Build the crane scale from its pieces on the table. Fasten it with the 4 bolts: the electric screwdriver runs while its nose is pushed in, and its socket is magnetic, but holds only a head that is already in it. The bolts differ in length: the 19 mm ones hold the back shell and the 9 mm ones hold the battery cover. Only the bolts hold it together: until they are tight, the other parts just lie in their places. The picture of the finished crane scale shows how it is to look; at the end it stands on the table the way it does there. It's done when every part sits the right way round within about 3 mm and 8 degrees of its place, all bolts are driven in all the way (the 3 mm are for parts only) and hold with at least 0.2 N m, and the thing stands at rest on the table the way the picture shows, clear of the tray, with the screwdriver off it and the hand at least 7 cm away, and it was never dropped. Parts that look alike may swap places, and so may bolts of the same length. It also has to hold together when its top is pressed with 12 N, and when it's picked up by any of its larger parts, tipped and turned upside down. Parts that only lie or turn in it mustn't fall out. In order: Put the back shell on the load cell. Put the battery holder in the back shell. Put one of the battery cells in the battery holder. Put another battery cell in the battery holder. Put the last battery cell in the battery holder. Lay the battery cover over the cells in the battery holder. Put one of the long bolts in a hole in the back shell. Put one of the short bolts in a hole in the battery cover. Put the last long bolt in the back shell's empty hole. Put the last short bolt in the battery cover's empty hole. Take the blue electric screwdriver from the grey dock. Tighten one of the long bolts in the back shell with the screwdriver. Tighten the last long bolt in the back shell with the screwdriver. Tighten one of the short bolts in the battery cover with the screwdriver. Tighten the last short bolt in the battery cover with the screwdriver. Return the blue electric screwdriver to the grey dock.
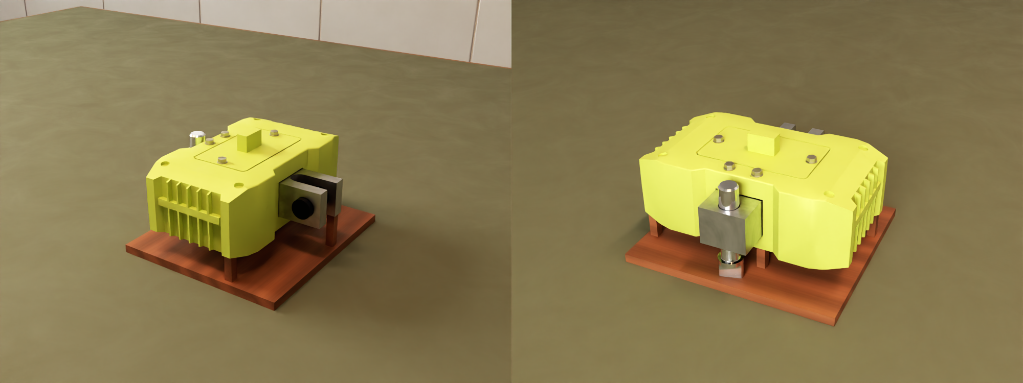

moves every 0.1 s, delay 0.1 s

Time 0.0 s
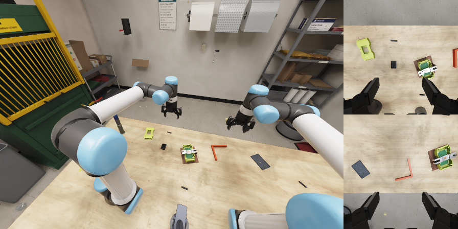C541 R603642372500600500403500525085 L499646408500600500597500475085

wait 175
L500500500500500500460
L497502501500500500460
L492505503500499500460
L485510507500498500478
L480515510500497500500
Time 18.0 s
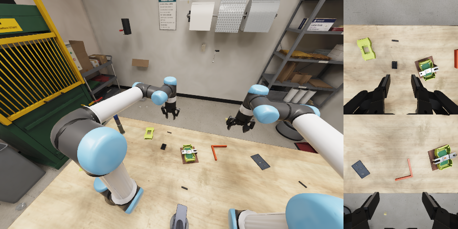C541 R603642372500600500403500525085 L497647409500600500597500476036

L473522513500496500500
L468528514500495500500
L466531514500495500500
L466533514501495500500
L468534513501495500500
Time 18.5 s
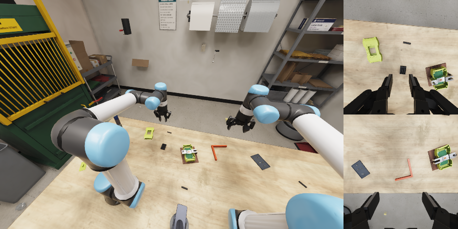C541 R603642372500600500403500525085 L481662417500600499599499484035

L469535513500496501500
L470536513500496501500
L470539513501496500500
L472539513501496500500
L474539512501496501500
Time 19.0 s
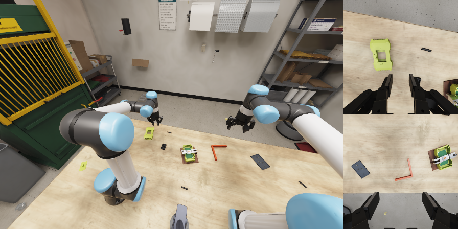C541 R603642372500600500403500525085 L464682424501600499600499492035

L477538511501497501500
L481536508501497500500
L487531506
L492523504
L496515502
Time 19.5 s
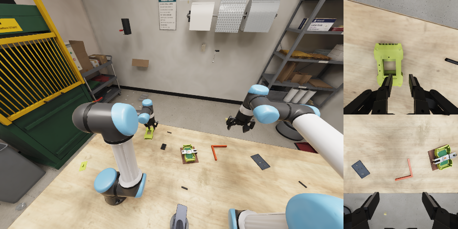C541 R603642372500600500403500525085 L454701429501600500600499497035

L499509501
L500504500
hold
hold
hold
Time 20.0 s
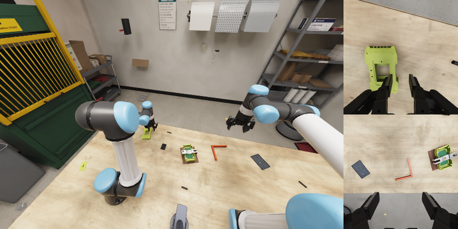C541 R603642372500600500403500525085 L453704429500600500600500497035

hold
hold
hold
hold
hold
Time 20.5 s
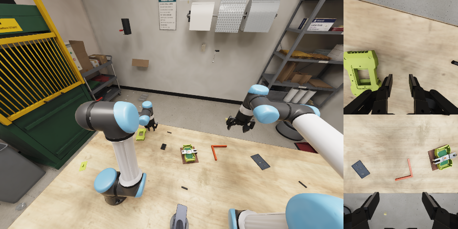C541 R603642372500600500403500525085 L453704429500600500600500497035

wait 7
L497499500500499500500
L488497498
L477495496500498500500
L466496494499496501500
L464499494499496501500
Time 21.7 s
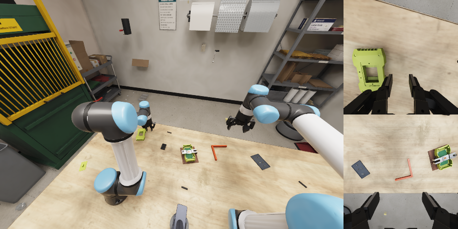C541 R603642372500600500403500525085 L446703428500600500600500500035

L475504496
L487505498500499500500
L495504499
R500500500
hold
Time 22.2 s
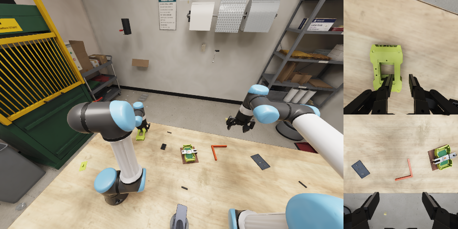C541 R603642372500600500403500525085 L436704426500600500600500503035

hold
hold
L500500500
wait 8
L499501500
L498503500
L497507499500501500500
L496510499
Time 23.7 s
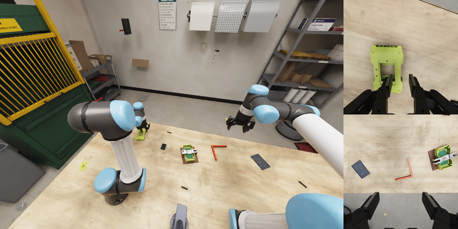C541 R603642372500600500403500525085 L435705426500600500600500503035

L495513499500501500500
L497513500
L499511499
L500508500
L500505500
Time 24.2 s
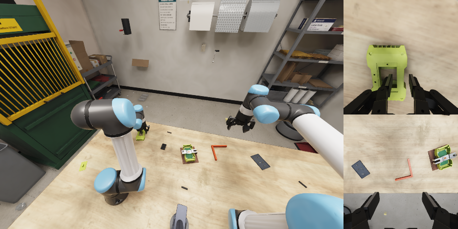C541 R603642372500600500403500525085 L434711426500600499600500502035

hold
hold
L500500500501500500472
hold
hold
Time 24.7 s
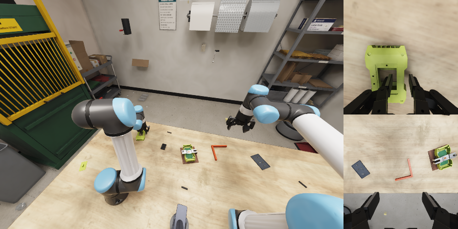C541 R603642372500600500403500525085 L434712426500600500600500502024

hold
hold
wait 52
L500497500
L500494500
L502489499
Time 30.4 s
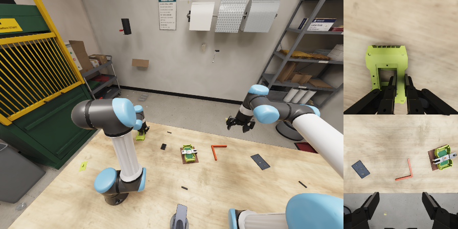C541 R603642372500600500403500525085 L434711426500600501600500502014

L505485497
L513480494500500501500
L521479490
L530479485
L536481481500499500500
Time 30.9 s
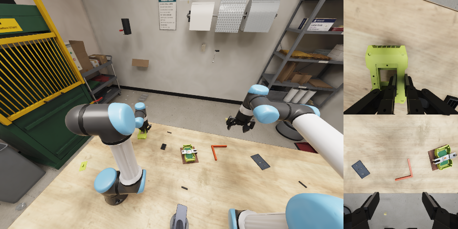C541 R603642372500600500403500525085 L441702422499600501600501502014

L541483478
L542486478500499500500
L543487478500499500500
L543488478500499500500
L544489477500499500500
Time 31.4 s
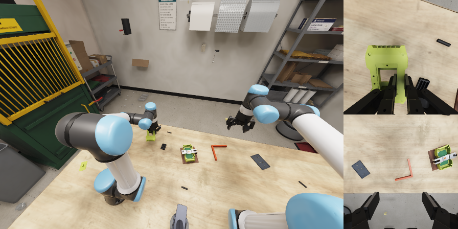C541 R603642372500600500403500525085 L464694410498600502600502504014

L544490477500499500500
L544491478501499499500
L545492478501499499500
L545493478500498499500
L544495478500498499500
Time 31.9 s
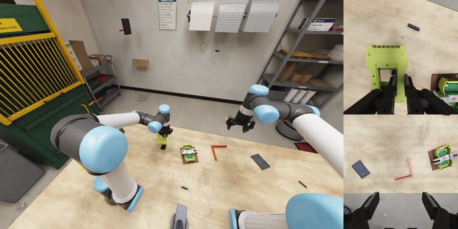C541 R603642372500600500403500525085 L488688398497600504600503506014

L545496478
L545497478501499499500
L546498477
L546499477501499499500
L545499477
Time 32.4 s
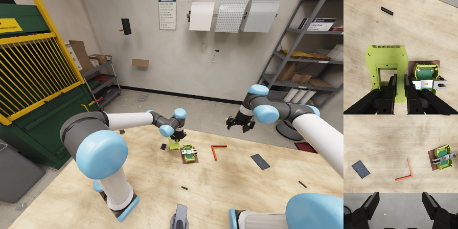C541 R603642372500600500403500525085 L513687385497600505600502509014

L545500477501499499500
L543502478501499498500
L540505480
L532509484500499499500
L524512488500499499500
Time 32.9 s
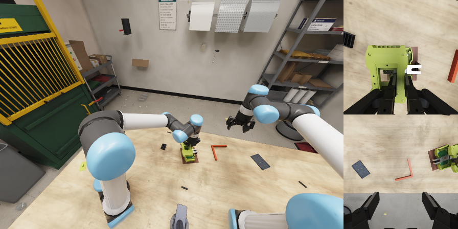C541 R603642372500600500403500525085 L536688373498600507599501510014

L514513493
L507512497
L503509500
L500507501
hold
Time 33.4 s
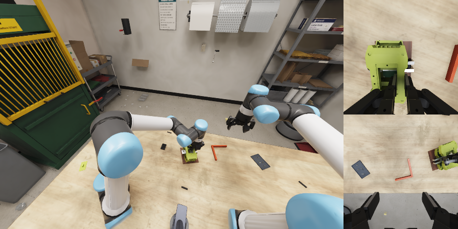C541 R603642372500600500403500525085 L542694370499600507599500511014

L500501500
hold
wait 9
L499500501
L499502502501500500500
L499503503
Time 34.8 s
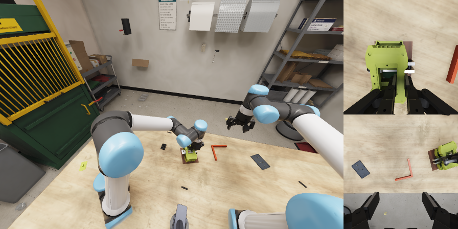C541 R603642372500600500403500525085 L541695371499600507599500511014

L499503504
L498503504
L498504503
L499504502
L500503501
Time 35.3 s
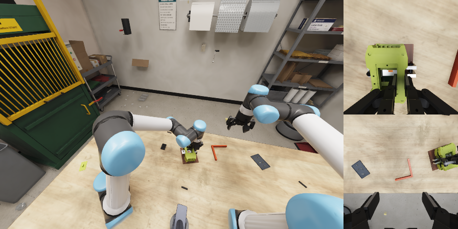C541 R603642372500600500403500525085 L541697372499600507599500511014

L500503501
L500504500
L500503500
L500501501
hold
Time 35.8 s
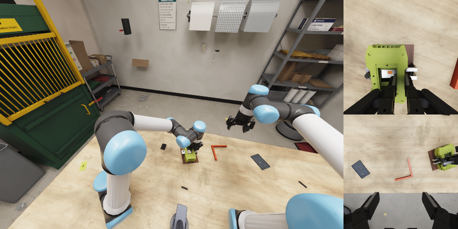C541 R603642372500600500403500525085 L541698373499600507599500511014

L500500502
hold
L500500501499500500500
L500500501498500500500
L500501501497500500500
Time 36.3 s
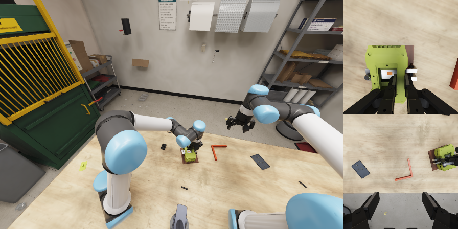C541 R603642372500600500403500525085 L541698373499600506599500511014

L500501501497500500500
L500501501497500500500
L499501501497500499500
L499502500
L500503500
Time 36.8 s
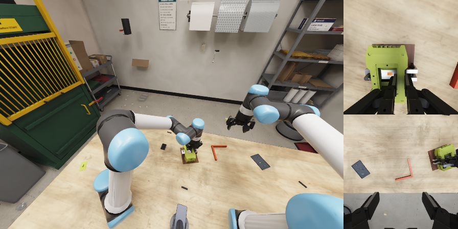C541 R603642372500600500403500525085 L540699374500600500599500511014

L500504499501500501500
L500503499
hold
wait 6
L500500500500500500514
L500500500500500500513
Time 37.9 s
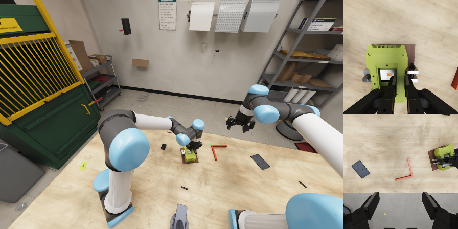C541 R603642372500600500403500525085 L541700374499600501599500511014

hold
hold
L500499500
L500496500
L500492500
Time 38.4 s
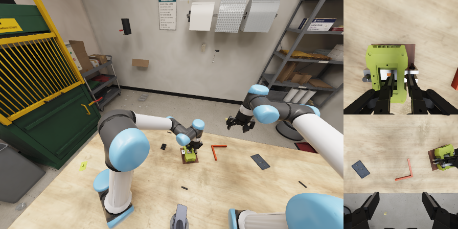C541 R603642372500600500403500525085 L540700374499600501599500511027

L500488501
L500486501
L500487500
L500492500
hold
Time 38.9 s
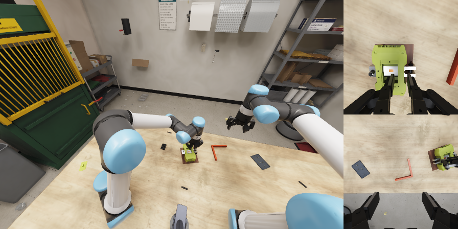C541 R603642372500600500403500525085 L540694374500600501599500511027

L500499500
hold
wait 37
L500499500
L499496500500499500500
L495493501500497500500
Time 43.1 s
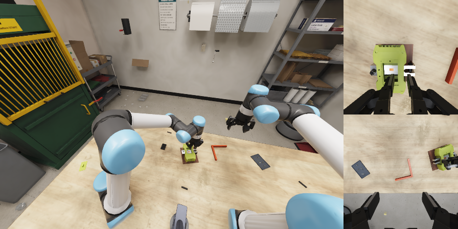C541 R603642372500600500403500525085 L540693374499600501599500511027

L489491504500493500500
L481491506500489500537
L472492509500484500500
L465494511500479500500
L459498512500475500500
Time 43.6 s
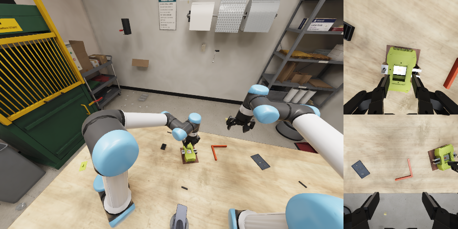C541 R603642372500600500403500525085 L532689376500600501596500528063

L456503513500473500500
L455507515499473500500
L455510515499474500500
L456512513500474501500
L456513513500474501500
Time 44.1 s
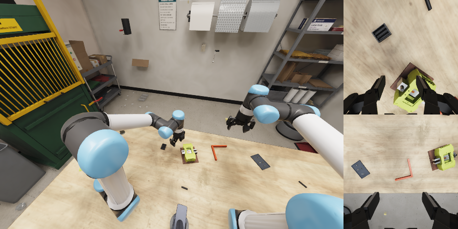C541 R603642372500600500403499525085 L508691384501600500571500570064

L458515513500475501500
L462518511500478501500
L470519509501482501500
L477519507501487501500
L484517505500491501500
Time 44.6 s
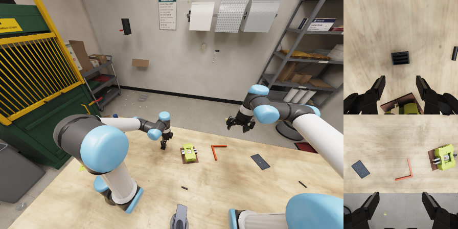C541 R603642372500600500403500525085 L487700390501600500535500594064

L492513503500495501500
L497509502
L500505501501500500500
L500502500
hold
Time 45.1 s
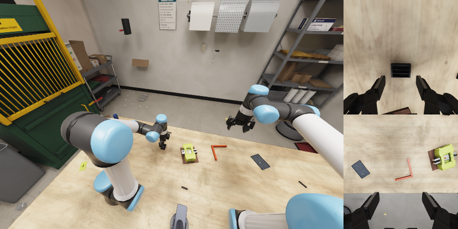C541 R603642372500600500403500525085 L483706392500600500526500597064

hold
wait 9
L500501500
L500503500
L499506500
L499510501
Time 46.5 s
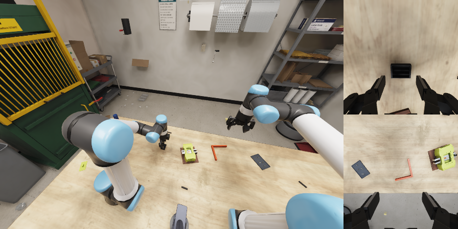C541 R603642372500600500403500525085 L482707392500600500526500597064

L499512501
L500512500
L500511499
L500508500500501500500
L500504500
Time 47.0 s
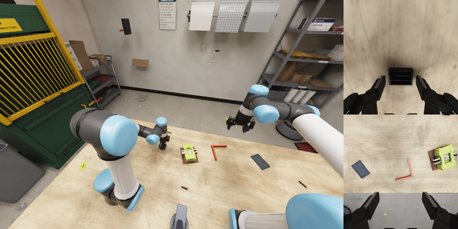C541 R603642372500600500403500525085 L482713392500600500526500597064

L500502500
hold
hold
L500500500500500500480
hold
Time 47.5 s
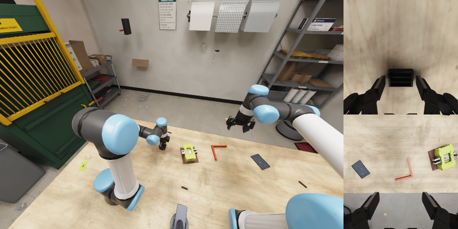C541 R603642372500600500403500525085 L482714392500600500527500596064

hold
hold
L500500500
L500500500500500500493
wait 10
L500499500
L500496500
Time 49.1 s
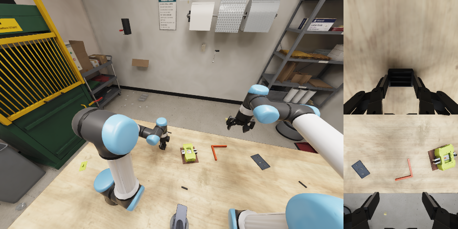C541 R603642372500600500403500525085 L482714392500600500527500596051

L501492500500499500500
L503487499
L507482497500499500500
L513476496500498500500
L519474494499496499500
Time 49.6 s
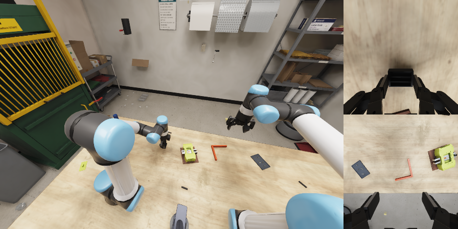C541 R603642372500600500403500525085 L485707391500600500525500597051

L526473491499494499500
L533473488499493498500
L537476486499493498500
L539479486499492498500
L541482485499491498500
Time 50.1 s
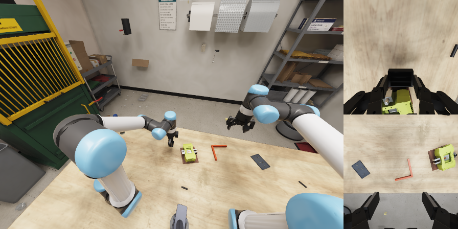C541 R603642372500600500403500525085 L501693385502600500513500599051

L542486485498491498500
L543489484498492498500
L542493485498492498500
L538499486498492498500
L534504488498493498500
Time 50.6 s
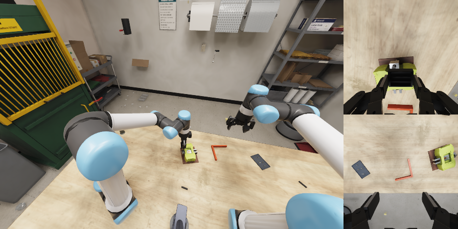C541 R603642372500600500403500525085 L524687376505600498497503600051

L525509492499495498500
L517512495499497499500
L508512497500498499500
L503509498500499499500
L500507500
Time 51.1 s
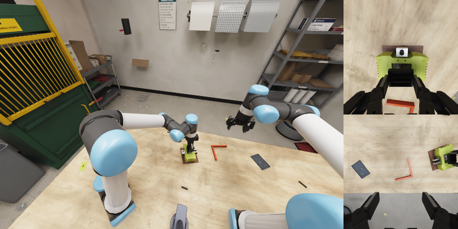C541 R603642372500600500403500525085 L534692373506600497489504599051

L499505500
L500502500
hold
hold
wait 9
L500502500
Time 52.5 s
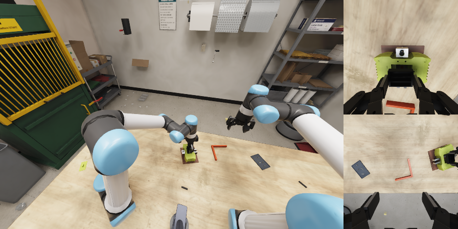C541 R603642372500600500403500525085 L534693373507600496489504599051

L499504500
L499506500
L500505500
L500505500
L500504500
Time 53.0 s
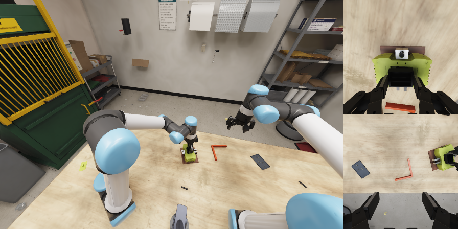C541 R603642372500600500403500525085 L534696373507600496489504599051

L500504500
L500504500
L499503500
L498501501
L498501502
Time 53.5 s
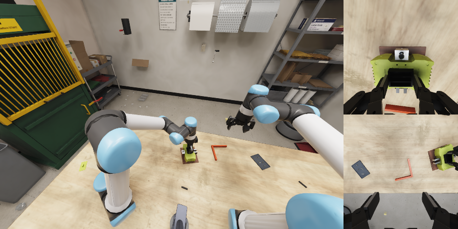C541 R603642372500600500403500525085 L534697373507600496489504599051

L498501502
L499501501501500501500
L500500500502500502500
L500501500502500503500
L500501500502500503500
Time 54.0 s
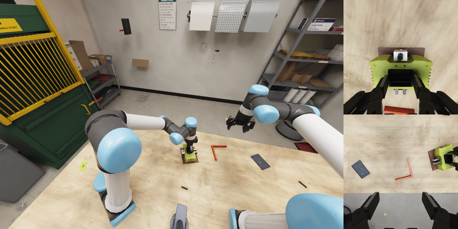C541 R603642372500600500403500525085 L533698373505600498489503599051

L500501500502500503500
L501501500501500503500
L501502500501500502500
L501504499
L500505499
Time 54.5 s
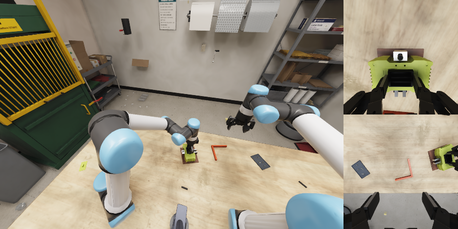C541 R603642372500600500403500525085 L534699373500600500489500599051

hold
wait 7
L500501500
L500500500500500500514
L500500500500500500505
hold
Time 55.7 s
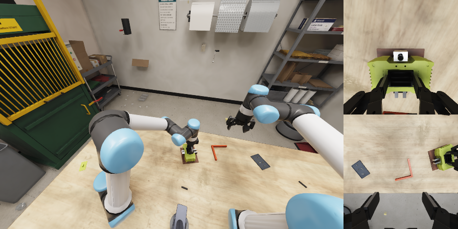C541 R603642372500600500403500525085 L534699373500600500489500599062

hold
L501500500
L501497500
L500493500
L500488500
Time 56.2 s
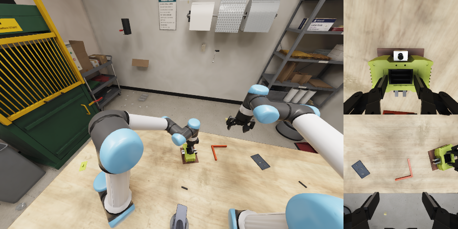C541 R603642372500600500403500525085 L534698373500600500489500599056

L500485500
L500487500
L500492500
hold
hold
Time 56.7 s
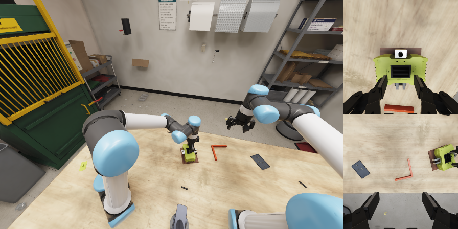C541 R603642372500600500403500525085 L534692373500600500489500599056

L500500500
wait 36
R500500500500500500471
R504501498500501500500
R509502496500502500500
R517504493500504500500
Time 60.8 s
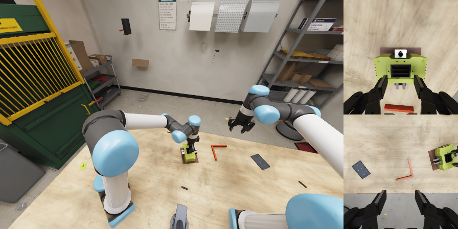C541 R605642372500600500403500526054 L534692373500600500489500599056

R526506489500506500500
R534510485500508500500
R539512482500509500500
R543514481500510500500
R544515482500510499500
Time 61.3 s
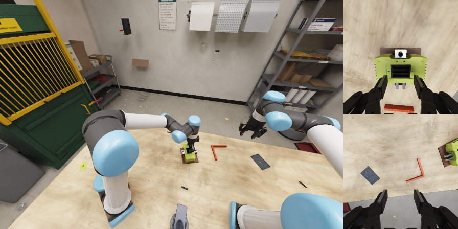C541 R622647364499600501408499539056 L534692373500600500489500599056

R545517481500510499500
R544517481500510499500
R543518481499510499500
R543520481499510499500
R542521481500510499500
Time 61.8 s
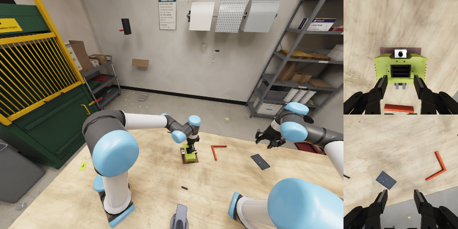C541 R646657354499600500417499556056 L534692373500600500489500599056

R542520482500510499500
R543521482500510499500
R542522482500509499500
R543522482499509499500
R543523482499510499500
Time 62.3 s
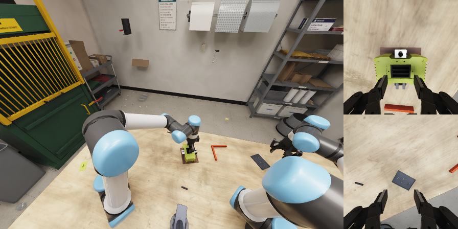C541 R669668344499600501429499570056 L534692373500600500489500599056

R541523483500510499500
R540524483500509499500
R540525483500509499500
R541525482500509499500
R541525483499509499500
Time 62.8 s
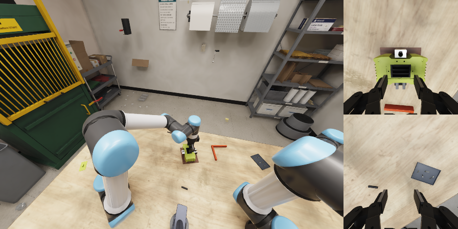C541 R692682334499600501443499582056 L534692373500600500489500599056

R540525484499509499500
R539527484500509499500
R539528484500509499500
R534529486500508499500
R528528489500506498500
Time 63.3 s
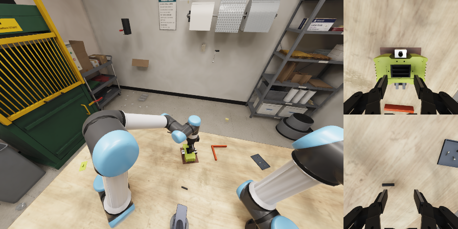C541 R714696325499600500458499591056 L534692373500600500489500599056

R520524492500504498500
R513520495500503499500
R507515498
R502509500
hold
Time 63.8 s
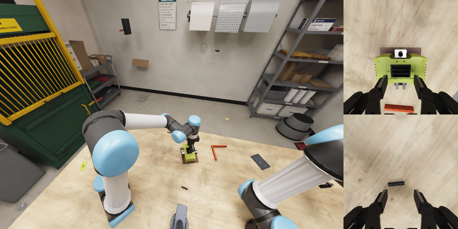C541 R722707321500600501463499593056 L534692373500600500489500599056

R500501501
hold
hold
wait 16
R500500499
R501500496500499500500
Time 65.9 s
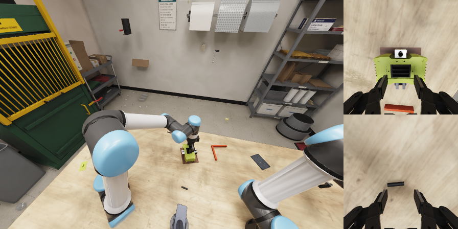C541 R722708321500600501463500593056 L534692373500600500489500599056

R502500493500497500500
R503500488500495500500
R505500484500494500500
R505500486500495500500
R503500490499496500500
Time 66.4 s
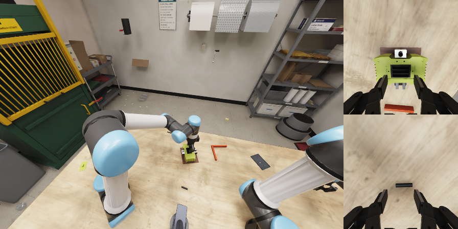C541 R723708316500600501456499590056 L534692373500600500489500599056

hold
hold
R500500500
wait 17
R499501502
R497503505
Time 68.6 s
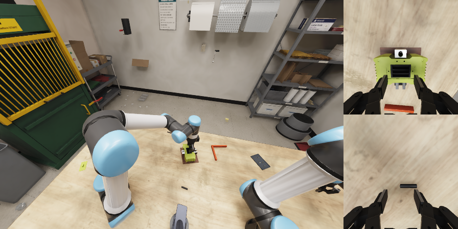C541 R724708314500600500454500589056 L534692373500600500489500599056

R496505507
R496507507501501500500
R496509507
R497510506
R498510503
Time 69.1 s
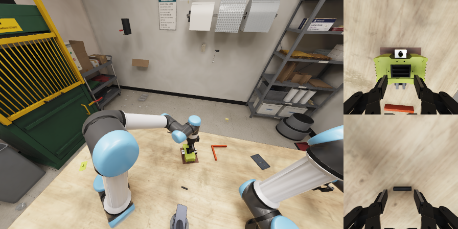C541 R722711317500600501455499589056 L534692373500600500489500599056

R499508501
R500505500
R501503500
hold
hold
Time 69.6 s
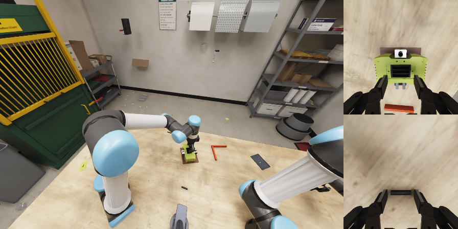C541 R722715318500600501455499589056 L534692373500600500489500599056

R500500500500500500480
hold
hold
hold
hold
R500500500500500500493
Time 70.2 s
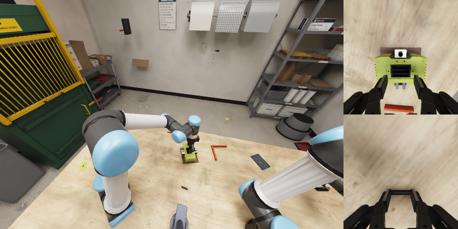C541 R722715318500600501455499589042 L534692373500600500489500599056

hold
R500500500500500500504
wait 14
R500498500 L500498500
R500496500 L499495501500501500500
R498491501 L497492504500505500500
R495487502 L495491508500509500500
R489483503500501500500 L492491514500515500500
R481482505 L488493520500520500500
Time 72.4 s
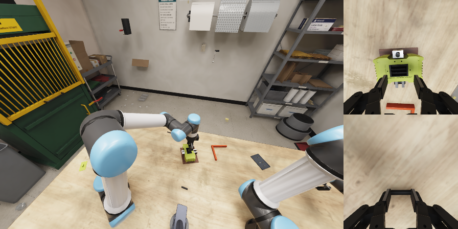C541 R721711318500600501455499589042 L533689375500600500497500600056

R471482509499502500500 L485495524500525500500
R463485512499502501500 L484498526500528501500
R457487513500502501500 L483501528500529501500
R454489513500502502500 L483503528500529500500
R453490513500503501500 L483504528500529500500
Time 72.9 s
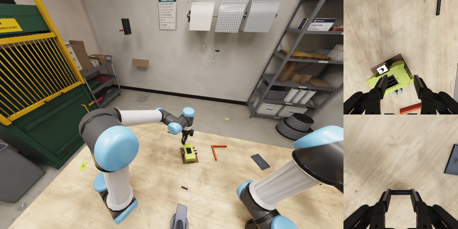C541 R704702323500600500458500591042 L525687388500600500543500591056

R452490514500503501500 L483505528500530500500
R453491514500502501500 L483506528501529500500
R452491513499502502500 L483507528501530500500
R452491513499503502500 L483508527500530501500
R452492514500503501500 L482509527500529501500
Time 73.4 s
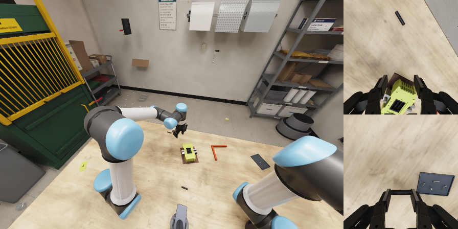C541 R678697331499600500462500593042 L515690403500600500584500554056

R453493514500502501500 L482510527500529500500
R452493514500502501500 L483510528501529500500
R453493515500503502500 L483512528501529500500
R453493514500503502500 L483514527500529500500
R453494514500502501500 L485516524500527500500
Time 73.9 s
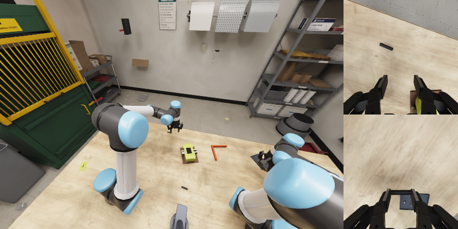C541 R651693338499600499467501594042 L506696419500600500600500500056

R453494515499502501500 L487518521501523500500
R453494515499503501500 L489518517501517500500
R453495514500503501500 L493516511500512500500
R453495514500502501500 L496512506500507500500
R453495514500502501500 L499508502
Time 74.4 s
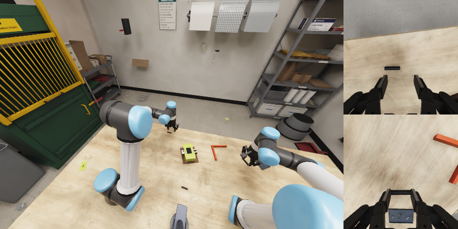C541 R625690346499600497472502596042 L499705429500600500592500462056

R452496514500503501500 L500505500
R452497515499503501500
R452497515499502501500
R453498516500502501500
R454498516500503501500 L500500500
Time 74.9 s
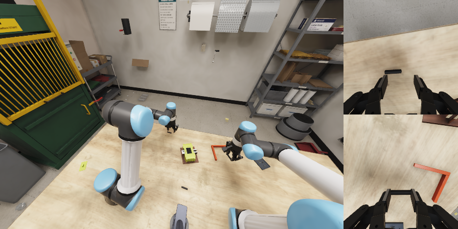C541 R599687353499600496476504597042 L499708430500600500592500460056

R453499515500503501500
R452499515500502501500
R451499515499502500500
R451499515499503500500
R451500515500503500500
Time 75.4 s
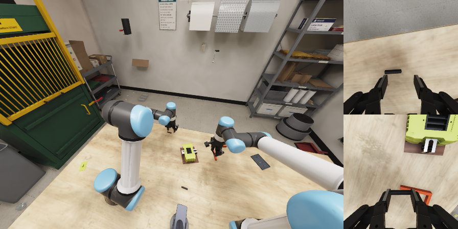C541 R573686361499600494481505598042 L499708430500600500592500460056

R451500515500502500500
R451500515500502501500
R453502515500503501500
R457505513500503500500
R464509511500502500500
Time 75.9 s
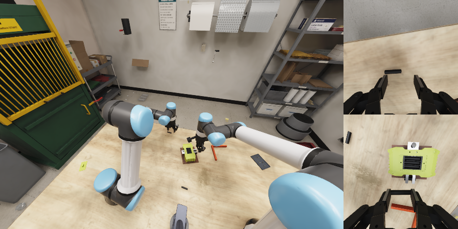C541 R547686369500600493486507599042 L499708430500600500592500460056

R473512509
R483513506500501501500
R491512503
R496510501
R499507501
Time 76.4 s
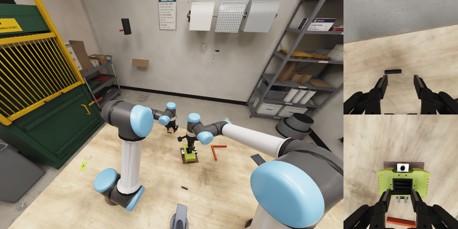C541 R534692373501600493489507599042 L499708430500600500592500460056

R500504501
hold
R500500500
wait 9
R500501500
R500503500
R501505500
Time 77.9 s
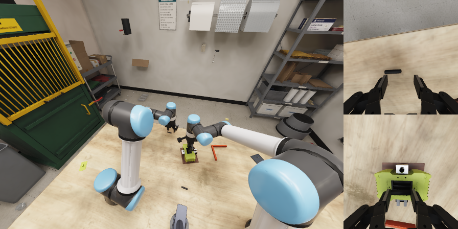C541 R534694373500600493489507599042 L499708430500600500592500460056

R501506500
R500505500
R500505500
R500504500
R500504500
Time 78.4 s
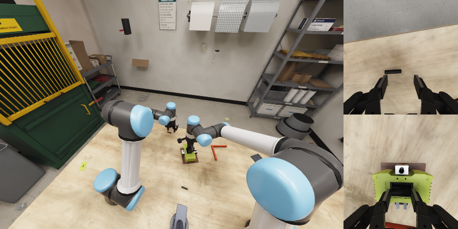C541 R534697373500600493489507599042 L499708430500600500592500460056

R500503501
R500502502
R500500502501500499500
R500500501503500500500
R500501500504500500500
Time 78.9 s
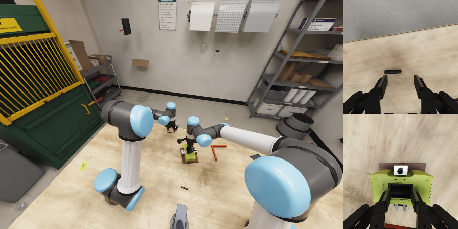C541 R534698374501600493489507599042 L499708430500600500592500460056

R500502500505500500500
R500501500504500501500
R500501500
R500501500
hold
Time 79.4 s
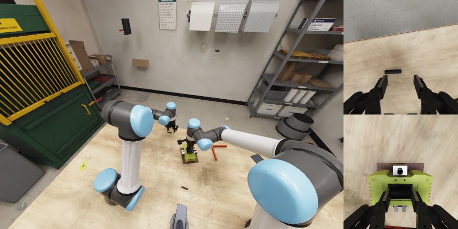C541 R534699373500600500489500599042 L499708430500600500592500460056

R500501500
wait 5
R500500500500500500514
R500500500500500500504
R500499500
R500496500
R500492500
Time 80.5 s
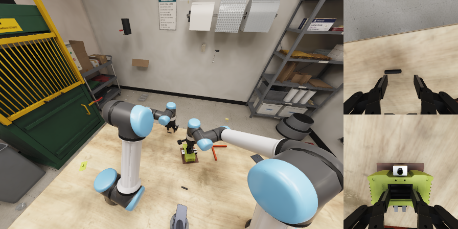C541 R534699373500600500489500599047 L499708430500600500592500460056

R500488500
R500486500
R500488500
R500492500
hold
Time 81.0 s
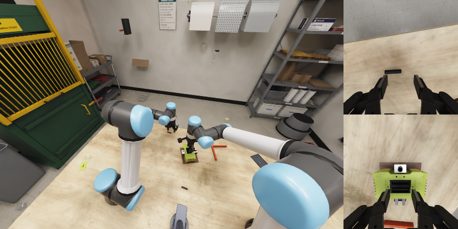C541 R534693373499600500489500599047 L499708430500600500592500460056

R500499500
hold
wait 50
L499500501
L498501502500499500500
L496503503500498500500
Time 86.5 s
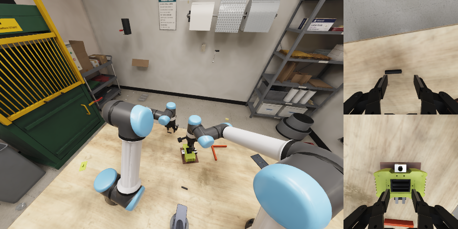C541 R534692373500600500489500599047 L499708430500600500592500460056

L493505504500497500500
L492507505500497500500
L493509505501497500500
L495510503
L497510502500499500500
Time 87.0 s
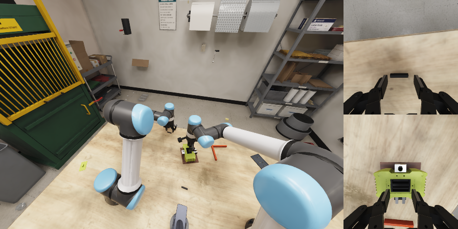C541 R534692373500600500489500599047 L495711432500600501594500465056

L499508501
L500506500
L500503500
hold
hold
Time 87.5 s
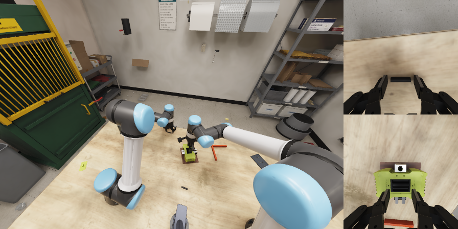C541 R534692373500600500489500599047 L495715433500600500594500466056

L500500500500500500480
hold
hold
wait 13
R500499500 L500500500
R500496499500499500500 L500497500
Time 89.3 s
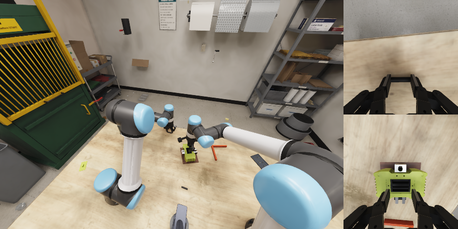C541 R534692373500600500489500599047 L495714433500600500594500466042

R499493495500497500500 L501492499
R497492488500493500500 L503487497500501500500
R494492480500489500509 L505482493500504500500
R492493471500484500500 L508478487499507500500
R490496463500479500500 L512476480499511500500
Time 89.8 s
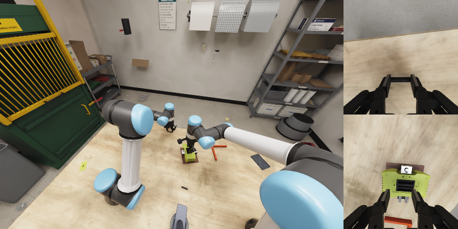C541 R532689368500600500479500598054 L496709431500600500593500463042

R488501458500476500500 L517477473499515500500
R486506455500474500500 L522477467499518499500
R486508454500473500500 L524479463499519499500
R488510455499474500500 L524483461498520499500
R487512455499474500500 L525484461498521499500
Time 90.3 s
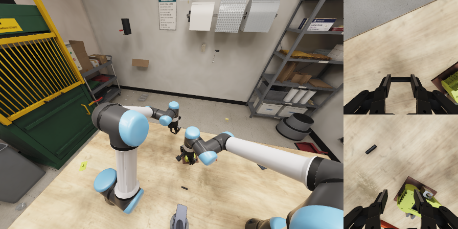C541 R526690345500600501438499578056 L506697415501600499579499438042

R488515457500475500500 L524486462498521499500
R488518458500476500500 L525487461498521499500
R489520461499478500500 L526490460498521499500
R491521467499481500500 L526492460498521499500
R494520475500486501500 L524495461498521499500
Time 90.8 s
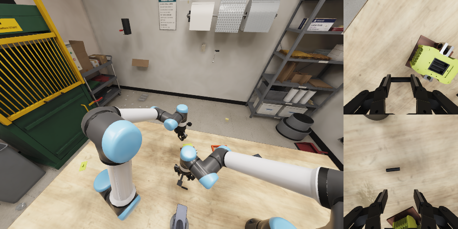C541 R519699322500600501409500541056 L519689393501600496548496412042

R496518483500490501500 L522499463498520499500
R497514491499494501500 L519503469499516499500
R498509496 L515507477499513499500
R500505499500500500500 L510510485499509499500
L505511491
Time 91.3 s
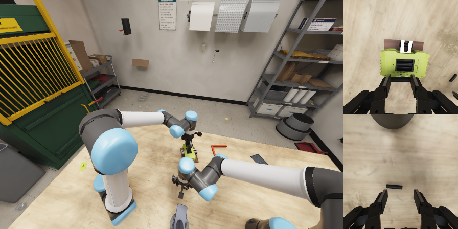C541 R517707313499600500403499525056 L531689375500600494516494401042

L501509496500501500500
L500507499500501500500
L500505500
hold
hold
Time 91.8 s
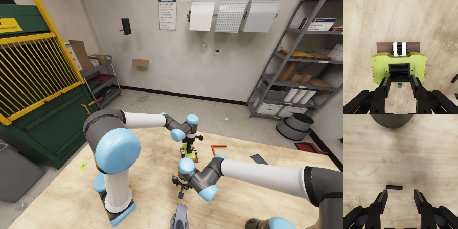C541 R517708313500600501403499525056 L532694373500600493511493401042

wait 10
L500502500
L500505500
L500506500
L500505500500500499500
L500504500
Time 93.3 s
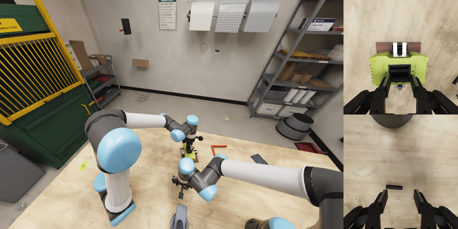C541 R517708313500600501403499525056 L532696373500600493511493401042

L500504500
L500504500
L500504501
L499503502
L499501502
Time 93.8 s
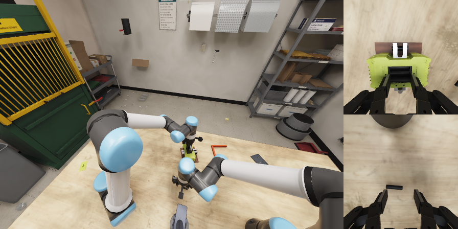C541 R517708313500600501403499525056 L532698373501600493511493401042

L500500501502500500500
L500501501504500501500
L500501500505500501500
L500502500505500500500
hold
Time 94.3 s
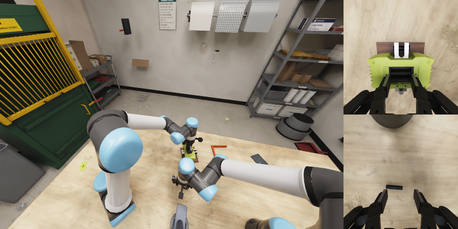C541 R517708313500600501403499525056 L532699373500600498511498401042

L500502500
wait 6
L500501500
L500501500500500501514
L500501500500500501504
hold
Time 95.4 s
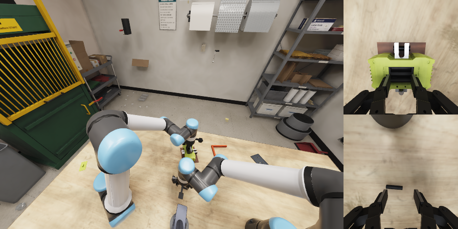C541 R517708313500600501403499525056 L532699373500600500511500401043

hold
L500500500
L500497500
L500493500
L500488500
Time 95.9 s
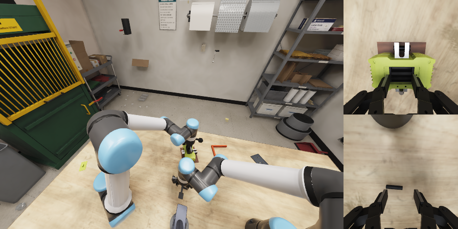C541 R517708313500600501403499525056 L532699373500600500511500401046

L500486500
L501488500
L500491500
hold
L500499500
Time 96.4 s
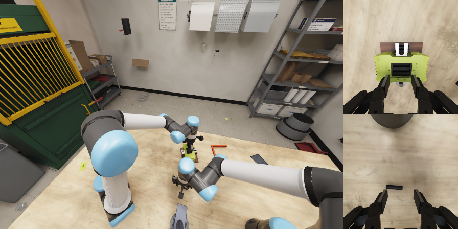C541 R517708313500600501403499525056 L532692373500600500511500401046

hold
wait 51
R501501500500501500500
R503502499500502500500
R505504498500503500500
R507506498500505500500
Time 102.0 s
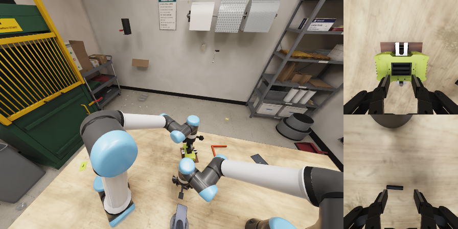C541 R517708313500600501404499527056 L532692373500600500511500401046

R507508499500505500500
R506509499500504500500
R504509499
R502509500500501500500
R501508500
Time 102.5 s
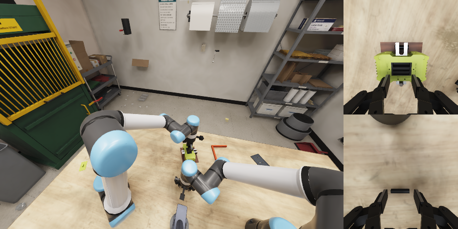C541 R520712313499600500406499533056 L532692373500600500511500401046

R501505500
hold
hold
R500500500500500500480
hold
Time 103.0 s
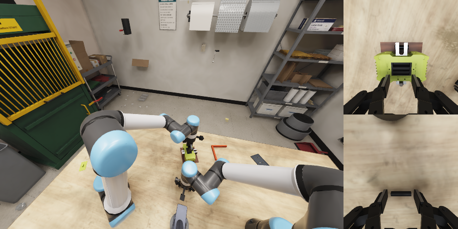C541 R521715313500600500406500534056 L532692373500600500511500401046

hold
hold
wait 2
R499500500500500500504
hold
hold
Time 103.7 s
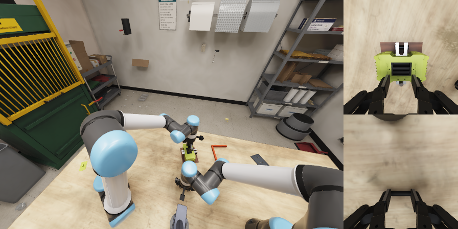C541 R521715313500600500406500534042 L532692373500600500511500401046

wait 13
L500499500
R501498500 L499497500
R501494500 L497494501500499500500
R501488502500502500500 L491492502500497500500
R501483506499504500500 L483490503500495500480
R503479514499507500500 L473490505500494500500
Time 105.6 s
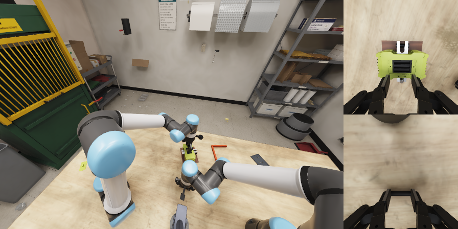C541 R521712313499600501406499535042 L530690374500600500513500401046

R505476522499511499500 L465491506500492500500
R508476530499516499500 L458493508500489500500
R510476537499519499500 L453495509500488500500
R510478543499522499500 L451497508500488501500
R510480545499523498500 L451498507500488501500
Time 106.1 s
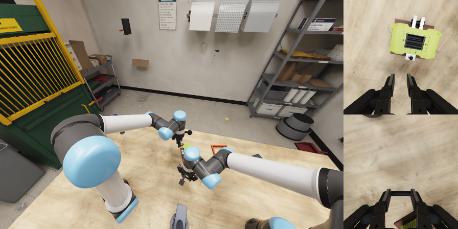C541 R524699326499600499417500556042 L510686377501600500530500405026

R511483545499523498500 L451499507500488501500
R511485546499524499500 L451500507500488501500
R512487548499525499500 L450500506500487501500
R512490547499525498500 L450500505500487501500
R511494544499523498500 L451500504500488501500
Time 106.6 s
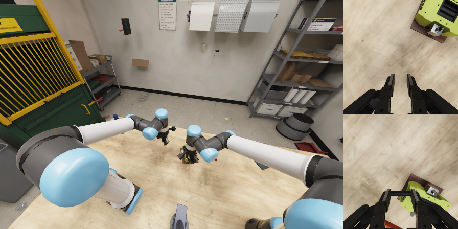C541 R531690351500600495451504587042 L483685381501600501551500414026

R510498540499521499500 L452501504500488501500
R508503533500517499500 L452502503500488501500
R506508524500513499500 L451502501499487502500
R503511514500507500500 L450502500499487502500
R501511507500503500500 L450502499500488501500
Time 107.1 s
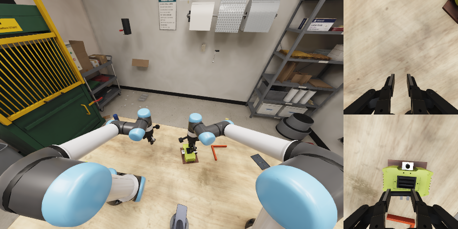C541 R536690371501600493485507599042 L456686383501600500570500429026

R500508503501501500500 L452502498500488501500
R500506501 L451502498500487501500
L451503496500487501500
L451503495500487501500
L451503494499487502500
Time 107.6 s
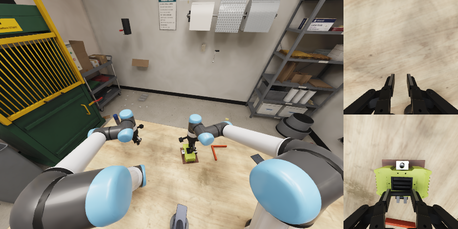C541 R536694373500600493488507599042 L429687381501600501585499447026

L451504492499488502500
L451504491500488501500
L451505490500487501500
L452505488499487501500
L453505487499488501500
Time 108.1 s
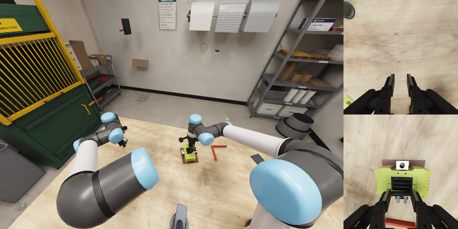C541 R536694373500600493488507599042 L402690377501600501595499469026

L453505486500488501500
L452506485500487501500
L453506484499488501500
L454506484499488501500
L453506483500488501500
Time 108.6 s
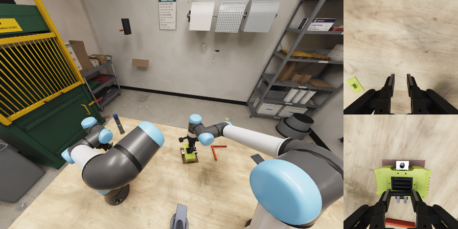C541 R536694373500600493488507599042 L377693369501600500600499492026

L453506483500488502500
L454507483499488502500
L454508482499488501500
L454509481500488501500
L456511482500489501500
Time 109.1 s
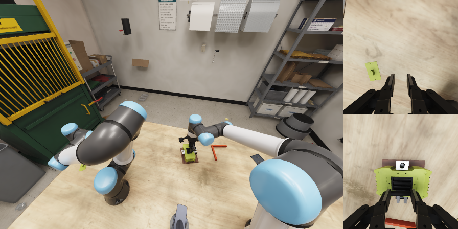C541 R536694373500600493488507599042 L352696359501600500599499515026

L462513484499490501500
L469514487499492501500
L477513491500494501500
L485512494500496501500
L493510497
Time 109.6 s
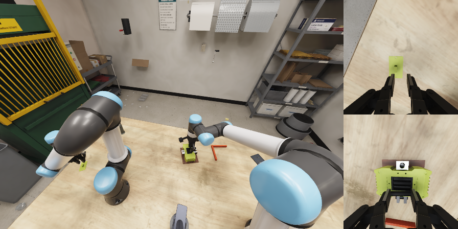C541 R536694373500600493488507599042 L334703352501600500595499531026

L498506499
L499503500
hold
hold
hold
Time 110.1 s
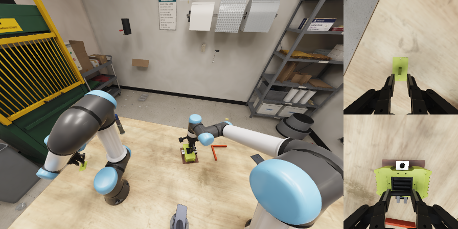C541 R536694373500600493488507599042 L332706351500600500595500533026

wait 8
R500501500
R500503500
R500505499
R500505499
R500505500
R500505500
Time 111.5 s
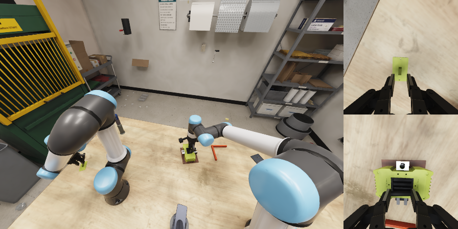C541 R536696373500600493488507599042 L332706351500600500595500533026

R500505500500501500500
R500504500
R500503501
R500501502
R500500503
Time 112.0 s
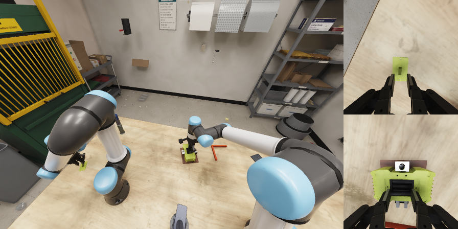C541 R536698373500600493489507599042 L332706351500600500595500533026

R500501502502500500500
R500502500504500500500
R500501499505500501500
R500501499505500501500
R500502499
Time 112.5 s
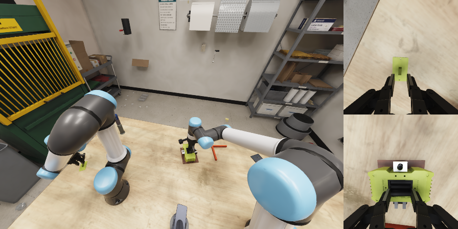C541 R536699374500600498489502599042 L332706351500600500595500533026

R500502499
hold
hold
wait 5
R500501500500500500514
R500501500500500500504
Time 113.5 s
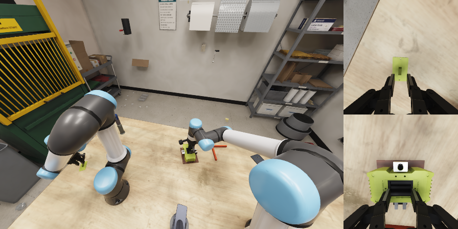C541 R536699373499600500489500599042 L332706351500600500595500533026

R500500500
R500496500
R500492500
R500488500
R500486500
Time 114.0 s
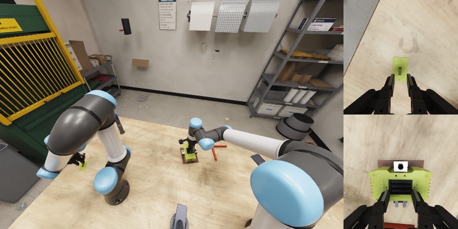C541 R536697373499600500489500599047 L332706351500600500595500533026

R500488500
R500492500
R500496501
hold
hold
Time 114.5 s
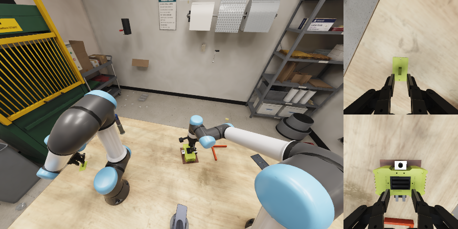C541 R536692373499600500489500599047 L332706351500600500595500533026

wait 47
L500501500
L500504500500501500500
L499508500500503500500
L499511500500504500500
L499512500500503500500
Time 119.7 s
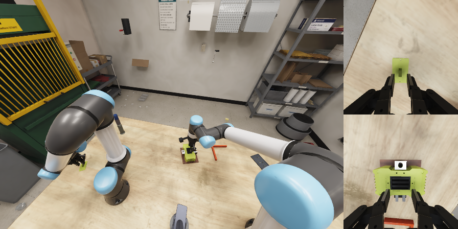C541 R536692373499600500489500599047 L331709351500600500595500530026

L499512500500502500500
L499510500
L500508500
L501504500
L501502500
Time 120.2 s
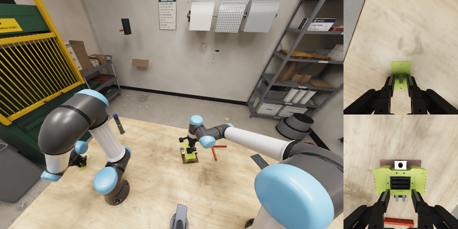C541 R536692373499600500489500599047 L331714351500600500596500527026

hold
hold
L500500500500500501473
hold
L500500500500500500500
hold
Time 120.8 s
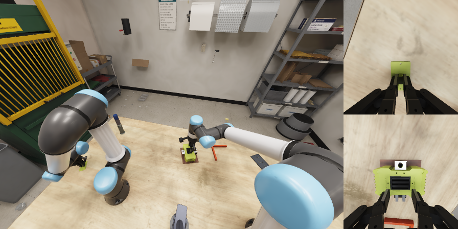C541 R536692373499600500489500599047 L331714351499600500596501527007

hold
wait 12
R501498499 L500498500
R502495499 L500495500
R506492499500501500500 L502491501500501500500
R512491498500503500500 L504487502500502500500
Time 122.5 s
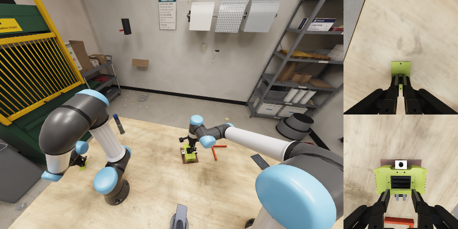C541 R536691373499600500489500599047 L331713351500600500596500527006

R521490496500504500465 L510483504500505500500
R529489494500506500500 L519482508500509499500
R537490493499508500500 L528483512500513500500
R544493492499509500500 L535485515500517500500
R547497492500510499500 L541487517500520499500
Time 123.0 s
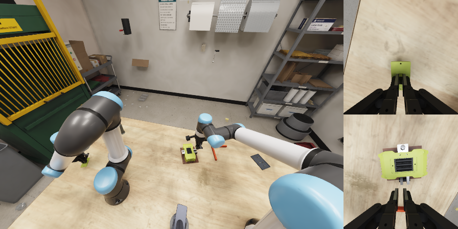C541 R550686371499600500499500600012 L339705354499600500599501514006

R548498491500510499500 L545489519501522499500
R549499491500510499500 L546490520501522499500
R548499491500510499500 L546491518500522499500
R548499491499510499500 L546491517500523499500
R548500491499510499500 L547492517501523499500
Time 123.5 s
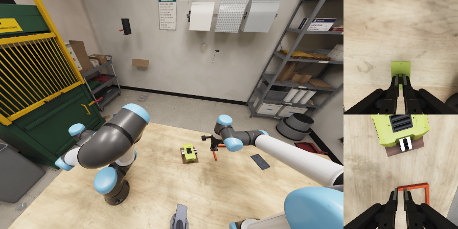C541 R576685366499600501518499598012 L363699364499600501597501474006

R548501491500510499500 L547493517501523499500
R548501491500510499500 L547493517501523499500
R547502492499509499500 L547493516501522499500
R548503492499510499500 L548492515501523499500
R548503491500510499500 L548492514501523498500
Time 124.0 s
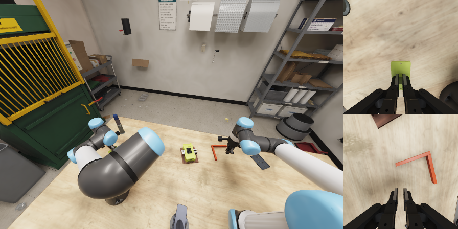C541 R602685361499600500536500593012 L389695373499600502577501436006

R548503491500510499500 L550493513500523498500
R547504491500510499500 L550494512500523499500
R547505491500510499500 L549494510501523499500
R548506492500509499500 L550494509501524498500
R547507492499509499500 L550494508501523498500
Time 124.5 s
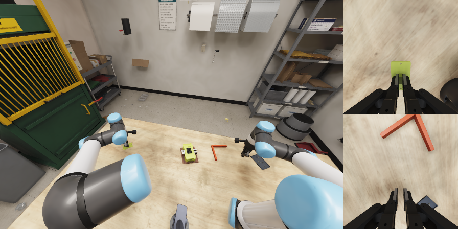C541 R628687356499600501553500585012 L416691379500600502542501409006

R548508491499510499500 L551495507501524499500
R548507491500510499500 L550496505501524499500
R547508492500510499500 L550496503500523498500
R548508492500510499500 L551496503500523498500
R546509492500509499500 L550496502501523498500
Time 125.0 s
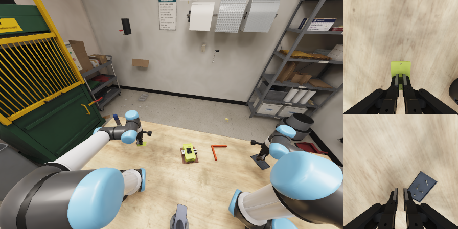C541 R655691351499600500568500573012 L443688382502600502498502400006

R545511492500509499500 L550497500501523498500
R543513492500509499500 L552498499500524499500
R535515493500507499500 L551498498500523499500
R527516495500506499500 L551498497500523498500
R518514497500504499500 L551498496500523498500
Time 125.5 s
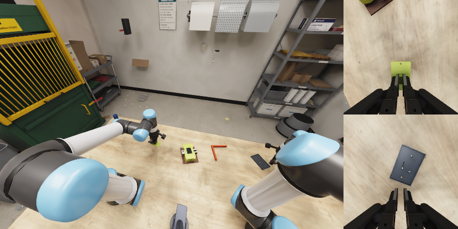C541 R678698346499600500579500561012 L471686382503600501456502410006

R510511498 L550499495500523498500
R504508500 L550499494501523498500
R501505501 L549499494501523498500
R500502500500500500500 L550500493500523498500
L551501493500523498500
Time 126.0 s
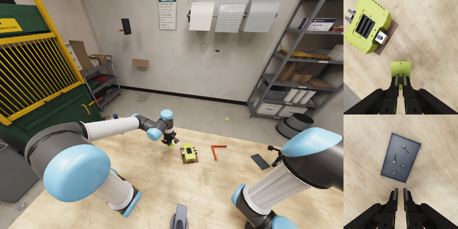C541 R684703345500600500581500559012 L498685378505600500422504438006

L550502493500522498500
L547503492500521499500
L545505492500520499500
L539508494500517498500
L529511496500513498500
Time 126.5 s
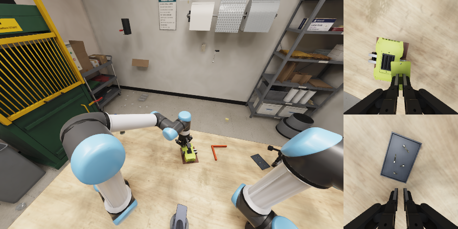C541 R683703345500600500581500559012 L525686374505600498403504475006

L520512497500509498500
L511512499500505499500
L504510500
L501507500
L500505500
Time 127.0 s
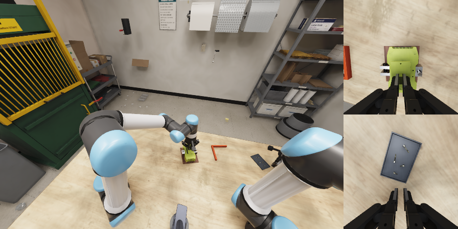C541 R683703345500600500581500559012 L535692372506600497401506490006

hold
hold
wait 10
L500501500
L500503500
L500505500
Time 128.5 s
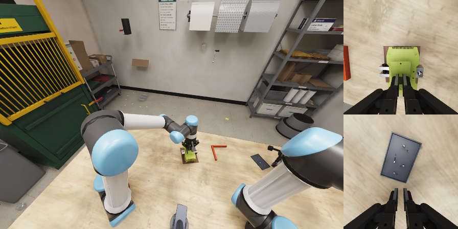C541 R683703345500600500581500559012 L535693372506600497401506490006

L500506500
L500505500
L500504501
L500504501
L500504500
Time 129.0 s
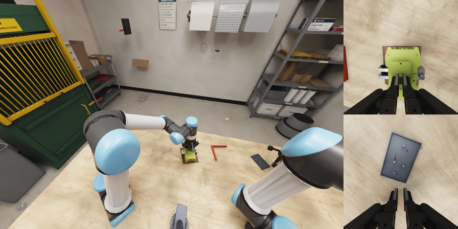C541 R683703345500600500581500559012 L535696372506600497401506490006

L500503500
L499502501500501500500
L498501501
L498500501
L498500502
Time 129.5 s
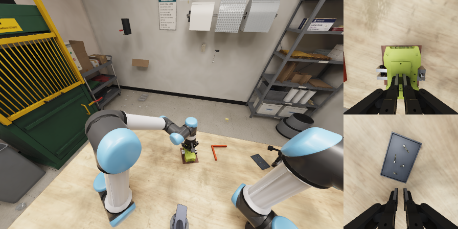C541 R683703345500600500581500559012 L534697373506600497401506491006

L498500502
L498500501
L498500501
L499500501500500500514
L499500501500500500505
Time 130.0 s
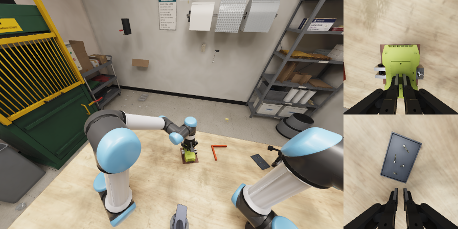C541 R683703345500600500581500559012 L533697373506600497401506491006

hold
L499499500
hold
L499500499
L500500500
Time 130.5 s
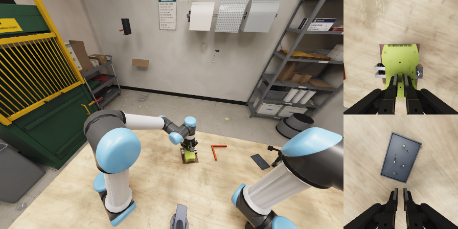C541 R683703345500600500581500559012 L533697374506600497401506491012

L502500500
hold
L501500500
hold
hold
hold
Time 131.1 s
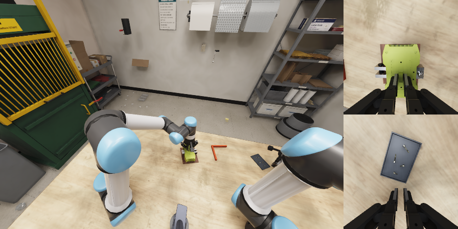C541 R683703345500600500581500559012 L533697374506600497401506491012

hold
hold
hold
L500500500500500500504
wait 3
L500499500
L500496500
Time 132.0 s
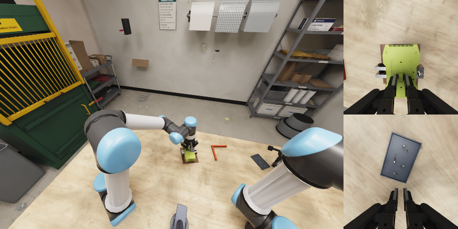C541 R683703345500600500581500559012 L533697374506600497401506491016

L500492500
L500487500
L500485500
L500488501
L500493501
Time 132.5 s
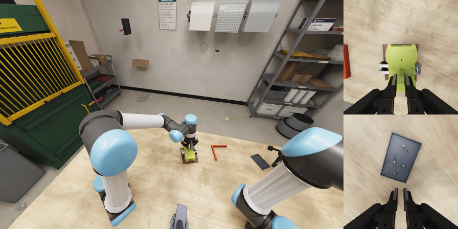C541 R683703345500600500581500559012 L533691374506600497401506491016

hold
L500499500
hold
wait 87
R500498501500499500500
R500495501500497500500
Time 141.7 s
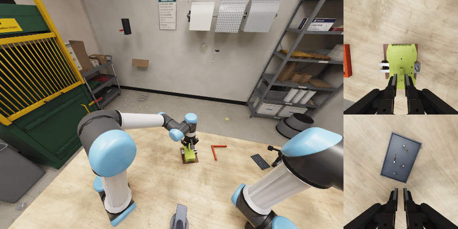C541 R683703345500600500581500559012 L533690374506600497401506491016

R499493502500492500500
R498493504500487500500
R496494505500482500500
R495494505500477500500
R495496506500473500500
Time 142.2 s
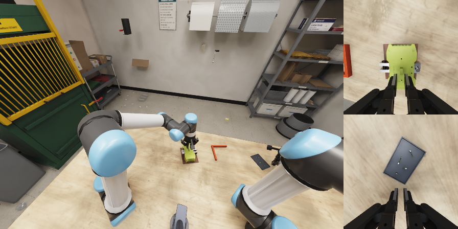C541 R682700347500600500565500576012 L533690374506600497401506491016

R494498507500472500500
R494499507500471500500
R494499507500472500500
R494499507500472500500
R494499508500471500500
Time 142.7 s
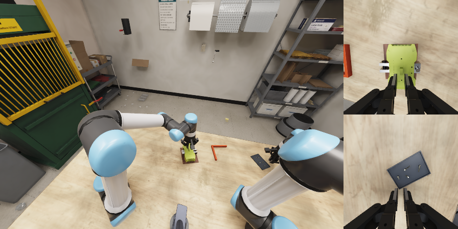C541 R679699351500600500517500599012 L533690374506600497401506491016

R495499507500472500500
R495499507500472501500
R494499507500472501500
R494500507500472500500
R494501507500472500500
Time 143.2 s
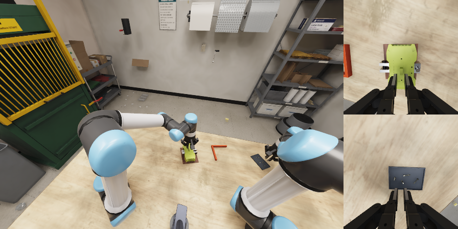C541 R676698355500600500463500593012 L533690374506600497401506491016

R494501507500471500500
R494500507501471500500
R494500507501472500500
R494501506500472500500
R494502506500471500500
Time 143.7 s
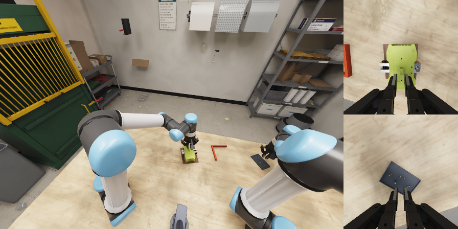C541 R672698359500600501420500560012 L533690374506600497401506491016

R494501507500471500500
R494501507500472500500
R494501507500472500500
R494502507500472500500
R494503507500472500500
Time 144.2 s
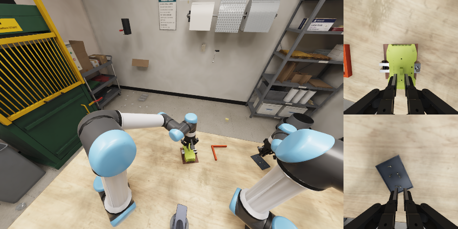C541 R669699363500600500400500509012 L533690374506600497401506491016

R494504506500473500500
R495506506500476500500
R496507505500480500500
R497509504500485500500
R498509502501491500500
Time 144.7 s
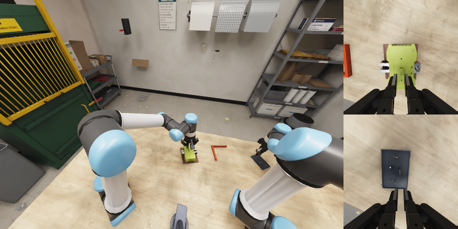C541 R666702366500600500407500464012 L533690374506600497401506491016

R499508501501495500500
R500505501
hold
hold
hold
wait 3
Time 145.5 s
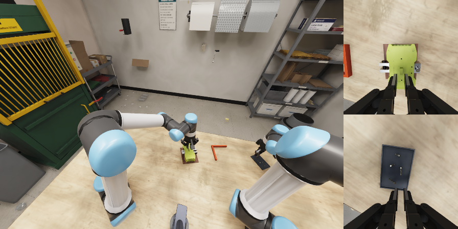C541 R666705366500600501409501458012 L533690374506600497401506491016

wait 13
R501500499
R501501497
R502502495
R504504492
R506507488499501501500
R507509486
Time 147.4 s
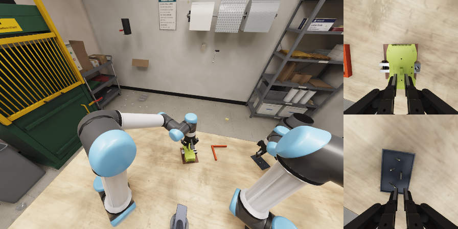C541 R667707363500600501409501458012 L533690374506600497401506491016

R507510486500501500500
R505511489
R502512492
R501510496
R501509499
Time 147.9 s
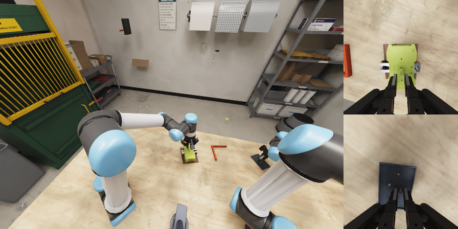C541 R670713357500600501409500460012 L533690374506600497401506491016

R501506500
R500504500
hold
hold
R499502500500500500494
R499502500500500500494
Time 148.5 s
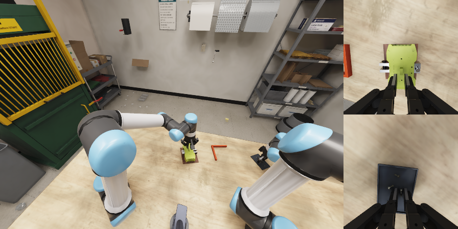C541 R670714357500600500409500459012 L533690374506600497401506491016

R500502500500500500494
R500500500
hold
R500503500
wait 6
R500502500
R500501500
R499499501
R499496502
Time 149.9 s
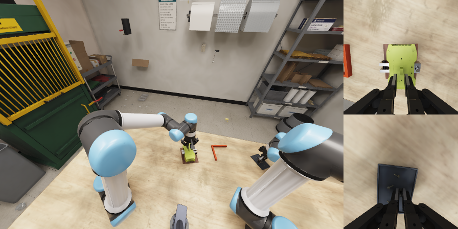C541 R670714357500600500409500460006 L533690374506600497401506491016

R499495504
R498497505500499500500
R498500505
R499502505
R500504504
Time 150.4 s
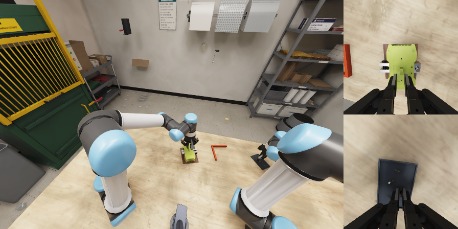C541 R669713360500600500409500459006 L533690374506600497401506491016

R500504501
R500502500500499500515
R500501500500499500505
hold
hold
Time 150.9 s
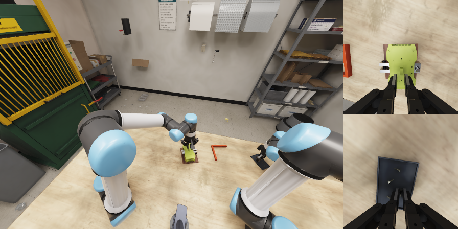C541 R669714360500600500409500458011 L533690374506600497401506491016

R500500500
hold
R500500499
R501499497
R502499496
R502500496
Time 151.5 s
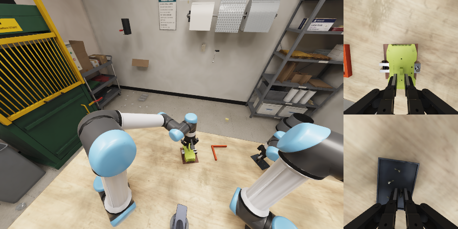C541 R669714360500600500409500458011 L533690374506600497401506491016

R502501496
R501502497
hold
R500502499
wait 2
R500502499500500500494
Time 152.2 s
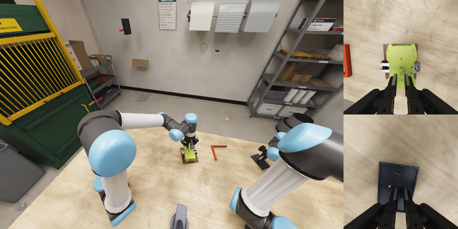C541 R670714358500600500409500458011 L533690374506600497401506491016

R500502499500500500494
hold
hold
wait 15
R500499500 L499496500500499500500
R499496500 L498491500500498500500
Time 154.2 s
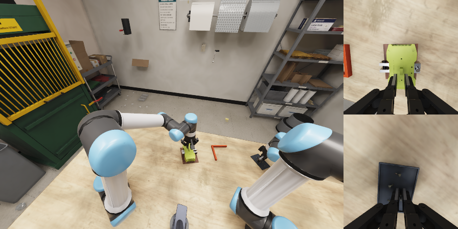C541 R670714358500600500409500458006 L533690374506600497401506490016

R499490500 L494484502500495500500
R496485500499500500500 L488479503500491501500
R490481501498499500500 L482472505499485501500
R482481501496497500500 L477467507499481501500
R473480502493495500500 L472465509499477501500
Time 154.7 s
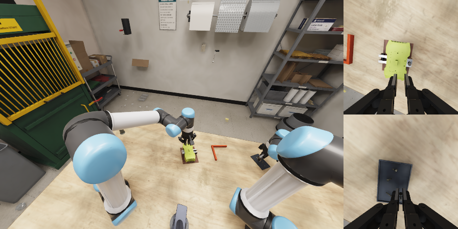C541 R667707358500600498410499457006 L527678375506600498404505472016

R464482503491493499500 L468465510499474501500
R458484503490492498500 L467466511499473502500
R454486503489492498500 L466466511499472502500
R452487504489491497500 L466467511499472502500
R451489504489490496500 L466468511499472502500
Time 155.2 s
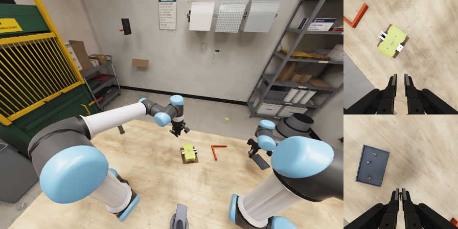C541 R645698360505598481416494446006 L509660381506600500429504430016

R451490503489490496500 L466468511498471501500
R452491503489490495500 L467469510498472501500
R451490503490490494500 L466469510499471502500
R452491503491489493500 L466470510499471502500
R452492504491489493500 L466471510499472502500
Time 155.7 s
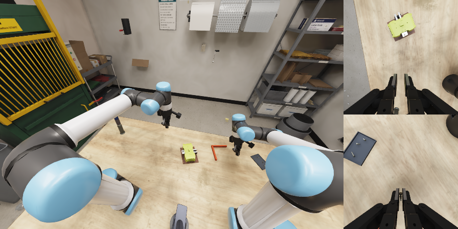C541 R618693361521591465428491432006 L491642387505600501475502403016

R452494504492489492500 L466472510498472502500
R451494503493488492500 L465472511498471501500
R451494503493488491500 L465472511499471501500
R451494504494487491500 L465473511499472502500
R452495504495487491500 L465474512499472502500
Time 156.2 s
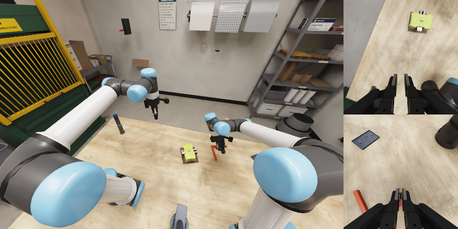C541 R591689363544581461444491418006 L472627392503600501529500404016

R453496504496487490500 L465475512499472501500
R452497504496486489500 L465475511499471501500
R452498504497486489500 L466476511499471501500
R452499504498485490500 L466477511499472501500
R451499505498485490500 L466479511499472501500
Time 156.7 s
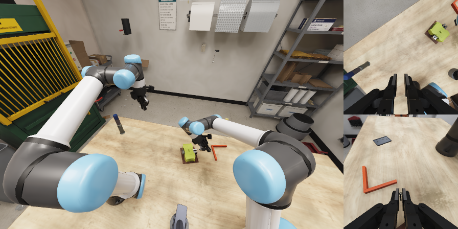C541 R565686365568567471466494406006 L453613398502600501574499433016

R451499505499484489500 L468483510499473501500
R452500505501484489500 L472489509499477501500
R452501505501484490500 L477495507499482501500
R456504505501485491500 L484500505499487501500
R463507505501487492500 L490504503500492501500
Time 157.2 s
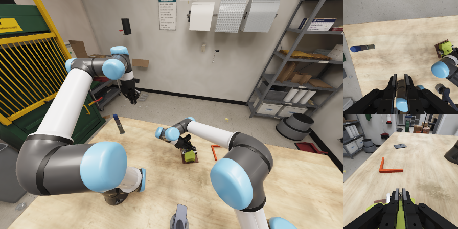C541 R538686368585552495495498400006 L438606403501600500595499470016

R471510504501489494500 L495505502
R481512503501492496500 L499505501500499500500
R491512502501496498500 L500503500
R496511501
R499508500
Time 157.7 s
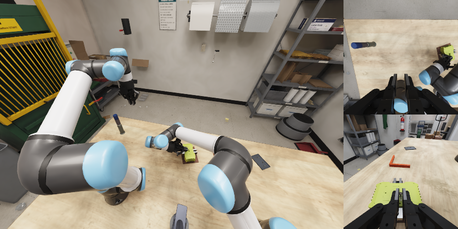C541 R526692370589545509510500400006 L436609404500600500597500475016

R500506500
hold
hold
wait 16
R500501500
hold
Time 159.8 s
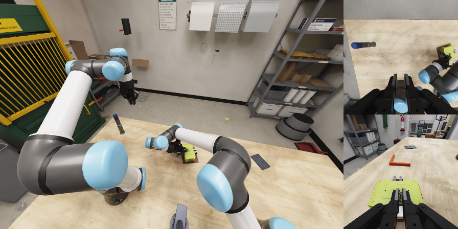C541 R526693370589545509510500400006 L436609404500600500597500475016

R500502501
R500502501500499500500
R500502500
R499502500
R500503500
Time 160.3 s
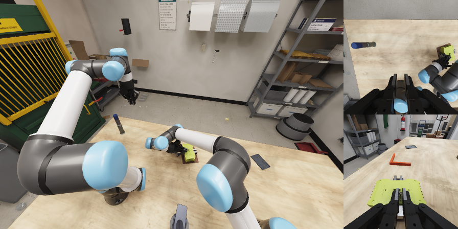C541 R526694370589545509510500401006 L436609404500600500597500475016

R500503500
R500500500
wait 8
R500500501
R500501500
R501501499
R501501499
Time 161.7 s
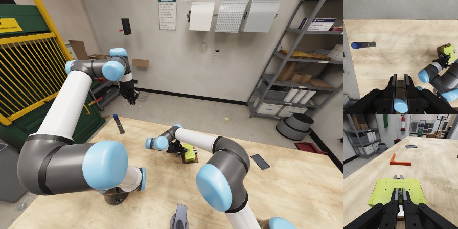C541 R526695370589545509510500401006 L436609404500600500597500475016

R500501501
hold
R501500500501500499500
R500500499501500495500
R498501499501500490500
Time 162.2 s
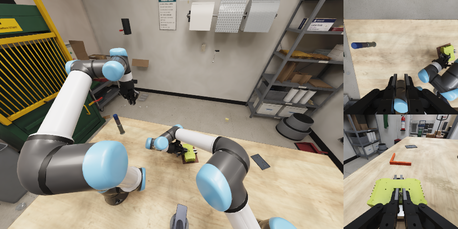C541 R526695370589544510510501401006 L436609404500600500597500475016

R497502500501500488500
R497502500501500487500
R497502500501500486500
R497502499501500486500
R498502499501500491500
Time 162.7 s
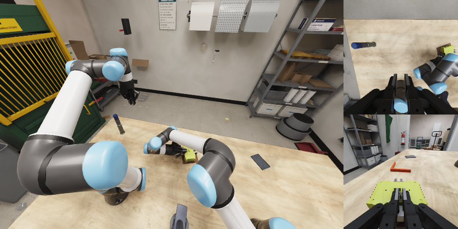C541 R525696370596525510511500401006 L436609404500600500597500475016

hold
R500501500500501498500
hold
hold
hold
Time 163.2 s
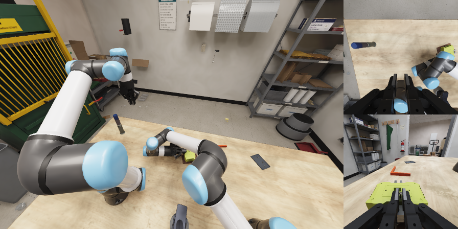C541 R525697370598516510510500401006 L436609404500600500597500475016

hold
hold
R501501500
R501503500
hold
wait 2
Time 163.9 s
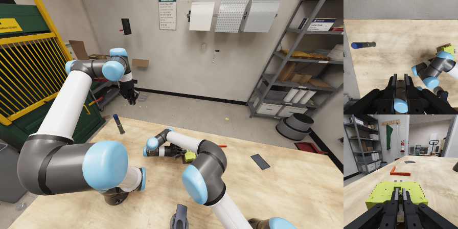C541 R525697370598516510510500401006 L436609404500600500597500475016

hold
hold
hold
hold
R500500500500500500506
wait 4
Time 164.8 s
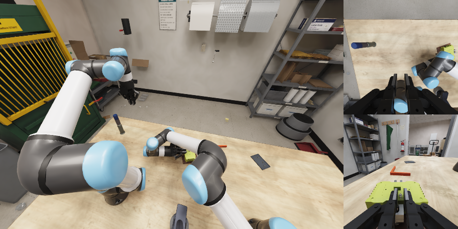C541 R525697370598516510510500401012 L436609404500600500597500475016

R500498500
R499495500
R496490499
R494487499
R493488499
R493491500
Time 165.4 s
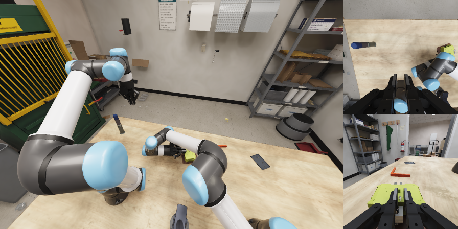C541 R523694369598516510510500401012 L436609404500600500597500475016

R496495500
R499498500
hold
hold
hold
hold
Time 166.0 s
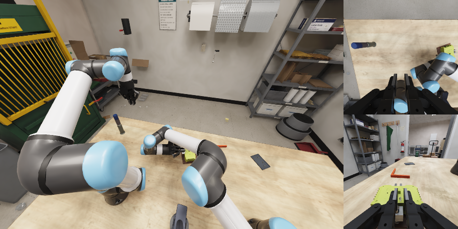C541 R522691369598516510510500401012 L436609404500600500597500475016

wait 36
R499497500
R499493500
R502489499501502501500
R508487499503506503500
R519486498504510505500
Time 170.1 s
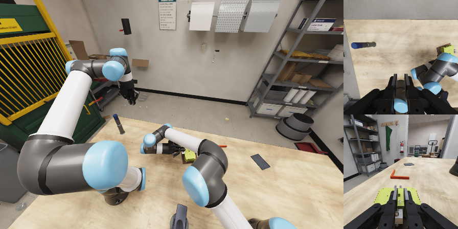C541 R522687369598517508508502400012 L436609404500600500597500475016

R529488497505514506500
R539491497507518507500
R546495497509521509500
R550498497510522509500
R549499497510522509500
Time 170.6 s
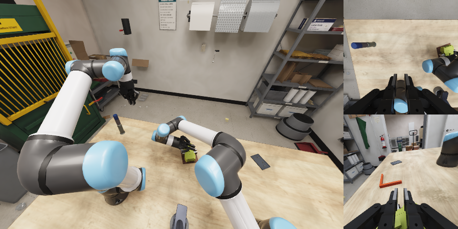C541 R542683367593530481476514404012 L436609404500600500597500475016

R548500497510521509500
R550500497510522509500
R550501497510521509500
R551501498511521508500
R549501498512521507500
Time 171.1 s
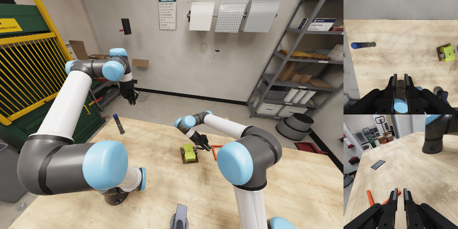C541 R570683366573550454437524426012 L436609404500600500597500475016

R549502499512521507500
R548503499512520507500
R550505498512520507500
R548505498512519506500
R548505499513519505500
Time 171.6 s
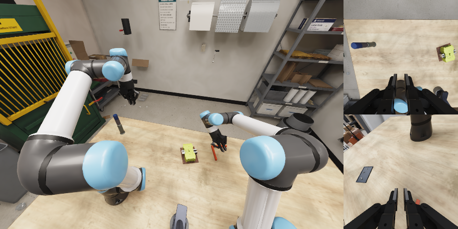C541 R597686365545569443411527463012 L436609404500600500597500475016

R548504499513519504500
R549504498513520504500
R549506498513519503500
R549507499514518503500
R549507500514518502500
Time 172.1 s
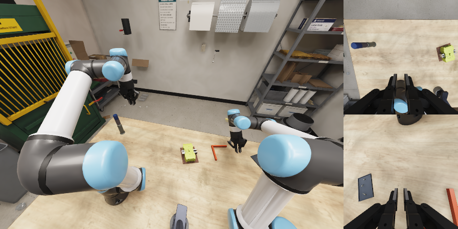C541 R624689364519584450403524504012 L436609404500600500597500475016

R550507500514518501500
R550508500514518501500
R550509499514518501500
R550509499514517500500
R550510499514517499500
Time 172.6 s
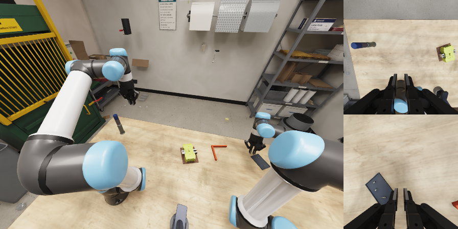C541 R652693364501595470411515543012 L436609404500600500597500475016

R548511500513517498500
R548512500513516498500
R542513500512513498500
R537514500511512497500
R528515500508509497500
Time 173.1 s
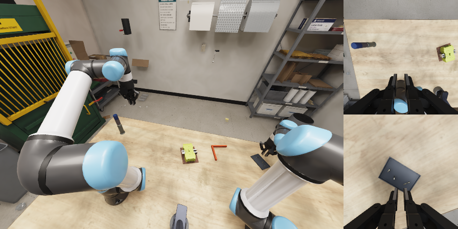C541 R677700363498600493428503569012 L436609404500600500597500475016

R518514499505505498500
R509511500503503499500
R502507501
hold
hold
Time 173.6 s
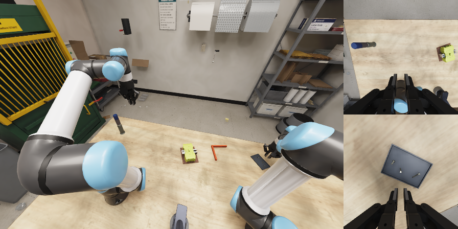C541 R684705363500600500434500575012 L436609404500600500597500475016

hold
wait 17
R499501499
R498502498
R496503496500499500500
R492504493
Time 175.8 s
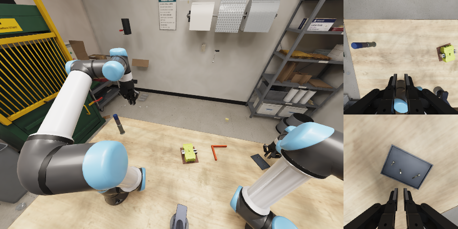C541 R684706363500600500433500575012 L436609404500600500597500475016

R490506491500498500500
R489509490
R490511490500498500500
R492511493
R495511495
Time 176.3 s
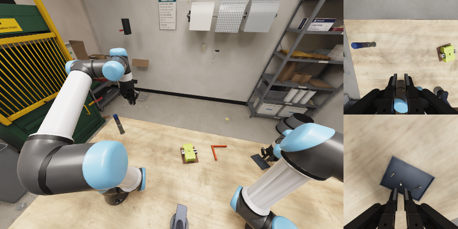C541 R679710358500600500431500572012 L436609404500600500597500475016

R498510498
R499508499
R500505500
R500503500
hold
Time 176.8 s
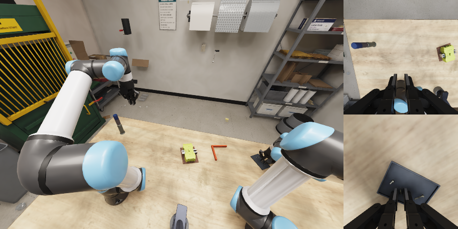C541 R677714357500600500431500572012 L436609404500600500597500475016

hold
R500502500500500500494
R500502500500500500494
R500502500500500500494
R500499500
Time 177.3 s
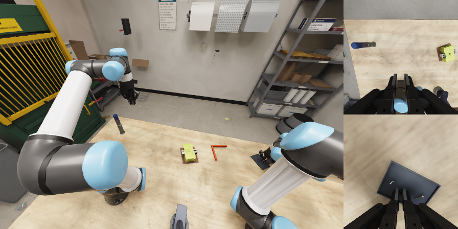C541 R677714357500600500431500572006 L436609404500600500597500475016

hold
R500502500
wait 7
R500500500
R500499500500501500500
R499497500500504500500
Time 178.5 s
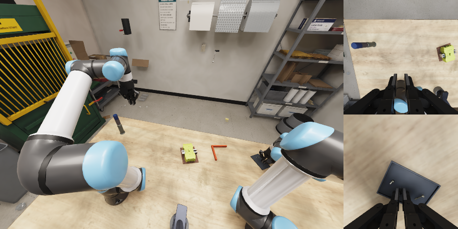C541 R677714357500600500431500572006 L436609404500600500597500475016

R499495500500507500500
R499495500500512500500
R498497499500517500500
R498500499500519500500
R498503500500517500500
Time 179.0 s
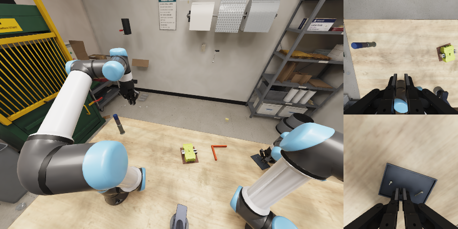C541 R677712357500600500445500584006 L436609404500600500597500475016

R498504500500512501500
R499503500500507500500
R500503500
R500502500500501500515
R500501500500500500505
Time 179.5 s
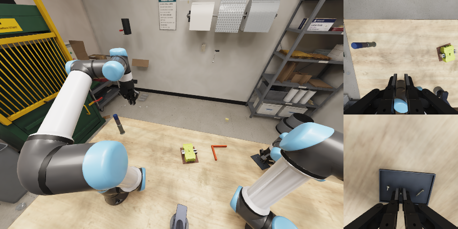C541 R676714357500600500463500593006 L436609404500600500597500475016

hold
hold
hold
hold
R500499500
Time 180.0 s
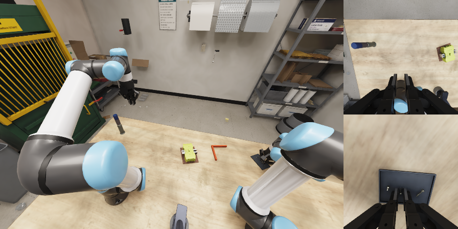C541 R676714357500600500463500593011 L436609404500600500597500475016

R500494500
R500489500
R500488500
R500490500
R500494500
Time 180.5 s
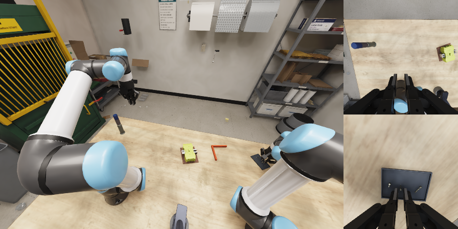C541 R676710357500600500463500593011 L436609404500600500597500475016

hold
hold
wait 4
R500500500500498500504
R500499500500496500500
R499499500500492500496
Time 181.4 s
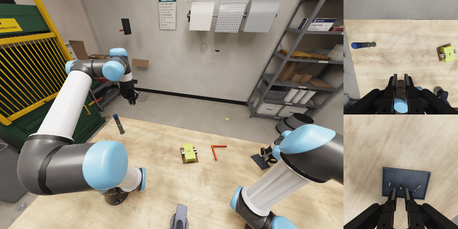C541 R676709357500600500461500592014 L436609404500600500597500475016

R499498499500486500500
R498498499500481500500
R498498499500476500500
R498498499500473501500
R498498500500472501500
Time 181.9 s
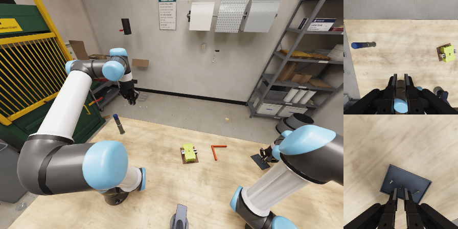C541 R675708356500600500432500573012 L436609404500600500597500475016

R498498500500472500500
R498498499500471500500
R498498499500472500500
R498498499500472500500
R497498499500472500500
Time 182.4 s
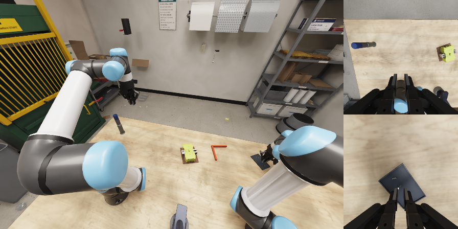C541 R674707356500600500404500528012 L436609404500600500597500475016

R497498499500472500500
R498498499500471500500
R498498499500471500500
R498498500500472500500
R498498500500472500500
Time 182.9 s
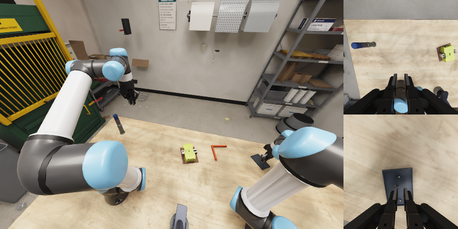C541 R672706355500600500404500474012 L436609404500600500597500475016

R498498499500472500500
R498499499500471500500
R498499499500471500500
R498499499500472500500
R498498499500472500500
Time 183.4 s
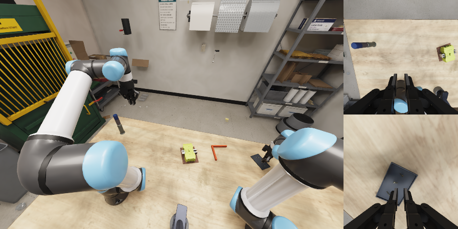C541 R671705355500600500431500427012 L436609404500600500597500475016

R498499499500472500500
R498499499500472500500
R498499499500471500500
R498499499500472500500
R497499499500472500500
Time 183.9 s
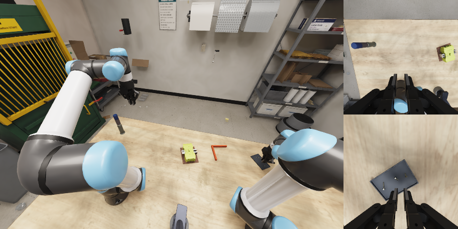C541 R670704354500600500479500402012 L436609404500600500597500475016

R498499499500472500500
R498500499500474500500
R498501499500477500500
R499502499500482500500
R499502500500486500500
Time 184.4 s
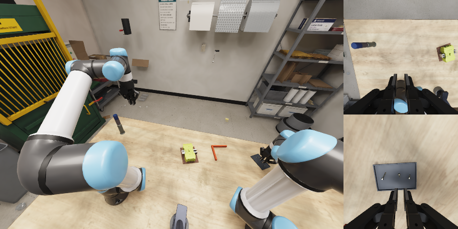C541 R669705354500600500527500404012 L436609404500600500597500475016

R499502500500492500500
R500502500500496500500
R500501500
hold
hold
hold
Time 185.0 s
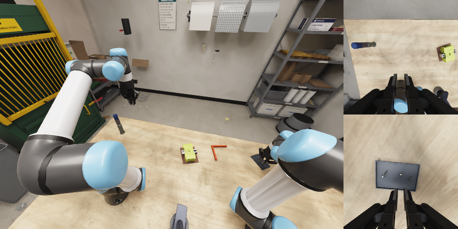C541 R669705354500600500537500407012 L436609404500600500597500475016

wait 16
R501500500
R503501501
R506503503500499500500
R511506504500498500500
R514508505500498500500
R514509506500498500500
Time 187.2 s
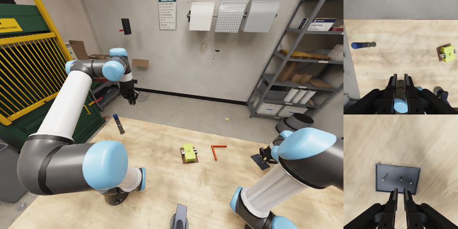C541 R672707355500600500539500408012 L436609404500600500597500475016

R512510506500498500500
R509511503500498500500
R506510501
R503509501
R501508500
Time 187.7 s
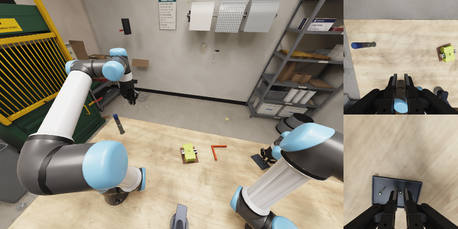C541 R677712357500600500542500409012 L436609404500600500597500475016

R500505500
R500502500
hold
R500501500500500500494
R500501500500500500494
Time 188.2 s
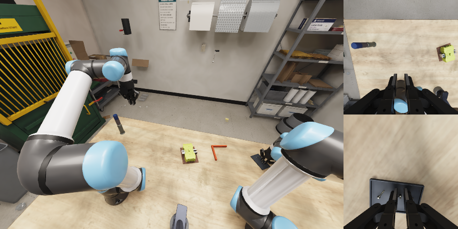C541 R678714357500600500542500409012 L436609404500600500597500475016

R500501500500500500494
hold
hold
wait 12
R500499500
R500496500
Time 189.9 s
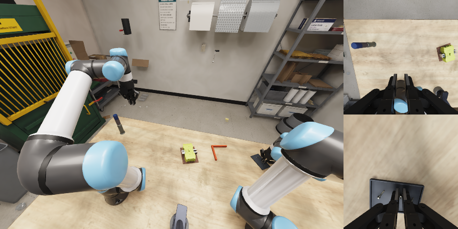C541 R678714357500600500542500409006 L436609404500600500597500475016

R499491500
R497486500500501501500
R491482502500504502500
R484480503499507503500
R474480505497511505500
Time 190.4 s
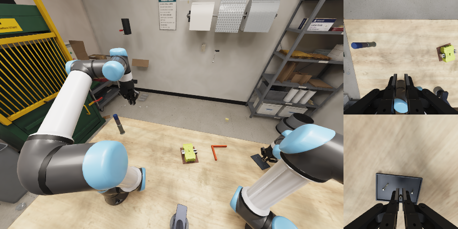C541 R675708358498600500538501407006 L436609404500600500597500475016

R465482507496516507500
R458485508495519508500
R453486508494521508500
R450487508492522508500
R449488508490523508500
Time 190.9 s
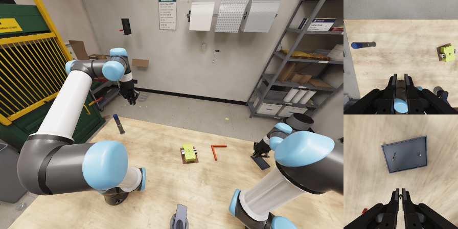C541 R653699361485599494505495400006 L436609404500600500597500475016

R451489508489522507500
R450490509488522506500
R450491509487522505500
R451491508486522504500
R450492508484523503500
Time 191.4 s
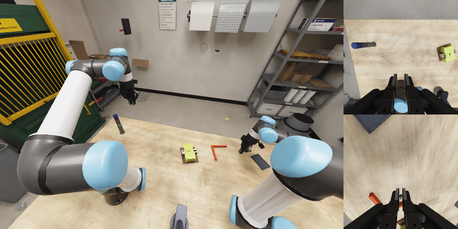C541 R626693366471594482466472410006 L436609404500600500597500475016

R450493508483522502500
R449494508482522500500
R450494508481521499500
R451495508481520498500
R450496508480520496500
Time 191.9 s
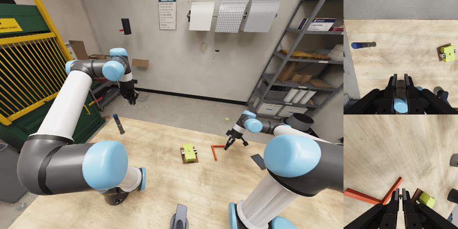C541 R599689370462586466435449444006 L436608404500600500597500475016

R450496509479520495500
R451496509479520494500
R451497509479519492500
R451498509478518490500
R452499508478517489500
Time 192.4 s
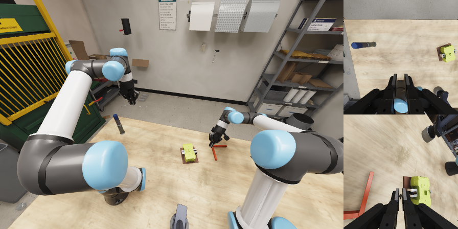C541 R572686375458575449415448493006 L436608404500600500597500475016

R451500507479516488500
R452501508479515487500
R453503509479515486500
R456505508480514486500
R462507507482511487500
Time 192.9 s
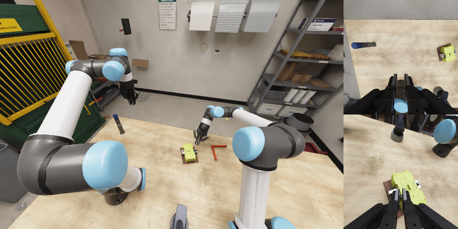C541 R546686379459563434409477535006 L436609404500600500597500475016

R470509505486509489500
R478512504489506492500
R487513503494504496500
R494513501497502498500
R498509501
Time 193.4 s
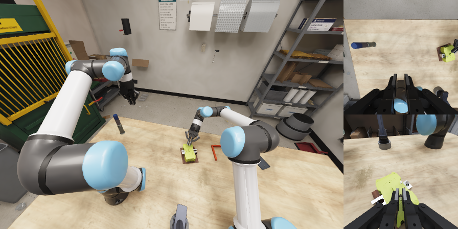C541 R533692381460555427412499548006 L436609404500600500597500475016

R500506500
R500503500
hold
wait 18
R501501500
R501502499
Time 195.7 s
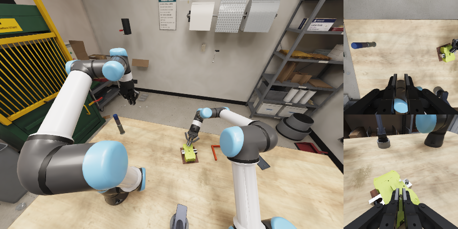C541 R533694381460555427412500548006 L436609404500600500597500475016

R501503499
R501503499501500501500
R501503499
R500503500
hold
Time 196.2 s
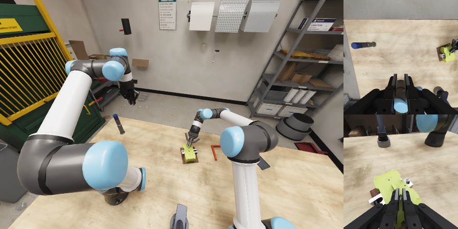C541 R533695381459555427412499548006 L436609404500600500597500475016

R500502500
R500503500
R500500500
hold
hold
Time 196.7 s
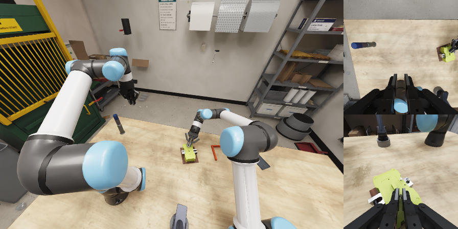C541 R533696381459555427412499548006 L436609404500600500597500475016

hold
hold
hold
hold
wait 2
R501501499
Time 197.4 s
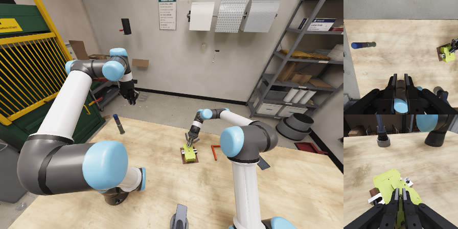C541 R533696381459555428412499548006 L436609404500600500597500475016

R500501499
R498501500
R498501499
R500501498
hold
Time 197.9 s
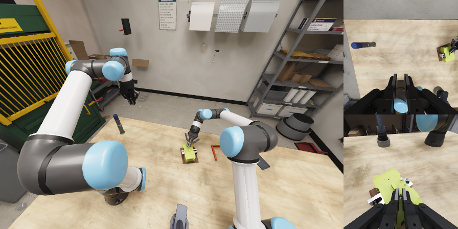C541 R533696381459556428412499548006 L436609404500600500597500475016

R499501499
hold
R500501499499500500500
R500501500495500502500
R501501501490500505500
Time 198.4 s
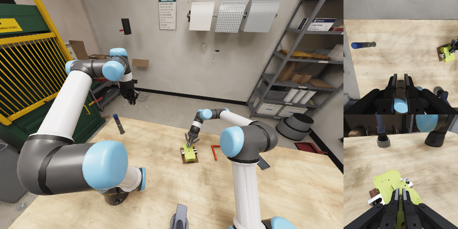C541 R533696380459554427412499548006 L436608404500600500597500475016

R501501502489500506500
R502501502488500507500
R501500502488500507500
R501500502489500506500
R500500502493500504500
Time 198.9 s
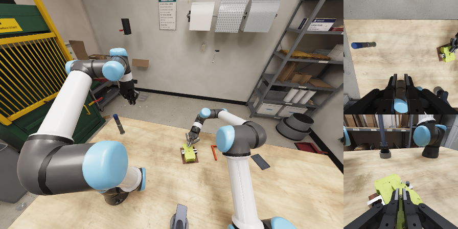C541 R534696382454533418413499549006 L436609404500600500597500475016

hold
R500500500
hold
R500501500
R500501500
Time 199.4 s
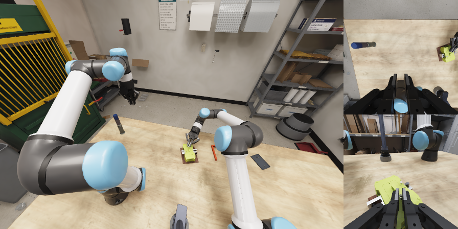C541 R534696382453529417413499549006 L436609404500600500597500475016

hold
hold
hold
hold
hold
hold
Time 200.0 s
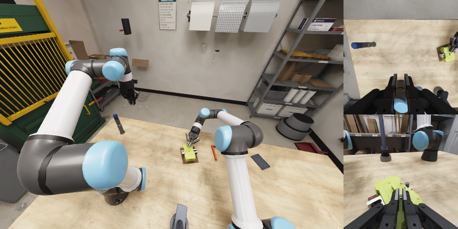C541 R534696382453529417413499549006 L436609404500600500597500475016

R500500500
R500499500
R500497500503500498500
R500495499507500496500
R499495499513500493500
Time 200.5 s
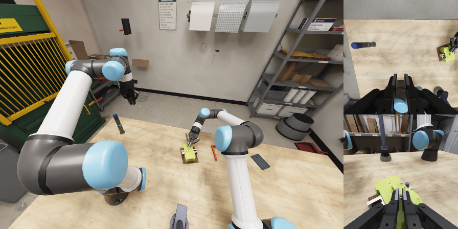C541 R534696382453530417413499549006 L436609404500600500597500475016

R499496498516500491500
R499497498514500492500
R499498499511500494500
hold
R500499500502500499500
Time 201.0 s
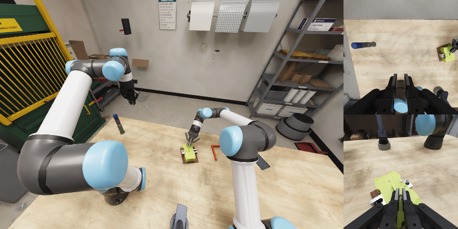C541 R533694381459554426412499548006 L436609404500600500597500475016

hold
R500500500
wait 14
R500501500
R500502500
R500503499
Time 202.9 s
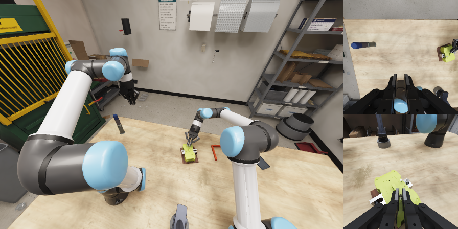C541 R533694381459555427412499548006 L436609404500600500597500475016

R500503499
R500503499
R500503500
R500503500
R500502500
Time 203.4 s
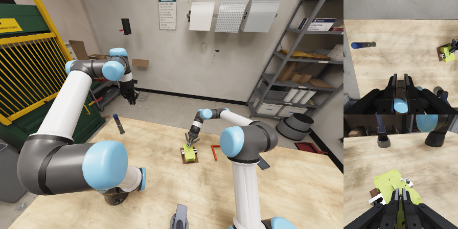C541 R533696381459555427412499548006 L436609404500600500597500475016

R500500500
hold
hold
hold
hold
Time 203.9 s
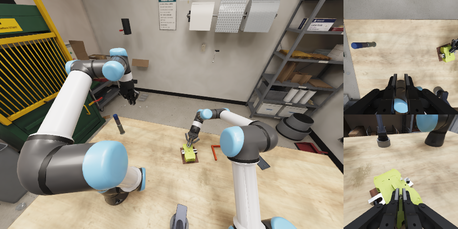C541 R533696381459555427412499548006 L436609404500600500597500475016

hold
hold
hold
R501500500
R501500499
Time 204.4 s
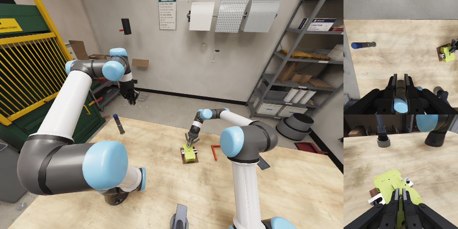C541 R533696381459555427412499548006 L436609404500600500597500475016

R499501500
R498501500
R499501499
R500501498
hold
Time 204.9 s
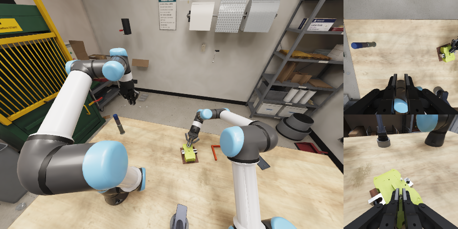C541 R533696381459555427412499548006 L436609404500600500597500475016

R499500499
R499501499
R499501499499500500500
R500501500495500502500
R501501502491500505500
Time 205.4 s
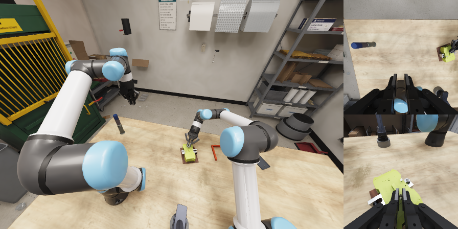C541 R533696380459555427412499548006 L436609404500600500597500475016

R502501503488500507500
R502500502488500507500
R501500502488500506500
R501500502489500506500
R501501501493500504500
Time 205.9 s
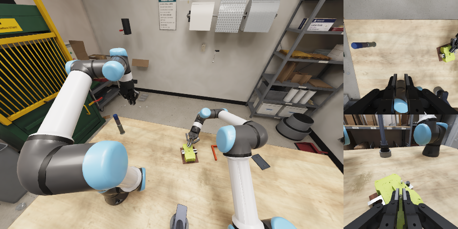C541 R534696381454536418413499549006 L436608404500600500597500475016

hold
R500500501499500500500
hold
R500501500
hold
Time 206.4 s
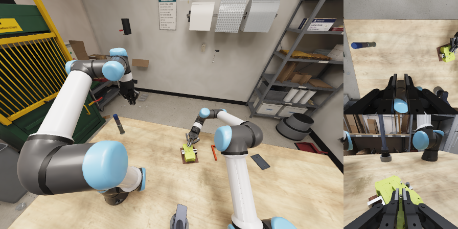C541 R534696382453528416413499549006 L436609404500600500597500475016

hold
hold
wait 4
R500500500
R500498500
R499496499503500498500
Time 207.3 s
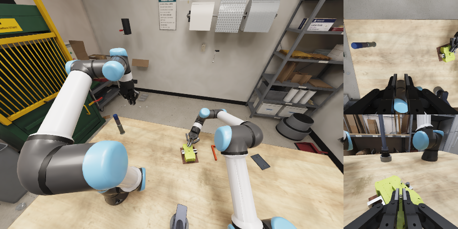C541 R534696382453528416413499549006 L436609404500600500597500475016

R499495499507500496500
R499496499512500494500
R498497499516500492500
R498497499515500492500
R499497499511500494500
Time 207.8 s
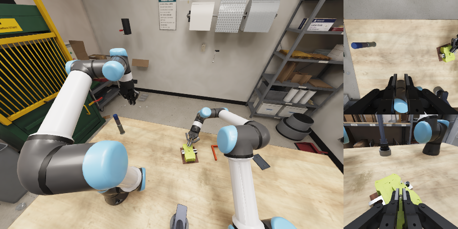C541 R533695381456545422413499549006 L436609404500600500597500475016

R500499500506500497500
hold
hold
hold
hold
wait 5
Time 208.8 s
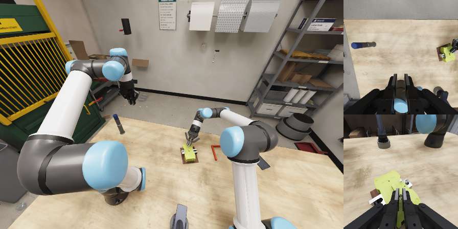C541 R533694381459555427412499548006 L436609404500600500597500475016

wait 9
R499502500
R498503500
R499503500500499499500
R499503500
R499503500
R500503500
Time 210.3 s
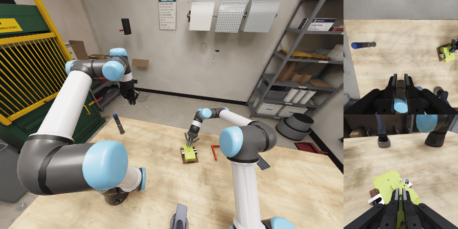C541 R533695381460555427412500548006 L436609404500600500597500475016

R500502500
R500502500
R500503500
R500503500
R500500500
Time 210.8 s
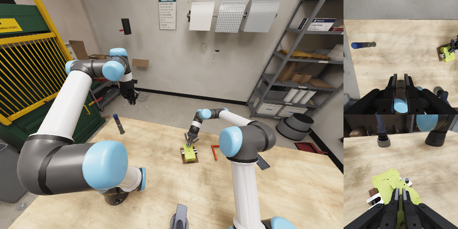C541 R532697381460555427412500548006 L436609404500600500597500475016

hold
hold
hold
hold
hold
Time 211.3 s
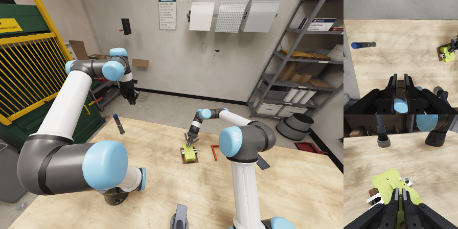C541 R533696381460555427412500548006 L436609404500600500597500475016

hold
hold
hold
R501501499
R500501500
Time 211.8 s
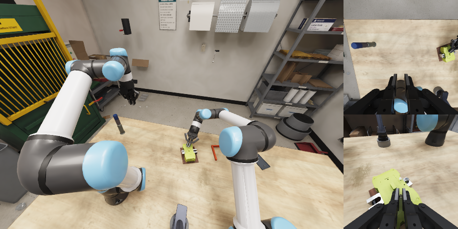C541 R533696381460555427412500548006 L436609404500600500597500475016

R498500500
R499501499501500500500
hold
R500501499
R499500499
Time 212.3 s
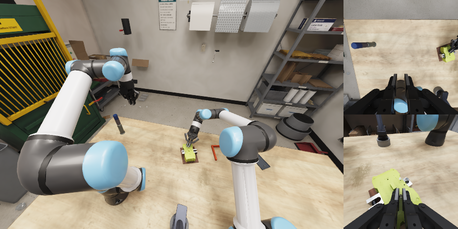C541 R532696381460556427412499548006 L436609404500600500597500475016

hold
R499501498499500501500
R500501499495500503500
R500501501490500505500
R501501502488500506500
R501501502488500506500
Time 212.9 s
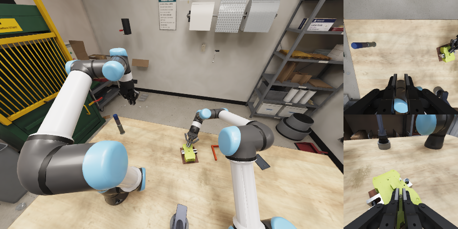C541 R532697381458549424412499548006 L436608404500600500597500475016

R501500502488500506500
R501500502488500506500
R501501501492500504500
hold
R500501500499500501500
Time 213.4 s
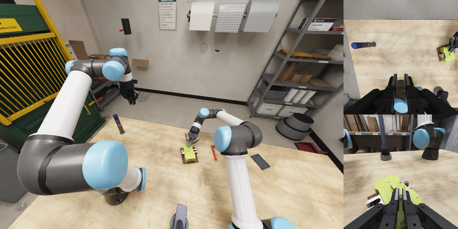C541 R533697382454530416412499548006 L436609404500600500597500475016

hold
hold
R500500500
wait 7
R500500500500500500515
R500500500500500500506
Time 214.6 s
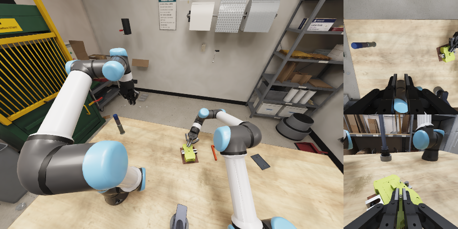C541 R533697382454529416412499548006 L436609404500600500597500475016

hold
hold
hold
R500498500
R500495500
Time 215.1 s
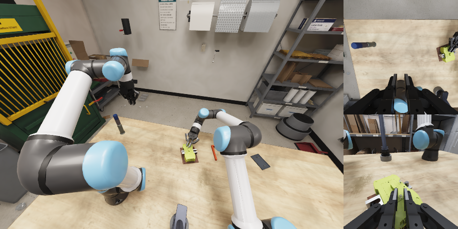C541 R533697382454529416412499548012 L436609404500600500597500475016

R502490503
R503486506
R504487507
R503490505
R502495503
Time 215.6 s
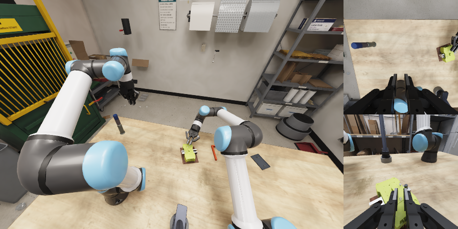C541 R534692384454529416412499548012 L436609404500600500597500475016

hold
R500500500
hold
hold
hold
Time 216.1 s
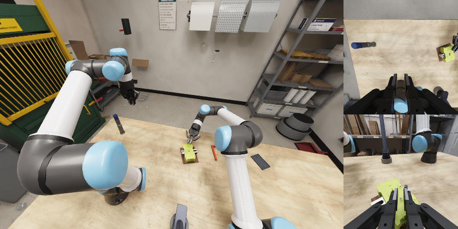C541 R535690385454529416412499548012 L436609404500600500597500475016

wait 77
R501498501
R501495502
R504492502
R509489502501501499500
R516487501503502497500
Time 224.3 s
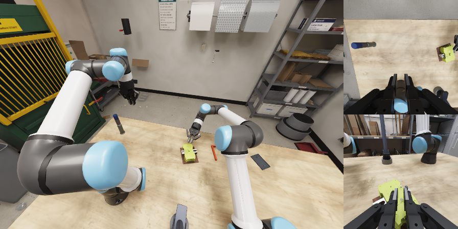C541 R536688385454529416412499548012 L436609404500600500597500475016

R524486500504503496500
R533488498505504494500
R542493495507506493500
R546496493508507492500
R547499493508507491500
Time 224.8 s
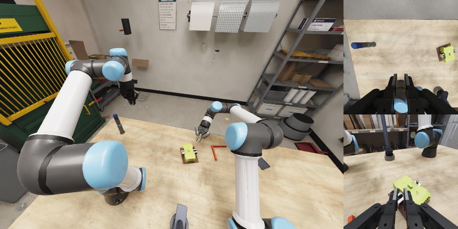C541 R553682384450541424417503556012 L436609404500600500597500475016

R546500493508507490500
R547500493508508489500
R547501493508509489500
R548502493508509489500
R548503493508509488500
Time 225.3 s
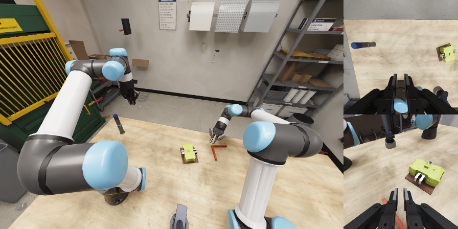C541 R580683380448560439428509569012 L436609404500600500597500475016

R548503493507509488500
R548503493507510488500
R548504492507510488500
R547505492506511488500
R548506493506512487500
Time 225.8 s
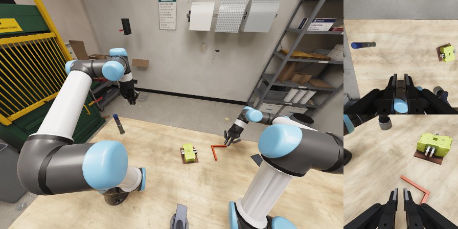C541 R606685376453577457446513583012 L436609404500600500597500475016

R549507493506512487500
R549508493506512487500
R549508493505512487500
R548508493505513487500
R548509493505513487500
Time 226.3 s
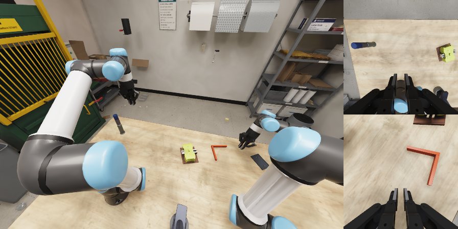C541 R633689372464590476470514595012 L436609404500600500597500475016

R548509493505514487500
R547509493505514487500
R548510492505514487500
R547511493504514487500
R548512493504515487500
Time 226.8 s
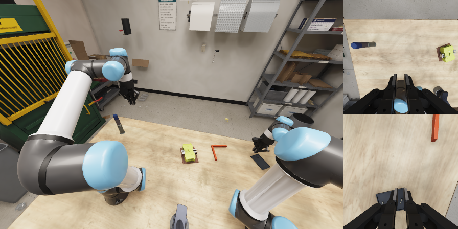C541 R659694367481598492500509600012 L436609404500600500597500475016

R543513494504514488500
R538515495503512489500
R529516496502509491500
R520516497502507494500
R512513499502504496500
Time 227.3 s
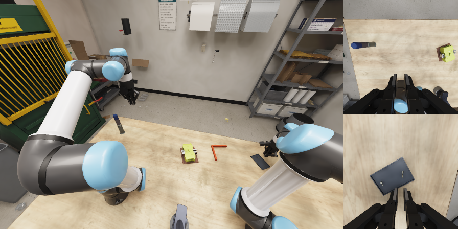C541 R680702364497600499523501597012 L436609404500600500597500475016

R505508500
R500505501500500499500
hold
R500501500
hold
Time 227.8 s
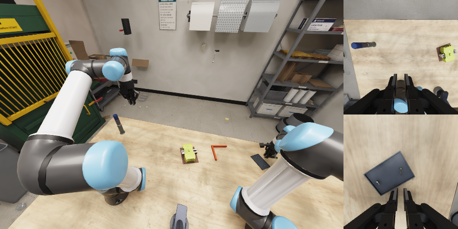C541 R682705364500600500525500597012 L436609404500600500597500475016

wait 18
R498501501
R495502502
R491504503
R487505504
R485508504
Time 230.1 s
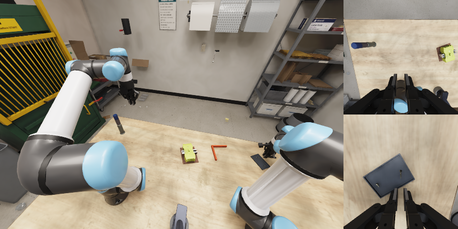C541 R679706365500600500525500597012 L436609404500600500597500475016

R485510504
R488511503
R492511502
R496510501
R499509500
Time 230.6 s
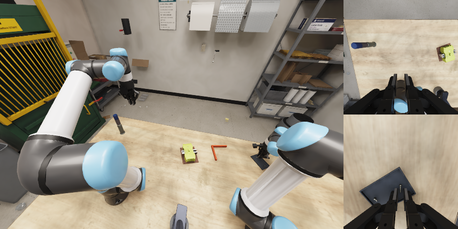C541 R673712366500600500525500597012 L436609404500600500597500475016

R500506500
R500504500
hold
hold
R500501500500500500494
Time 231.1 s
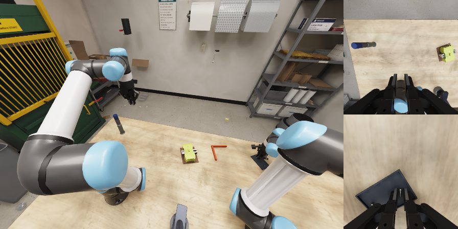C541 R672714367500600500525500597012 L436609404500600500597500475016

R500501500500500500494
R500501500500500500494
hold
hold
hold
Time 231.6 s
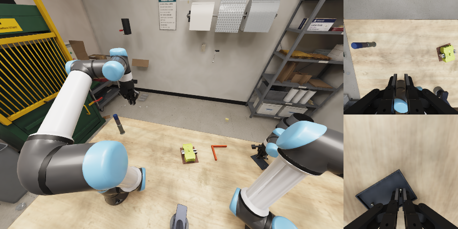C541 R672714367500600500525500597006 L436609404500600500597500475016

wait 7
R500499500
R500497499
R501495497
R502496495
R502498493
R501500493
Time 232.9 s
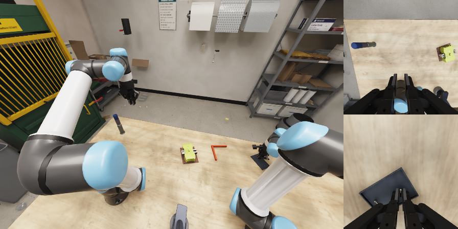C541 R673713365500600500525500597006 L436609404500600500597500475016

R501502495
R501504497
R501504499
R500502500500500500514
R500501500500500500505
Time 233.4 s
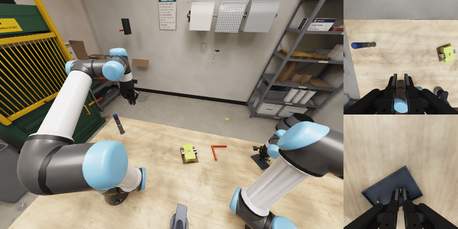C541 R673714363500600500525500597008 L436609404500600500597500475016

hold
hold
hold
R500499500
R499499501
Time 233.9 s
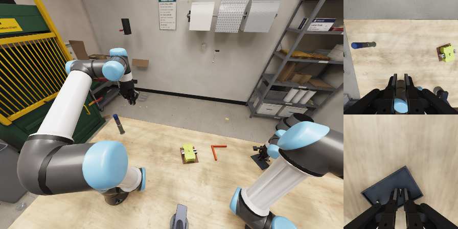C541 R673714363500600500525500597011 L436609404500600500597500475016

R497499501
R496499501
R495499501
R494500501
R494501501
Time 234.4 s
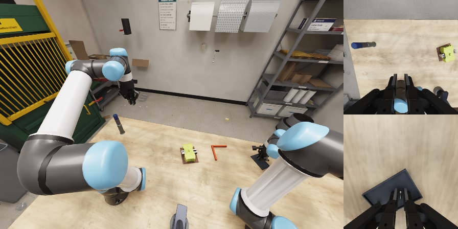C541 R671714364500600500525500597011 L436609404500600500597500475016

R496502501
R498502501
hold
R499501500
R500501500
hold
R500501500500500500494
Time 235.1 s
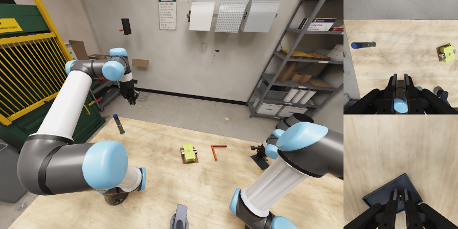C541 R670714364500600500525500597011 L436609404500600500597500475016

R500501500500500500494
R500501500500500500494
hold
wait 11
R500499500
R500495500
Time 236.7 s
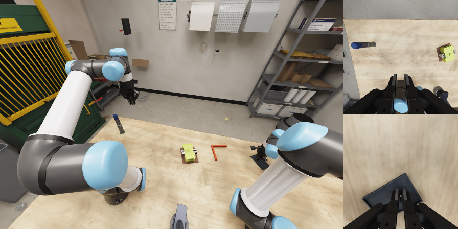C541 R670714364500600500525500597006 L436609404500600500597500475016

R499490500
R497486500500499501500
R491482501499496502500
R484480501498493503500
R474481502496490505500
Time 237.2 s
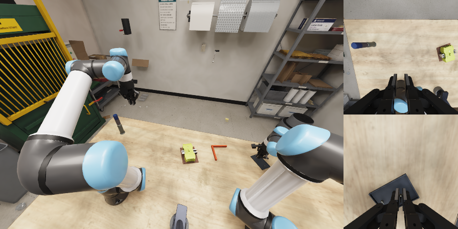C541 R667707364498600499521501598006 L436609404500600500597500475016

R465482503495486507500
R458484504494484508500
R453485504494482509500
R451487503493481510500
R451488503493481510500
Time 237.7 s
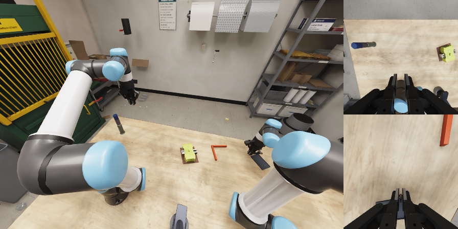C541 R646698366487598488492511599006 L436609404500600500597500475016

R450489504493482510500
R451489504493482510500
R451490503492482510500
R451491503492482510500
R451492503492482510500
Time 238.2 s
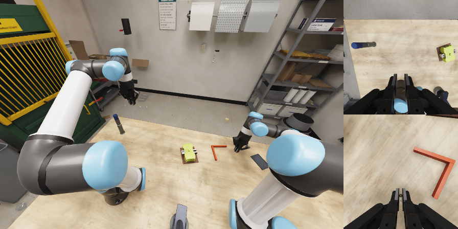C541 R619692368479593469457519588006 L436609404500600500597500475016

R450492503492482510500
R451493503492483510500
R452494504492483510500
R450494504491483510500
R451494503491484510500
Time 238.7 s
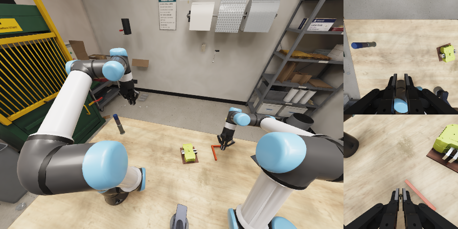C541 R592688369478583449427520565006 L436608404500600500597500475016

R451496504491484510500
R450497504490485509500
R450498504490485509500
R449498504490485509500
R450499503490486509500
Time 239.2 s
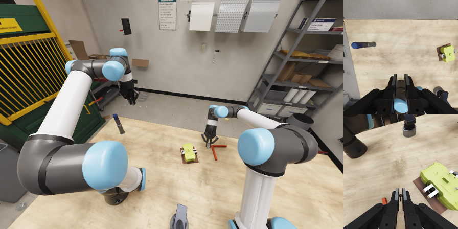C541 R565685371484569430408515537006 L436608404500600500597500475016

R452499503489486509500
R451500504489486508500
R451502504489487507500
R455505503489488507500
R462508502490490506500
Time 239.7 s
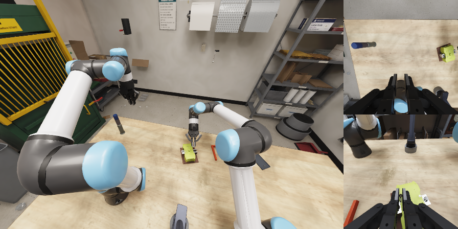C541 R538684373496553416401506509006 L436609404500600500597500475016

R470511502492493505500
R480513502495495503500
R489513501497497502500
R495511500
R499508501
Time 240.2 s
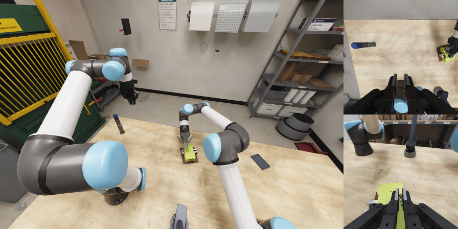C541 R526690374502545411400500497006 L436609404500600500597500475016

R500506500
hold
hold
hold
hold
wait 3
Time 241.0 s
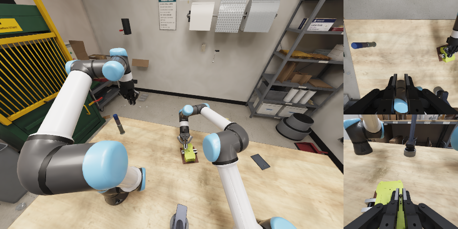C541 R526692374502545411400500498006 L436609404500600500597500475016

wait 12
R500501501
R500502501
R500503500
R500503500
R500503500500499500500
R500502500
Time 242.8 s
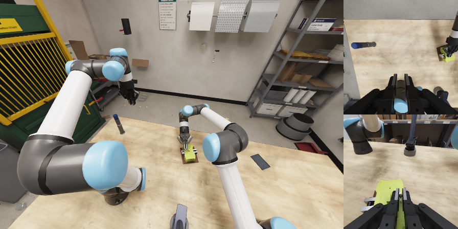C541 R526693374502545411400500497006 L436609404500600500597500475016

R500502500
R500502501
R500503500
R500500500
hold
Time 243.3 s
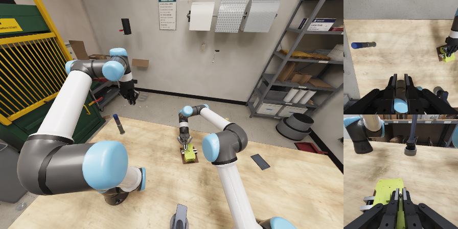C541 R526694374503545410400500497006 L436609404500600500597500475016

hold
hold
hold
hold
hold
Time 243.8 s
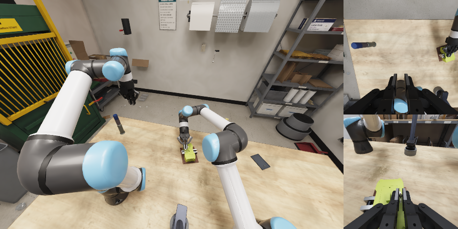C541 R526694374503545411400500497006 L436609404500600500597500475016

hold
R501500500
hold
R500501500
R498501499
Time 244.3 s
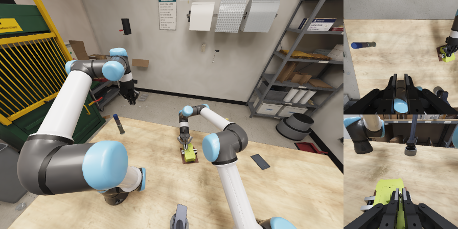C541 R526694374503545411400500497006 L436609404500600500597500475016

R499502499
R501501499
R502501499
hold
R500501500496500500500
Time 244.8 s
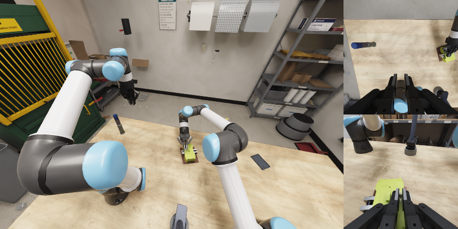C541 R526694374503545411400500497006 L436609404500600500597500475016

R499501501491500500500
R500501502487500500500
R500501503486500500500
R500501503486500499500
R500501503486500499500
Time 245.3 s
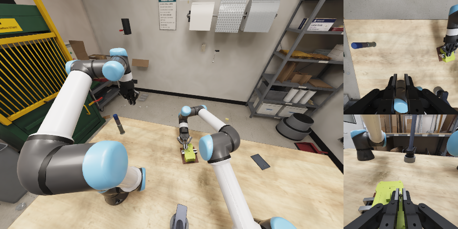C541 R526695375503528404400499497006 L436609404500600500597500475016

R500501502489500500500
hold
R500500500
hold
hold
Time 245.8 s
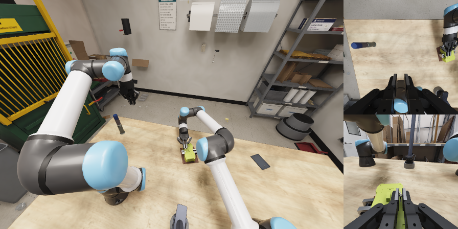C541 R526695376503517401400499497006 L436609404500600500597500475016

hold
hold
hold
R500501500
R500503500
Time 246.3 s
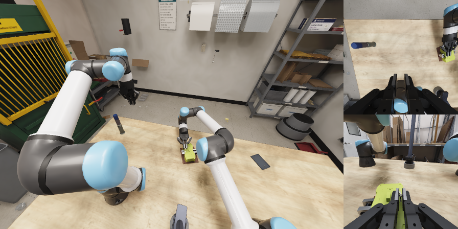C541 R526695376503516401400499497006 L436609404500600500597500475016

R500504500
R500505500
R500504500
hold
hold
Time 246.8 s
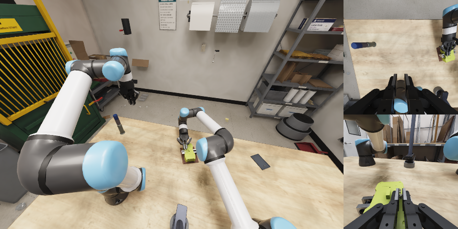C541 R526697376503516401400499497006 L436609404500600500597500475016

hold
hold
hold
hold
R500500500500500500506
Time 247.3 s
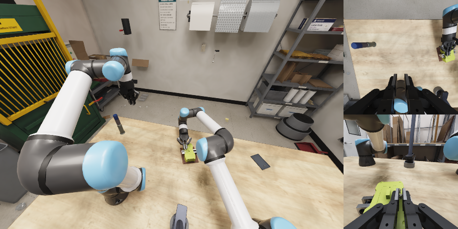C541 R526697376503516401400499497006 L436609404500600500597500475016

hold
hold
hold
hold
R500499500
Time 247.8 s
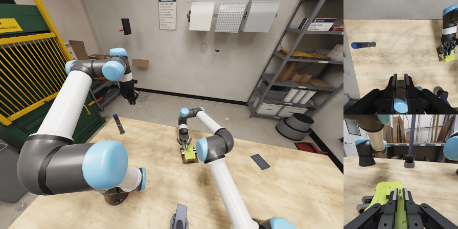C541 R526697376503516401400499497012 L436609404500600500597500475016

R500496501
R500491503
R500487506
R499487507
R499490507
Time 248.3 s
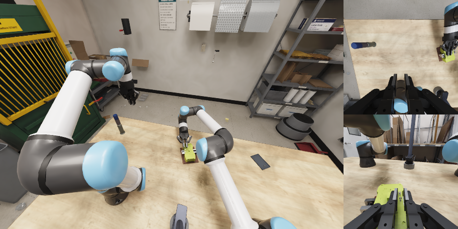C541 R526693378503517401400499497012 L436609404500600500597500475016

R500493505
hold
hold
hold
hold
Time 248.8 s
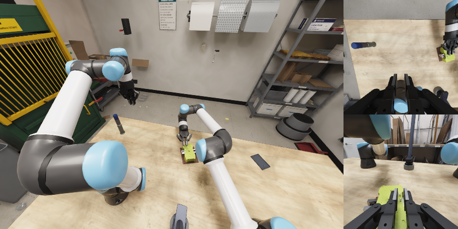C541 R526690380503516401400499497012 L436609404500600500597500475016

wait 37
R500499500
R500496501
R502492503
R507489503502501501500
R515488502504502503506
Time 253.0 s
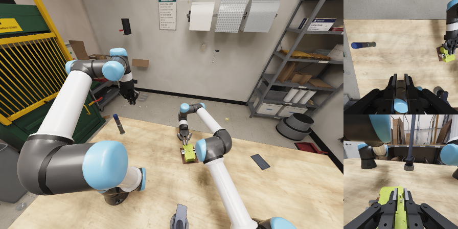C541 R527688380503517401400499497012 L436609404500600500597500475016

R524486500506503506500
R532489498509504507500
R540492496512505508500
R546495494514505509500
R547498494515505509500
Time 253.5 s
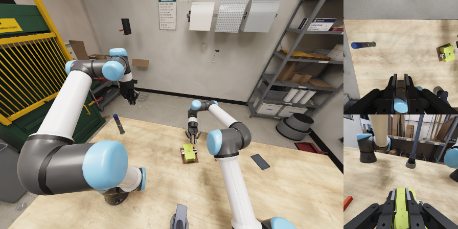C541 R544683379492531405401486504018 L436609404500600500597500475016

R547499494516504508500
R548500494517504507500
R548501493517503506500
R548502493516503505500
R548502493516503504500
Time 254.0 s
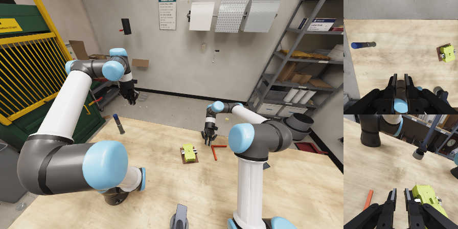C541 R570683375479554419405470505018 L436609404500600500597500475016

R547502494516502503500
R547503494516502502500
R549503493517502501500
R548504493516502500500
R548505494515501499500
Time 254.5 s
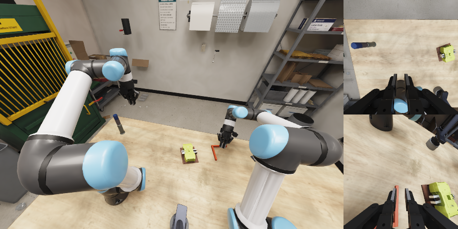C541 R597685371471574439407464501018 L436609404500600500597500475016

R549506494515501498500
R548506494515501497500
R549507494515501496500
R549507494514501495500
R549508494513501495500
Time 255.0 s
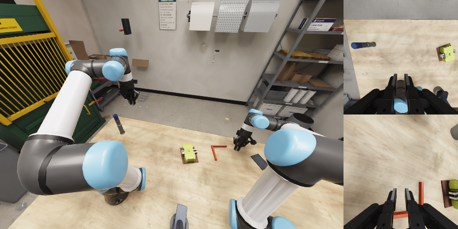C541 R624689368473588462405468494018 L436609404500600500597500475016

R550508493513501494500
R550509493513501492500
R549509494512501491500
R547510494511501491500
R549512494510501491500
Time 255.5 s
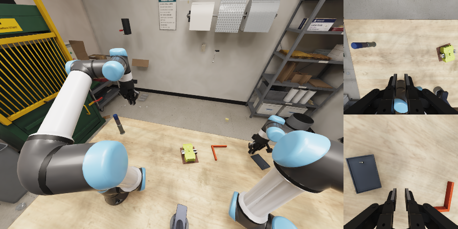C541 R651694364483597484402481490018 L436609404500600500597500475016

R546514495509500491500
R540516495507500491500
R532516496506501492500
R523515498504501494500
R515513499503500496500
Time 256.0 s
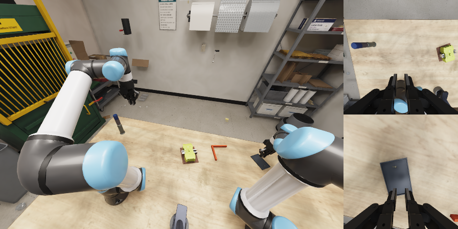C541 R672702361497600499401497490018 L436609404500600500597500475016

R506510500
R501506501
R500502501500501499500
hold
hold
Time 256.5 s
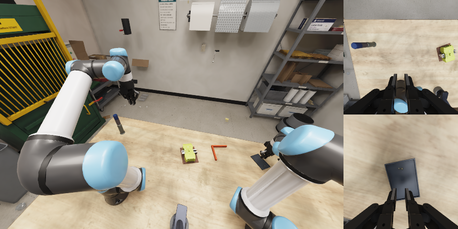C541 R675705361500600500400500491018 L436609404500600500597500475016

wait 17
R500501499
R501502497
R501503493
R501504489500499500500
R502507486
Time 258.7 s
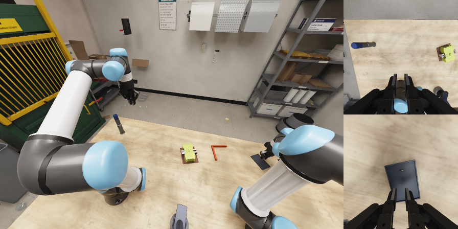C541 R675706359500600500400500491018 L436609404500600500597500475016

R502509485
R501511486
R501511489
R500511493
R500509497
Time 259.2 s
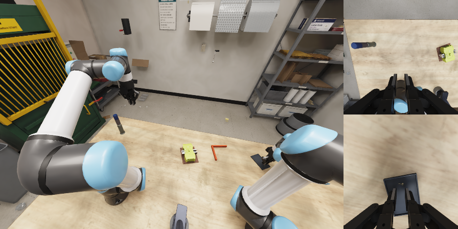C541 R676711352499600500401500490018 L436609404500600500597500475016

R500508499
R500505500
R500503500
hold
hold
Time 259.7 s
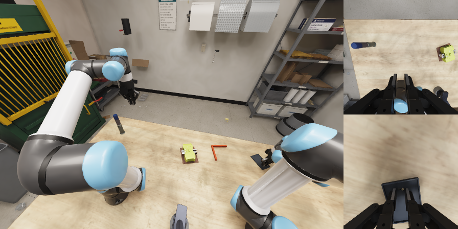C541 R676714351500600500401500490018 L436609404500600500597500475016

R500502500500500500491
R500502500500500500491
R500502500500500500492
R500502500500500500496
hold
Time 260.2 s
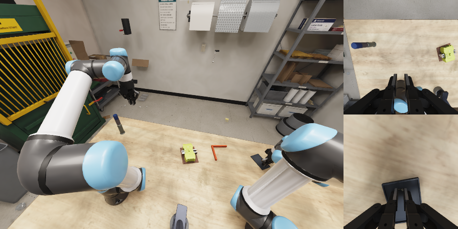C541 R676714351500600500401500490011 L436609404500600500597500475016

R500502500500500500496
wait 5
R500501500
R500500500
R499498501
R499495502
R500496503
R500499503
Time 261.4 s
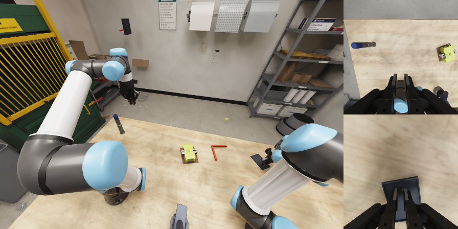C541 R676713352500600500401500490011 L436609404500600500597500475016

R499502503
R500503503501500500500
R500503502
R500502500500500500514
R500501500500500500507
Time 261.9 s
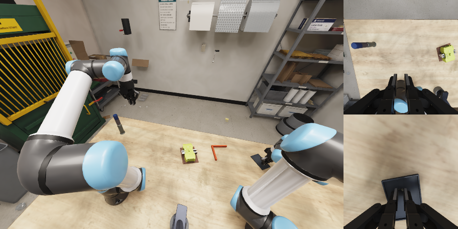C541 R676714353500600501401500490011 L436609404500600500597500475016

hold
hold
hold
R500496500
R500490500
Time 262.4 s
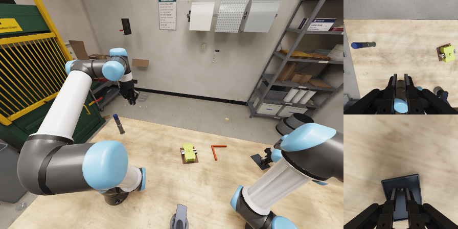C541 R676714353500600501401500490018 L436609404500600500597500475016

R500487500
R500488500
R500493500
hold
hold
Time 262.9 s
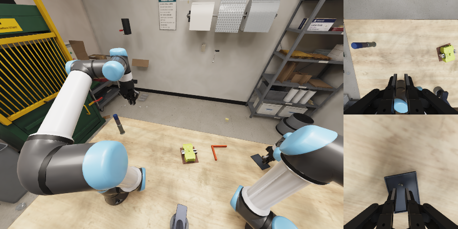C541 R676709353500600501401500490018 L436609404500600500597500475016

R500500500
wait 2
R500500500500500500494
R500500500500502500500
R501499500500504500500
R502499500500509500500
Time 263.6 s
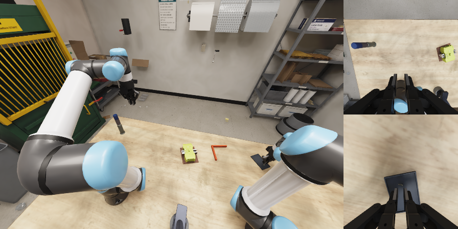C541 R676709353500600501400500492012 L436609404500600500597500475016

R502498499500514500500
R502497499500519500500
R503496499500523500500
R504496499500526500500
R505496499500527500500
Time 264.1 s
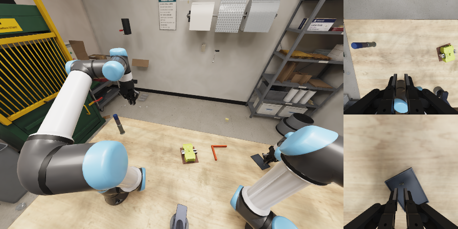C541 R677707353500600501403500526012 L436609404500600500597500475016

R505496500500528500500
R505497500500528500500
R504497499500527500500
R504497499499528500500
R504497500500528500500
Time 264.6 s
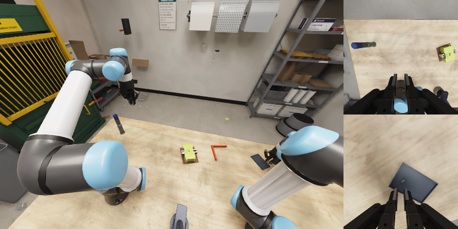C541 R680706352500600501430500571012 L436609404500600500597500475016

R504498500500528500500
R504498499500527500500
R504499499500525500500
R503500500500522500500
R503501500500518500500
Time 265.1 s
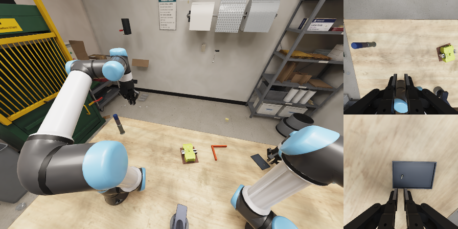C541 R682705352500600500473500596012 L436609404500600500597500475016

R502502499500512500500
R501502499500507500500
R501501500
R501500500500501500500
R500500500
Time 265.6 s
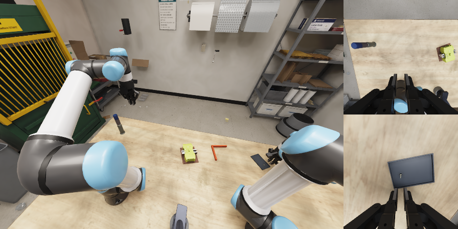C541 R683705352500600500490500599012 L436609404500600500597500475016

hold
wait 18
R498501500
R496502500
R492504499
R487506498
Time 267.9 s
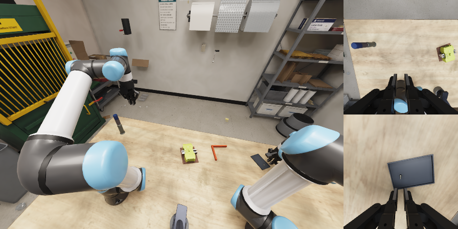C541 R682706352500600500490500599012 L436609404500600500597500475016

R485508498
R486509499
R488511499500501500500
R492511499
R495510499
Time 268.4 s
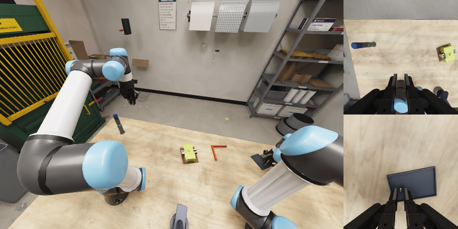C541 R675710351500600500491500600012 L436609404500600500597500475016

R498509500
R500507500
R500504500
R500502500
hold
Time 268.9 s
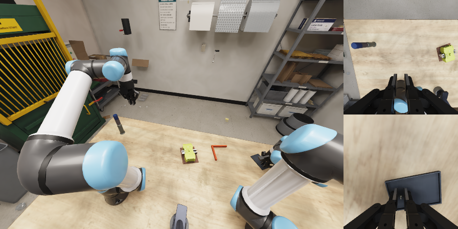C541 R674714351500600500491500600012 L436609404500600500597500475016

R500502500500500500494
R500502500500500500494
R500502500500500500489
R500499500
hold
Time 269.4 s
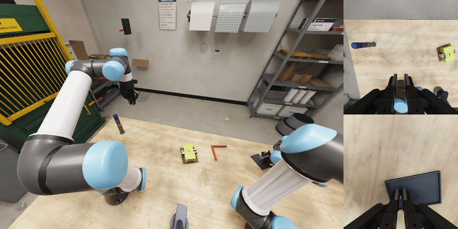C541 R674714351500600500491500600006 L436609404500600500597500475016

R500502500
hold
hold
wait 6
R500499500
R500496500
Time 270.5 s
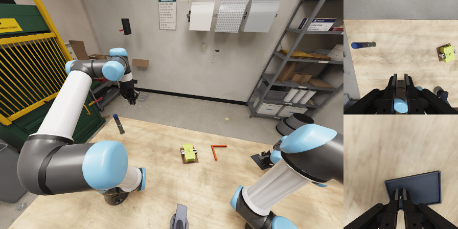C541 R674714351500600500491500600006 L436609404500600500597500475016

R499491500
R497486500
R491482501501500502500
R483480502502499504500
R473480503503499505500
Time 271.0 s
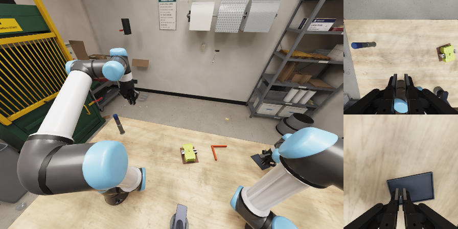C541 R671707351499600502491498600006 L436609404500600500597500475016

R465482504503499507500
R457483504504499508500
R453485505504499510500
R451487505504499511500
R450488505503499511500
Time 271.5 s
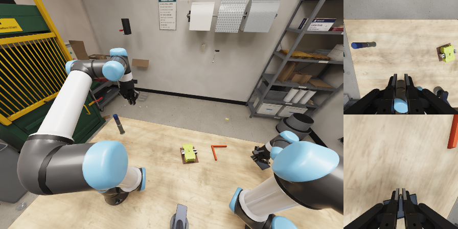C541 R649698354485599508489490599006 L436609404500600500597500475016

R449488506503499511500
R450489505502498512500
R450491505501498512500
R450492505501499512500
R450492505501499512500
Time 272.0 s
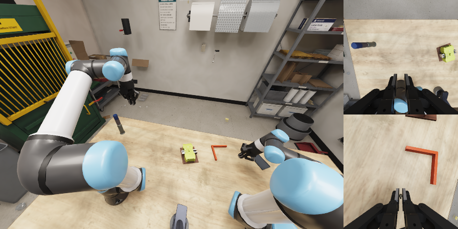C541 R621692356466593511490485598006 L436609404500600500597500475016

R451492506500499512500
R449493506499499512500
R449494505499499512500
R448494505499499513500
R449495505498499513500
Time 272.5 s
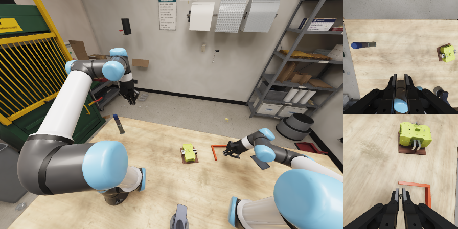C541 R593688359447585509491484598006 L436609404500600500597500475016

R450496505497499512500
R449496506496499512500
R450497505496499512500
R449499504496498512500
R448500505495498512500
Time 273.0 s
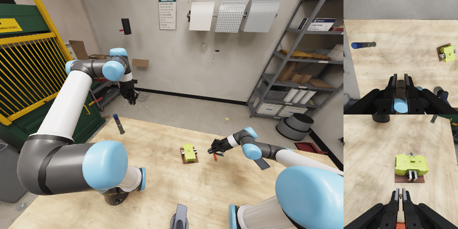C541 R565686362431572502491489599006 L436608404500600500597500475016

R450501505494499512500
R453504505494499510500
R459506504495499509500
R468508503496499508500
R477511503497500506500
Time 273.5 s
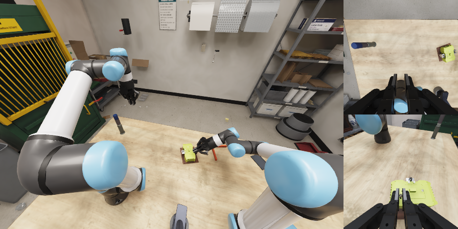C541 R540688364419559492489498599006 L436608404500600500597500475016

R487512502
R495512501500500502500
R499510500500500501500
R500507500
R500504500
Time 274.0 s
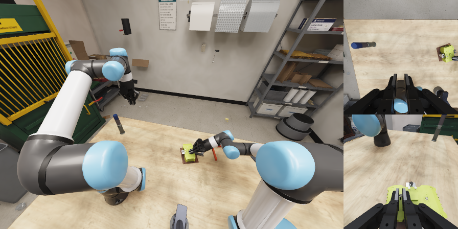C541 R535693365417555491489500599006 L436609404500600500597500475016

hold
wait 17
R500501500
R500502500501500500500
R500503500
R500503500501500500500
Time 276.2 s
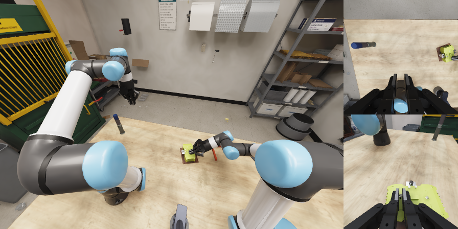C541 R535694365417555491489499599006 L436609404500600500597500475016

R500503500501500500500
R499503500
R499503500
R500503500
R501503500
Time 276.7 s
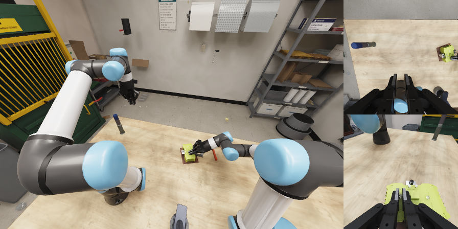C541 R535696365417555492489498599006 L436609404500600500597500475016

R500500500
hold
hold
hold
hold
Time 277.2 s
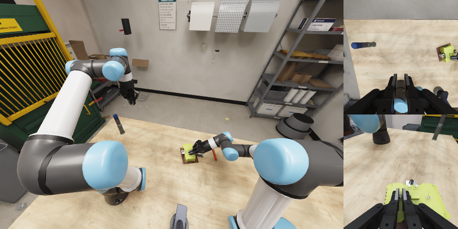C541 R535696365417555492489498599006 L436609404500600500597500475016

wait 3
R500500499
R500501498
R500501500
R500501502
R499501501
R499501498
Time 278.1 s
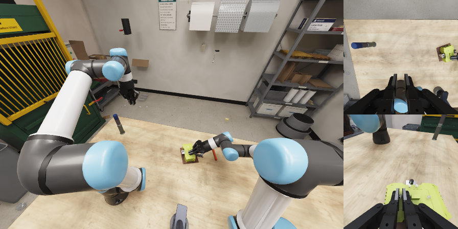C541 R535697365417555492489498599006 L436609404500600500597500475016

R499501499
R499501501
R499502501
R499502499500500501500
R500501499500500505500
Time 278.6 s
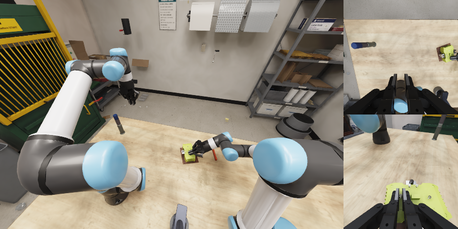C541 R534697365417555492489498599006 L436609404500600500597500475016

R501501500499500510500
R502501500498500512500
R503501500498500513500
R503500501499500513500
R503500501499500512500
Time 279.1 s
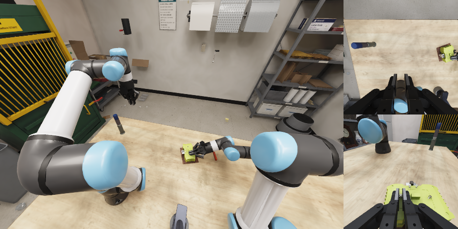C541 R535697365408537491490498599006 L436609404500600500597500475016

R502501500499500508500
hold
R500501501
hold
R500501500
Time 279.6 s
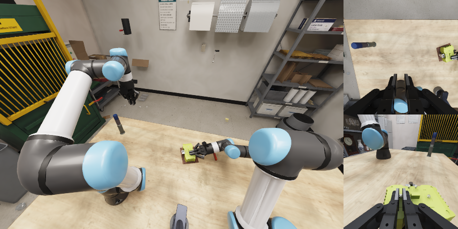C541 R536698365405528491490498599006 L436609404500600500597500475016

hold
R500501499
hold
hold
R500501500
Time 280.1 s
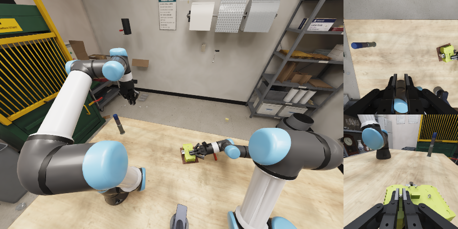C541 R536698365404528491490498599006 L436609404500600500597500475016

hold
hold
hold
R500500500500499500514
R500500500500499500506
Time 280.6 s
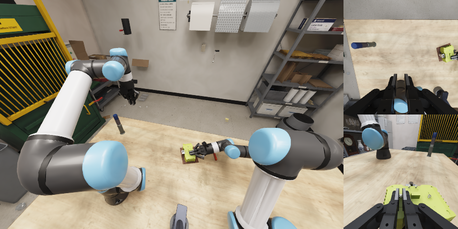C541 R536698365404528491490498599006 L436609404500600500597500475016

hold
hold
hold
R500498500
R501495500
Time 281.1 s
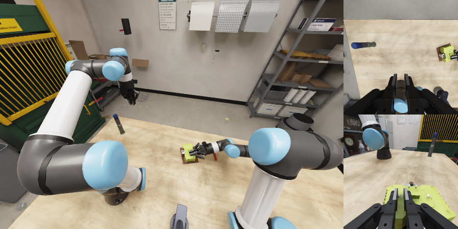C541 R536698365405528490489498599012 L436609404500600500597500475016

R504490500
R507486500
R507486501
R506490502
R504494501500500500500
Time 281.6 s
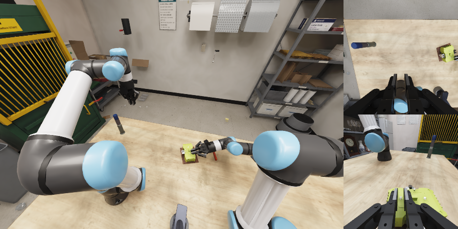C541 R539692365405528490489498599012 L436609404500600500597500475016

hold
hold
hold
hold
hold
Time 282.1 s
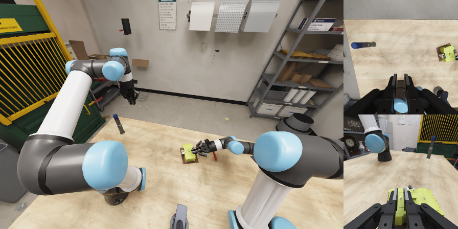C541 R539691365405528490489498599012 L436609404500600500597500475016

hold
hold
hold
hold
hold
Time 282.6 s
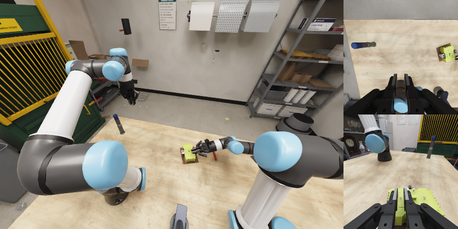C541 R539691365405528490489498599012 L436609404500600500597500475016

hold
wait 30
R501498500
R502494501
R502490502501498499500
R502488504501496498540
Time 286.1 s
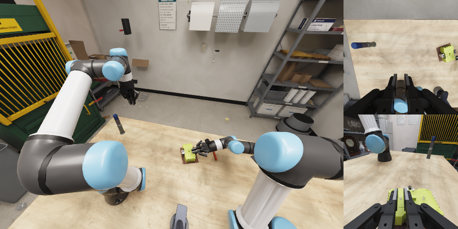C541 R540690366405528491489498599012 L436609404500600500597500475016

R501487508502491496540
R499486513503486495540
R497489516503481494540
R495494519504477492533
R493499522505474492500
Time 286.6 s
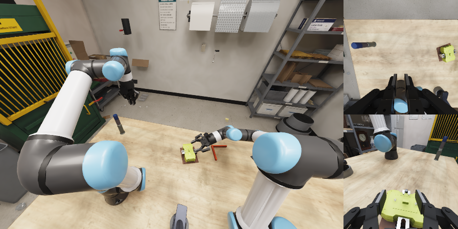C541 R540683371411536473469495595077 L436608404500600500597500475016

R492502523505473492500
R492506522505472493500
R492507522504472495500
R492510523503472495500
R492512523503471496500
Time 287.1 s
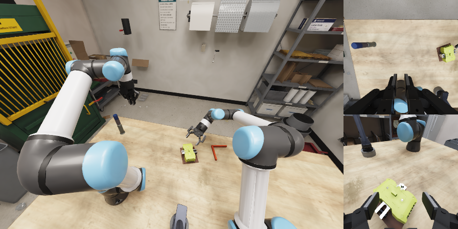C541 R536684383439551439427494568085 L436608404500600500597500475016

R492514522502471497500
R492517522501471497500
R493519521501472497500
R493521519500474498500
R494522514499477498500
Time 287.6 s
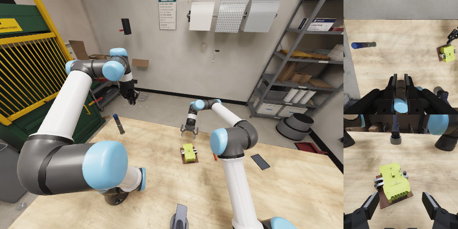C541 R532691395481558421402497521085 L436608404500600500597500475016

R496522507499480498500
R498518501499486499500
R500515497499492499500
R501510496500496499500
R500506495
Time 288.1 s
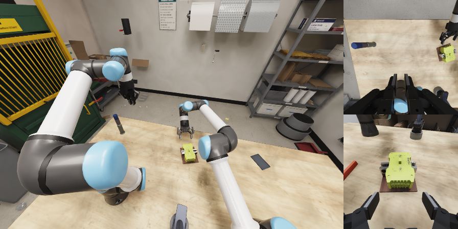C541 R531701399508558419400500490085 L436609404500600500597500475016

R500502497
hold
hold
hold
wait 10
R500502498
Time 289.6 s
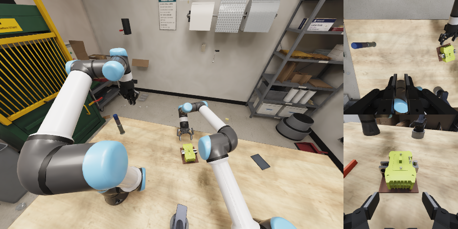C541 R531703397509558419401500489085 L436609404500600500597500475016

R501503495
R501504493
R502504490
R502506487
R502504486500500501500
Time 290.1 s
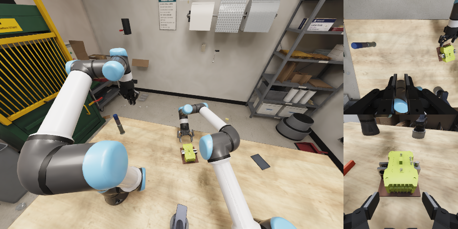C541 R531705393509557419401500489085 L436609404500600500597500475016

R502503487
R502501487
R501501487
R501500488
R501500489
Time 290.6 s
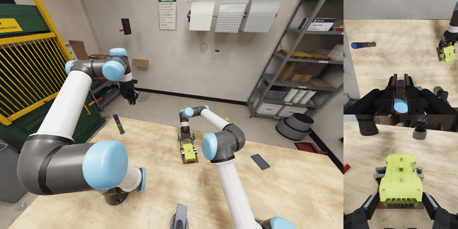C541 R532706386509557418401499489085 L436609404500600500597500475016

R501500492
R501500495
R500500497
R500500498
hold
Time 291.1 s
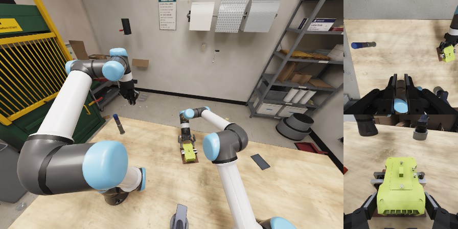C541 R532706382509557419401499489085 L436609404500600500597500475016

hold
R500500500500500500485
hold
hold
R500500500
hold
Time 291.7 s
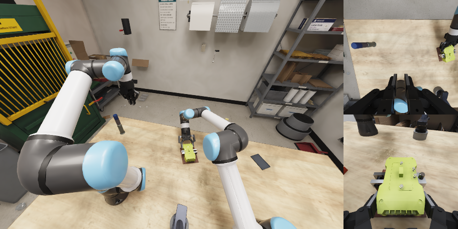C541 R532706382509557419401499489079 L436609404500600500597500475016

hold
hold
hold
hold
hold
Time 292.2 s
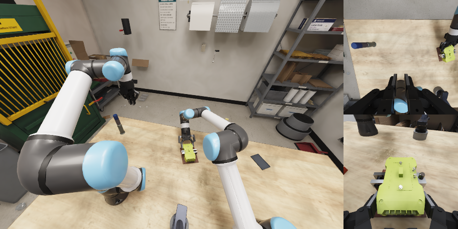C541 R532706382509557419401499489079 L436609404500600500597500475016

hold
hold
hold
hold
hold
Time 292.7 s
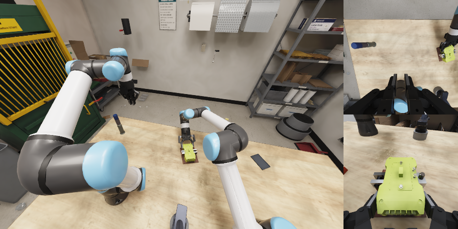C541 R532706382509557419401499489079 L436609404500600500597500475016

hold
hold
hold
hold
L499499501
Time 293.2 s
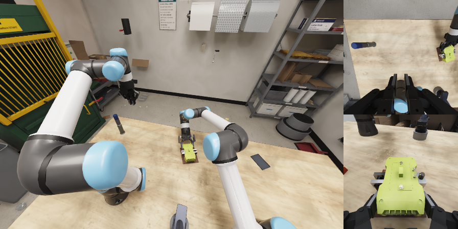C541 R532706383509557419401499489079 L436609404500600500597500475016

L497498501
L492498504
L486500508500500500540
L478505512
L471509515
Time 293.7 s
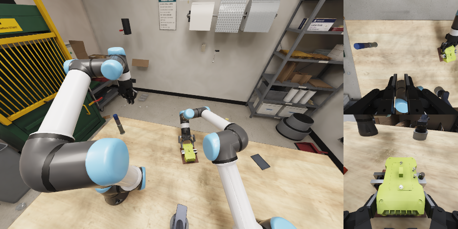C541 R532706383509557419401499489079 L432608406500600500597500475019

L466515518
L463520519
L464523519
L465526520
L465528520
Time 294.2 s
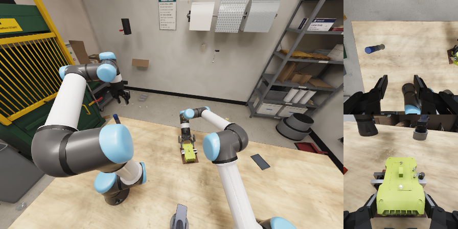C541 R532706383509557419401499489079 L414617415501600500597499475056

L465528520
L466529518
L467531517
L469531517
L470532517
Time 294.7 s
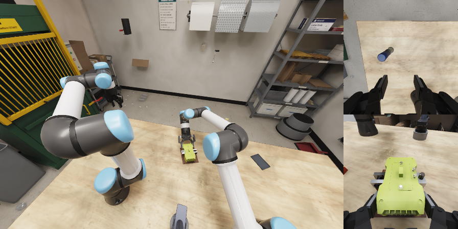C541 R532706383509557419401499489079 L395633426501600499597499475056

L474531514
L478530512
L484527509
L489522506
L494516504
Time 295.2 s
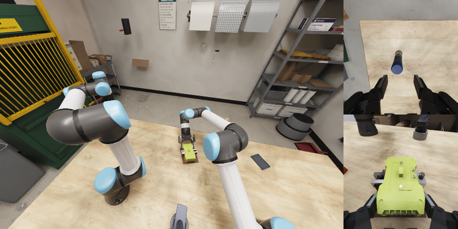C541 R532706382509557419401499489079 L381649433501600499597499475056

L497510502
L499504500
hold
hold
hold
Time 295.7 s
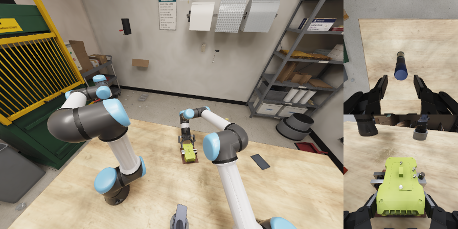C541 R532706383509557419401499489079 L380654434500600500597500475056

hold
hold
hold
hold
hold
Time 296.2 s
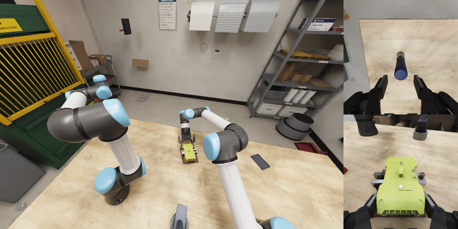C541 R532706383509557419401499489079 L380654434500600500597500475056

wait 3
L500501500
L500503500
L501507499
L501512498
L500517498
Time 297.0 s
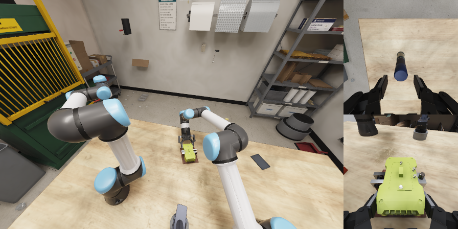C541 R532706383509557419401499489079 L380656433500600500597500475056

L500520499
L500521499
L501521499
L500518500
L500512500
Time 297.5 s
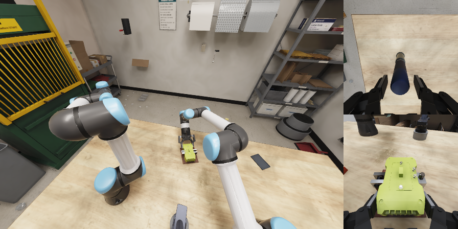C541 R532706383509557419401499489079 L380666433500600500597500475056

L500507500
hold
hold
L500499500500500500460
L500500500500500500460
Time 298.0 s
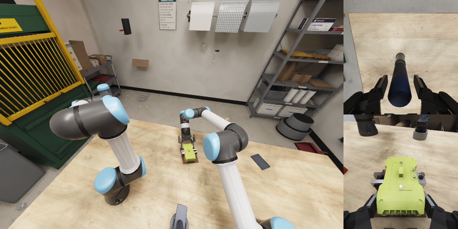C541 R532706383509557419401499489079 L380670433500600500597500475056

L500500500500500500460
L500501500500500500490
L500501500500500500490
L500501500500500500490
hold
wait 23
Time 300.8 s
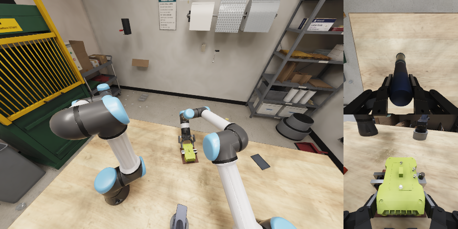C541 R532706383509557419401499489079 L380670433500600500597500475035

hold
hold
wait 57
L500498500
L500494499
L500486499
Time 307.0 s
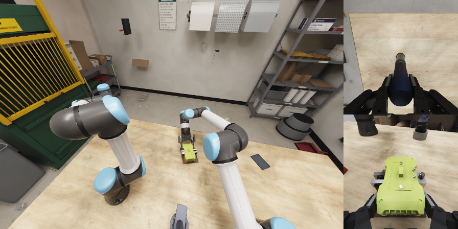C541 R532706383509557419401499489079 L380670433500600500597500475035

L500478500
L500472501
L500468501
L501466501
L501465500
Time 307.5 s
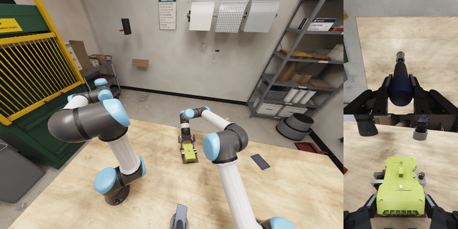C541 R532706383509557419401499489079 L380658433500600500597500475035

L503467499
L506469498
L514472495
L522477491
L531484488
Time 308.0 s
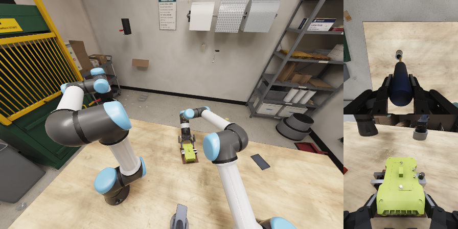C541 R532706383509557419401499489079 L384641432500600500597500475035

L539488484
L544491483
L546493482
L545495482
L546495482
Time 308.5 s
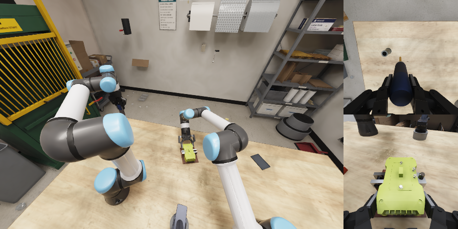C541 R532706383509557419401499489079 L405635423499600500597501475035

L546496481
L546496481
L546497481
L547498481
L546499481
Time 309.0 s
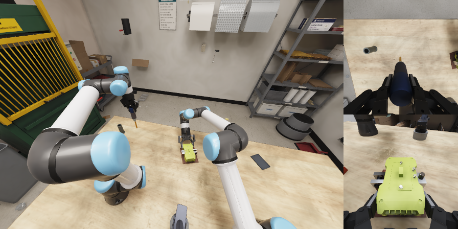C541 R532706383509557419401499489079 L430633413499600500597501475035

L547499481
L546500482
L546500482
L546501482
L547501482
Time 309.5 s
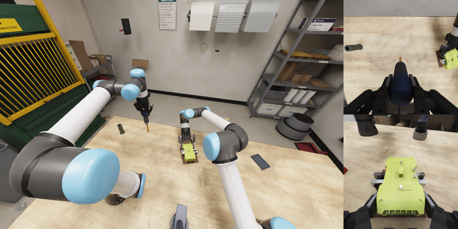C541 R532706383509557419401499489079 L456633402499600500597501475035

L547502482
L546503482
L545503482
L546503482
L546504483
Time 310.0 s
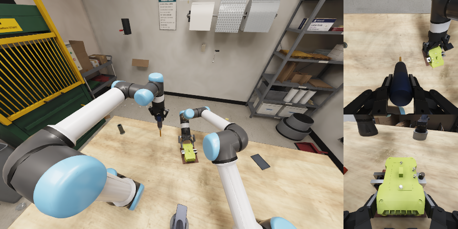C541 R532706383509557419401499489079 L481635392499600500597501475035

L546505483
L546505482
L546506483
L545508484
L543509484
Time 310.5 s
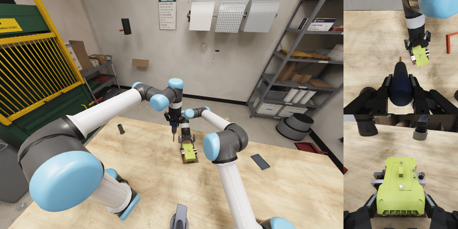C541 R532706383509557419401499489079 L507638382499600500597501475035

L537511486
L530514489
L520514493
L512513496
L505510499
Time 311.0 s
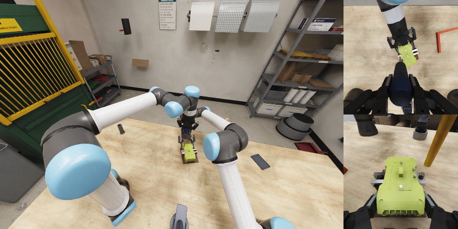C541 R532706383509557419401499489079 L525645374499600500597501475035

L501508500
hold
L500500501
hold
hold
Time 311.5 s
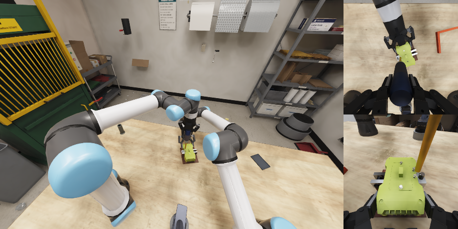C541 R532706383509557419401499489079 L526649374500600500597500475035

hold
hold
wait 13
L500501500
L501503500
L501503500
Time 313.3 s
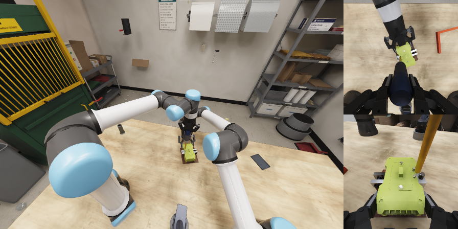C541 R532706383509557419401499489079 L526650374500600500597500475035

L501502500
hold
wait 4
L500500500
L500502500
L500504500
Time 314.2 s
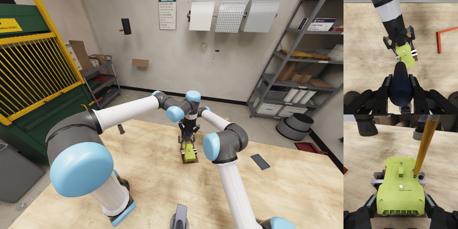C541 R532706383509557419401499489079 L527651374500600500597500475035

L500504500500501500500
L500504500
L500505500
hold
hold
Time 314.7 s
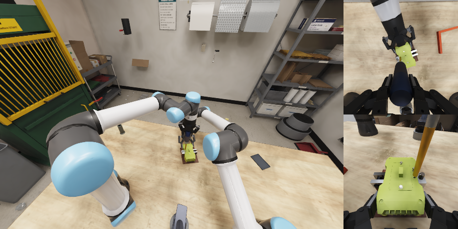C541 R532706383509557419401499489079 L527653374500600500597500474035

L500503500
hold
L500504500
L500504499500501500500
hold
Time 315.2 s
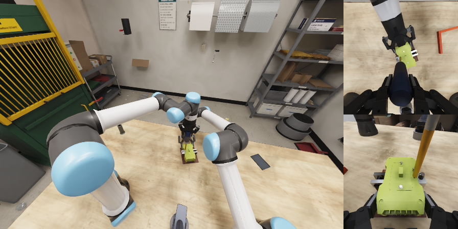C541 R532706383509557419401499489079 L527653374500600500597500474035

L500503500
hold
L500504500
hold
L500504500
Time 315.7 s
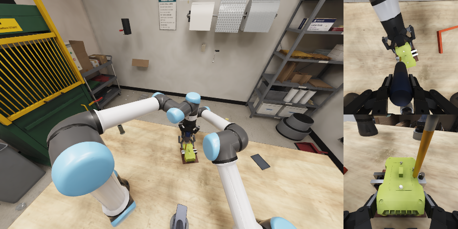C541 R532706383509557419401499489079 L527653374500600500596500473035

hold
L500504500500501500500
hold
hold
L499504500
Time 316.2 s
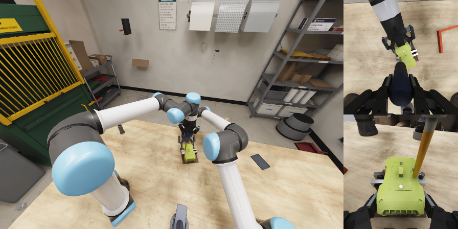C541 R532706383509557419401499489079 L527654374500600500596500473035

hold
hold
L500504499
hold
L500504500500501500500
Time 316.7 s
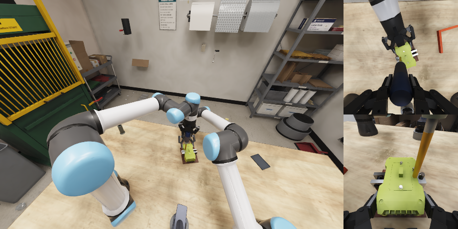C541 R532706383508557419401499489079 L527654374500600500596500473035

hold
hold
L500504499
hold
hold
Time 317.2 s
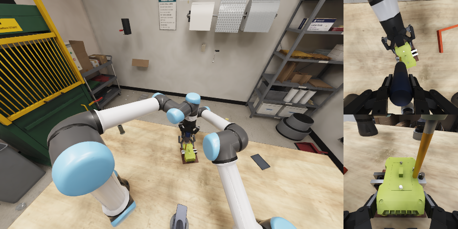C541 R532706383508557419401499489079 L527654374500600500596500472035

L499505500
hold
L500504500
L500504500500501500500
hold
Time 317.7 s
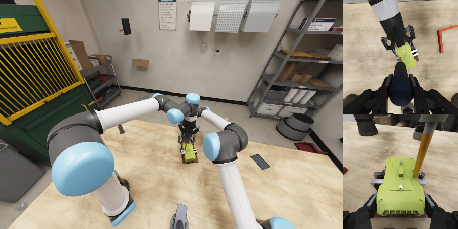C541 R532706383509557419401499489079 L527654374500600500596500472035

hold
hold
L500505499
hold
hold
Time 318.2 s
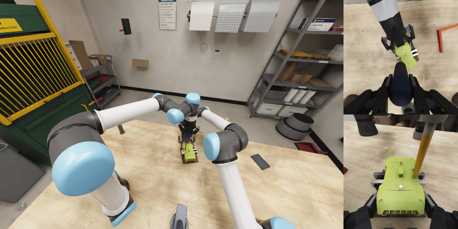C541 R532706383509557419401499489079 L527654374500600500596500471035

hold
L500504500500501500500
hold
hold
hold
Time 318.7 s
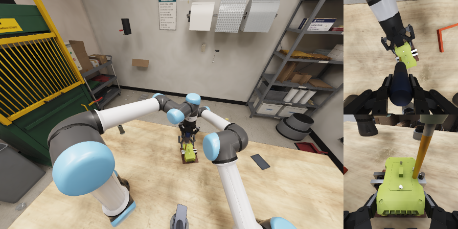C541 R532706383509557419401499489079 L527655374500600500595500470035

hold
L499505500
hold
L500504499500501500500
L500504499
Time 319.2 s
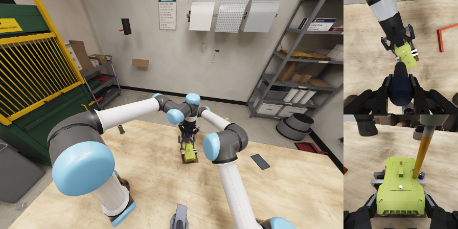C541 R532706383509557419401499489079 L527655374500600500595500470035

hold
hold
R500500500 L500499500
L500499500500500500500
hold
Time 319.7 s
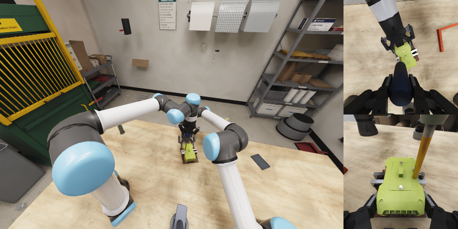C541 R532706383509557419401499489079 L527654374500600500595500469035

hold
hold
hold
R500501500 L500501500
R500503500 L500499500
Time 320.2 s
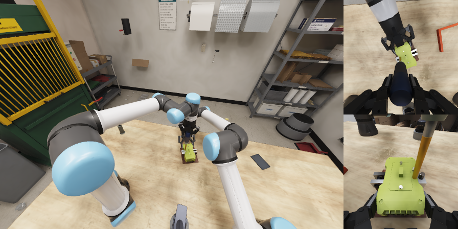C541 R532706383509557419401499489079 L527654374500600500595500470035

L500496499500499500500
R500504500 L500491498500498500500
L500487495500497500500
L501489492499496500500
L501494490499497500500
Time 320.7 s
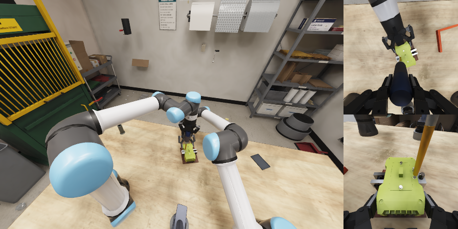C541 R532706383509557418401499489079 L527651373500600501596500472035

L501499492
L501501495
hold
hold
hold
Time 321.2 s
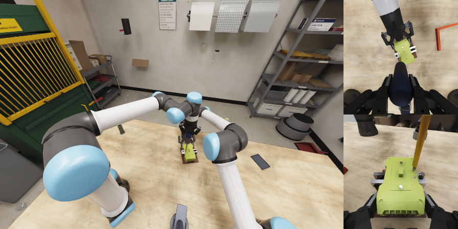C541 R532706383509557418401499489079 L527650370500600500597500475035

hold
hold
hold
hold
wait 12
L500501501
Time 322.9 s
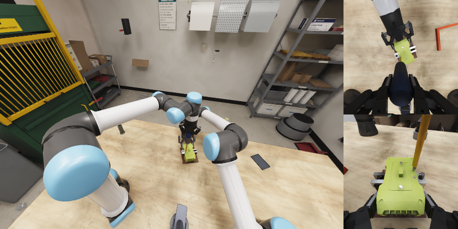C541 R533706383509557418401499489079 L527650370500600500597500475035

hold
hold
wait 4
L500500500
L500503500
L500505500
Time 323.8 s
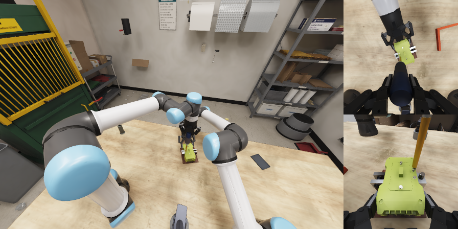C541 R533706383509557418401499489079 L527651370500600500597500475035

L500505500
L500505500
hold
L499504500
hold
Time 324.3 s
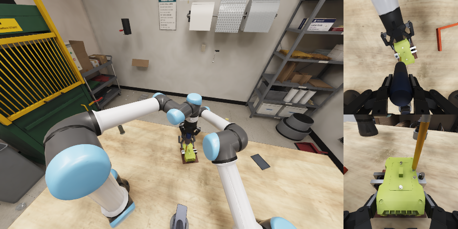C541 R533706383509557418401499489079 L528652370500600500597500475035

hold
L500504500500501500500
hold
hold
L500504500
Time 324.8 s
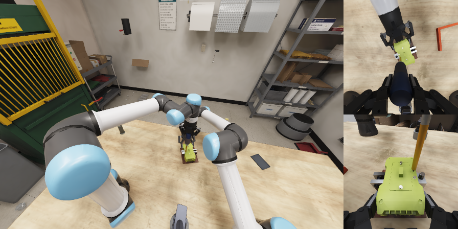C541 R533706383509557418401499489079 L527653370500600500596500474035

hold
hold
hold
L499504500
hold
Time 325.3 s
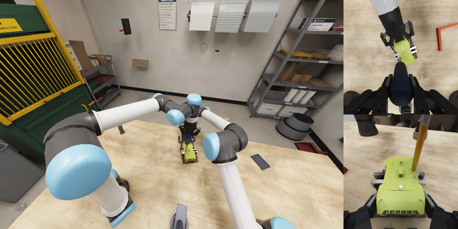C541 R533706383509557418401499489079 L528653370500600500597500474035

L500504499
L500504500500501500500
hold
hold
L500504500
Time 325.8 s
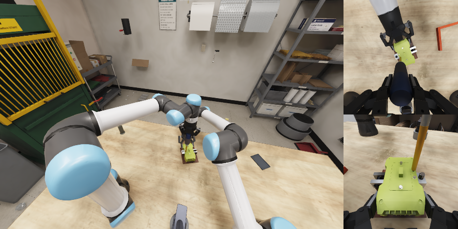C541 R533706383509557418401499489079 L527653370500600500596500473035

hold
L500504500
hold
L500504500
L500504500500501500500
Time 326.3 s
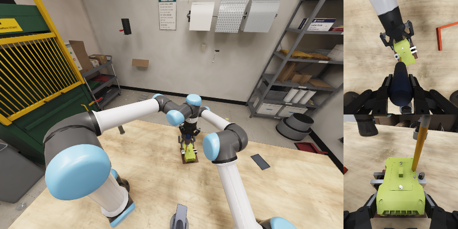C541 R533706383509557418401499489079 L527654370500600500596500473035

hold
hold
L500504500
hold
hold
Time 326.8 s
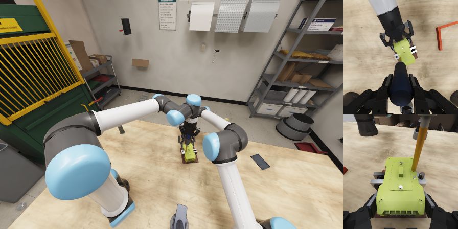C541 R533706383509557418401499489079 L527654370500600500596500472035

L500504500
hold
hold
L500504500500501500500
L500504500
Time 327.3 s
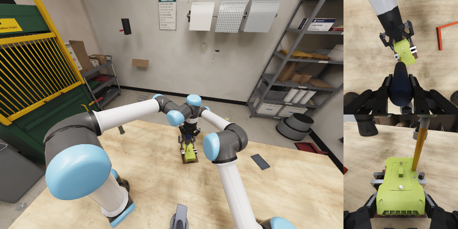C541 R533706383509557418401499489079 L527654370500600500596500472035

hold
hold
hold
hold
hold
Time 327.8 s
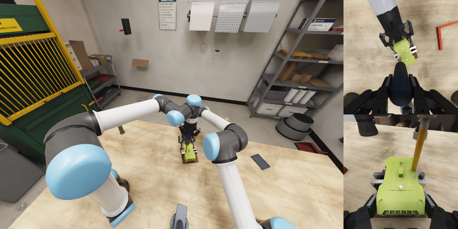C541 R533707383509557418401499489079 L528654370500600500596500471035

L499504499
L499504499500501500500
L500504500500501500500
hold
L500504500
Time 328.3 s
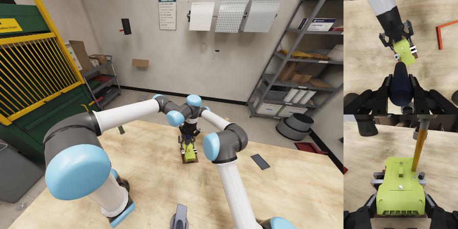C541 R533707383509557418401499489079 L527654370500600500596500470035

hold
L499504500
hold
hold
L500504500500501500500
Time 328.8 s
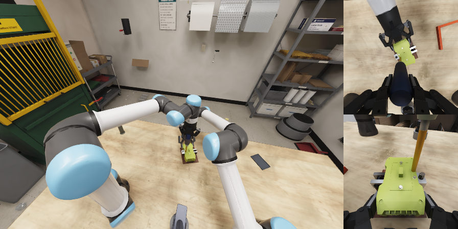C541 R533707383509557418401499489079 L527655370500600500596500470035

hold
hold
L500504499
hold
hold
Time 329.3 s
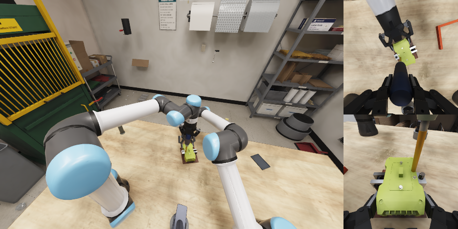C541 R533707383509557418401499489079 L528655370500600500595500470035

R500500500 L500499500500500500500
hold
hold
hold
L500502500
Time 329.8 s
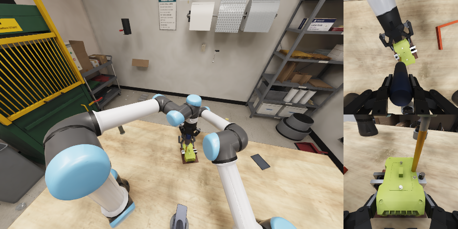C541 R533707383509557419401499489079 L528654370500600500595500470035

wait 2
R500502500 L500501500
R500503500 L500499500
R500504500 L500496500
L501493499500499500500
L504489497500498500500
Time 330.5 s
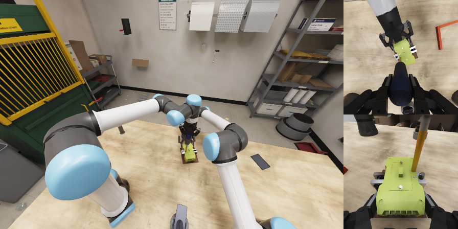C541 R533707383509557418401499489079 L528653370500600500596500470035

L508490495500497500500
L511493493
L512495492499498500500
L512498493
L510501494
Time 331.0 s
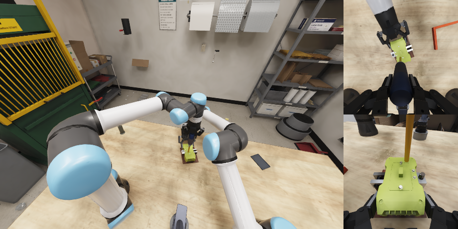C541 R533707383509557418401499489079 L533650367500600500597500475035

L506503495
hold
L501500500
hold
hold
hold
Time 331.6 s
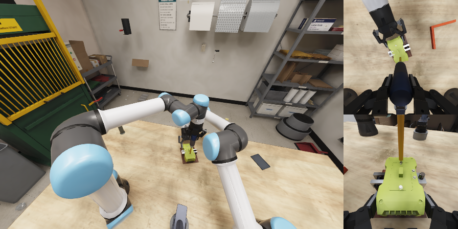C541 R533707383509557418401499489079 L535651365500600500597500475035

hold
hold
hold
hold
hold
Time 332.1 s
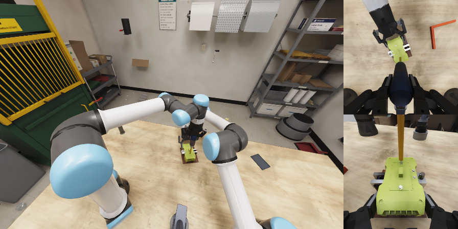C541 R533707383509557418401499489079 L535651365500600500597500475035

hold
hold
hold
hold
hold
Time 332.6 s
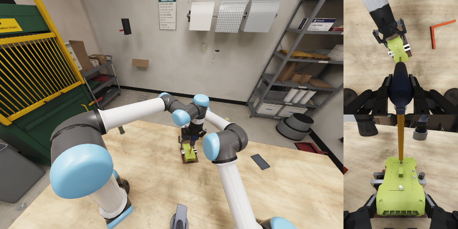C541 R533707383509557418401499489079 L535651365500600500597500475035

hold
hold
hold
hold
L500500500
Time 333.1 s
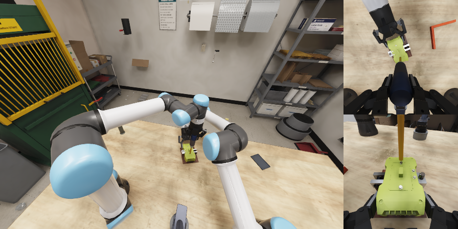C541 R533707383509557418401499489079 L535651365500600500597500475035

L500501501
L500501501
hold
hold
hold
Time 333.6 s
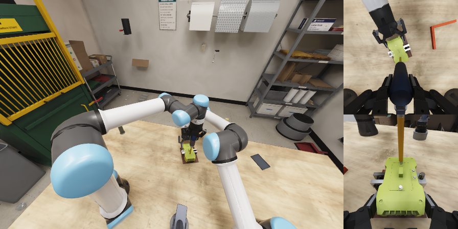C541 R533707383509557418401499489079 L535652366500600500597500475035

hold
hold
L500501500
L500503500
L500504500
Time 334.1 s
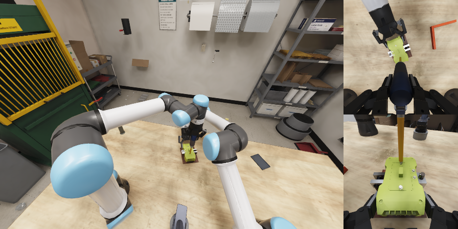C541 R533707383509557418401499489079 L535652366500600500597500475035

L500504500
L500505500500501500500
hold
L500503500
hold
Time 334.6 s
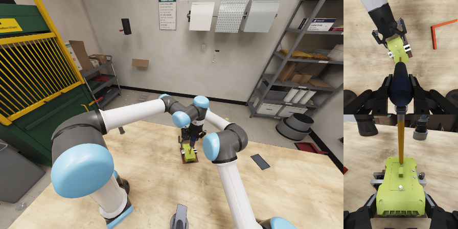C541 R533707383509557418401499489079 L535653366499600500597501474035

L500504500
hold
L500503500
L500504500
hold
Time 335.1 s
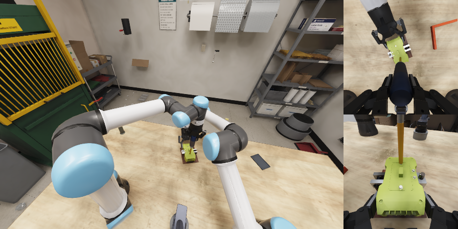C541 R533707383509557418401499489079 L535654366500600500597500474035

L500504500500501500500
hold
hold
L500504500
hold
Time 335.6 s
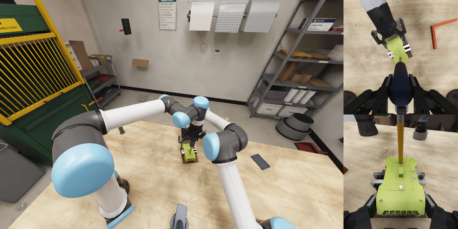C541 R533707383509557418401499489079 L535654366500600500596500473035

hold
L499504500
hold
L500504500
L500504500500501500500
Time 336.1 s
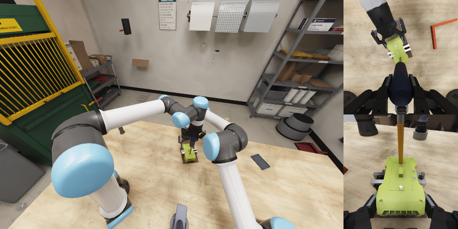C541 R533707383509557418401499489079 L535654366500600500596500473035

hold
L500505500
hold
hold
hold
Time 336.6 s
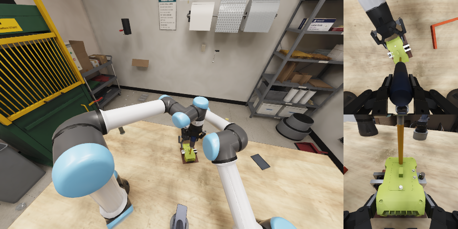C541 R533707383509557418401499489079 L535655366500600500596500472035

hold
hold
hold
L500505500500501500500
hold
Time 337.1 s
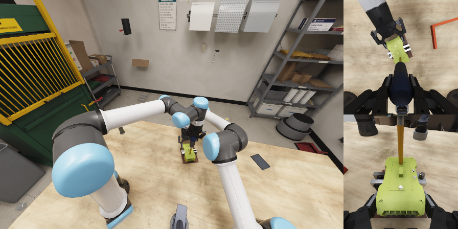C541 R533707383509557418401499489079 L535655366500600500596500472035

hold
hold
hold
hold
hold
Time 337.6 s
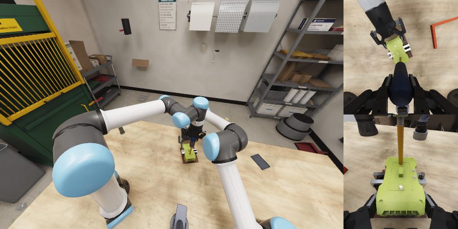C541 R533707383509557418401499489079 L535655366500600500596500471035

hold
L499505500500501500500
hold
hold
hold
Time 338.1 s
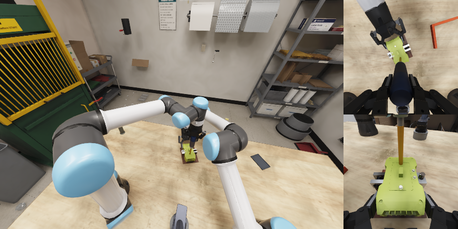C541 R533707383509557418401499489079 L535655366500600500596500471035

L500505499500501500500
hold
L500504500
hold
L500505500
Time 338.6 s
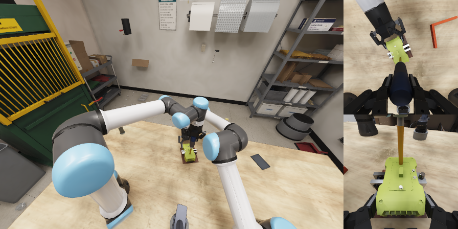C541 R533707383509557418401499489079 L535655366500600500595500470035

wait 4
L499504500500501500500
hold
hold
L500505499
hold
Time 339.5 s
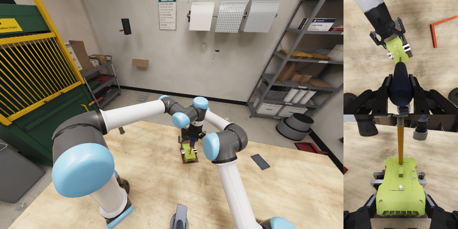C541 R533707383509557418401499489079 L535655366500600500595500469035

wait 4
L500504500
L500503500
L499501500
L499497500500499500500
L500494501500498500500
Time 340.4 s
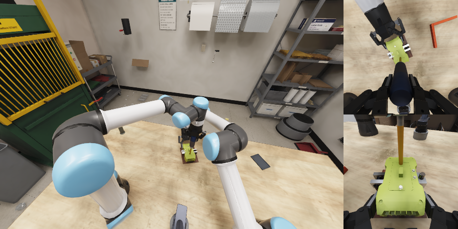C541 R533707383509557418401499489079 L535654366500600500595500469035

L500491504500498500500
L499486509500497500500
L498488515500497500500
L498494520500497500500
L498498523
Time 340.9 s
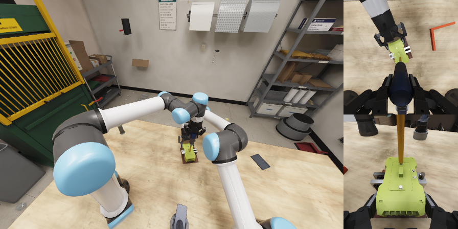C541 R533707383509557418401499489079 L535650370500600500596500474035

L497500524
L498501520
L499501514
L500502507
L500502503
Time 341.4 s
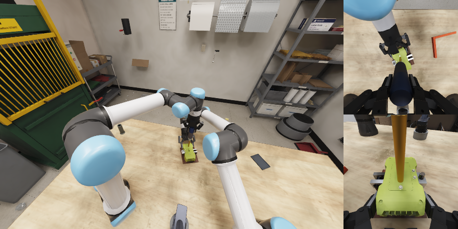C541 R533707383509557418401500489079 L534650381500600500597500475035

hold
hold
hold
hold
hold
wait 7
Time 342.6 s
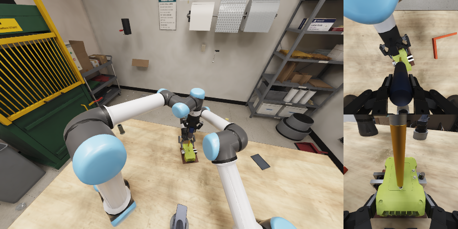C541 R533707383509557418401500489079 L534651381500600500597500475035

hold
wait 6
L499501501
L499503501
L499505500
L500505500
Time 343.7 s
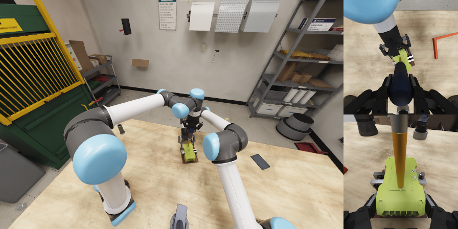C541 R533707383509557418401500489079 L533652382500600500597500475035

L500504500500501500500
L500505500
hold
L500503500
hold
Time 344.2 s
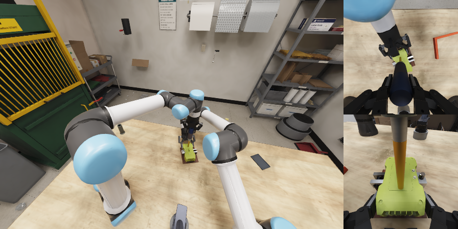C541 R533707383509557418401500489079 L533653382500600500597500474035

L500504500
hold
hold
L499504500501501500500
hold
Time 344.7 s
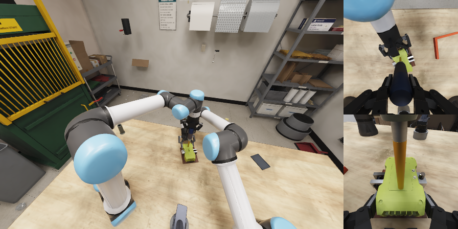C541 R533707383509557418401500489079 L533654382500600500597500474035

hold
L500504500
L500504500
hold
hold
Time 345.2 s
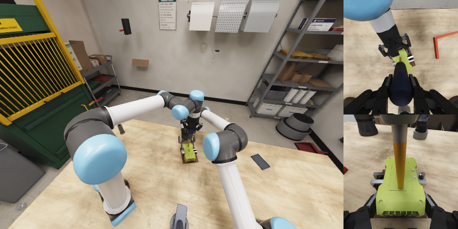C541 R533707383509557419401500489079 L533654381500600500596500473035

L500504501
L500505500500501500500
L500504500
hold
L500504500
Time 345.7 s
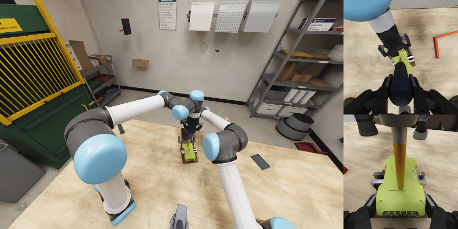C541 R533707383509557419401500489079 L533654382500600500596500472035

hold
hold
L499504500
hold
L500504500
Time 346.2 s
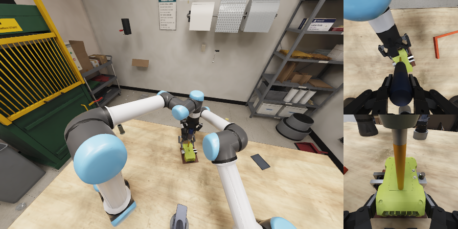C541 R533707383509557419401500489079 L533655382500600500596500472035

hold
L500504500500501500500
hold
L500505500
hold
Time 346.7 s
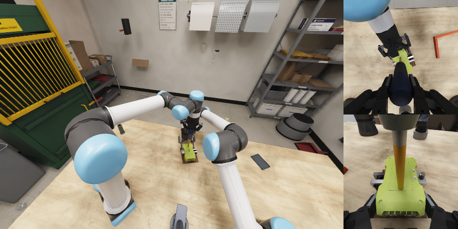C541 R533707383509557419401500489079 L533655382500600500596500472035

hold
hold
hold
hold
L499504500501501500500
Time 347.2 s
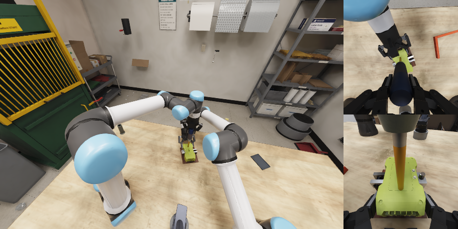C541 R533707383509557419401500489079 L533655382500600500596500472035

R500500500500500500500 L500499500500500500500
hold
hold
hold
hold
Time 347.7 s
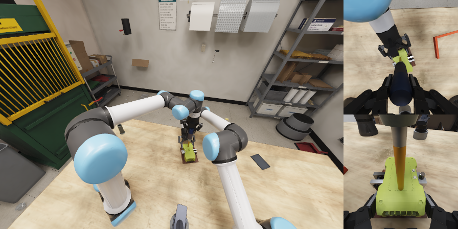C541 R533707383509557419401500489079 L533654382500600500596500472035

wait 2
L500501500
L500500500
L500496500
L499492500
L495486501
L490483503
L482483507
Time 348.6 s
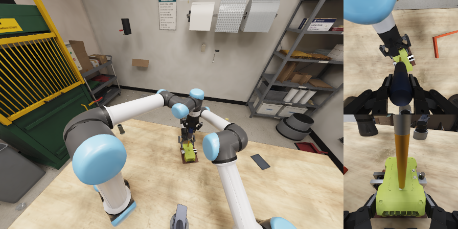C541 R533707383509557419401500489079 L532651382500600500596500472035

R500500500500500500514 L473483509
L465484512
L460487514
L456490515
L454490516
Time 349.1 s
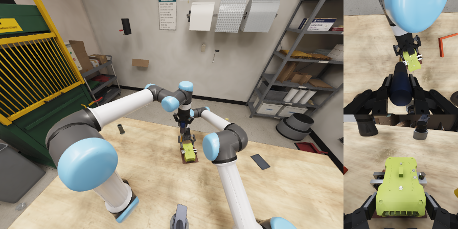C541 R533707383509557419401500489085 L516643387501600500596499472035

R500499501 L453491516
R500498503 L453491516500499501500
R499496506 L452492516
R499495509 L454492515
R499493513 L454493515
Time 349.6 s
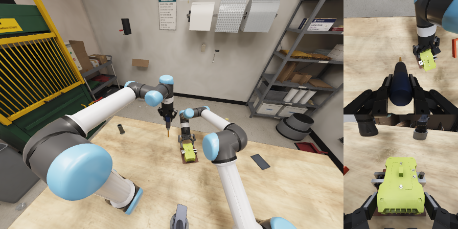C541 R532706384509557419401500489085 L491639396501600500596499473035

R499490516 L454493515
R498486516 L454494515500499500500
R498483515 L453495515
R498477513 L453496515
R499471510 L454496516
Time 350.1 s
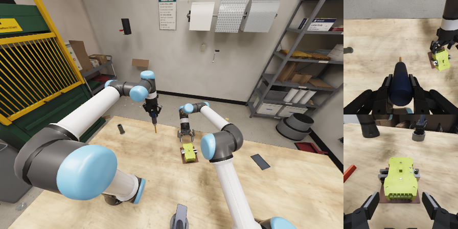C541 R532699392509558419401500489085 L465636404501600500596499474035

R499466506 L455496516
R499462503 L455497516
R500462501 L454498516
R501467499 L453498516
R501477499 L454499515
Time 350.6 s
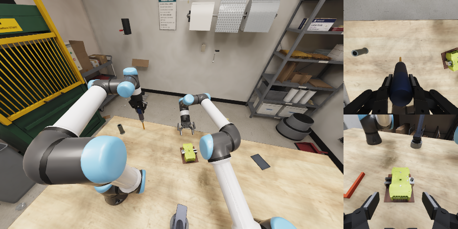C541 R531681396509558419401500489085 L439635413501600500596499474035

R500485499 L454499516
R500492499 L454500516501499501500
L454501516
L453501516
L452502516
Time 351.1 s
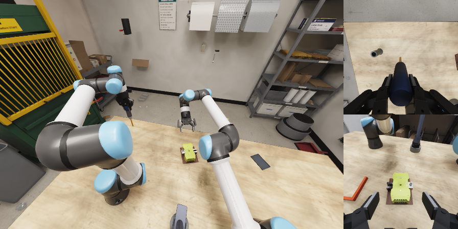C541 R531673395509558419401500489085 L414635422501600501597499474035

L453503516
L455504516
L459507514
L465510512500499500500
L473513509
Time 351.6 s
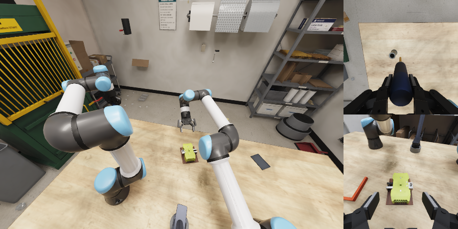C541 R531673395509557419401500489085 L389638430501600500597499474035

L482517506
L490520504
L496522502
L499524500
L500525499
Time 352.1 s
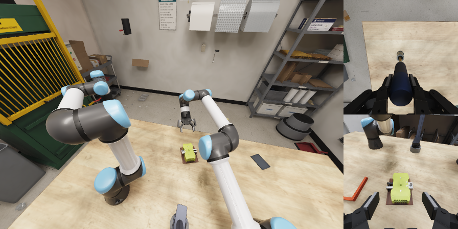C541 R531673395509557419401500489085 L380648433501600500597499475035

L500524500
L501525500
L501522500
L501519500
L500515500
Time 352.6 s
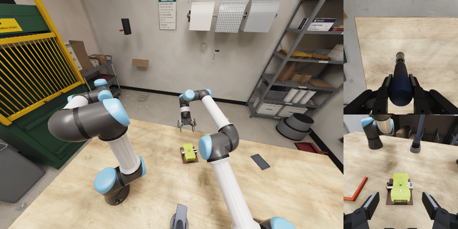C541 R531673395509557419401500489085 L380662433501600500597499475035

L500512500
L500507500
L500504500
L500501500
hold
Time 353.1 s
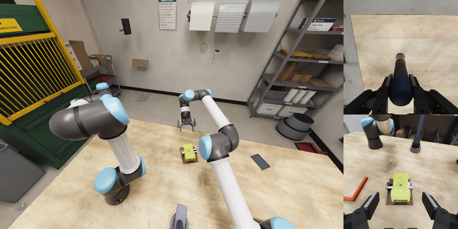C541 R531673395509557419401500489085 L380668433501600500597499475035

hold
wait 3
L500500500
L500501500
L500502500
L500503500
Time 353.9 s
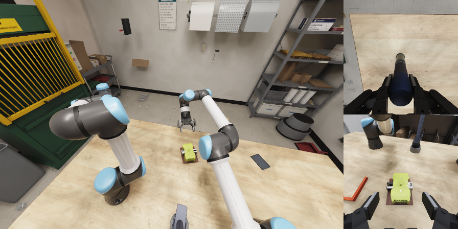C541 R531673395509557419401500489085 L380669433501600500597499475035

L500503499
L501502500
L501503500
L500499500
hold
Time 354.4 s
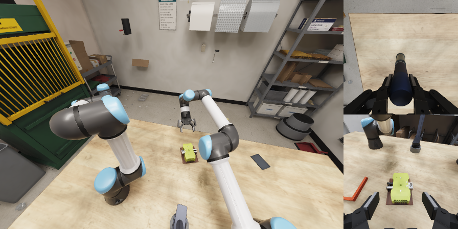C541 R531673395509557419401500489085 L380670433500600500597500475035

hold
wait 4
L501500500500500500520
hold
hold
hold
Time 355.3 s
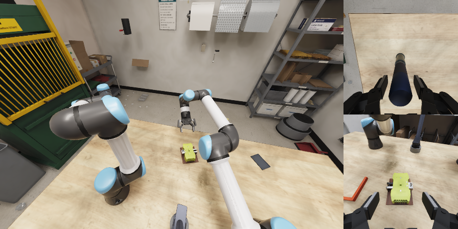C541 R531673395509557419401500489085 L380670433500600500597500475055

L500498500
L500493500
L500484500
L500473500
L500466500
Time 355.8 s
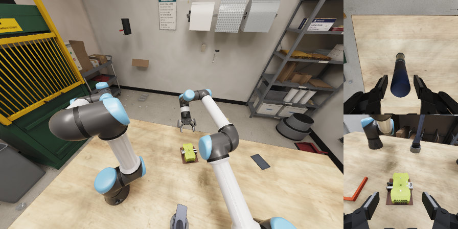C541 R531673395509557419401500489085 L380665433501600501597500475055

L500463500
L500467500
L500476500
L500486500
hold
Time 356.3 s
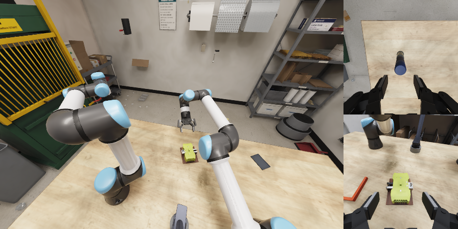C541 R531673395509557419401500489085 L380648433500600501597500475055

L500499500
hold
hold
hold
hold
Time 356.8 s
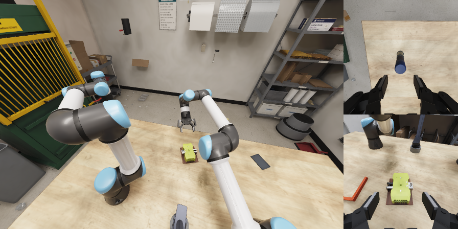C541 R531673395509557419401500489085 L380647433501600500597500475055

hold
hold
hold
hold
hold
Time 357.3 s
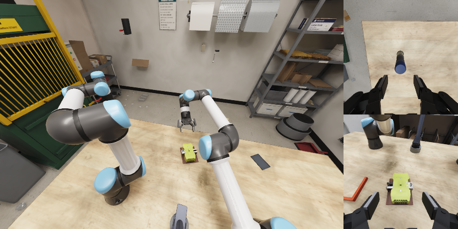C541 R531673395509557419401500489085 L380647433501600500597500475055

done
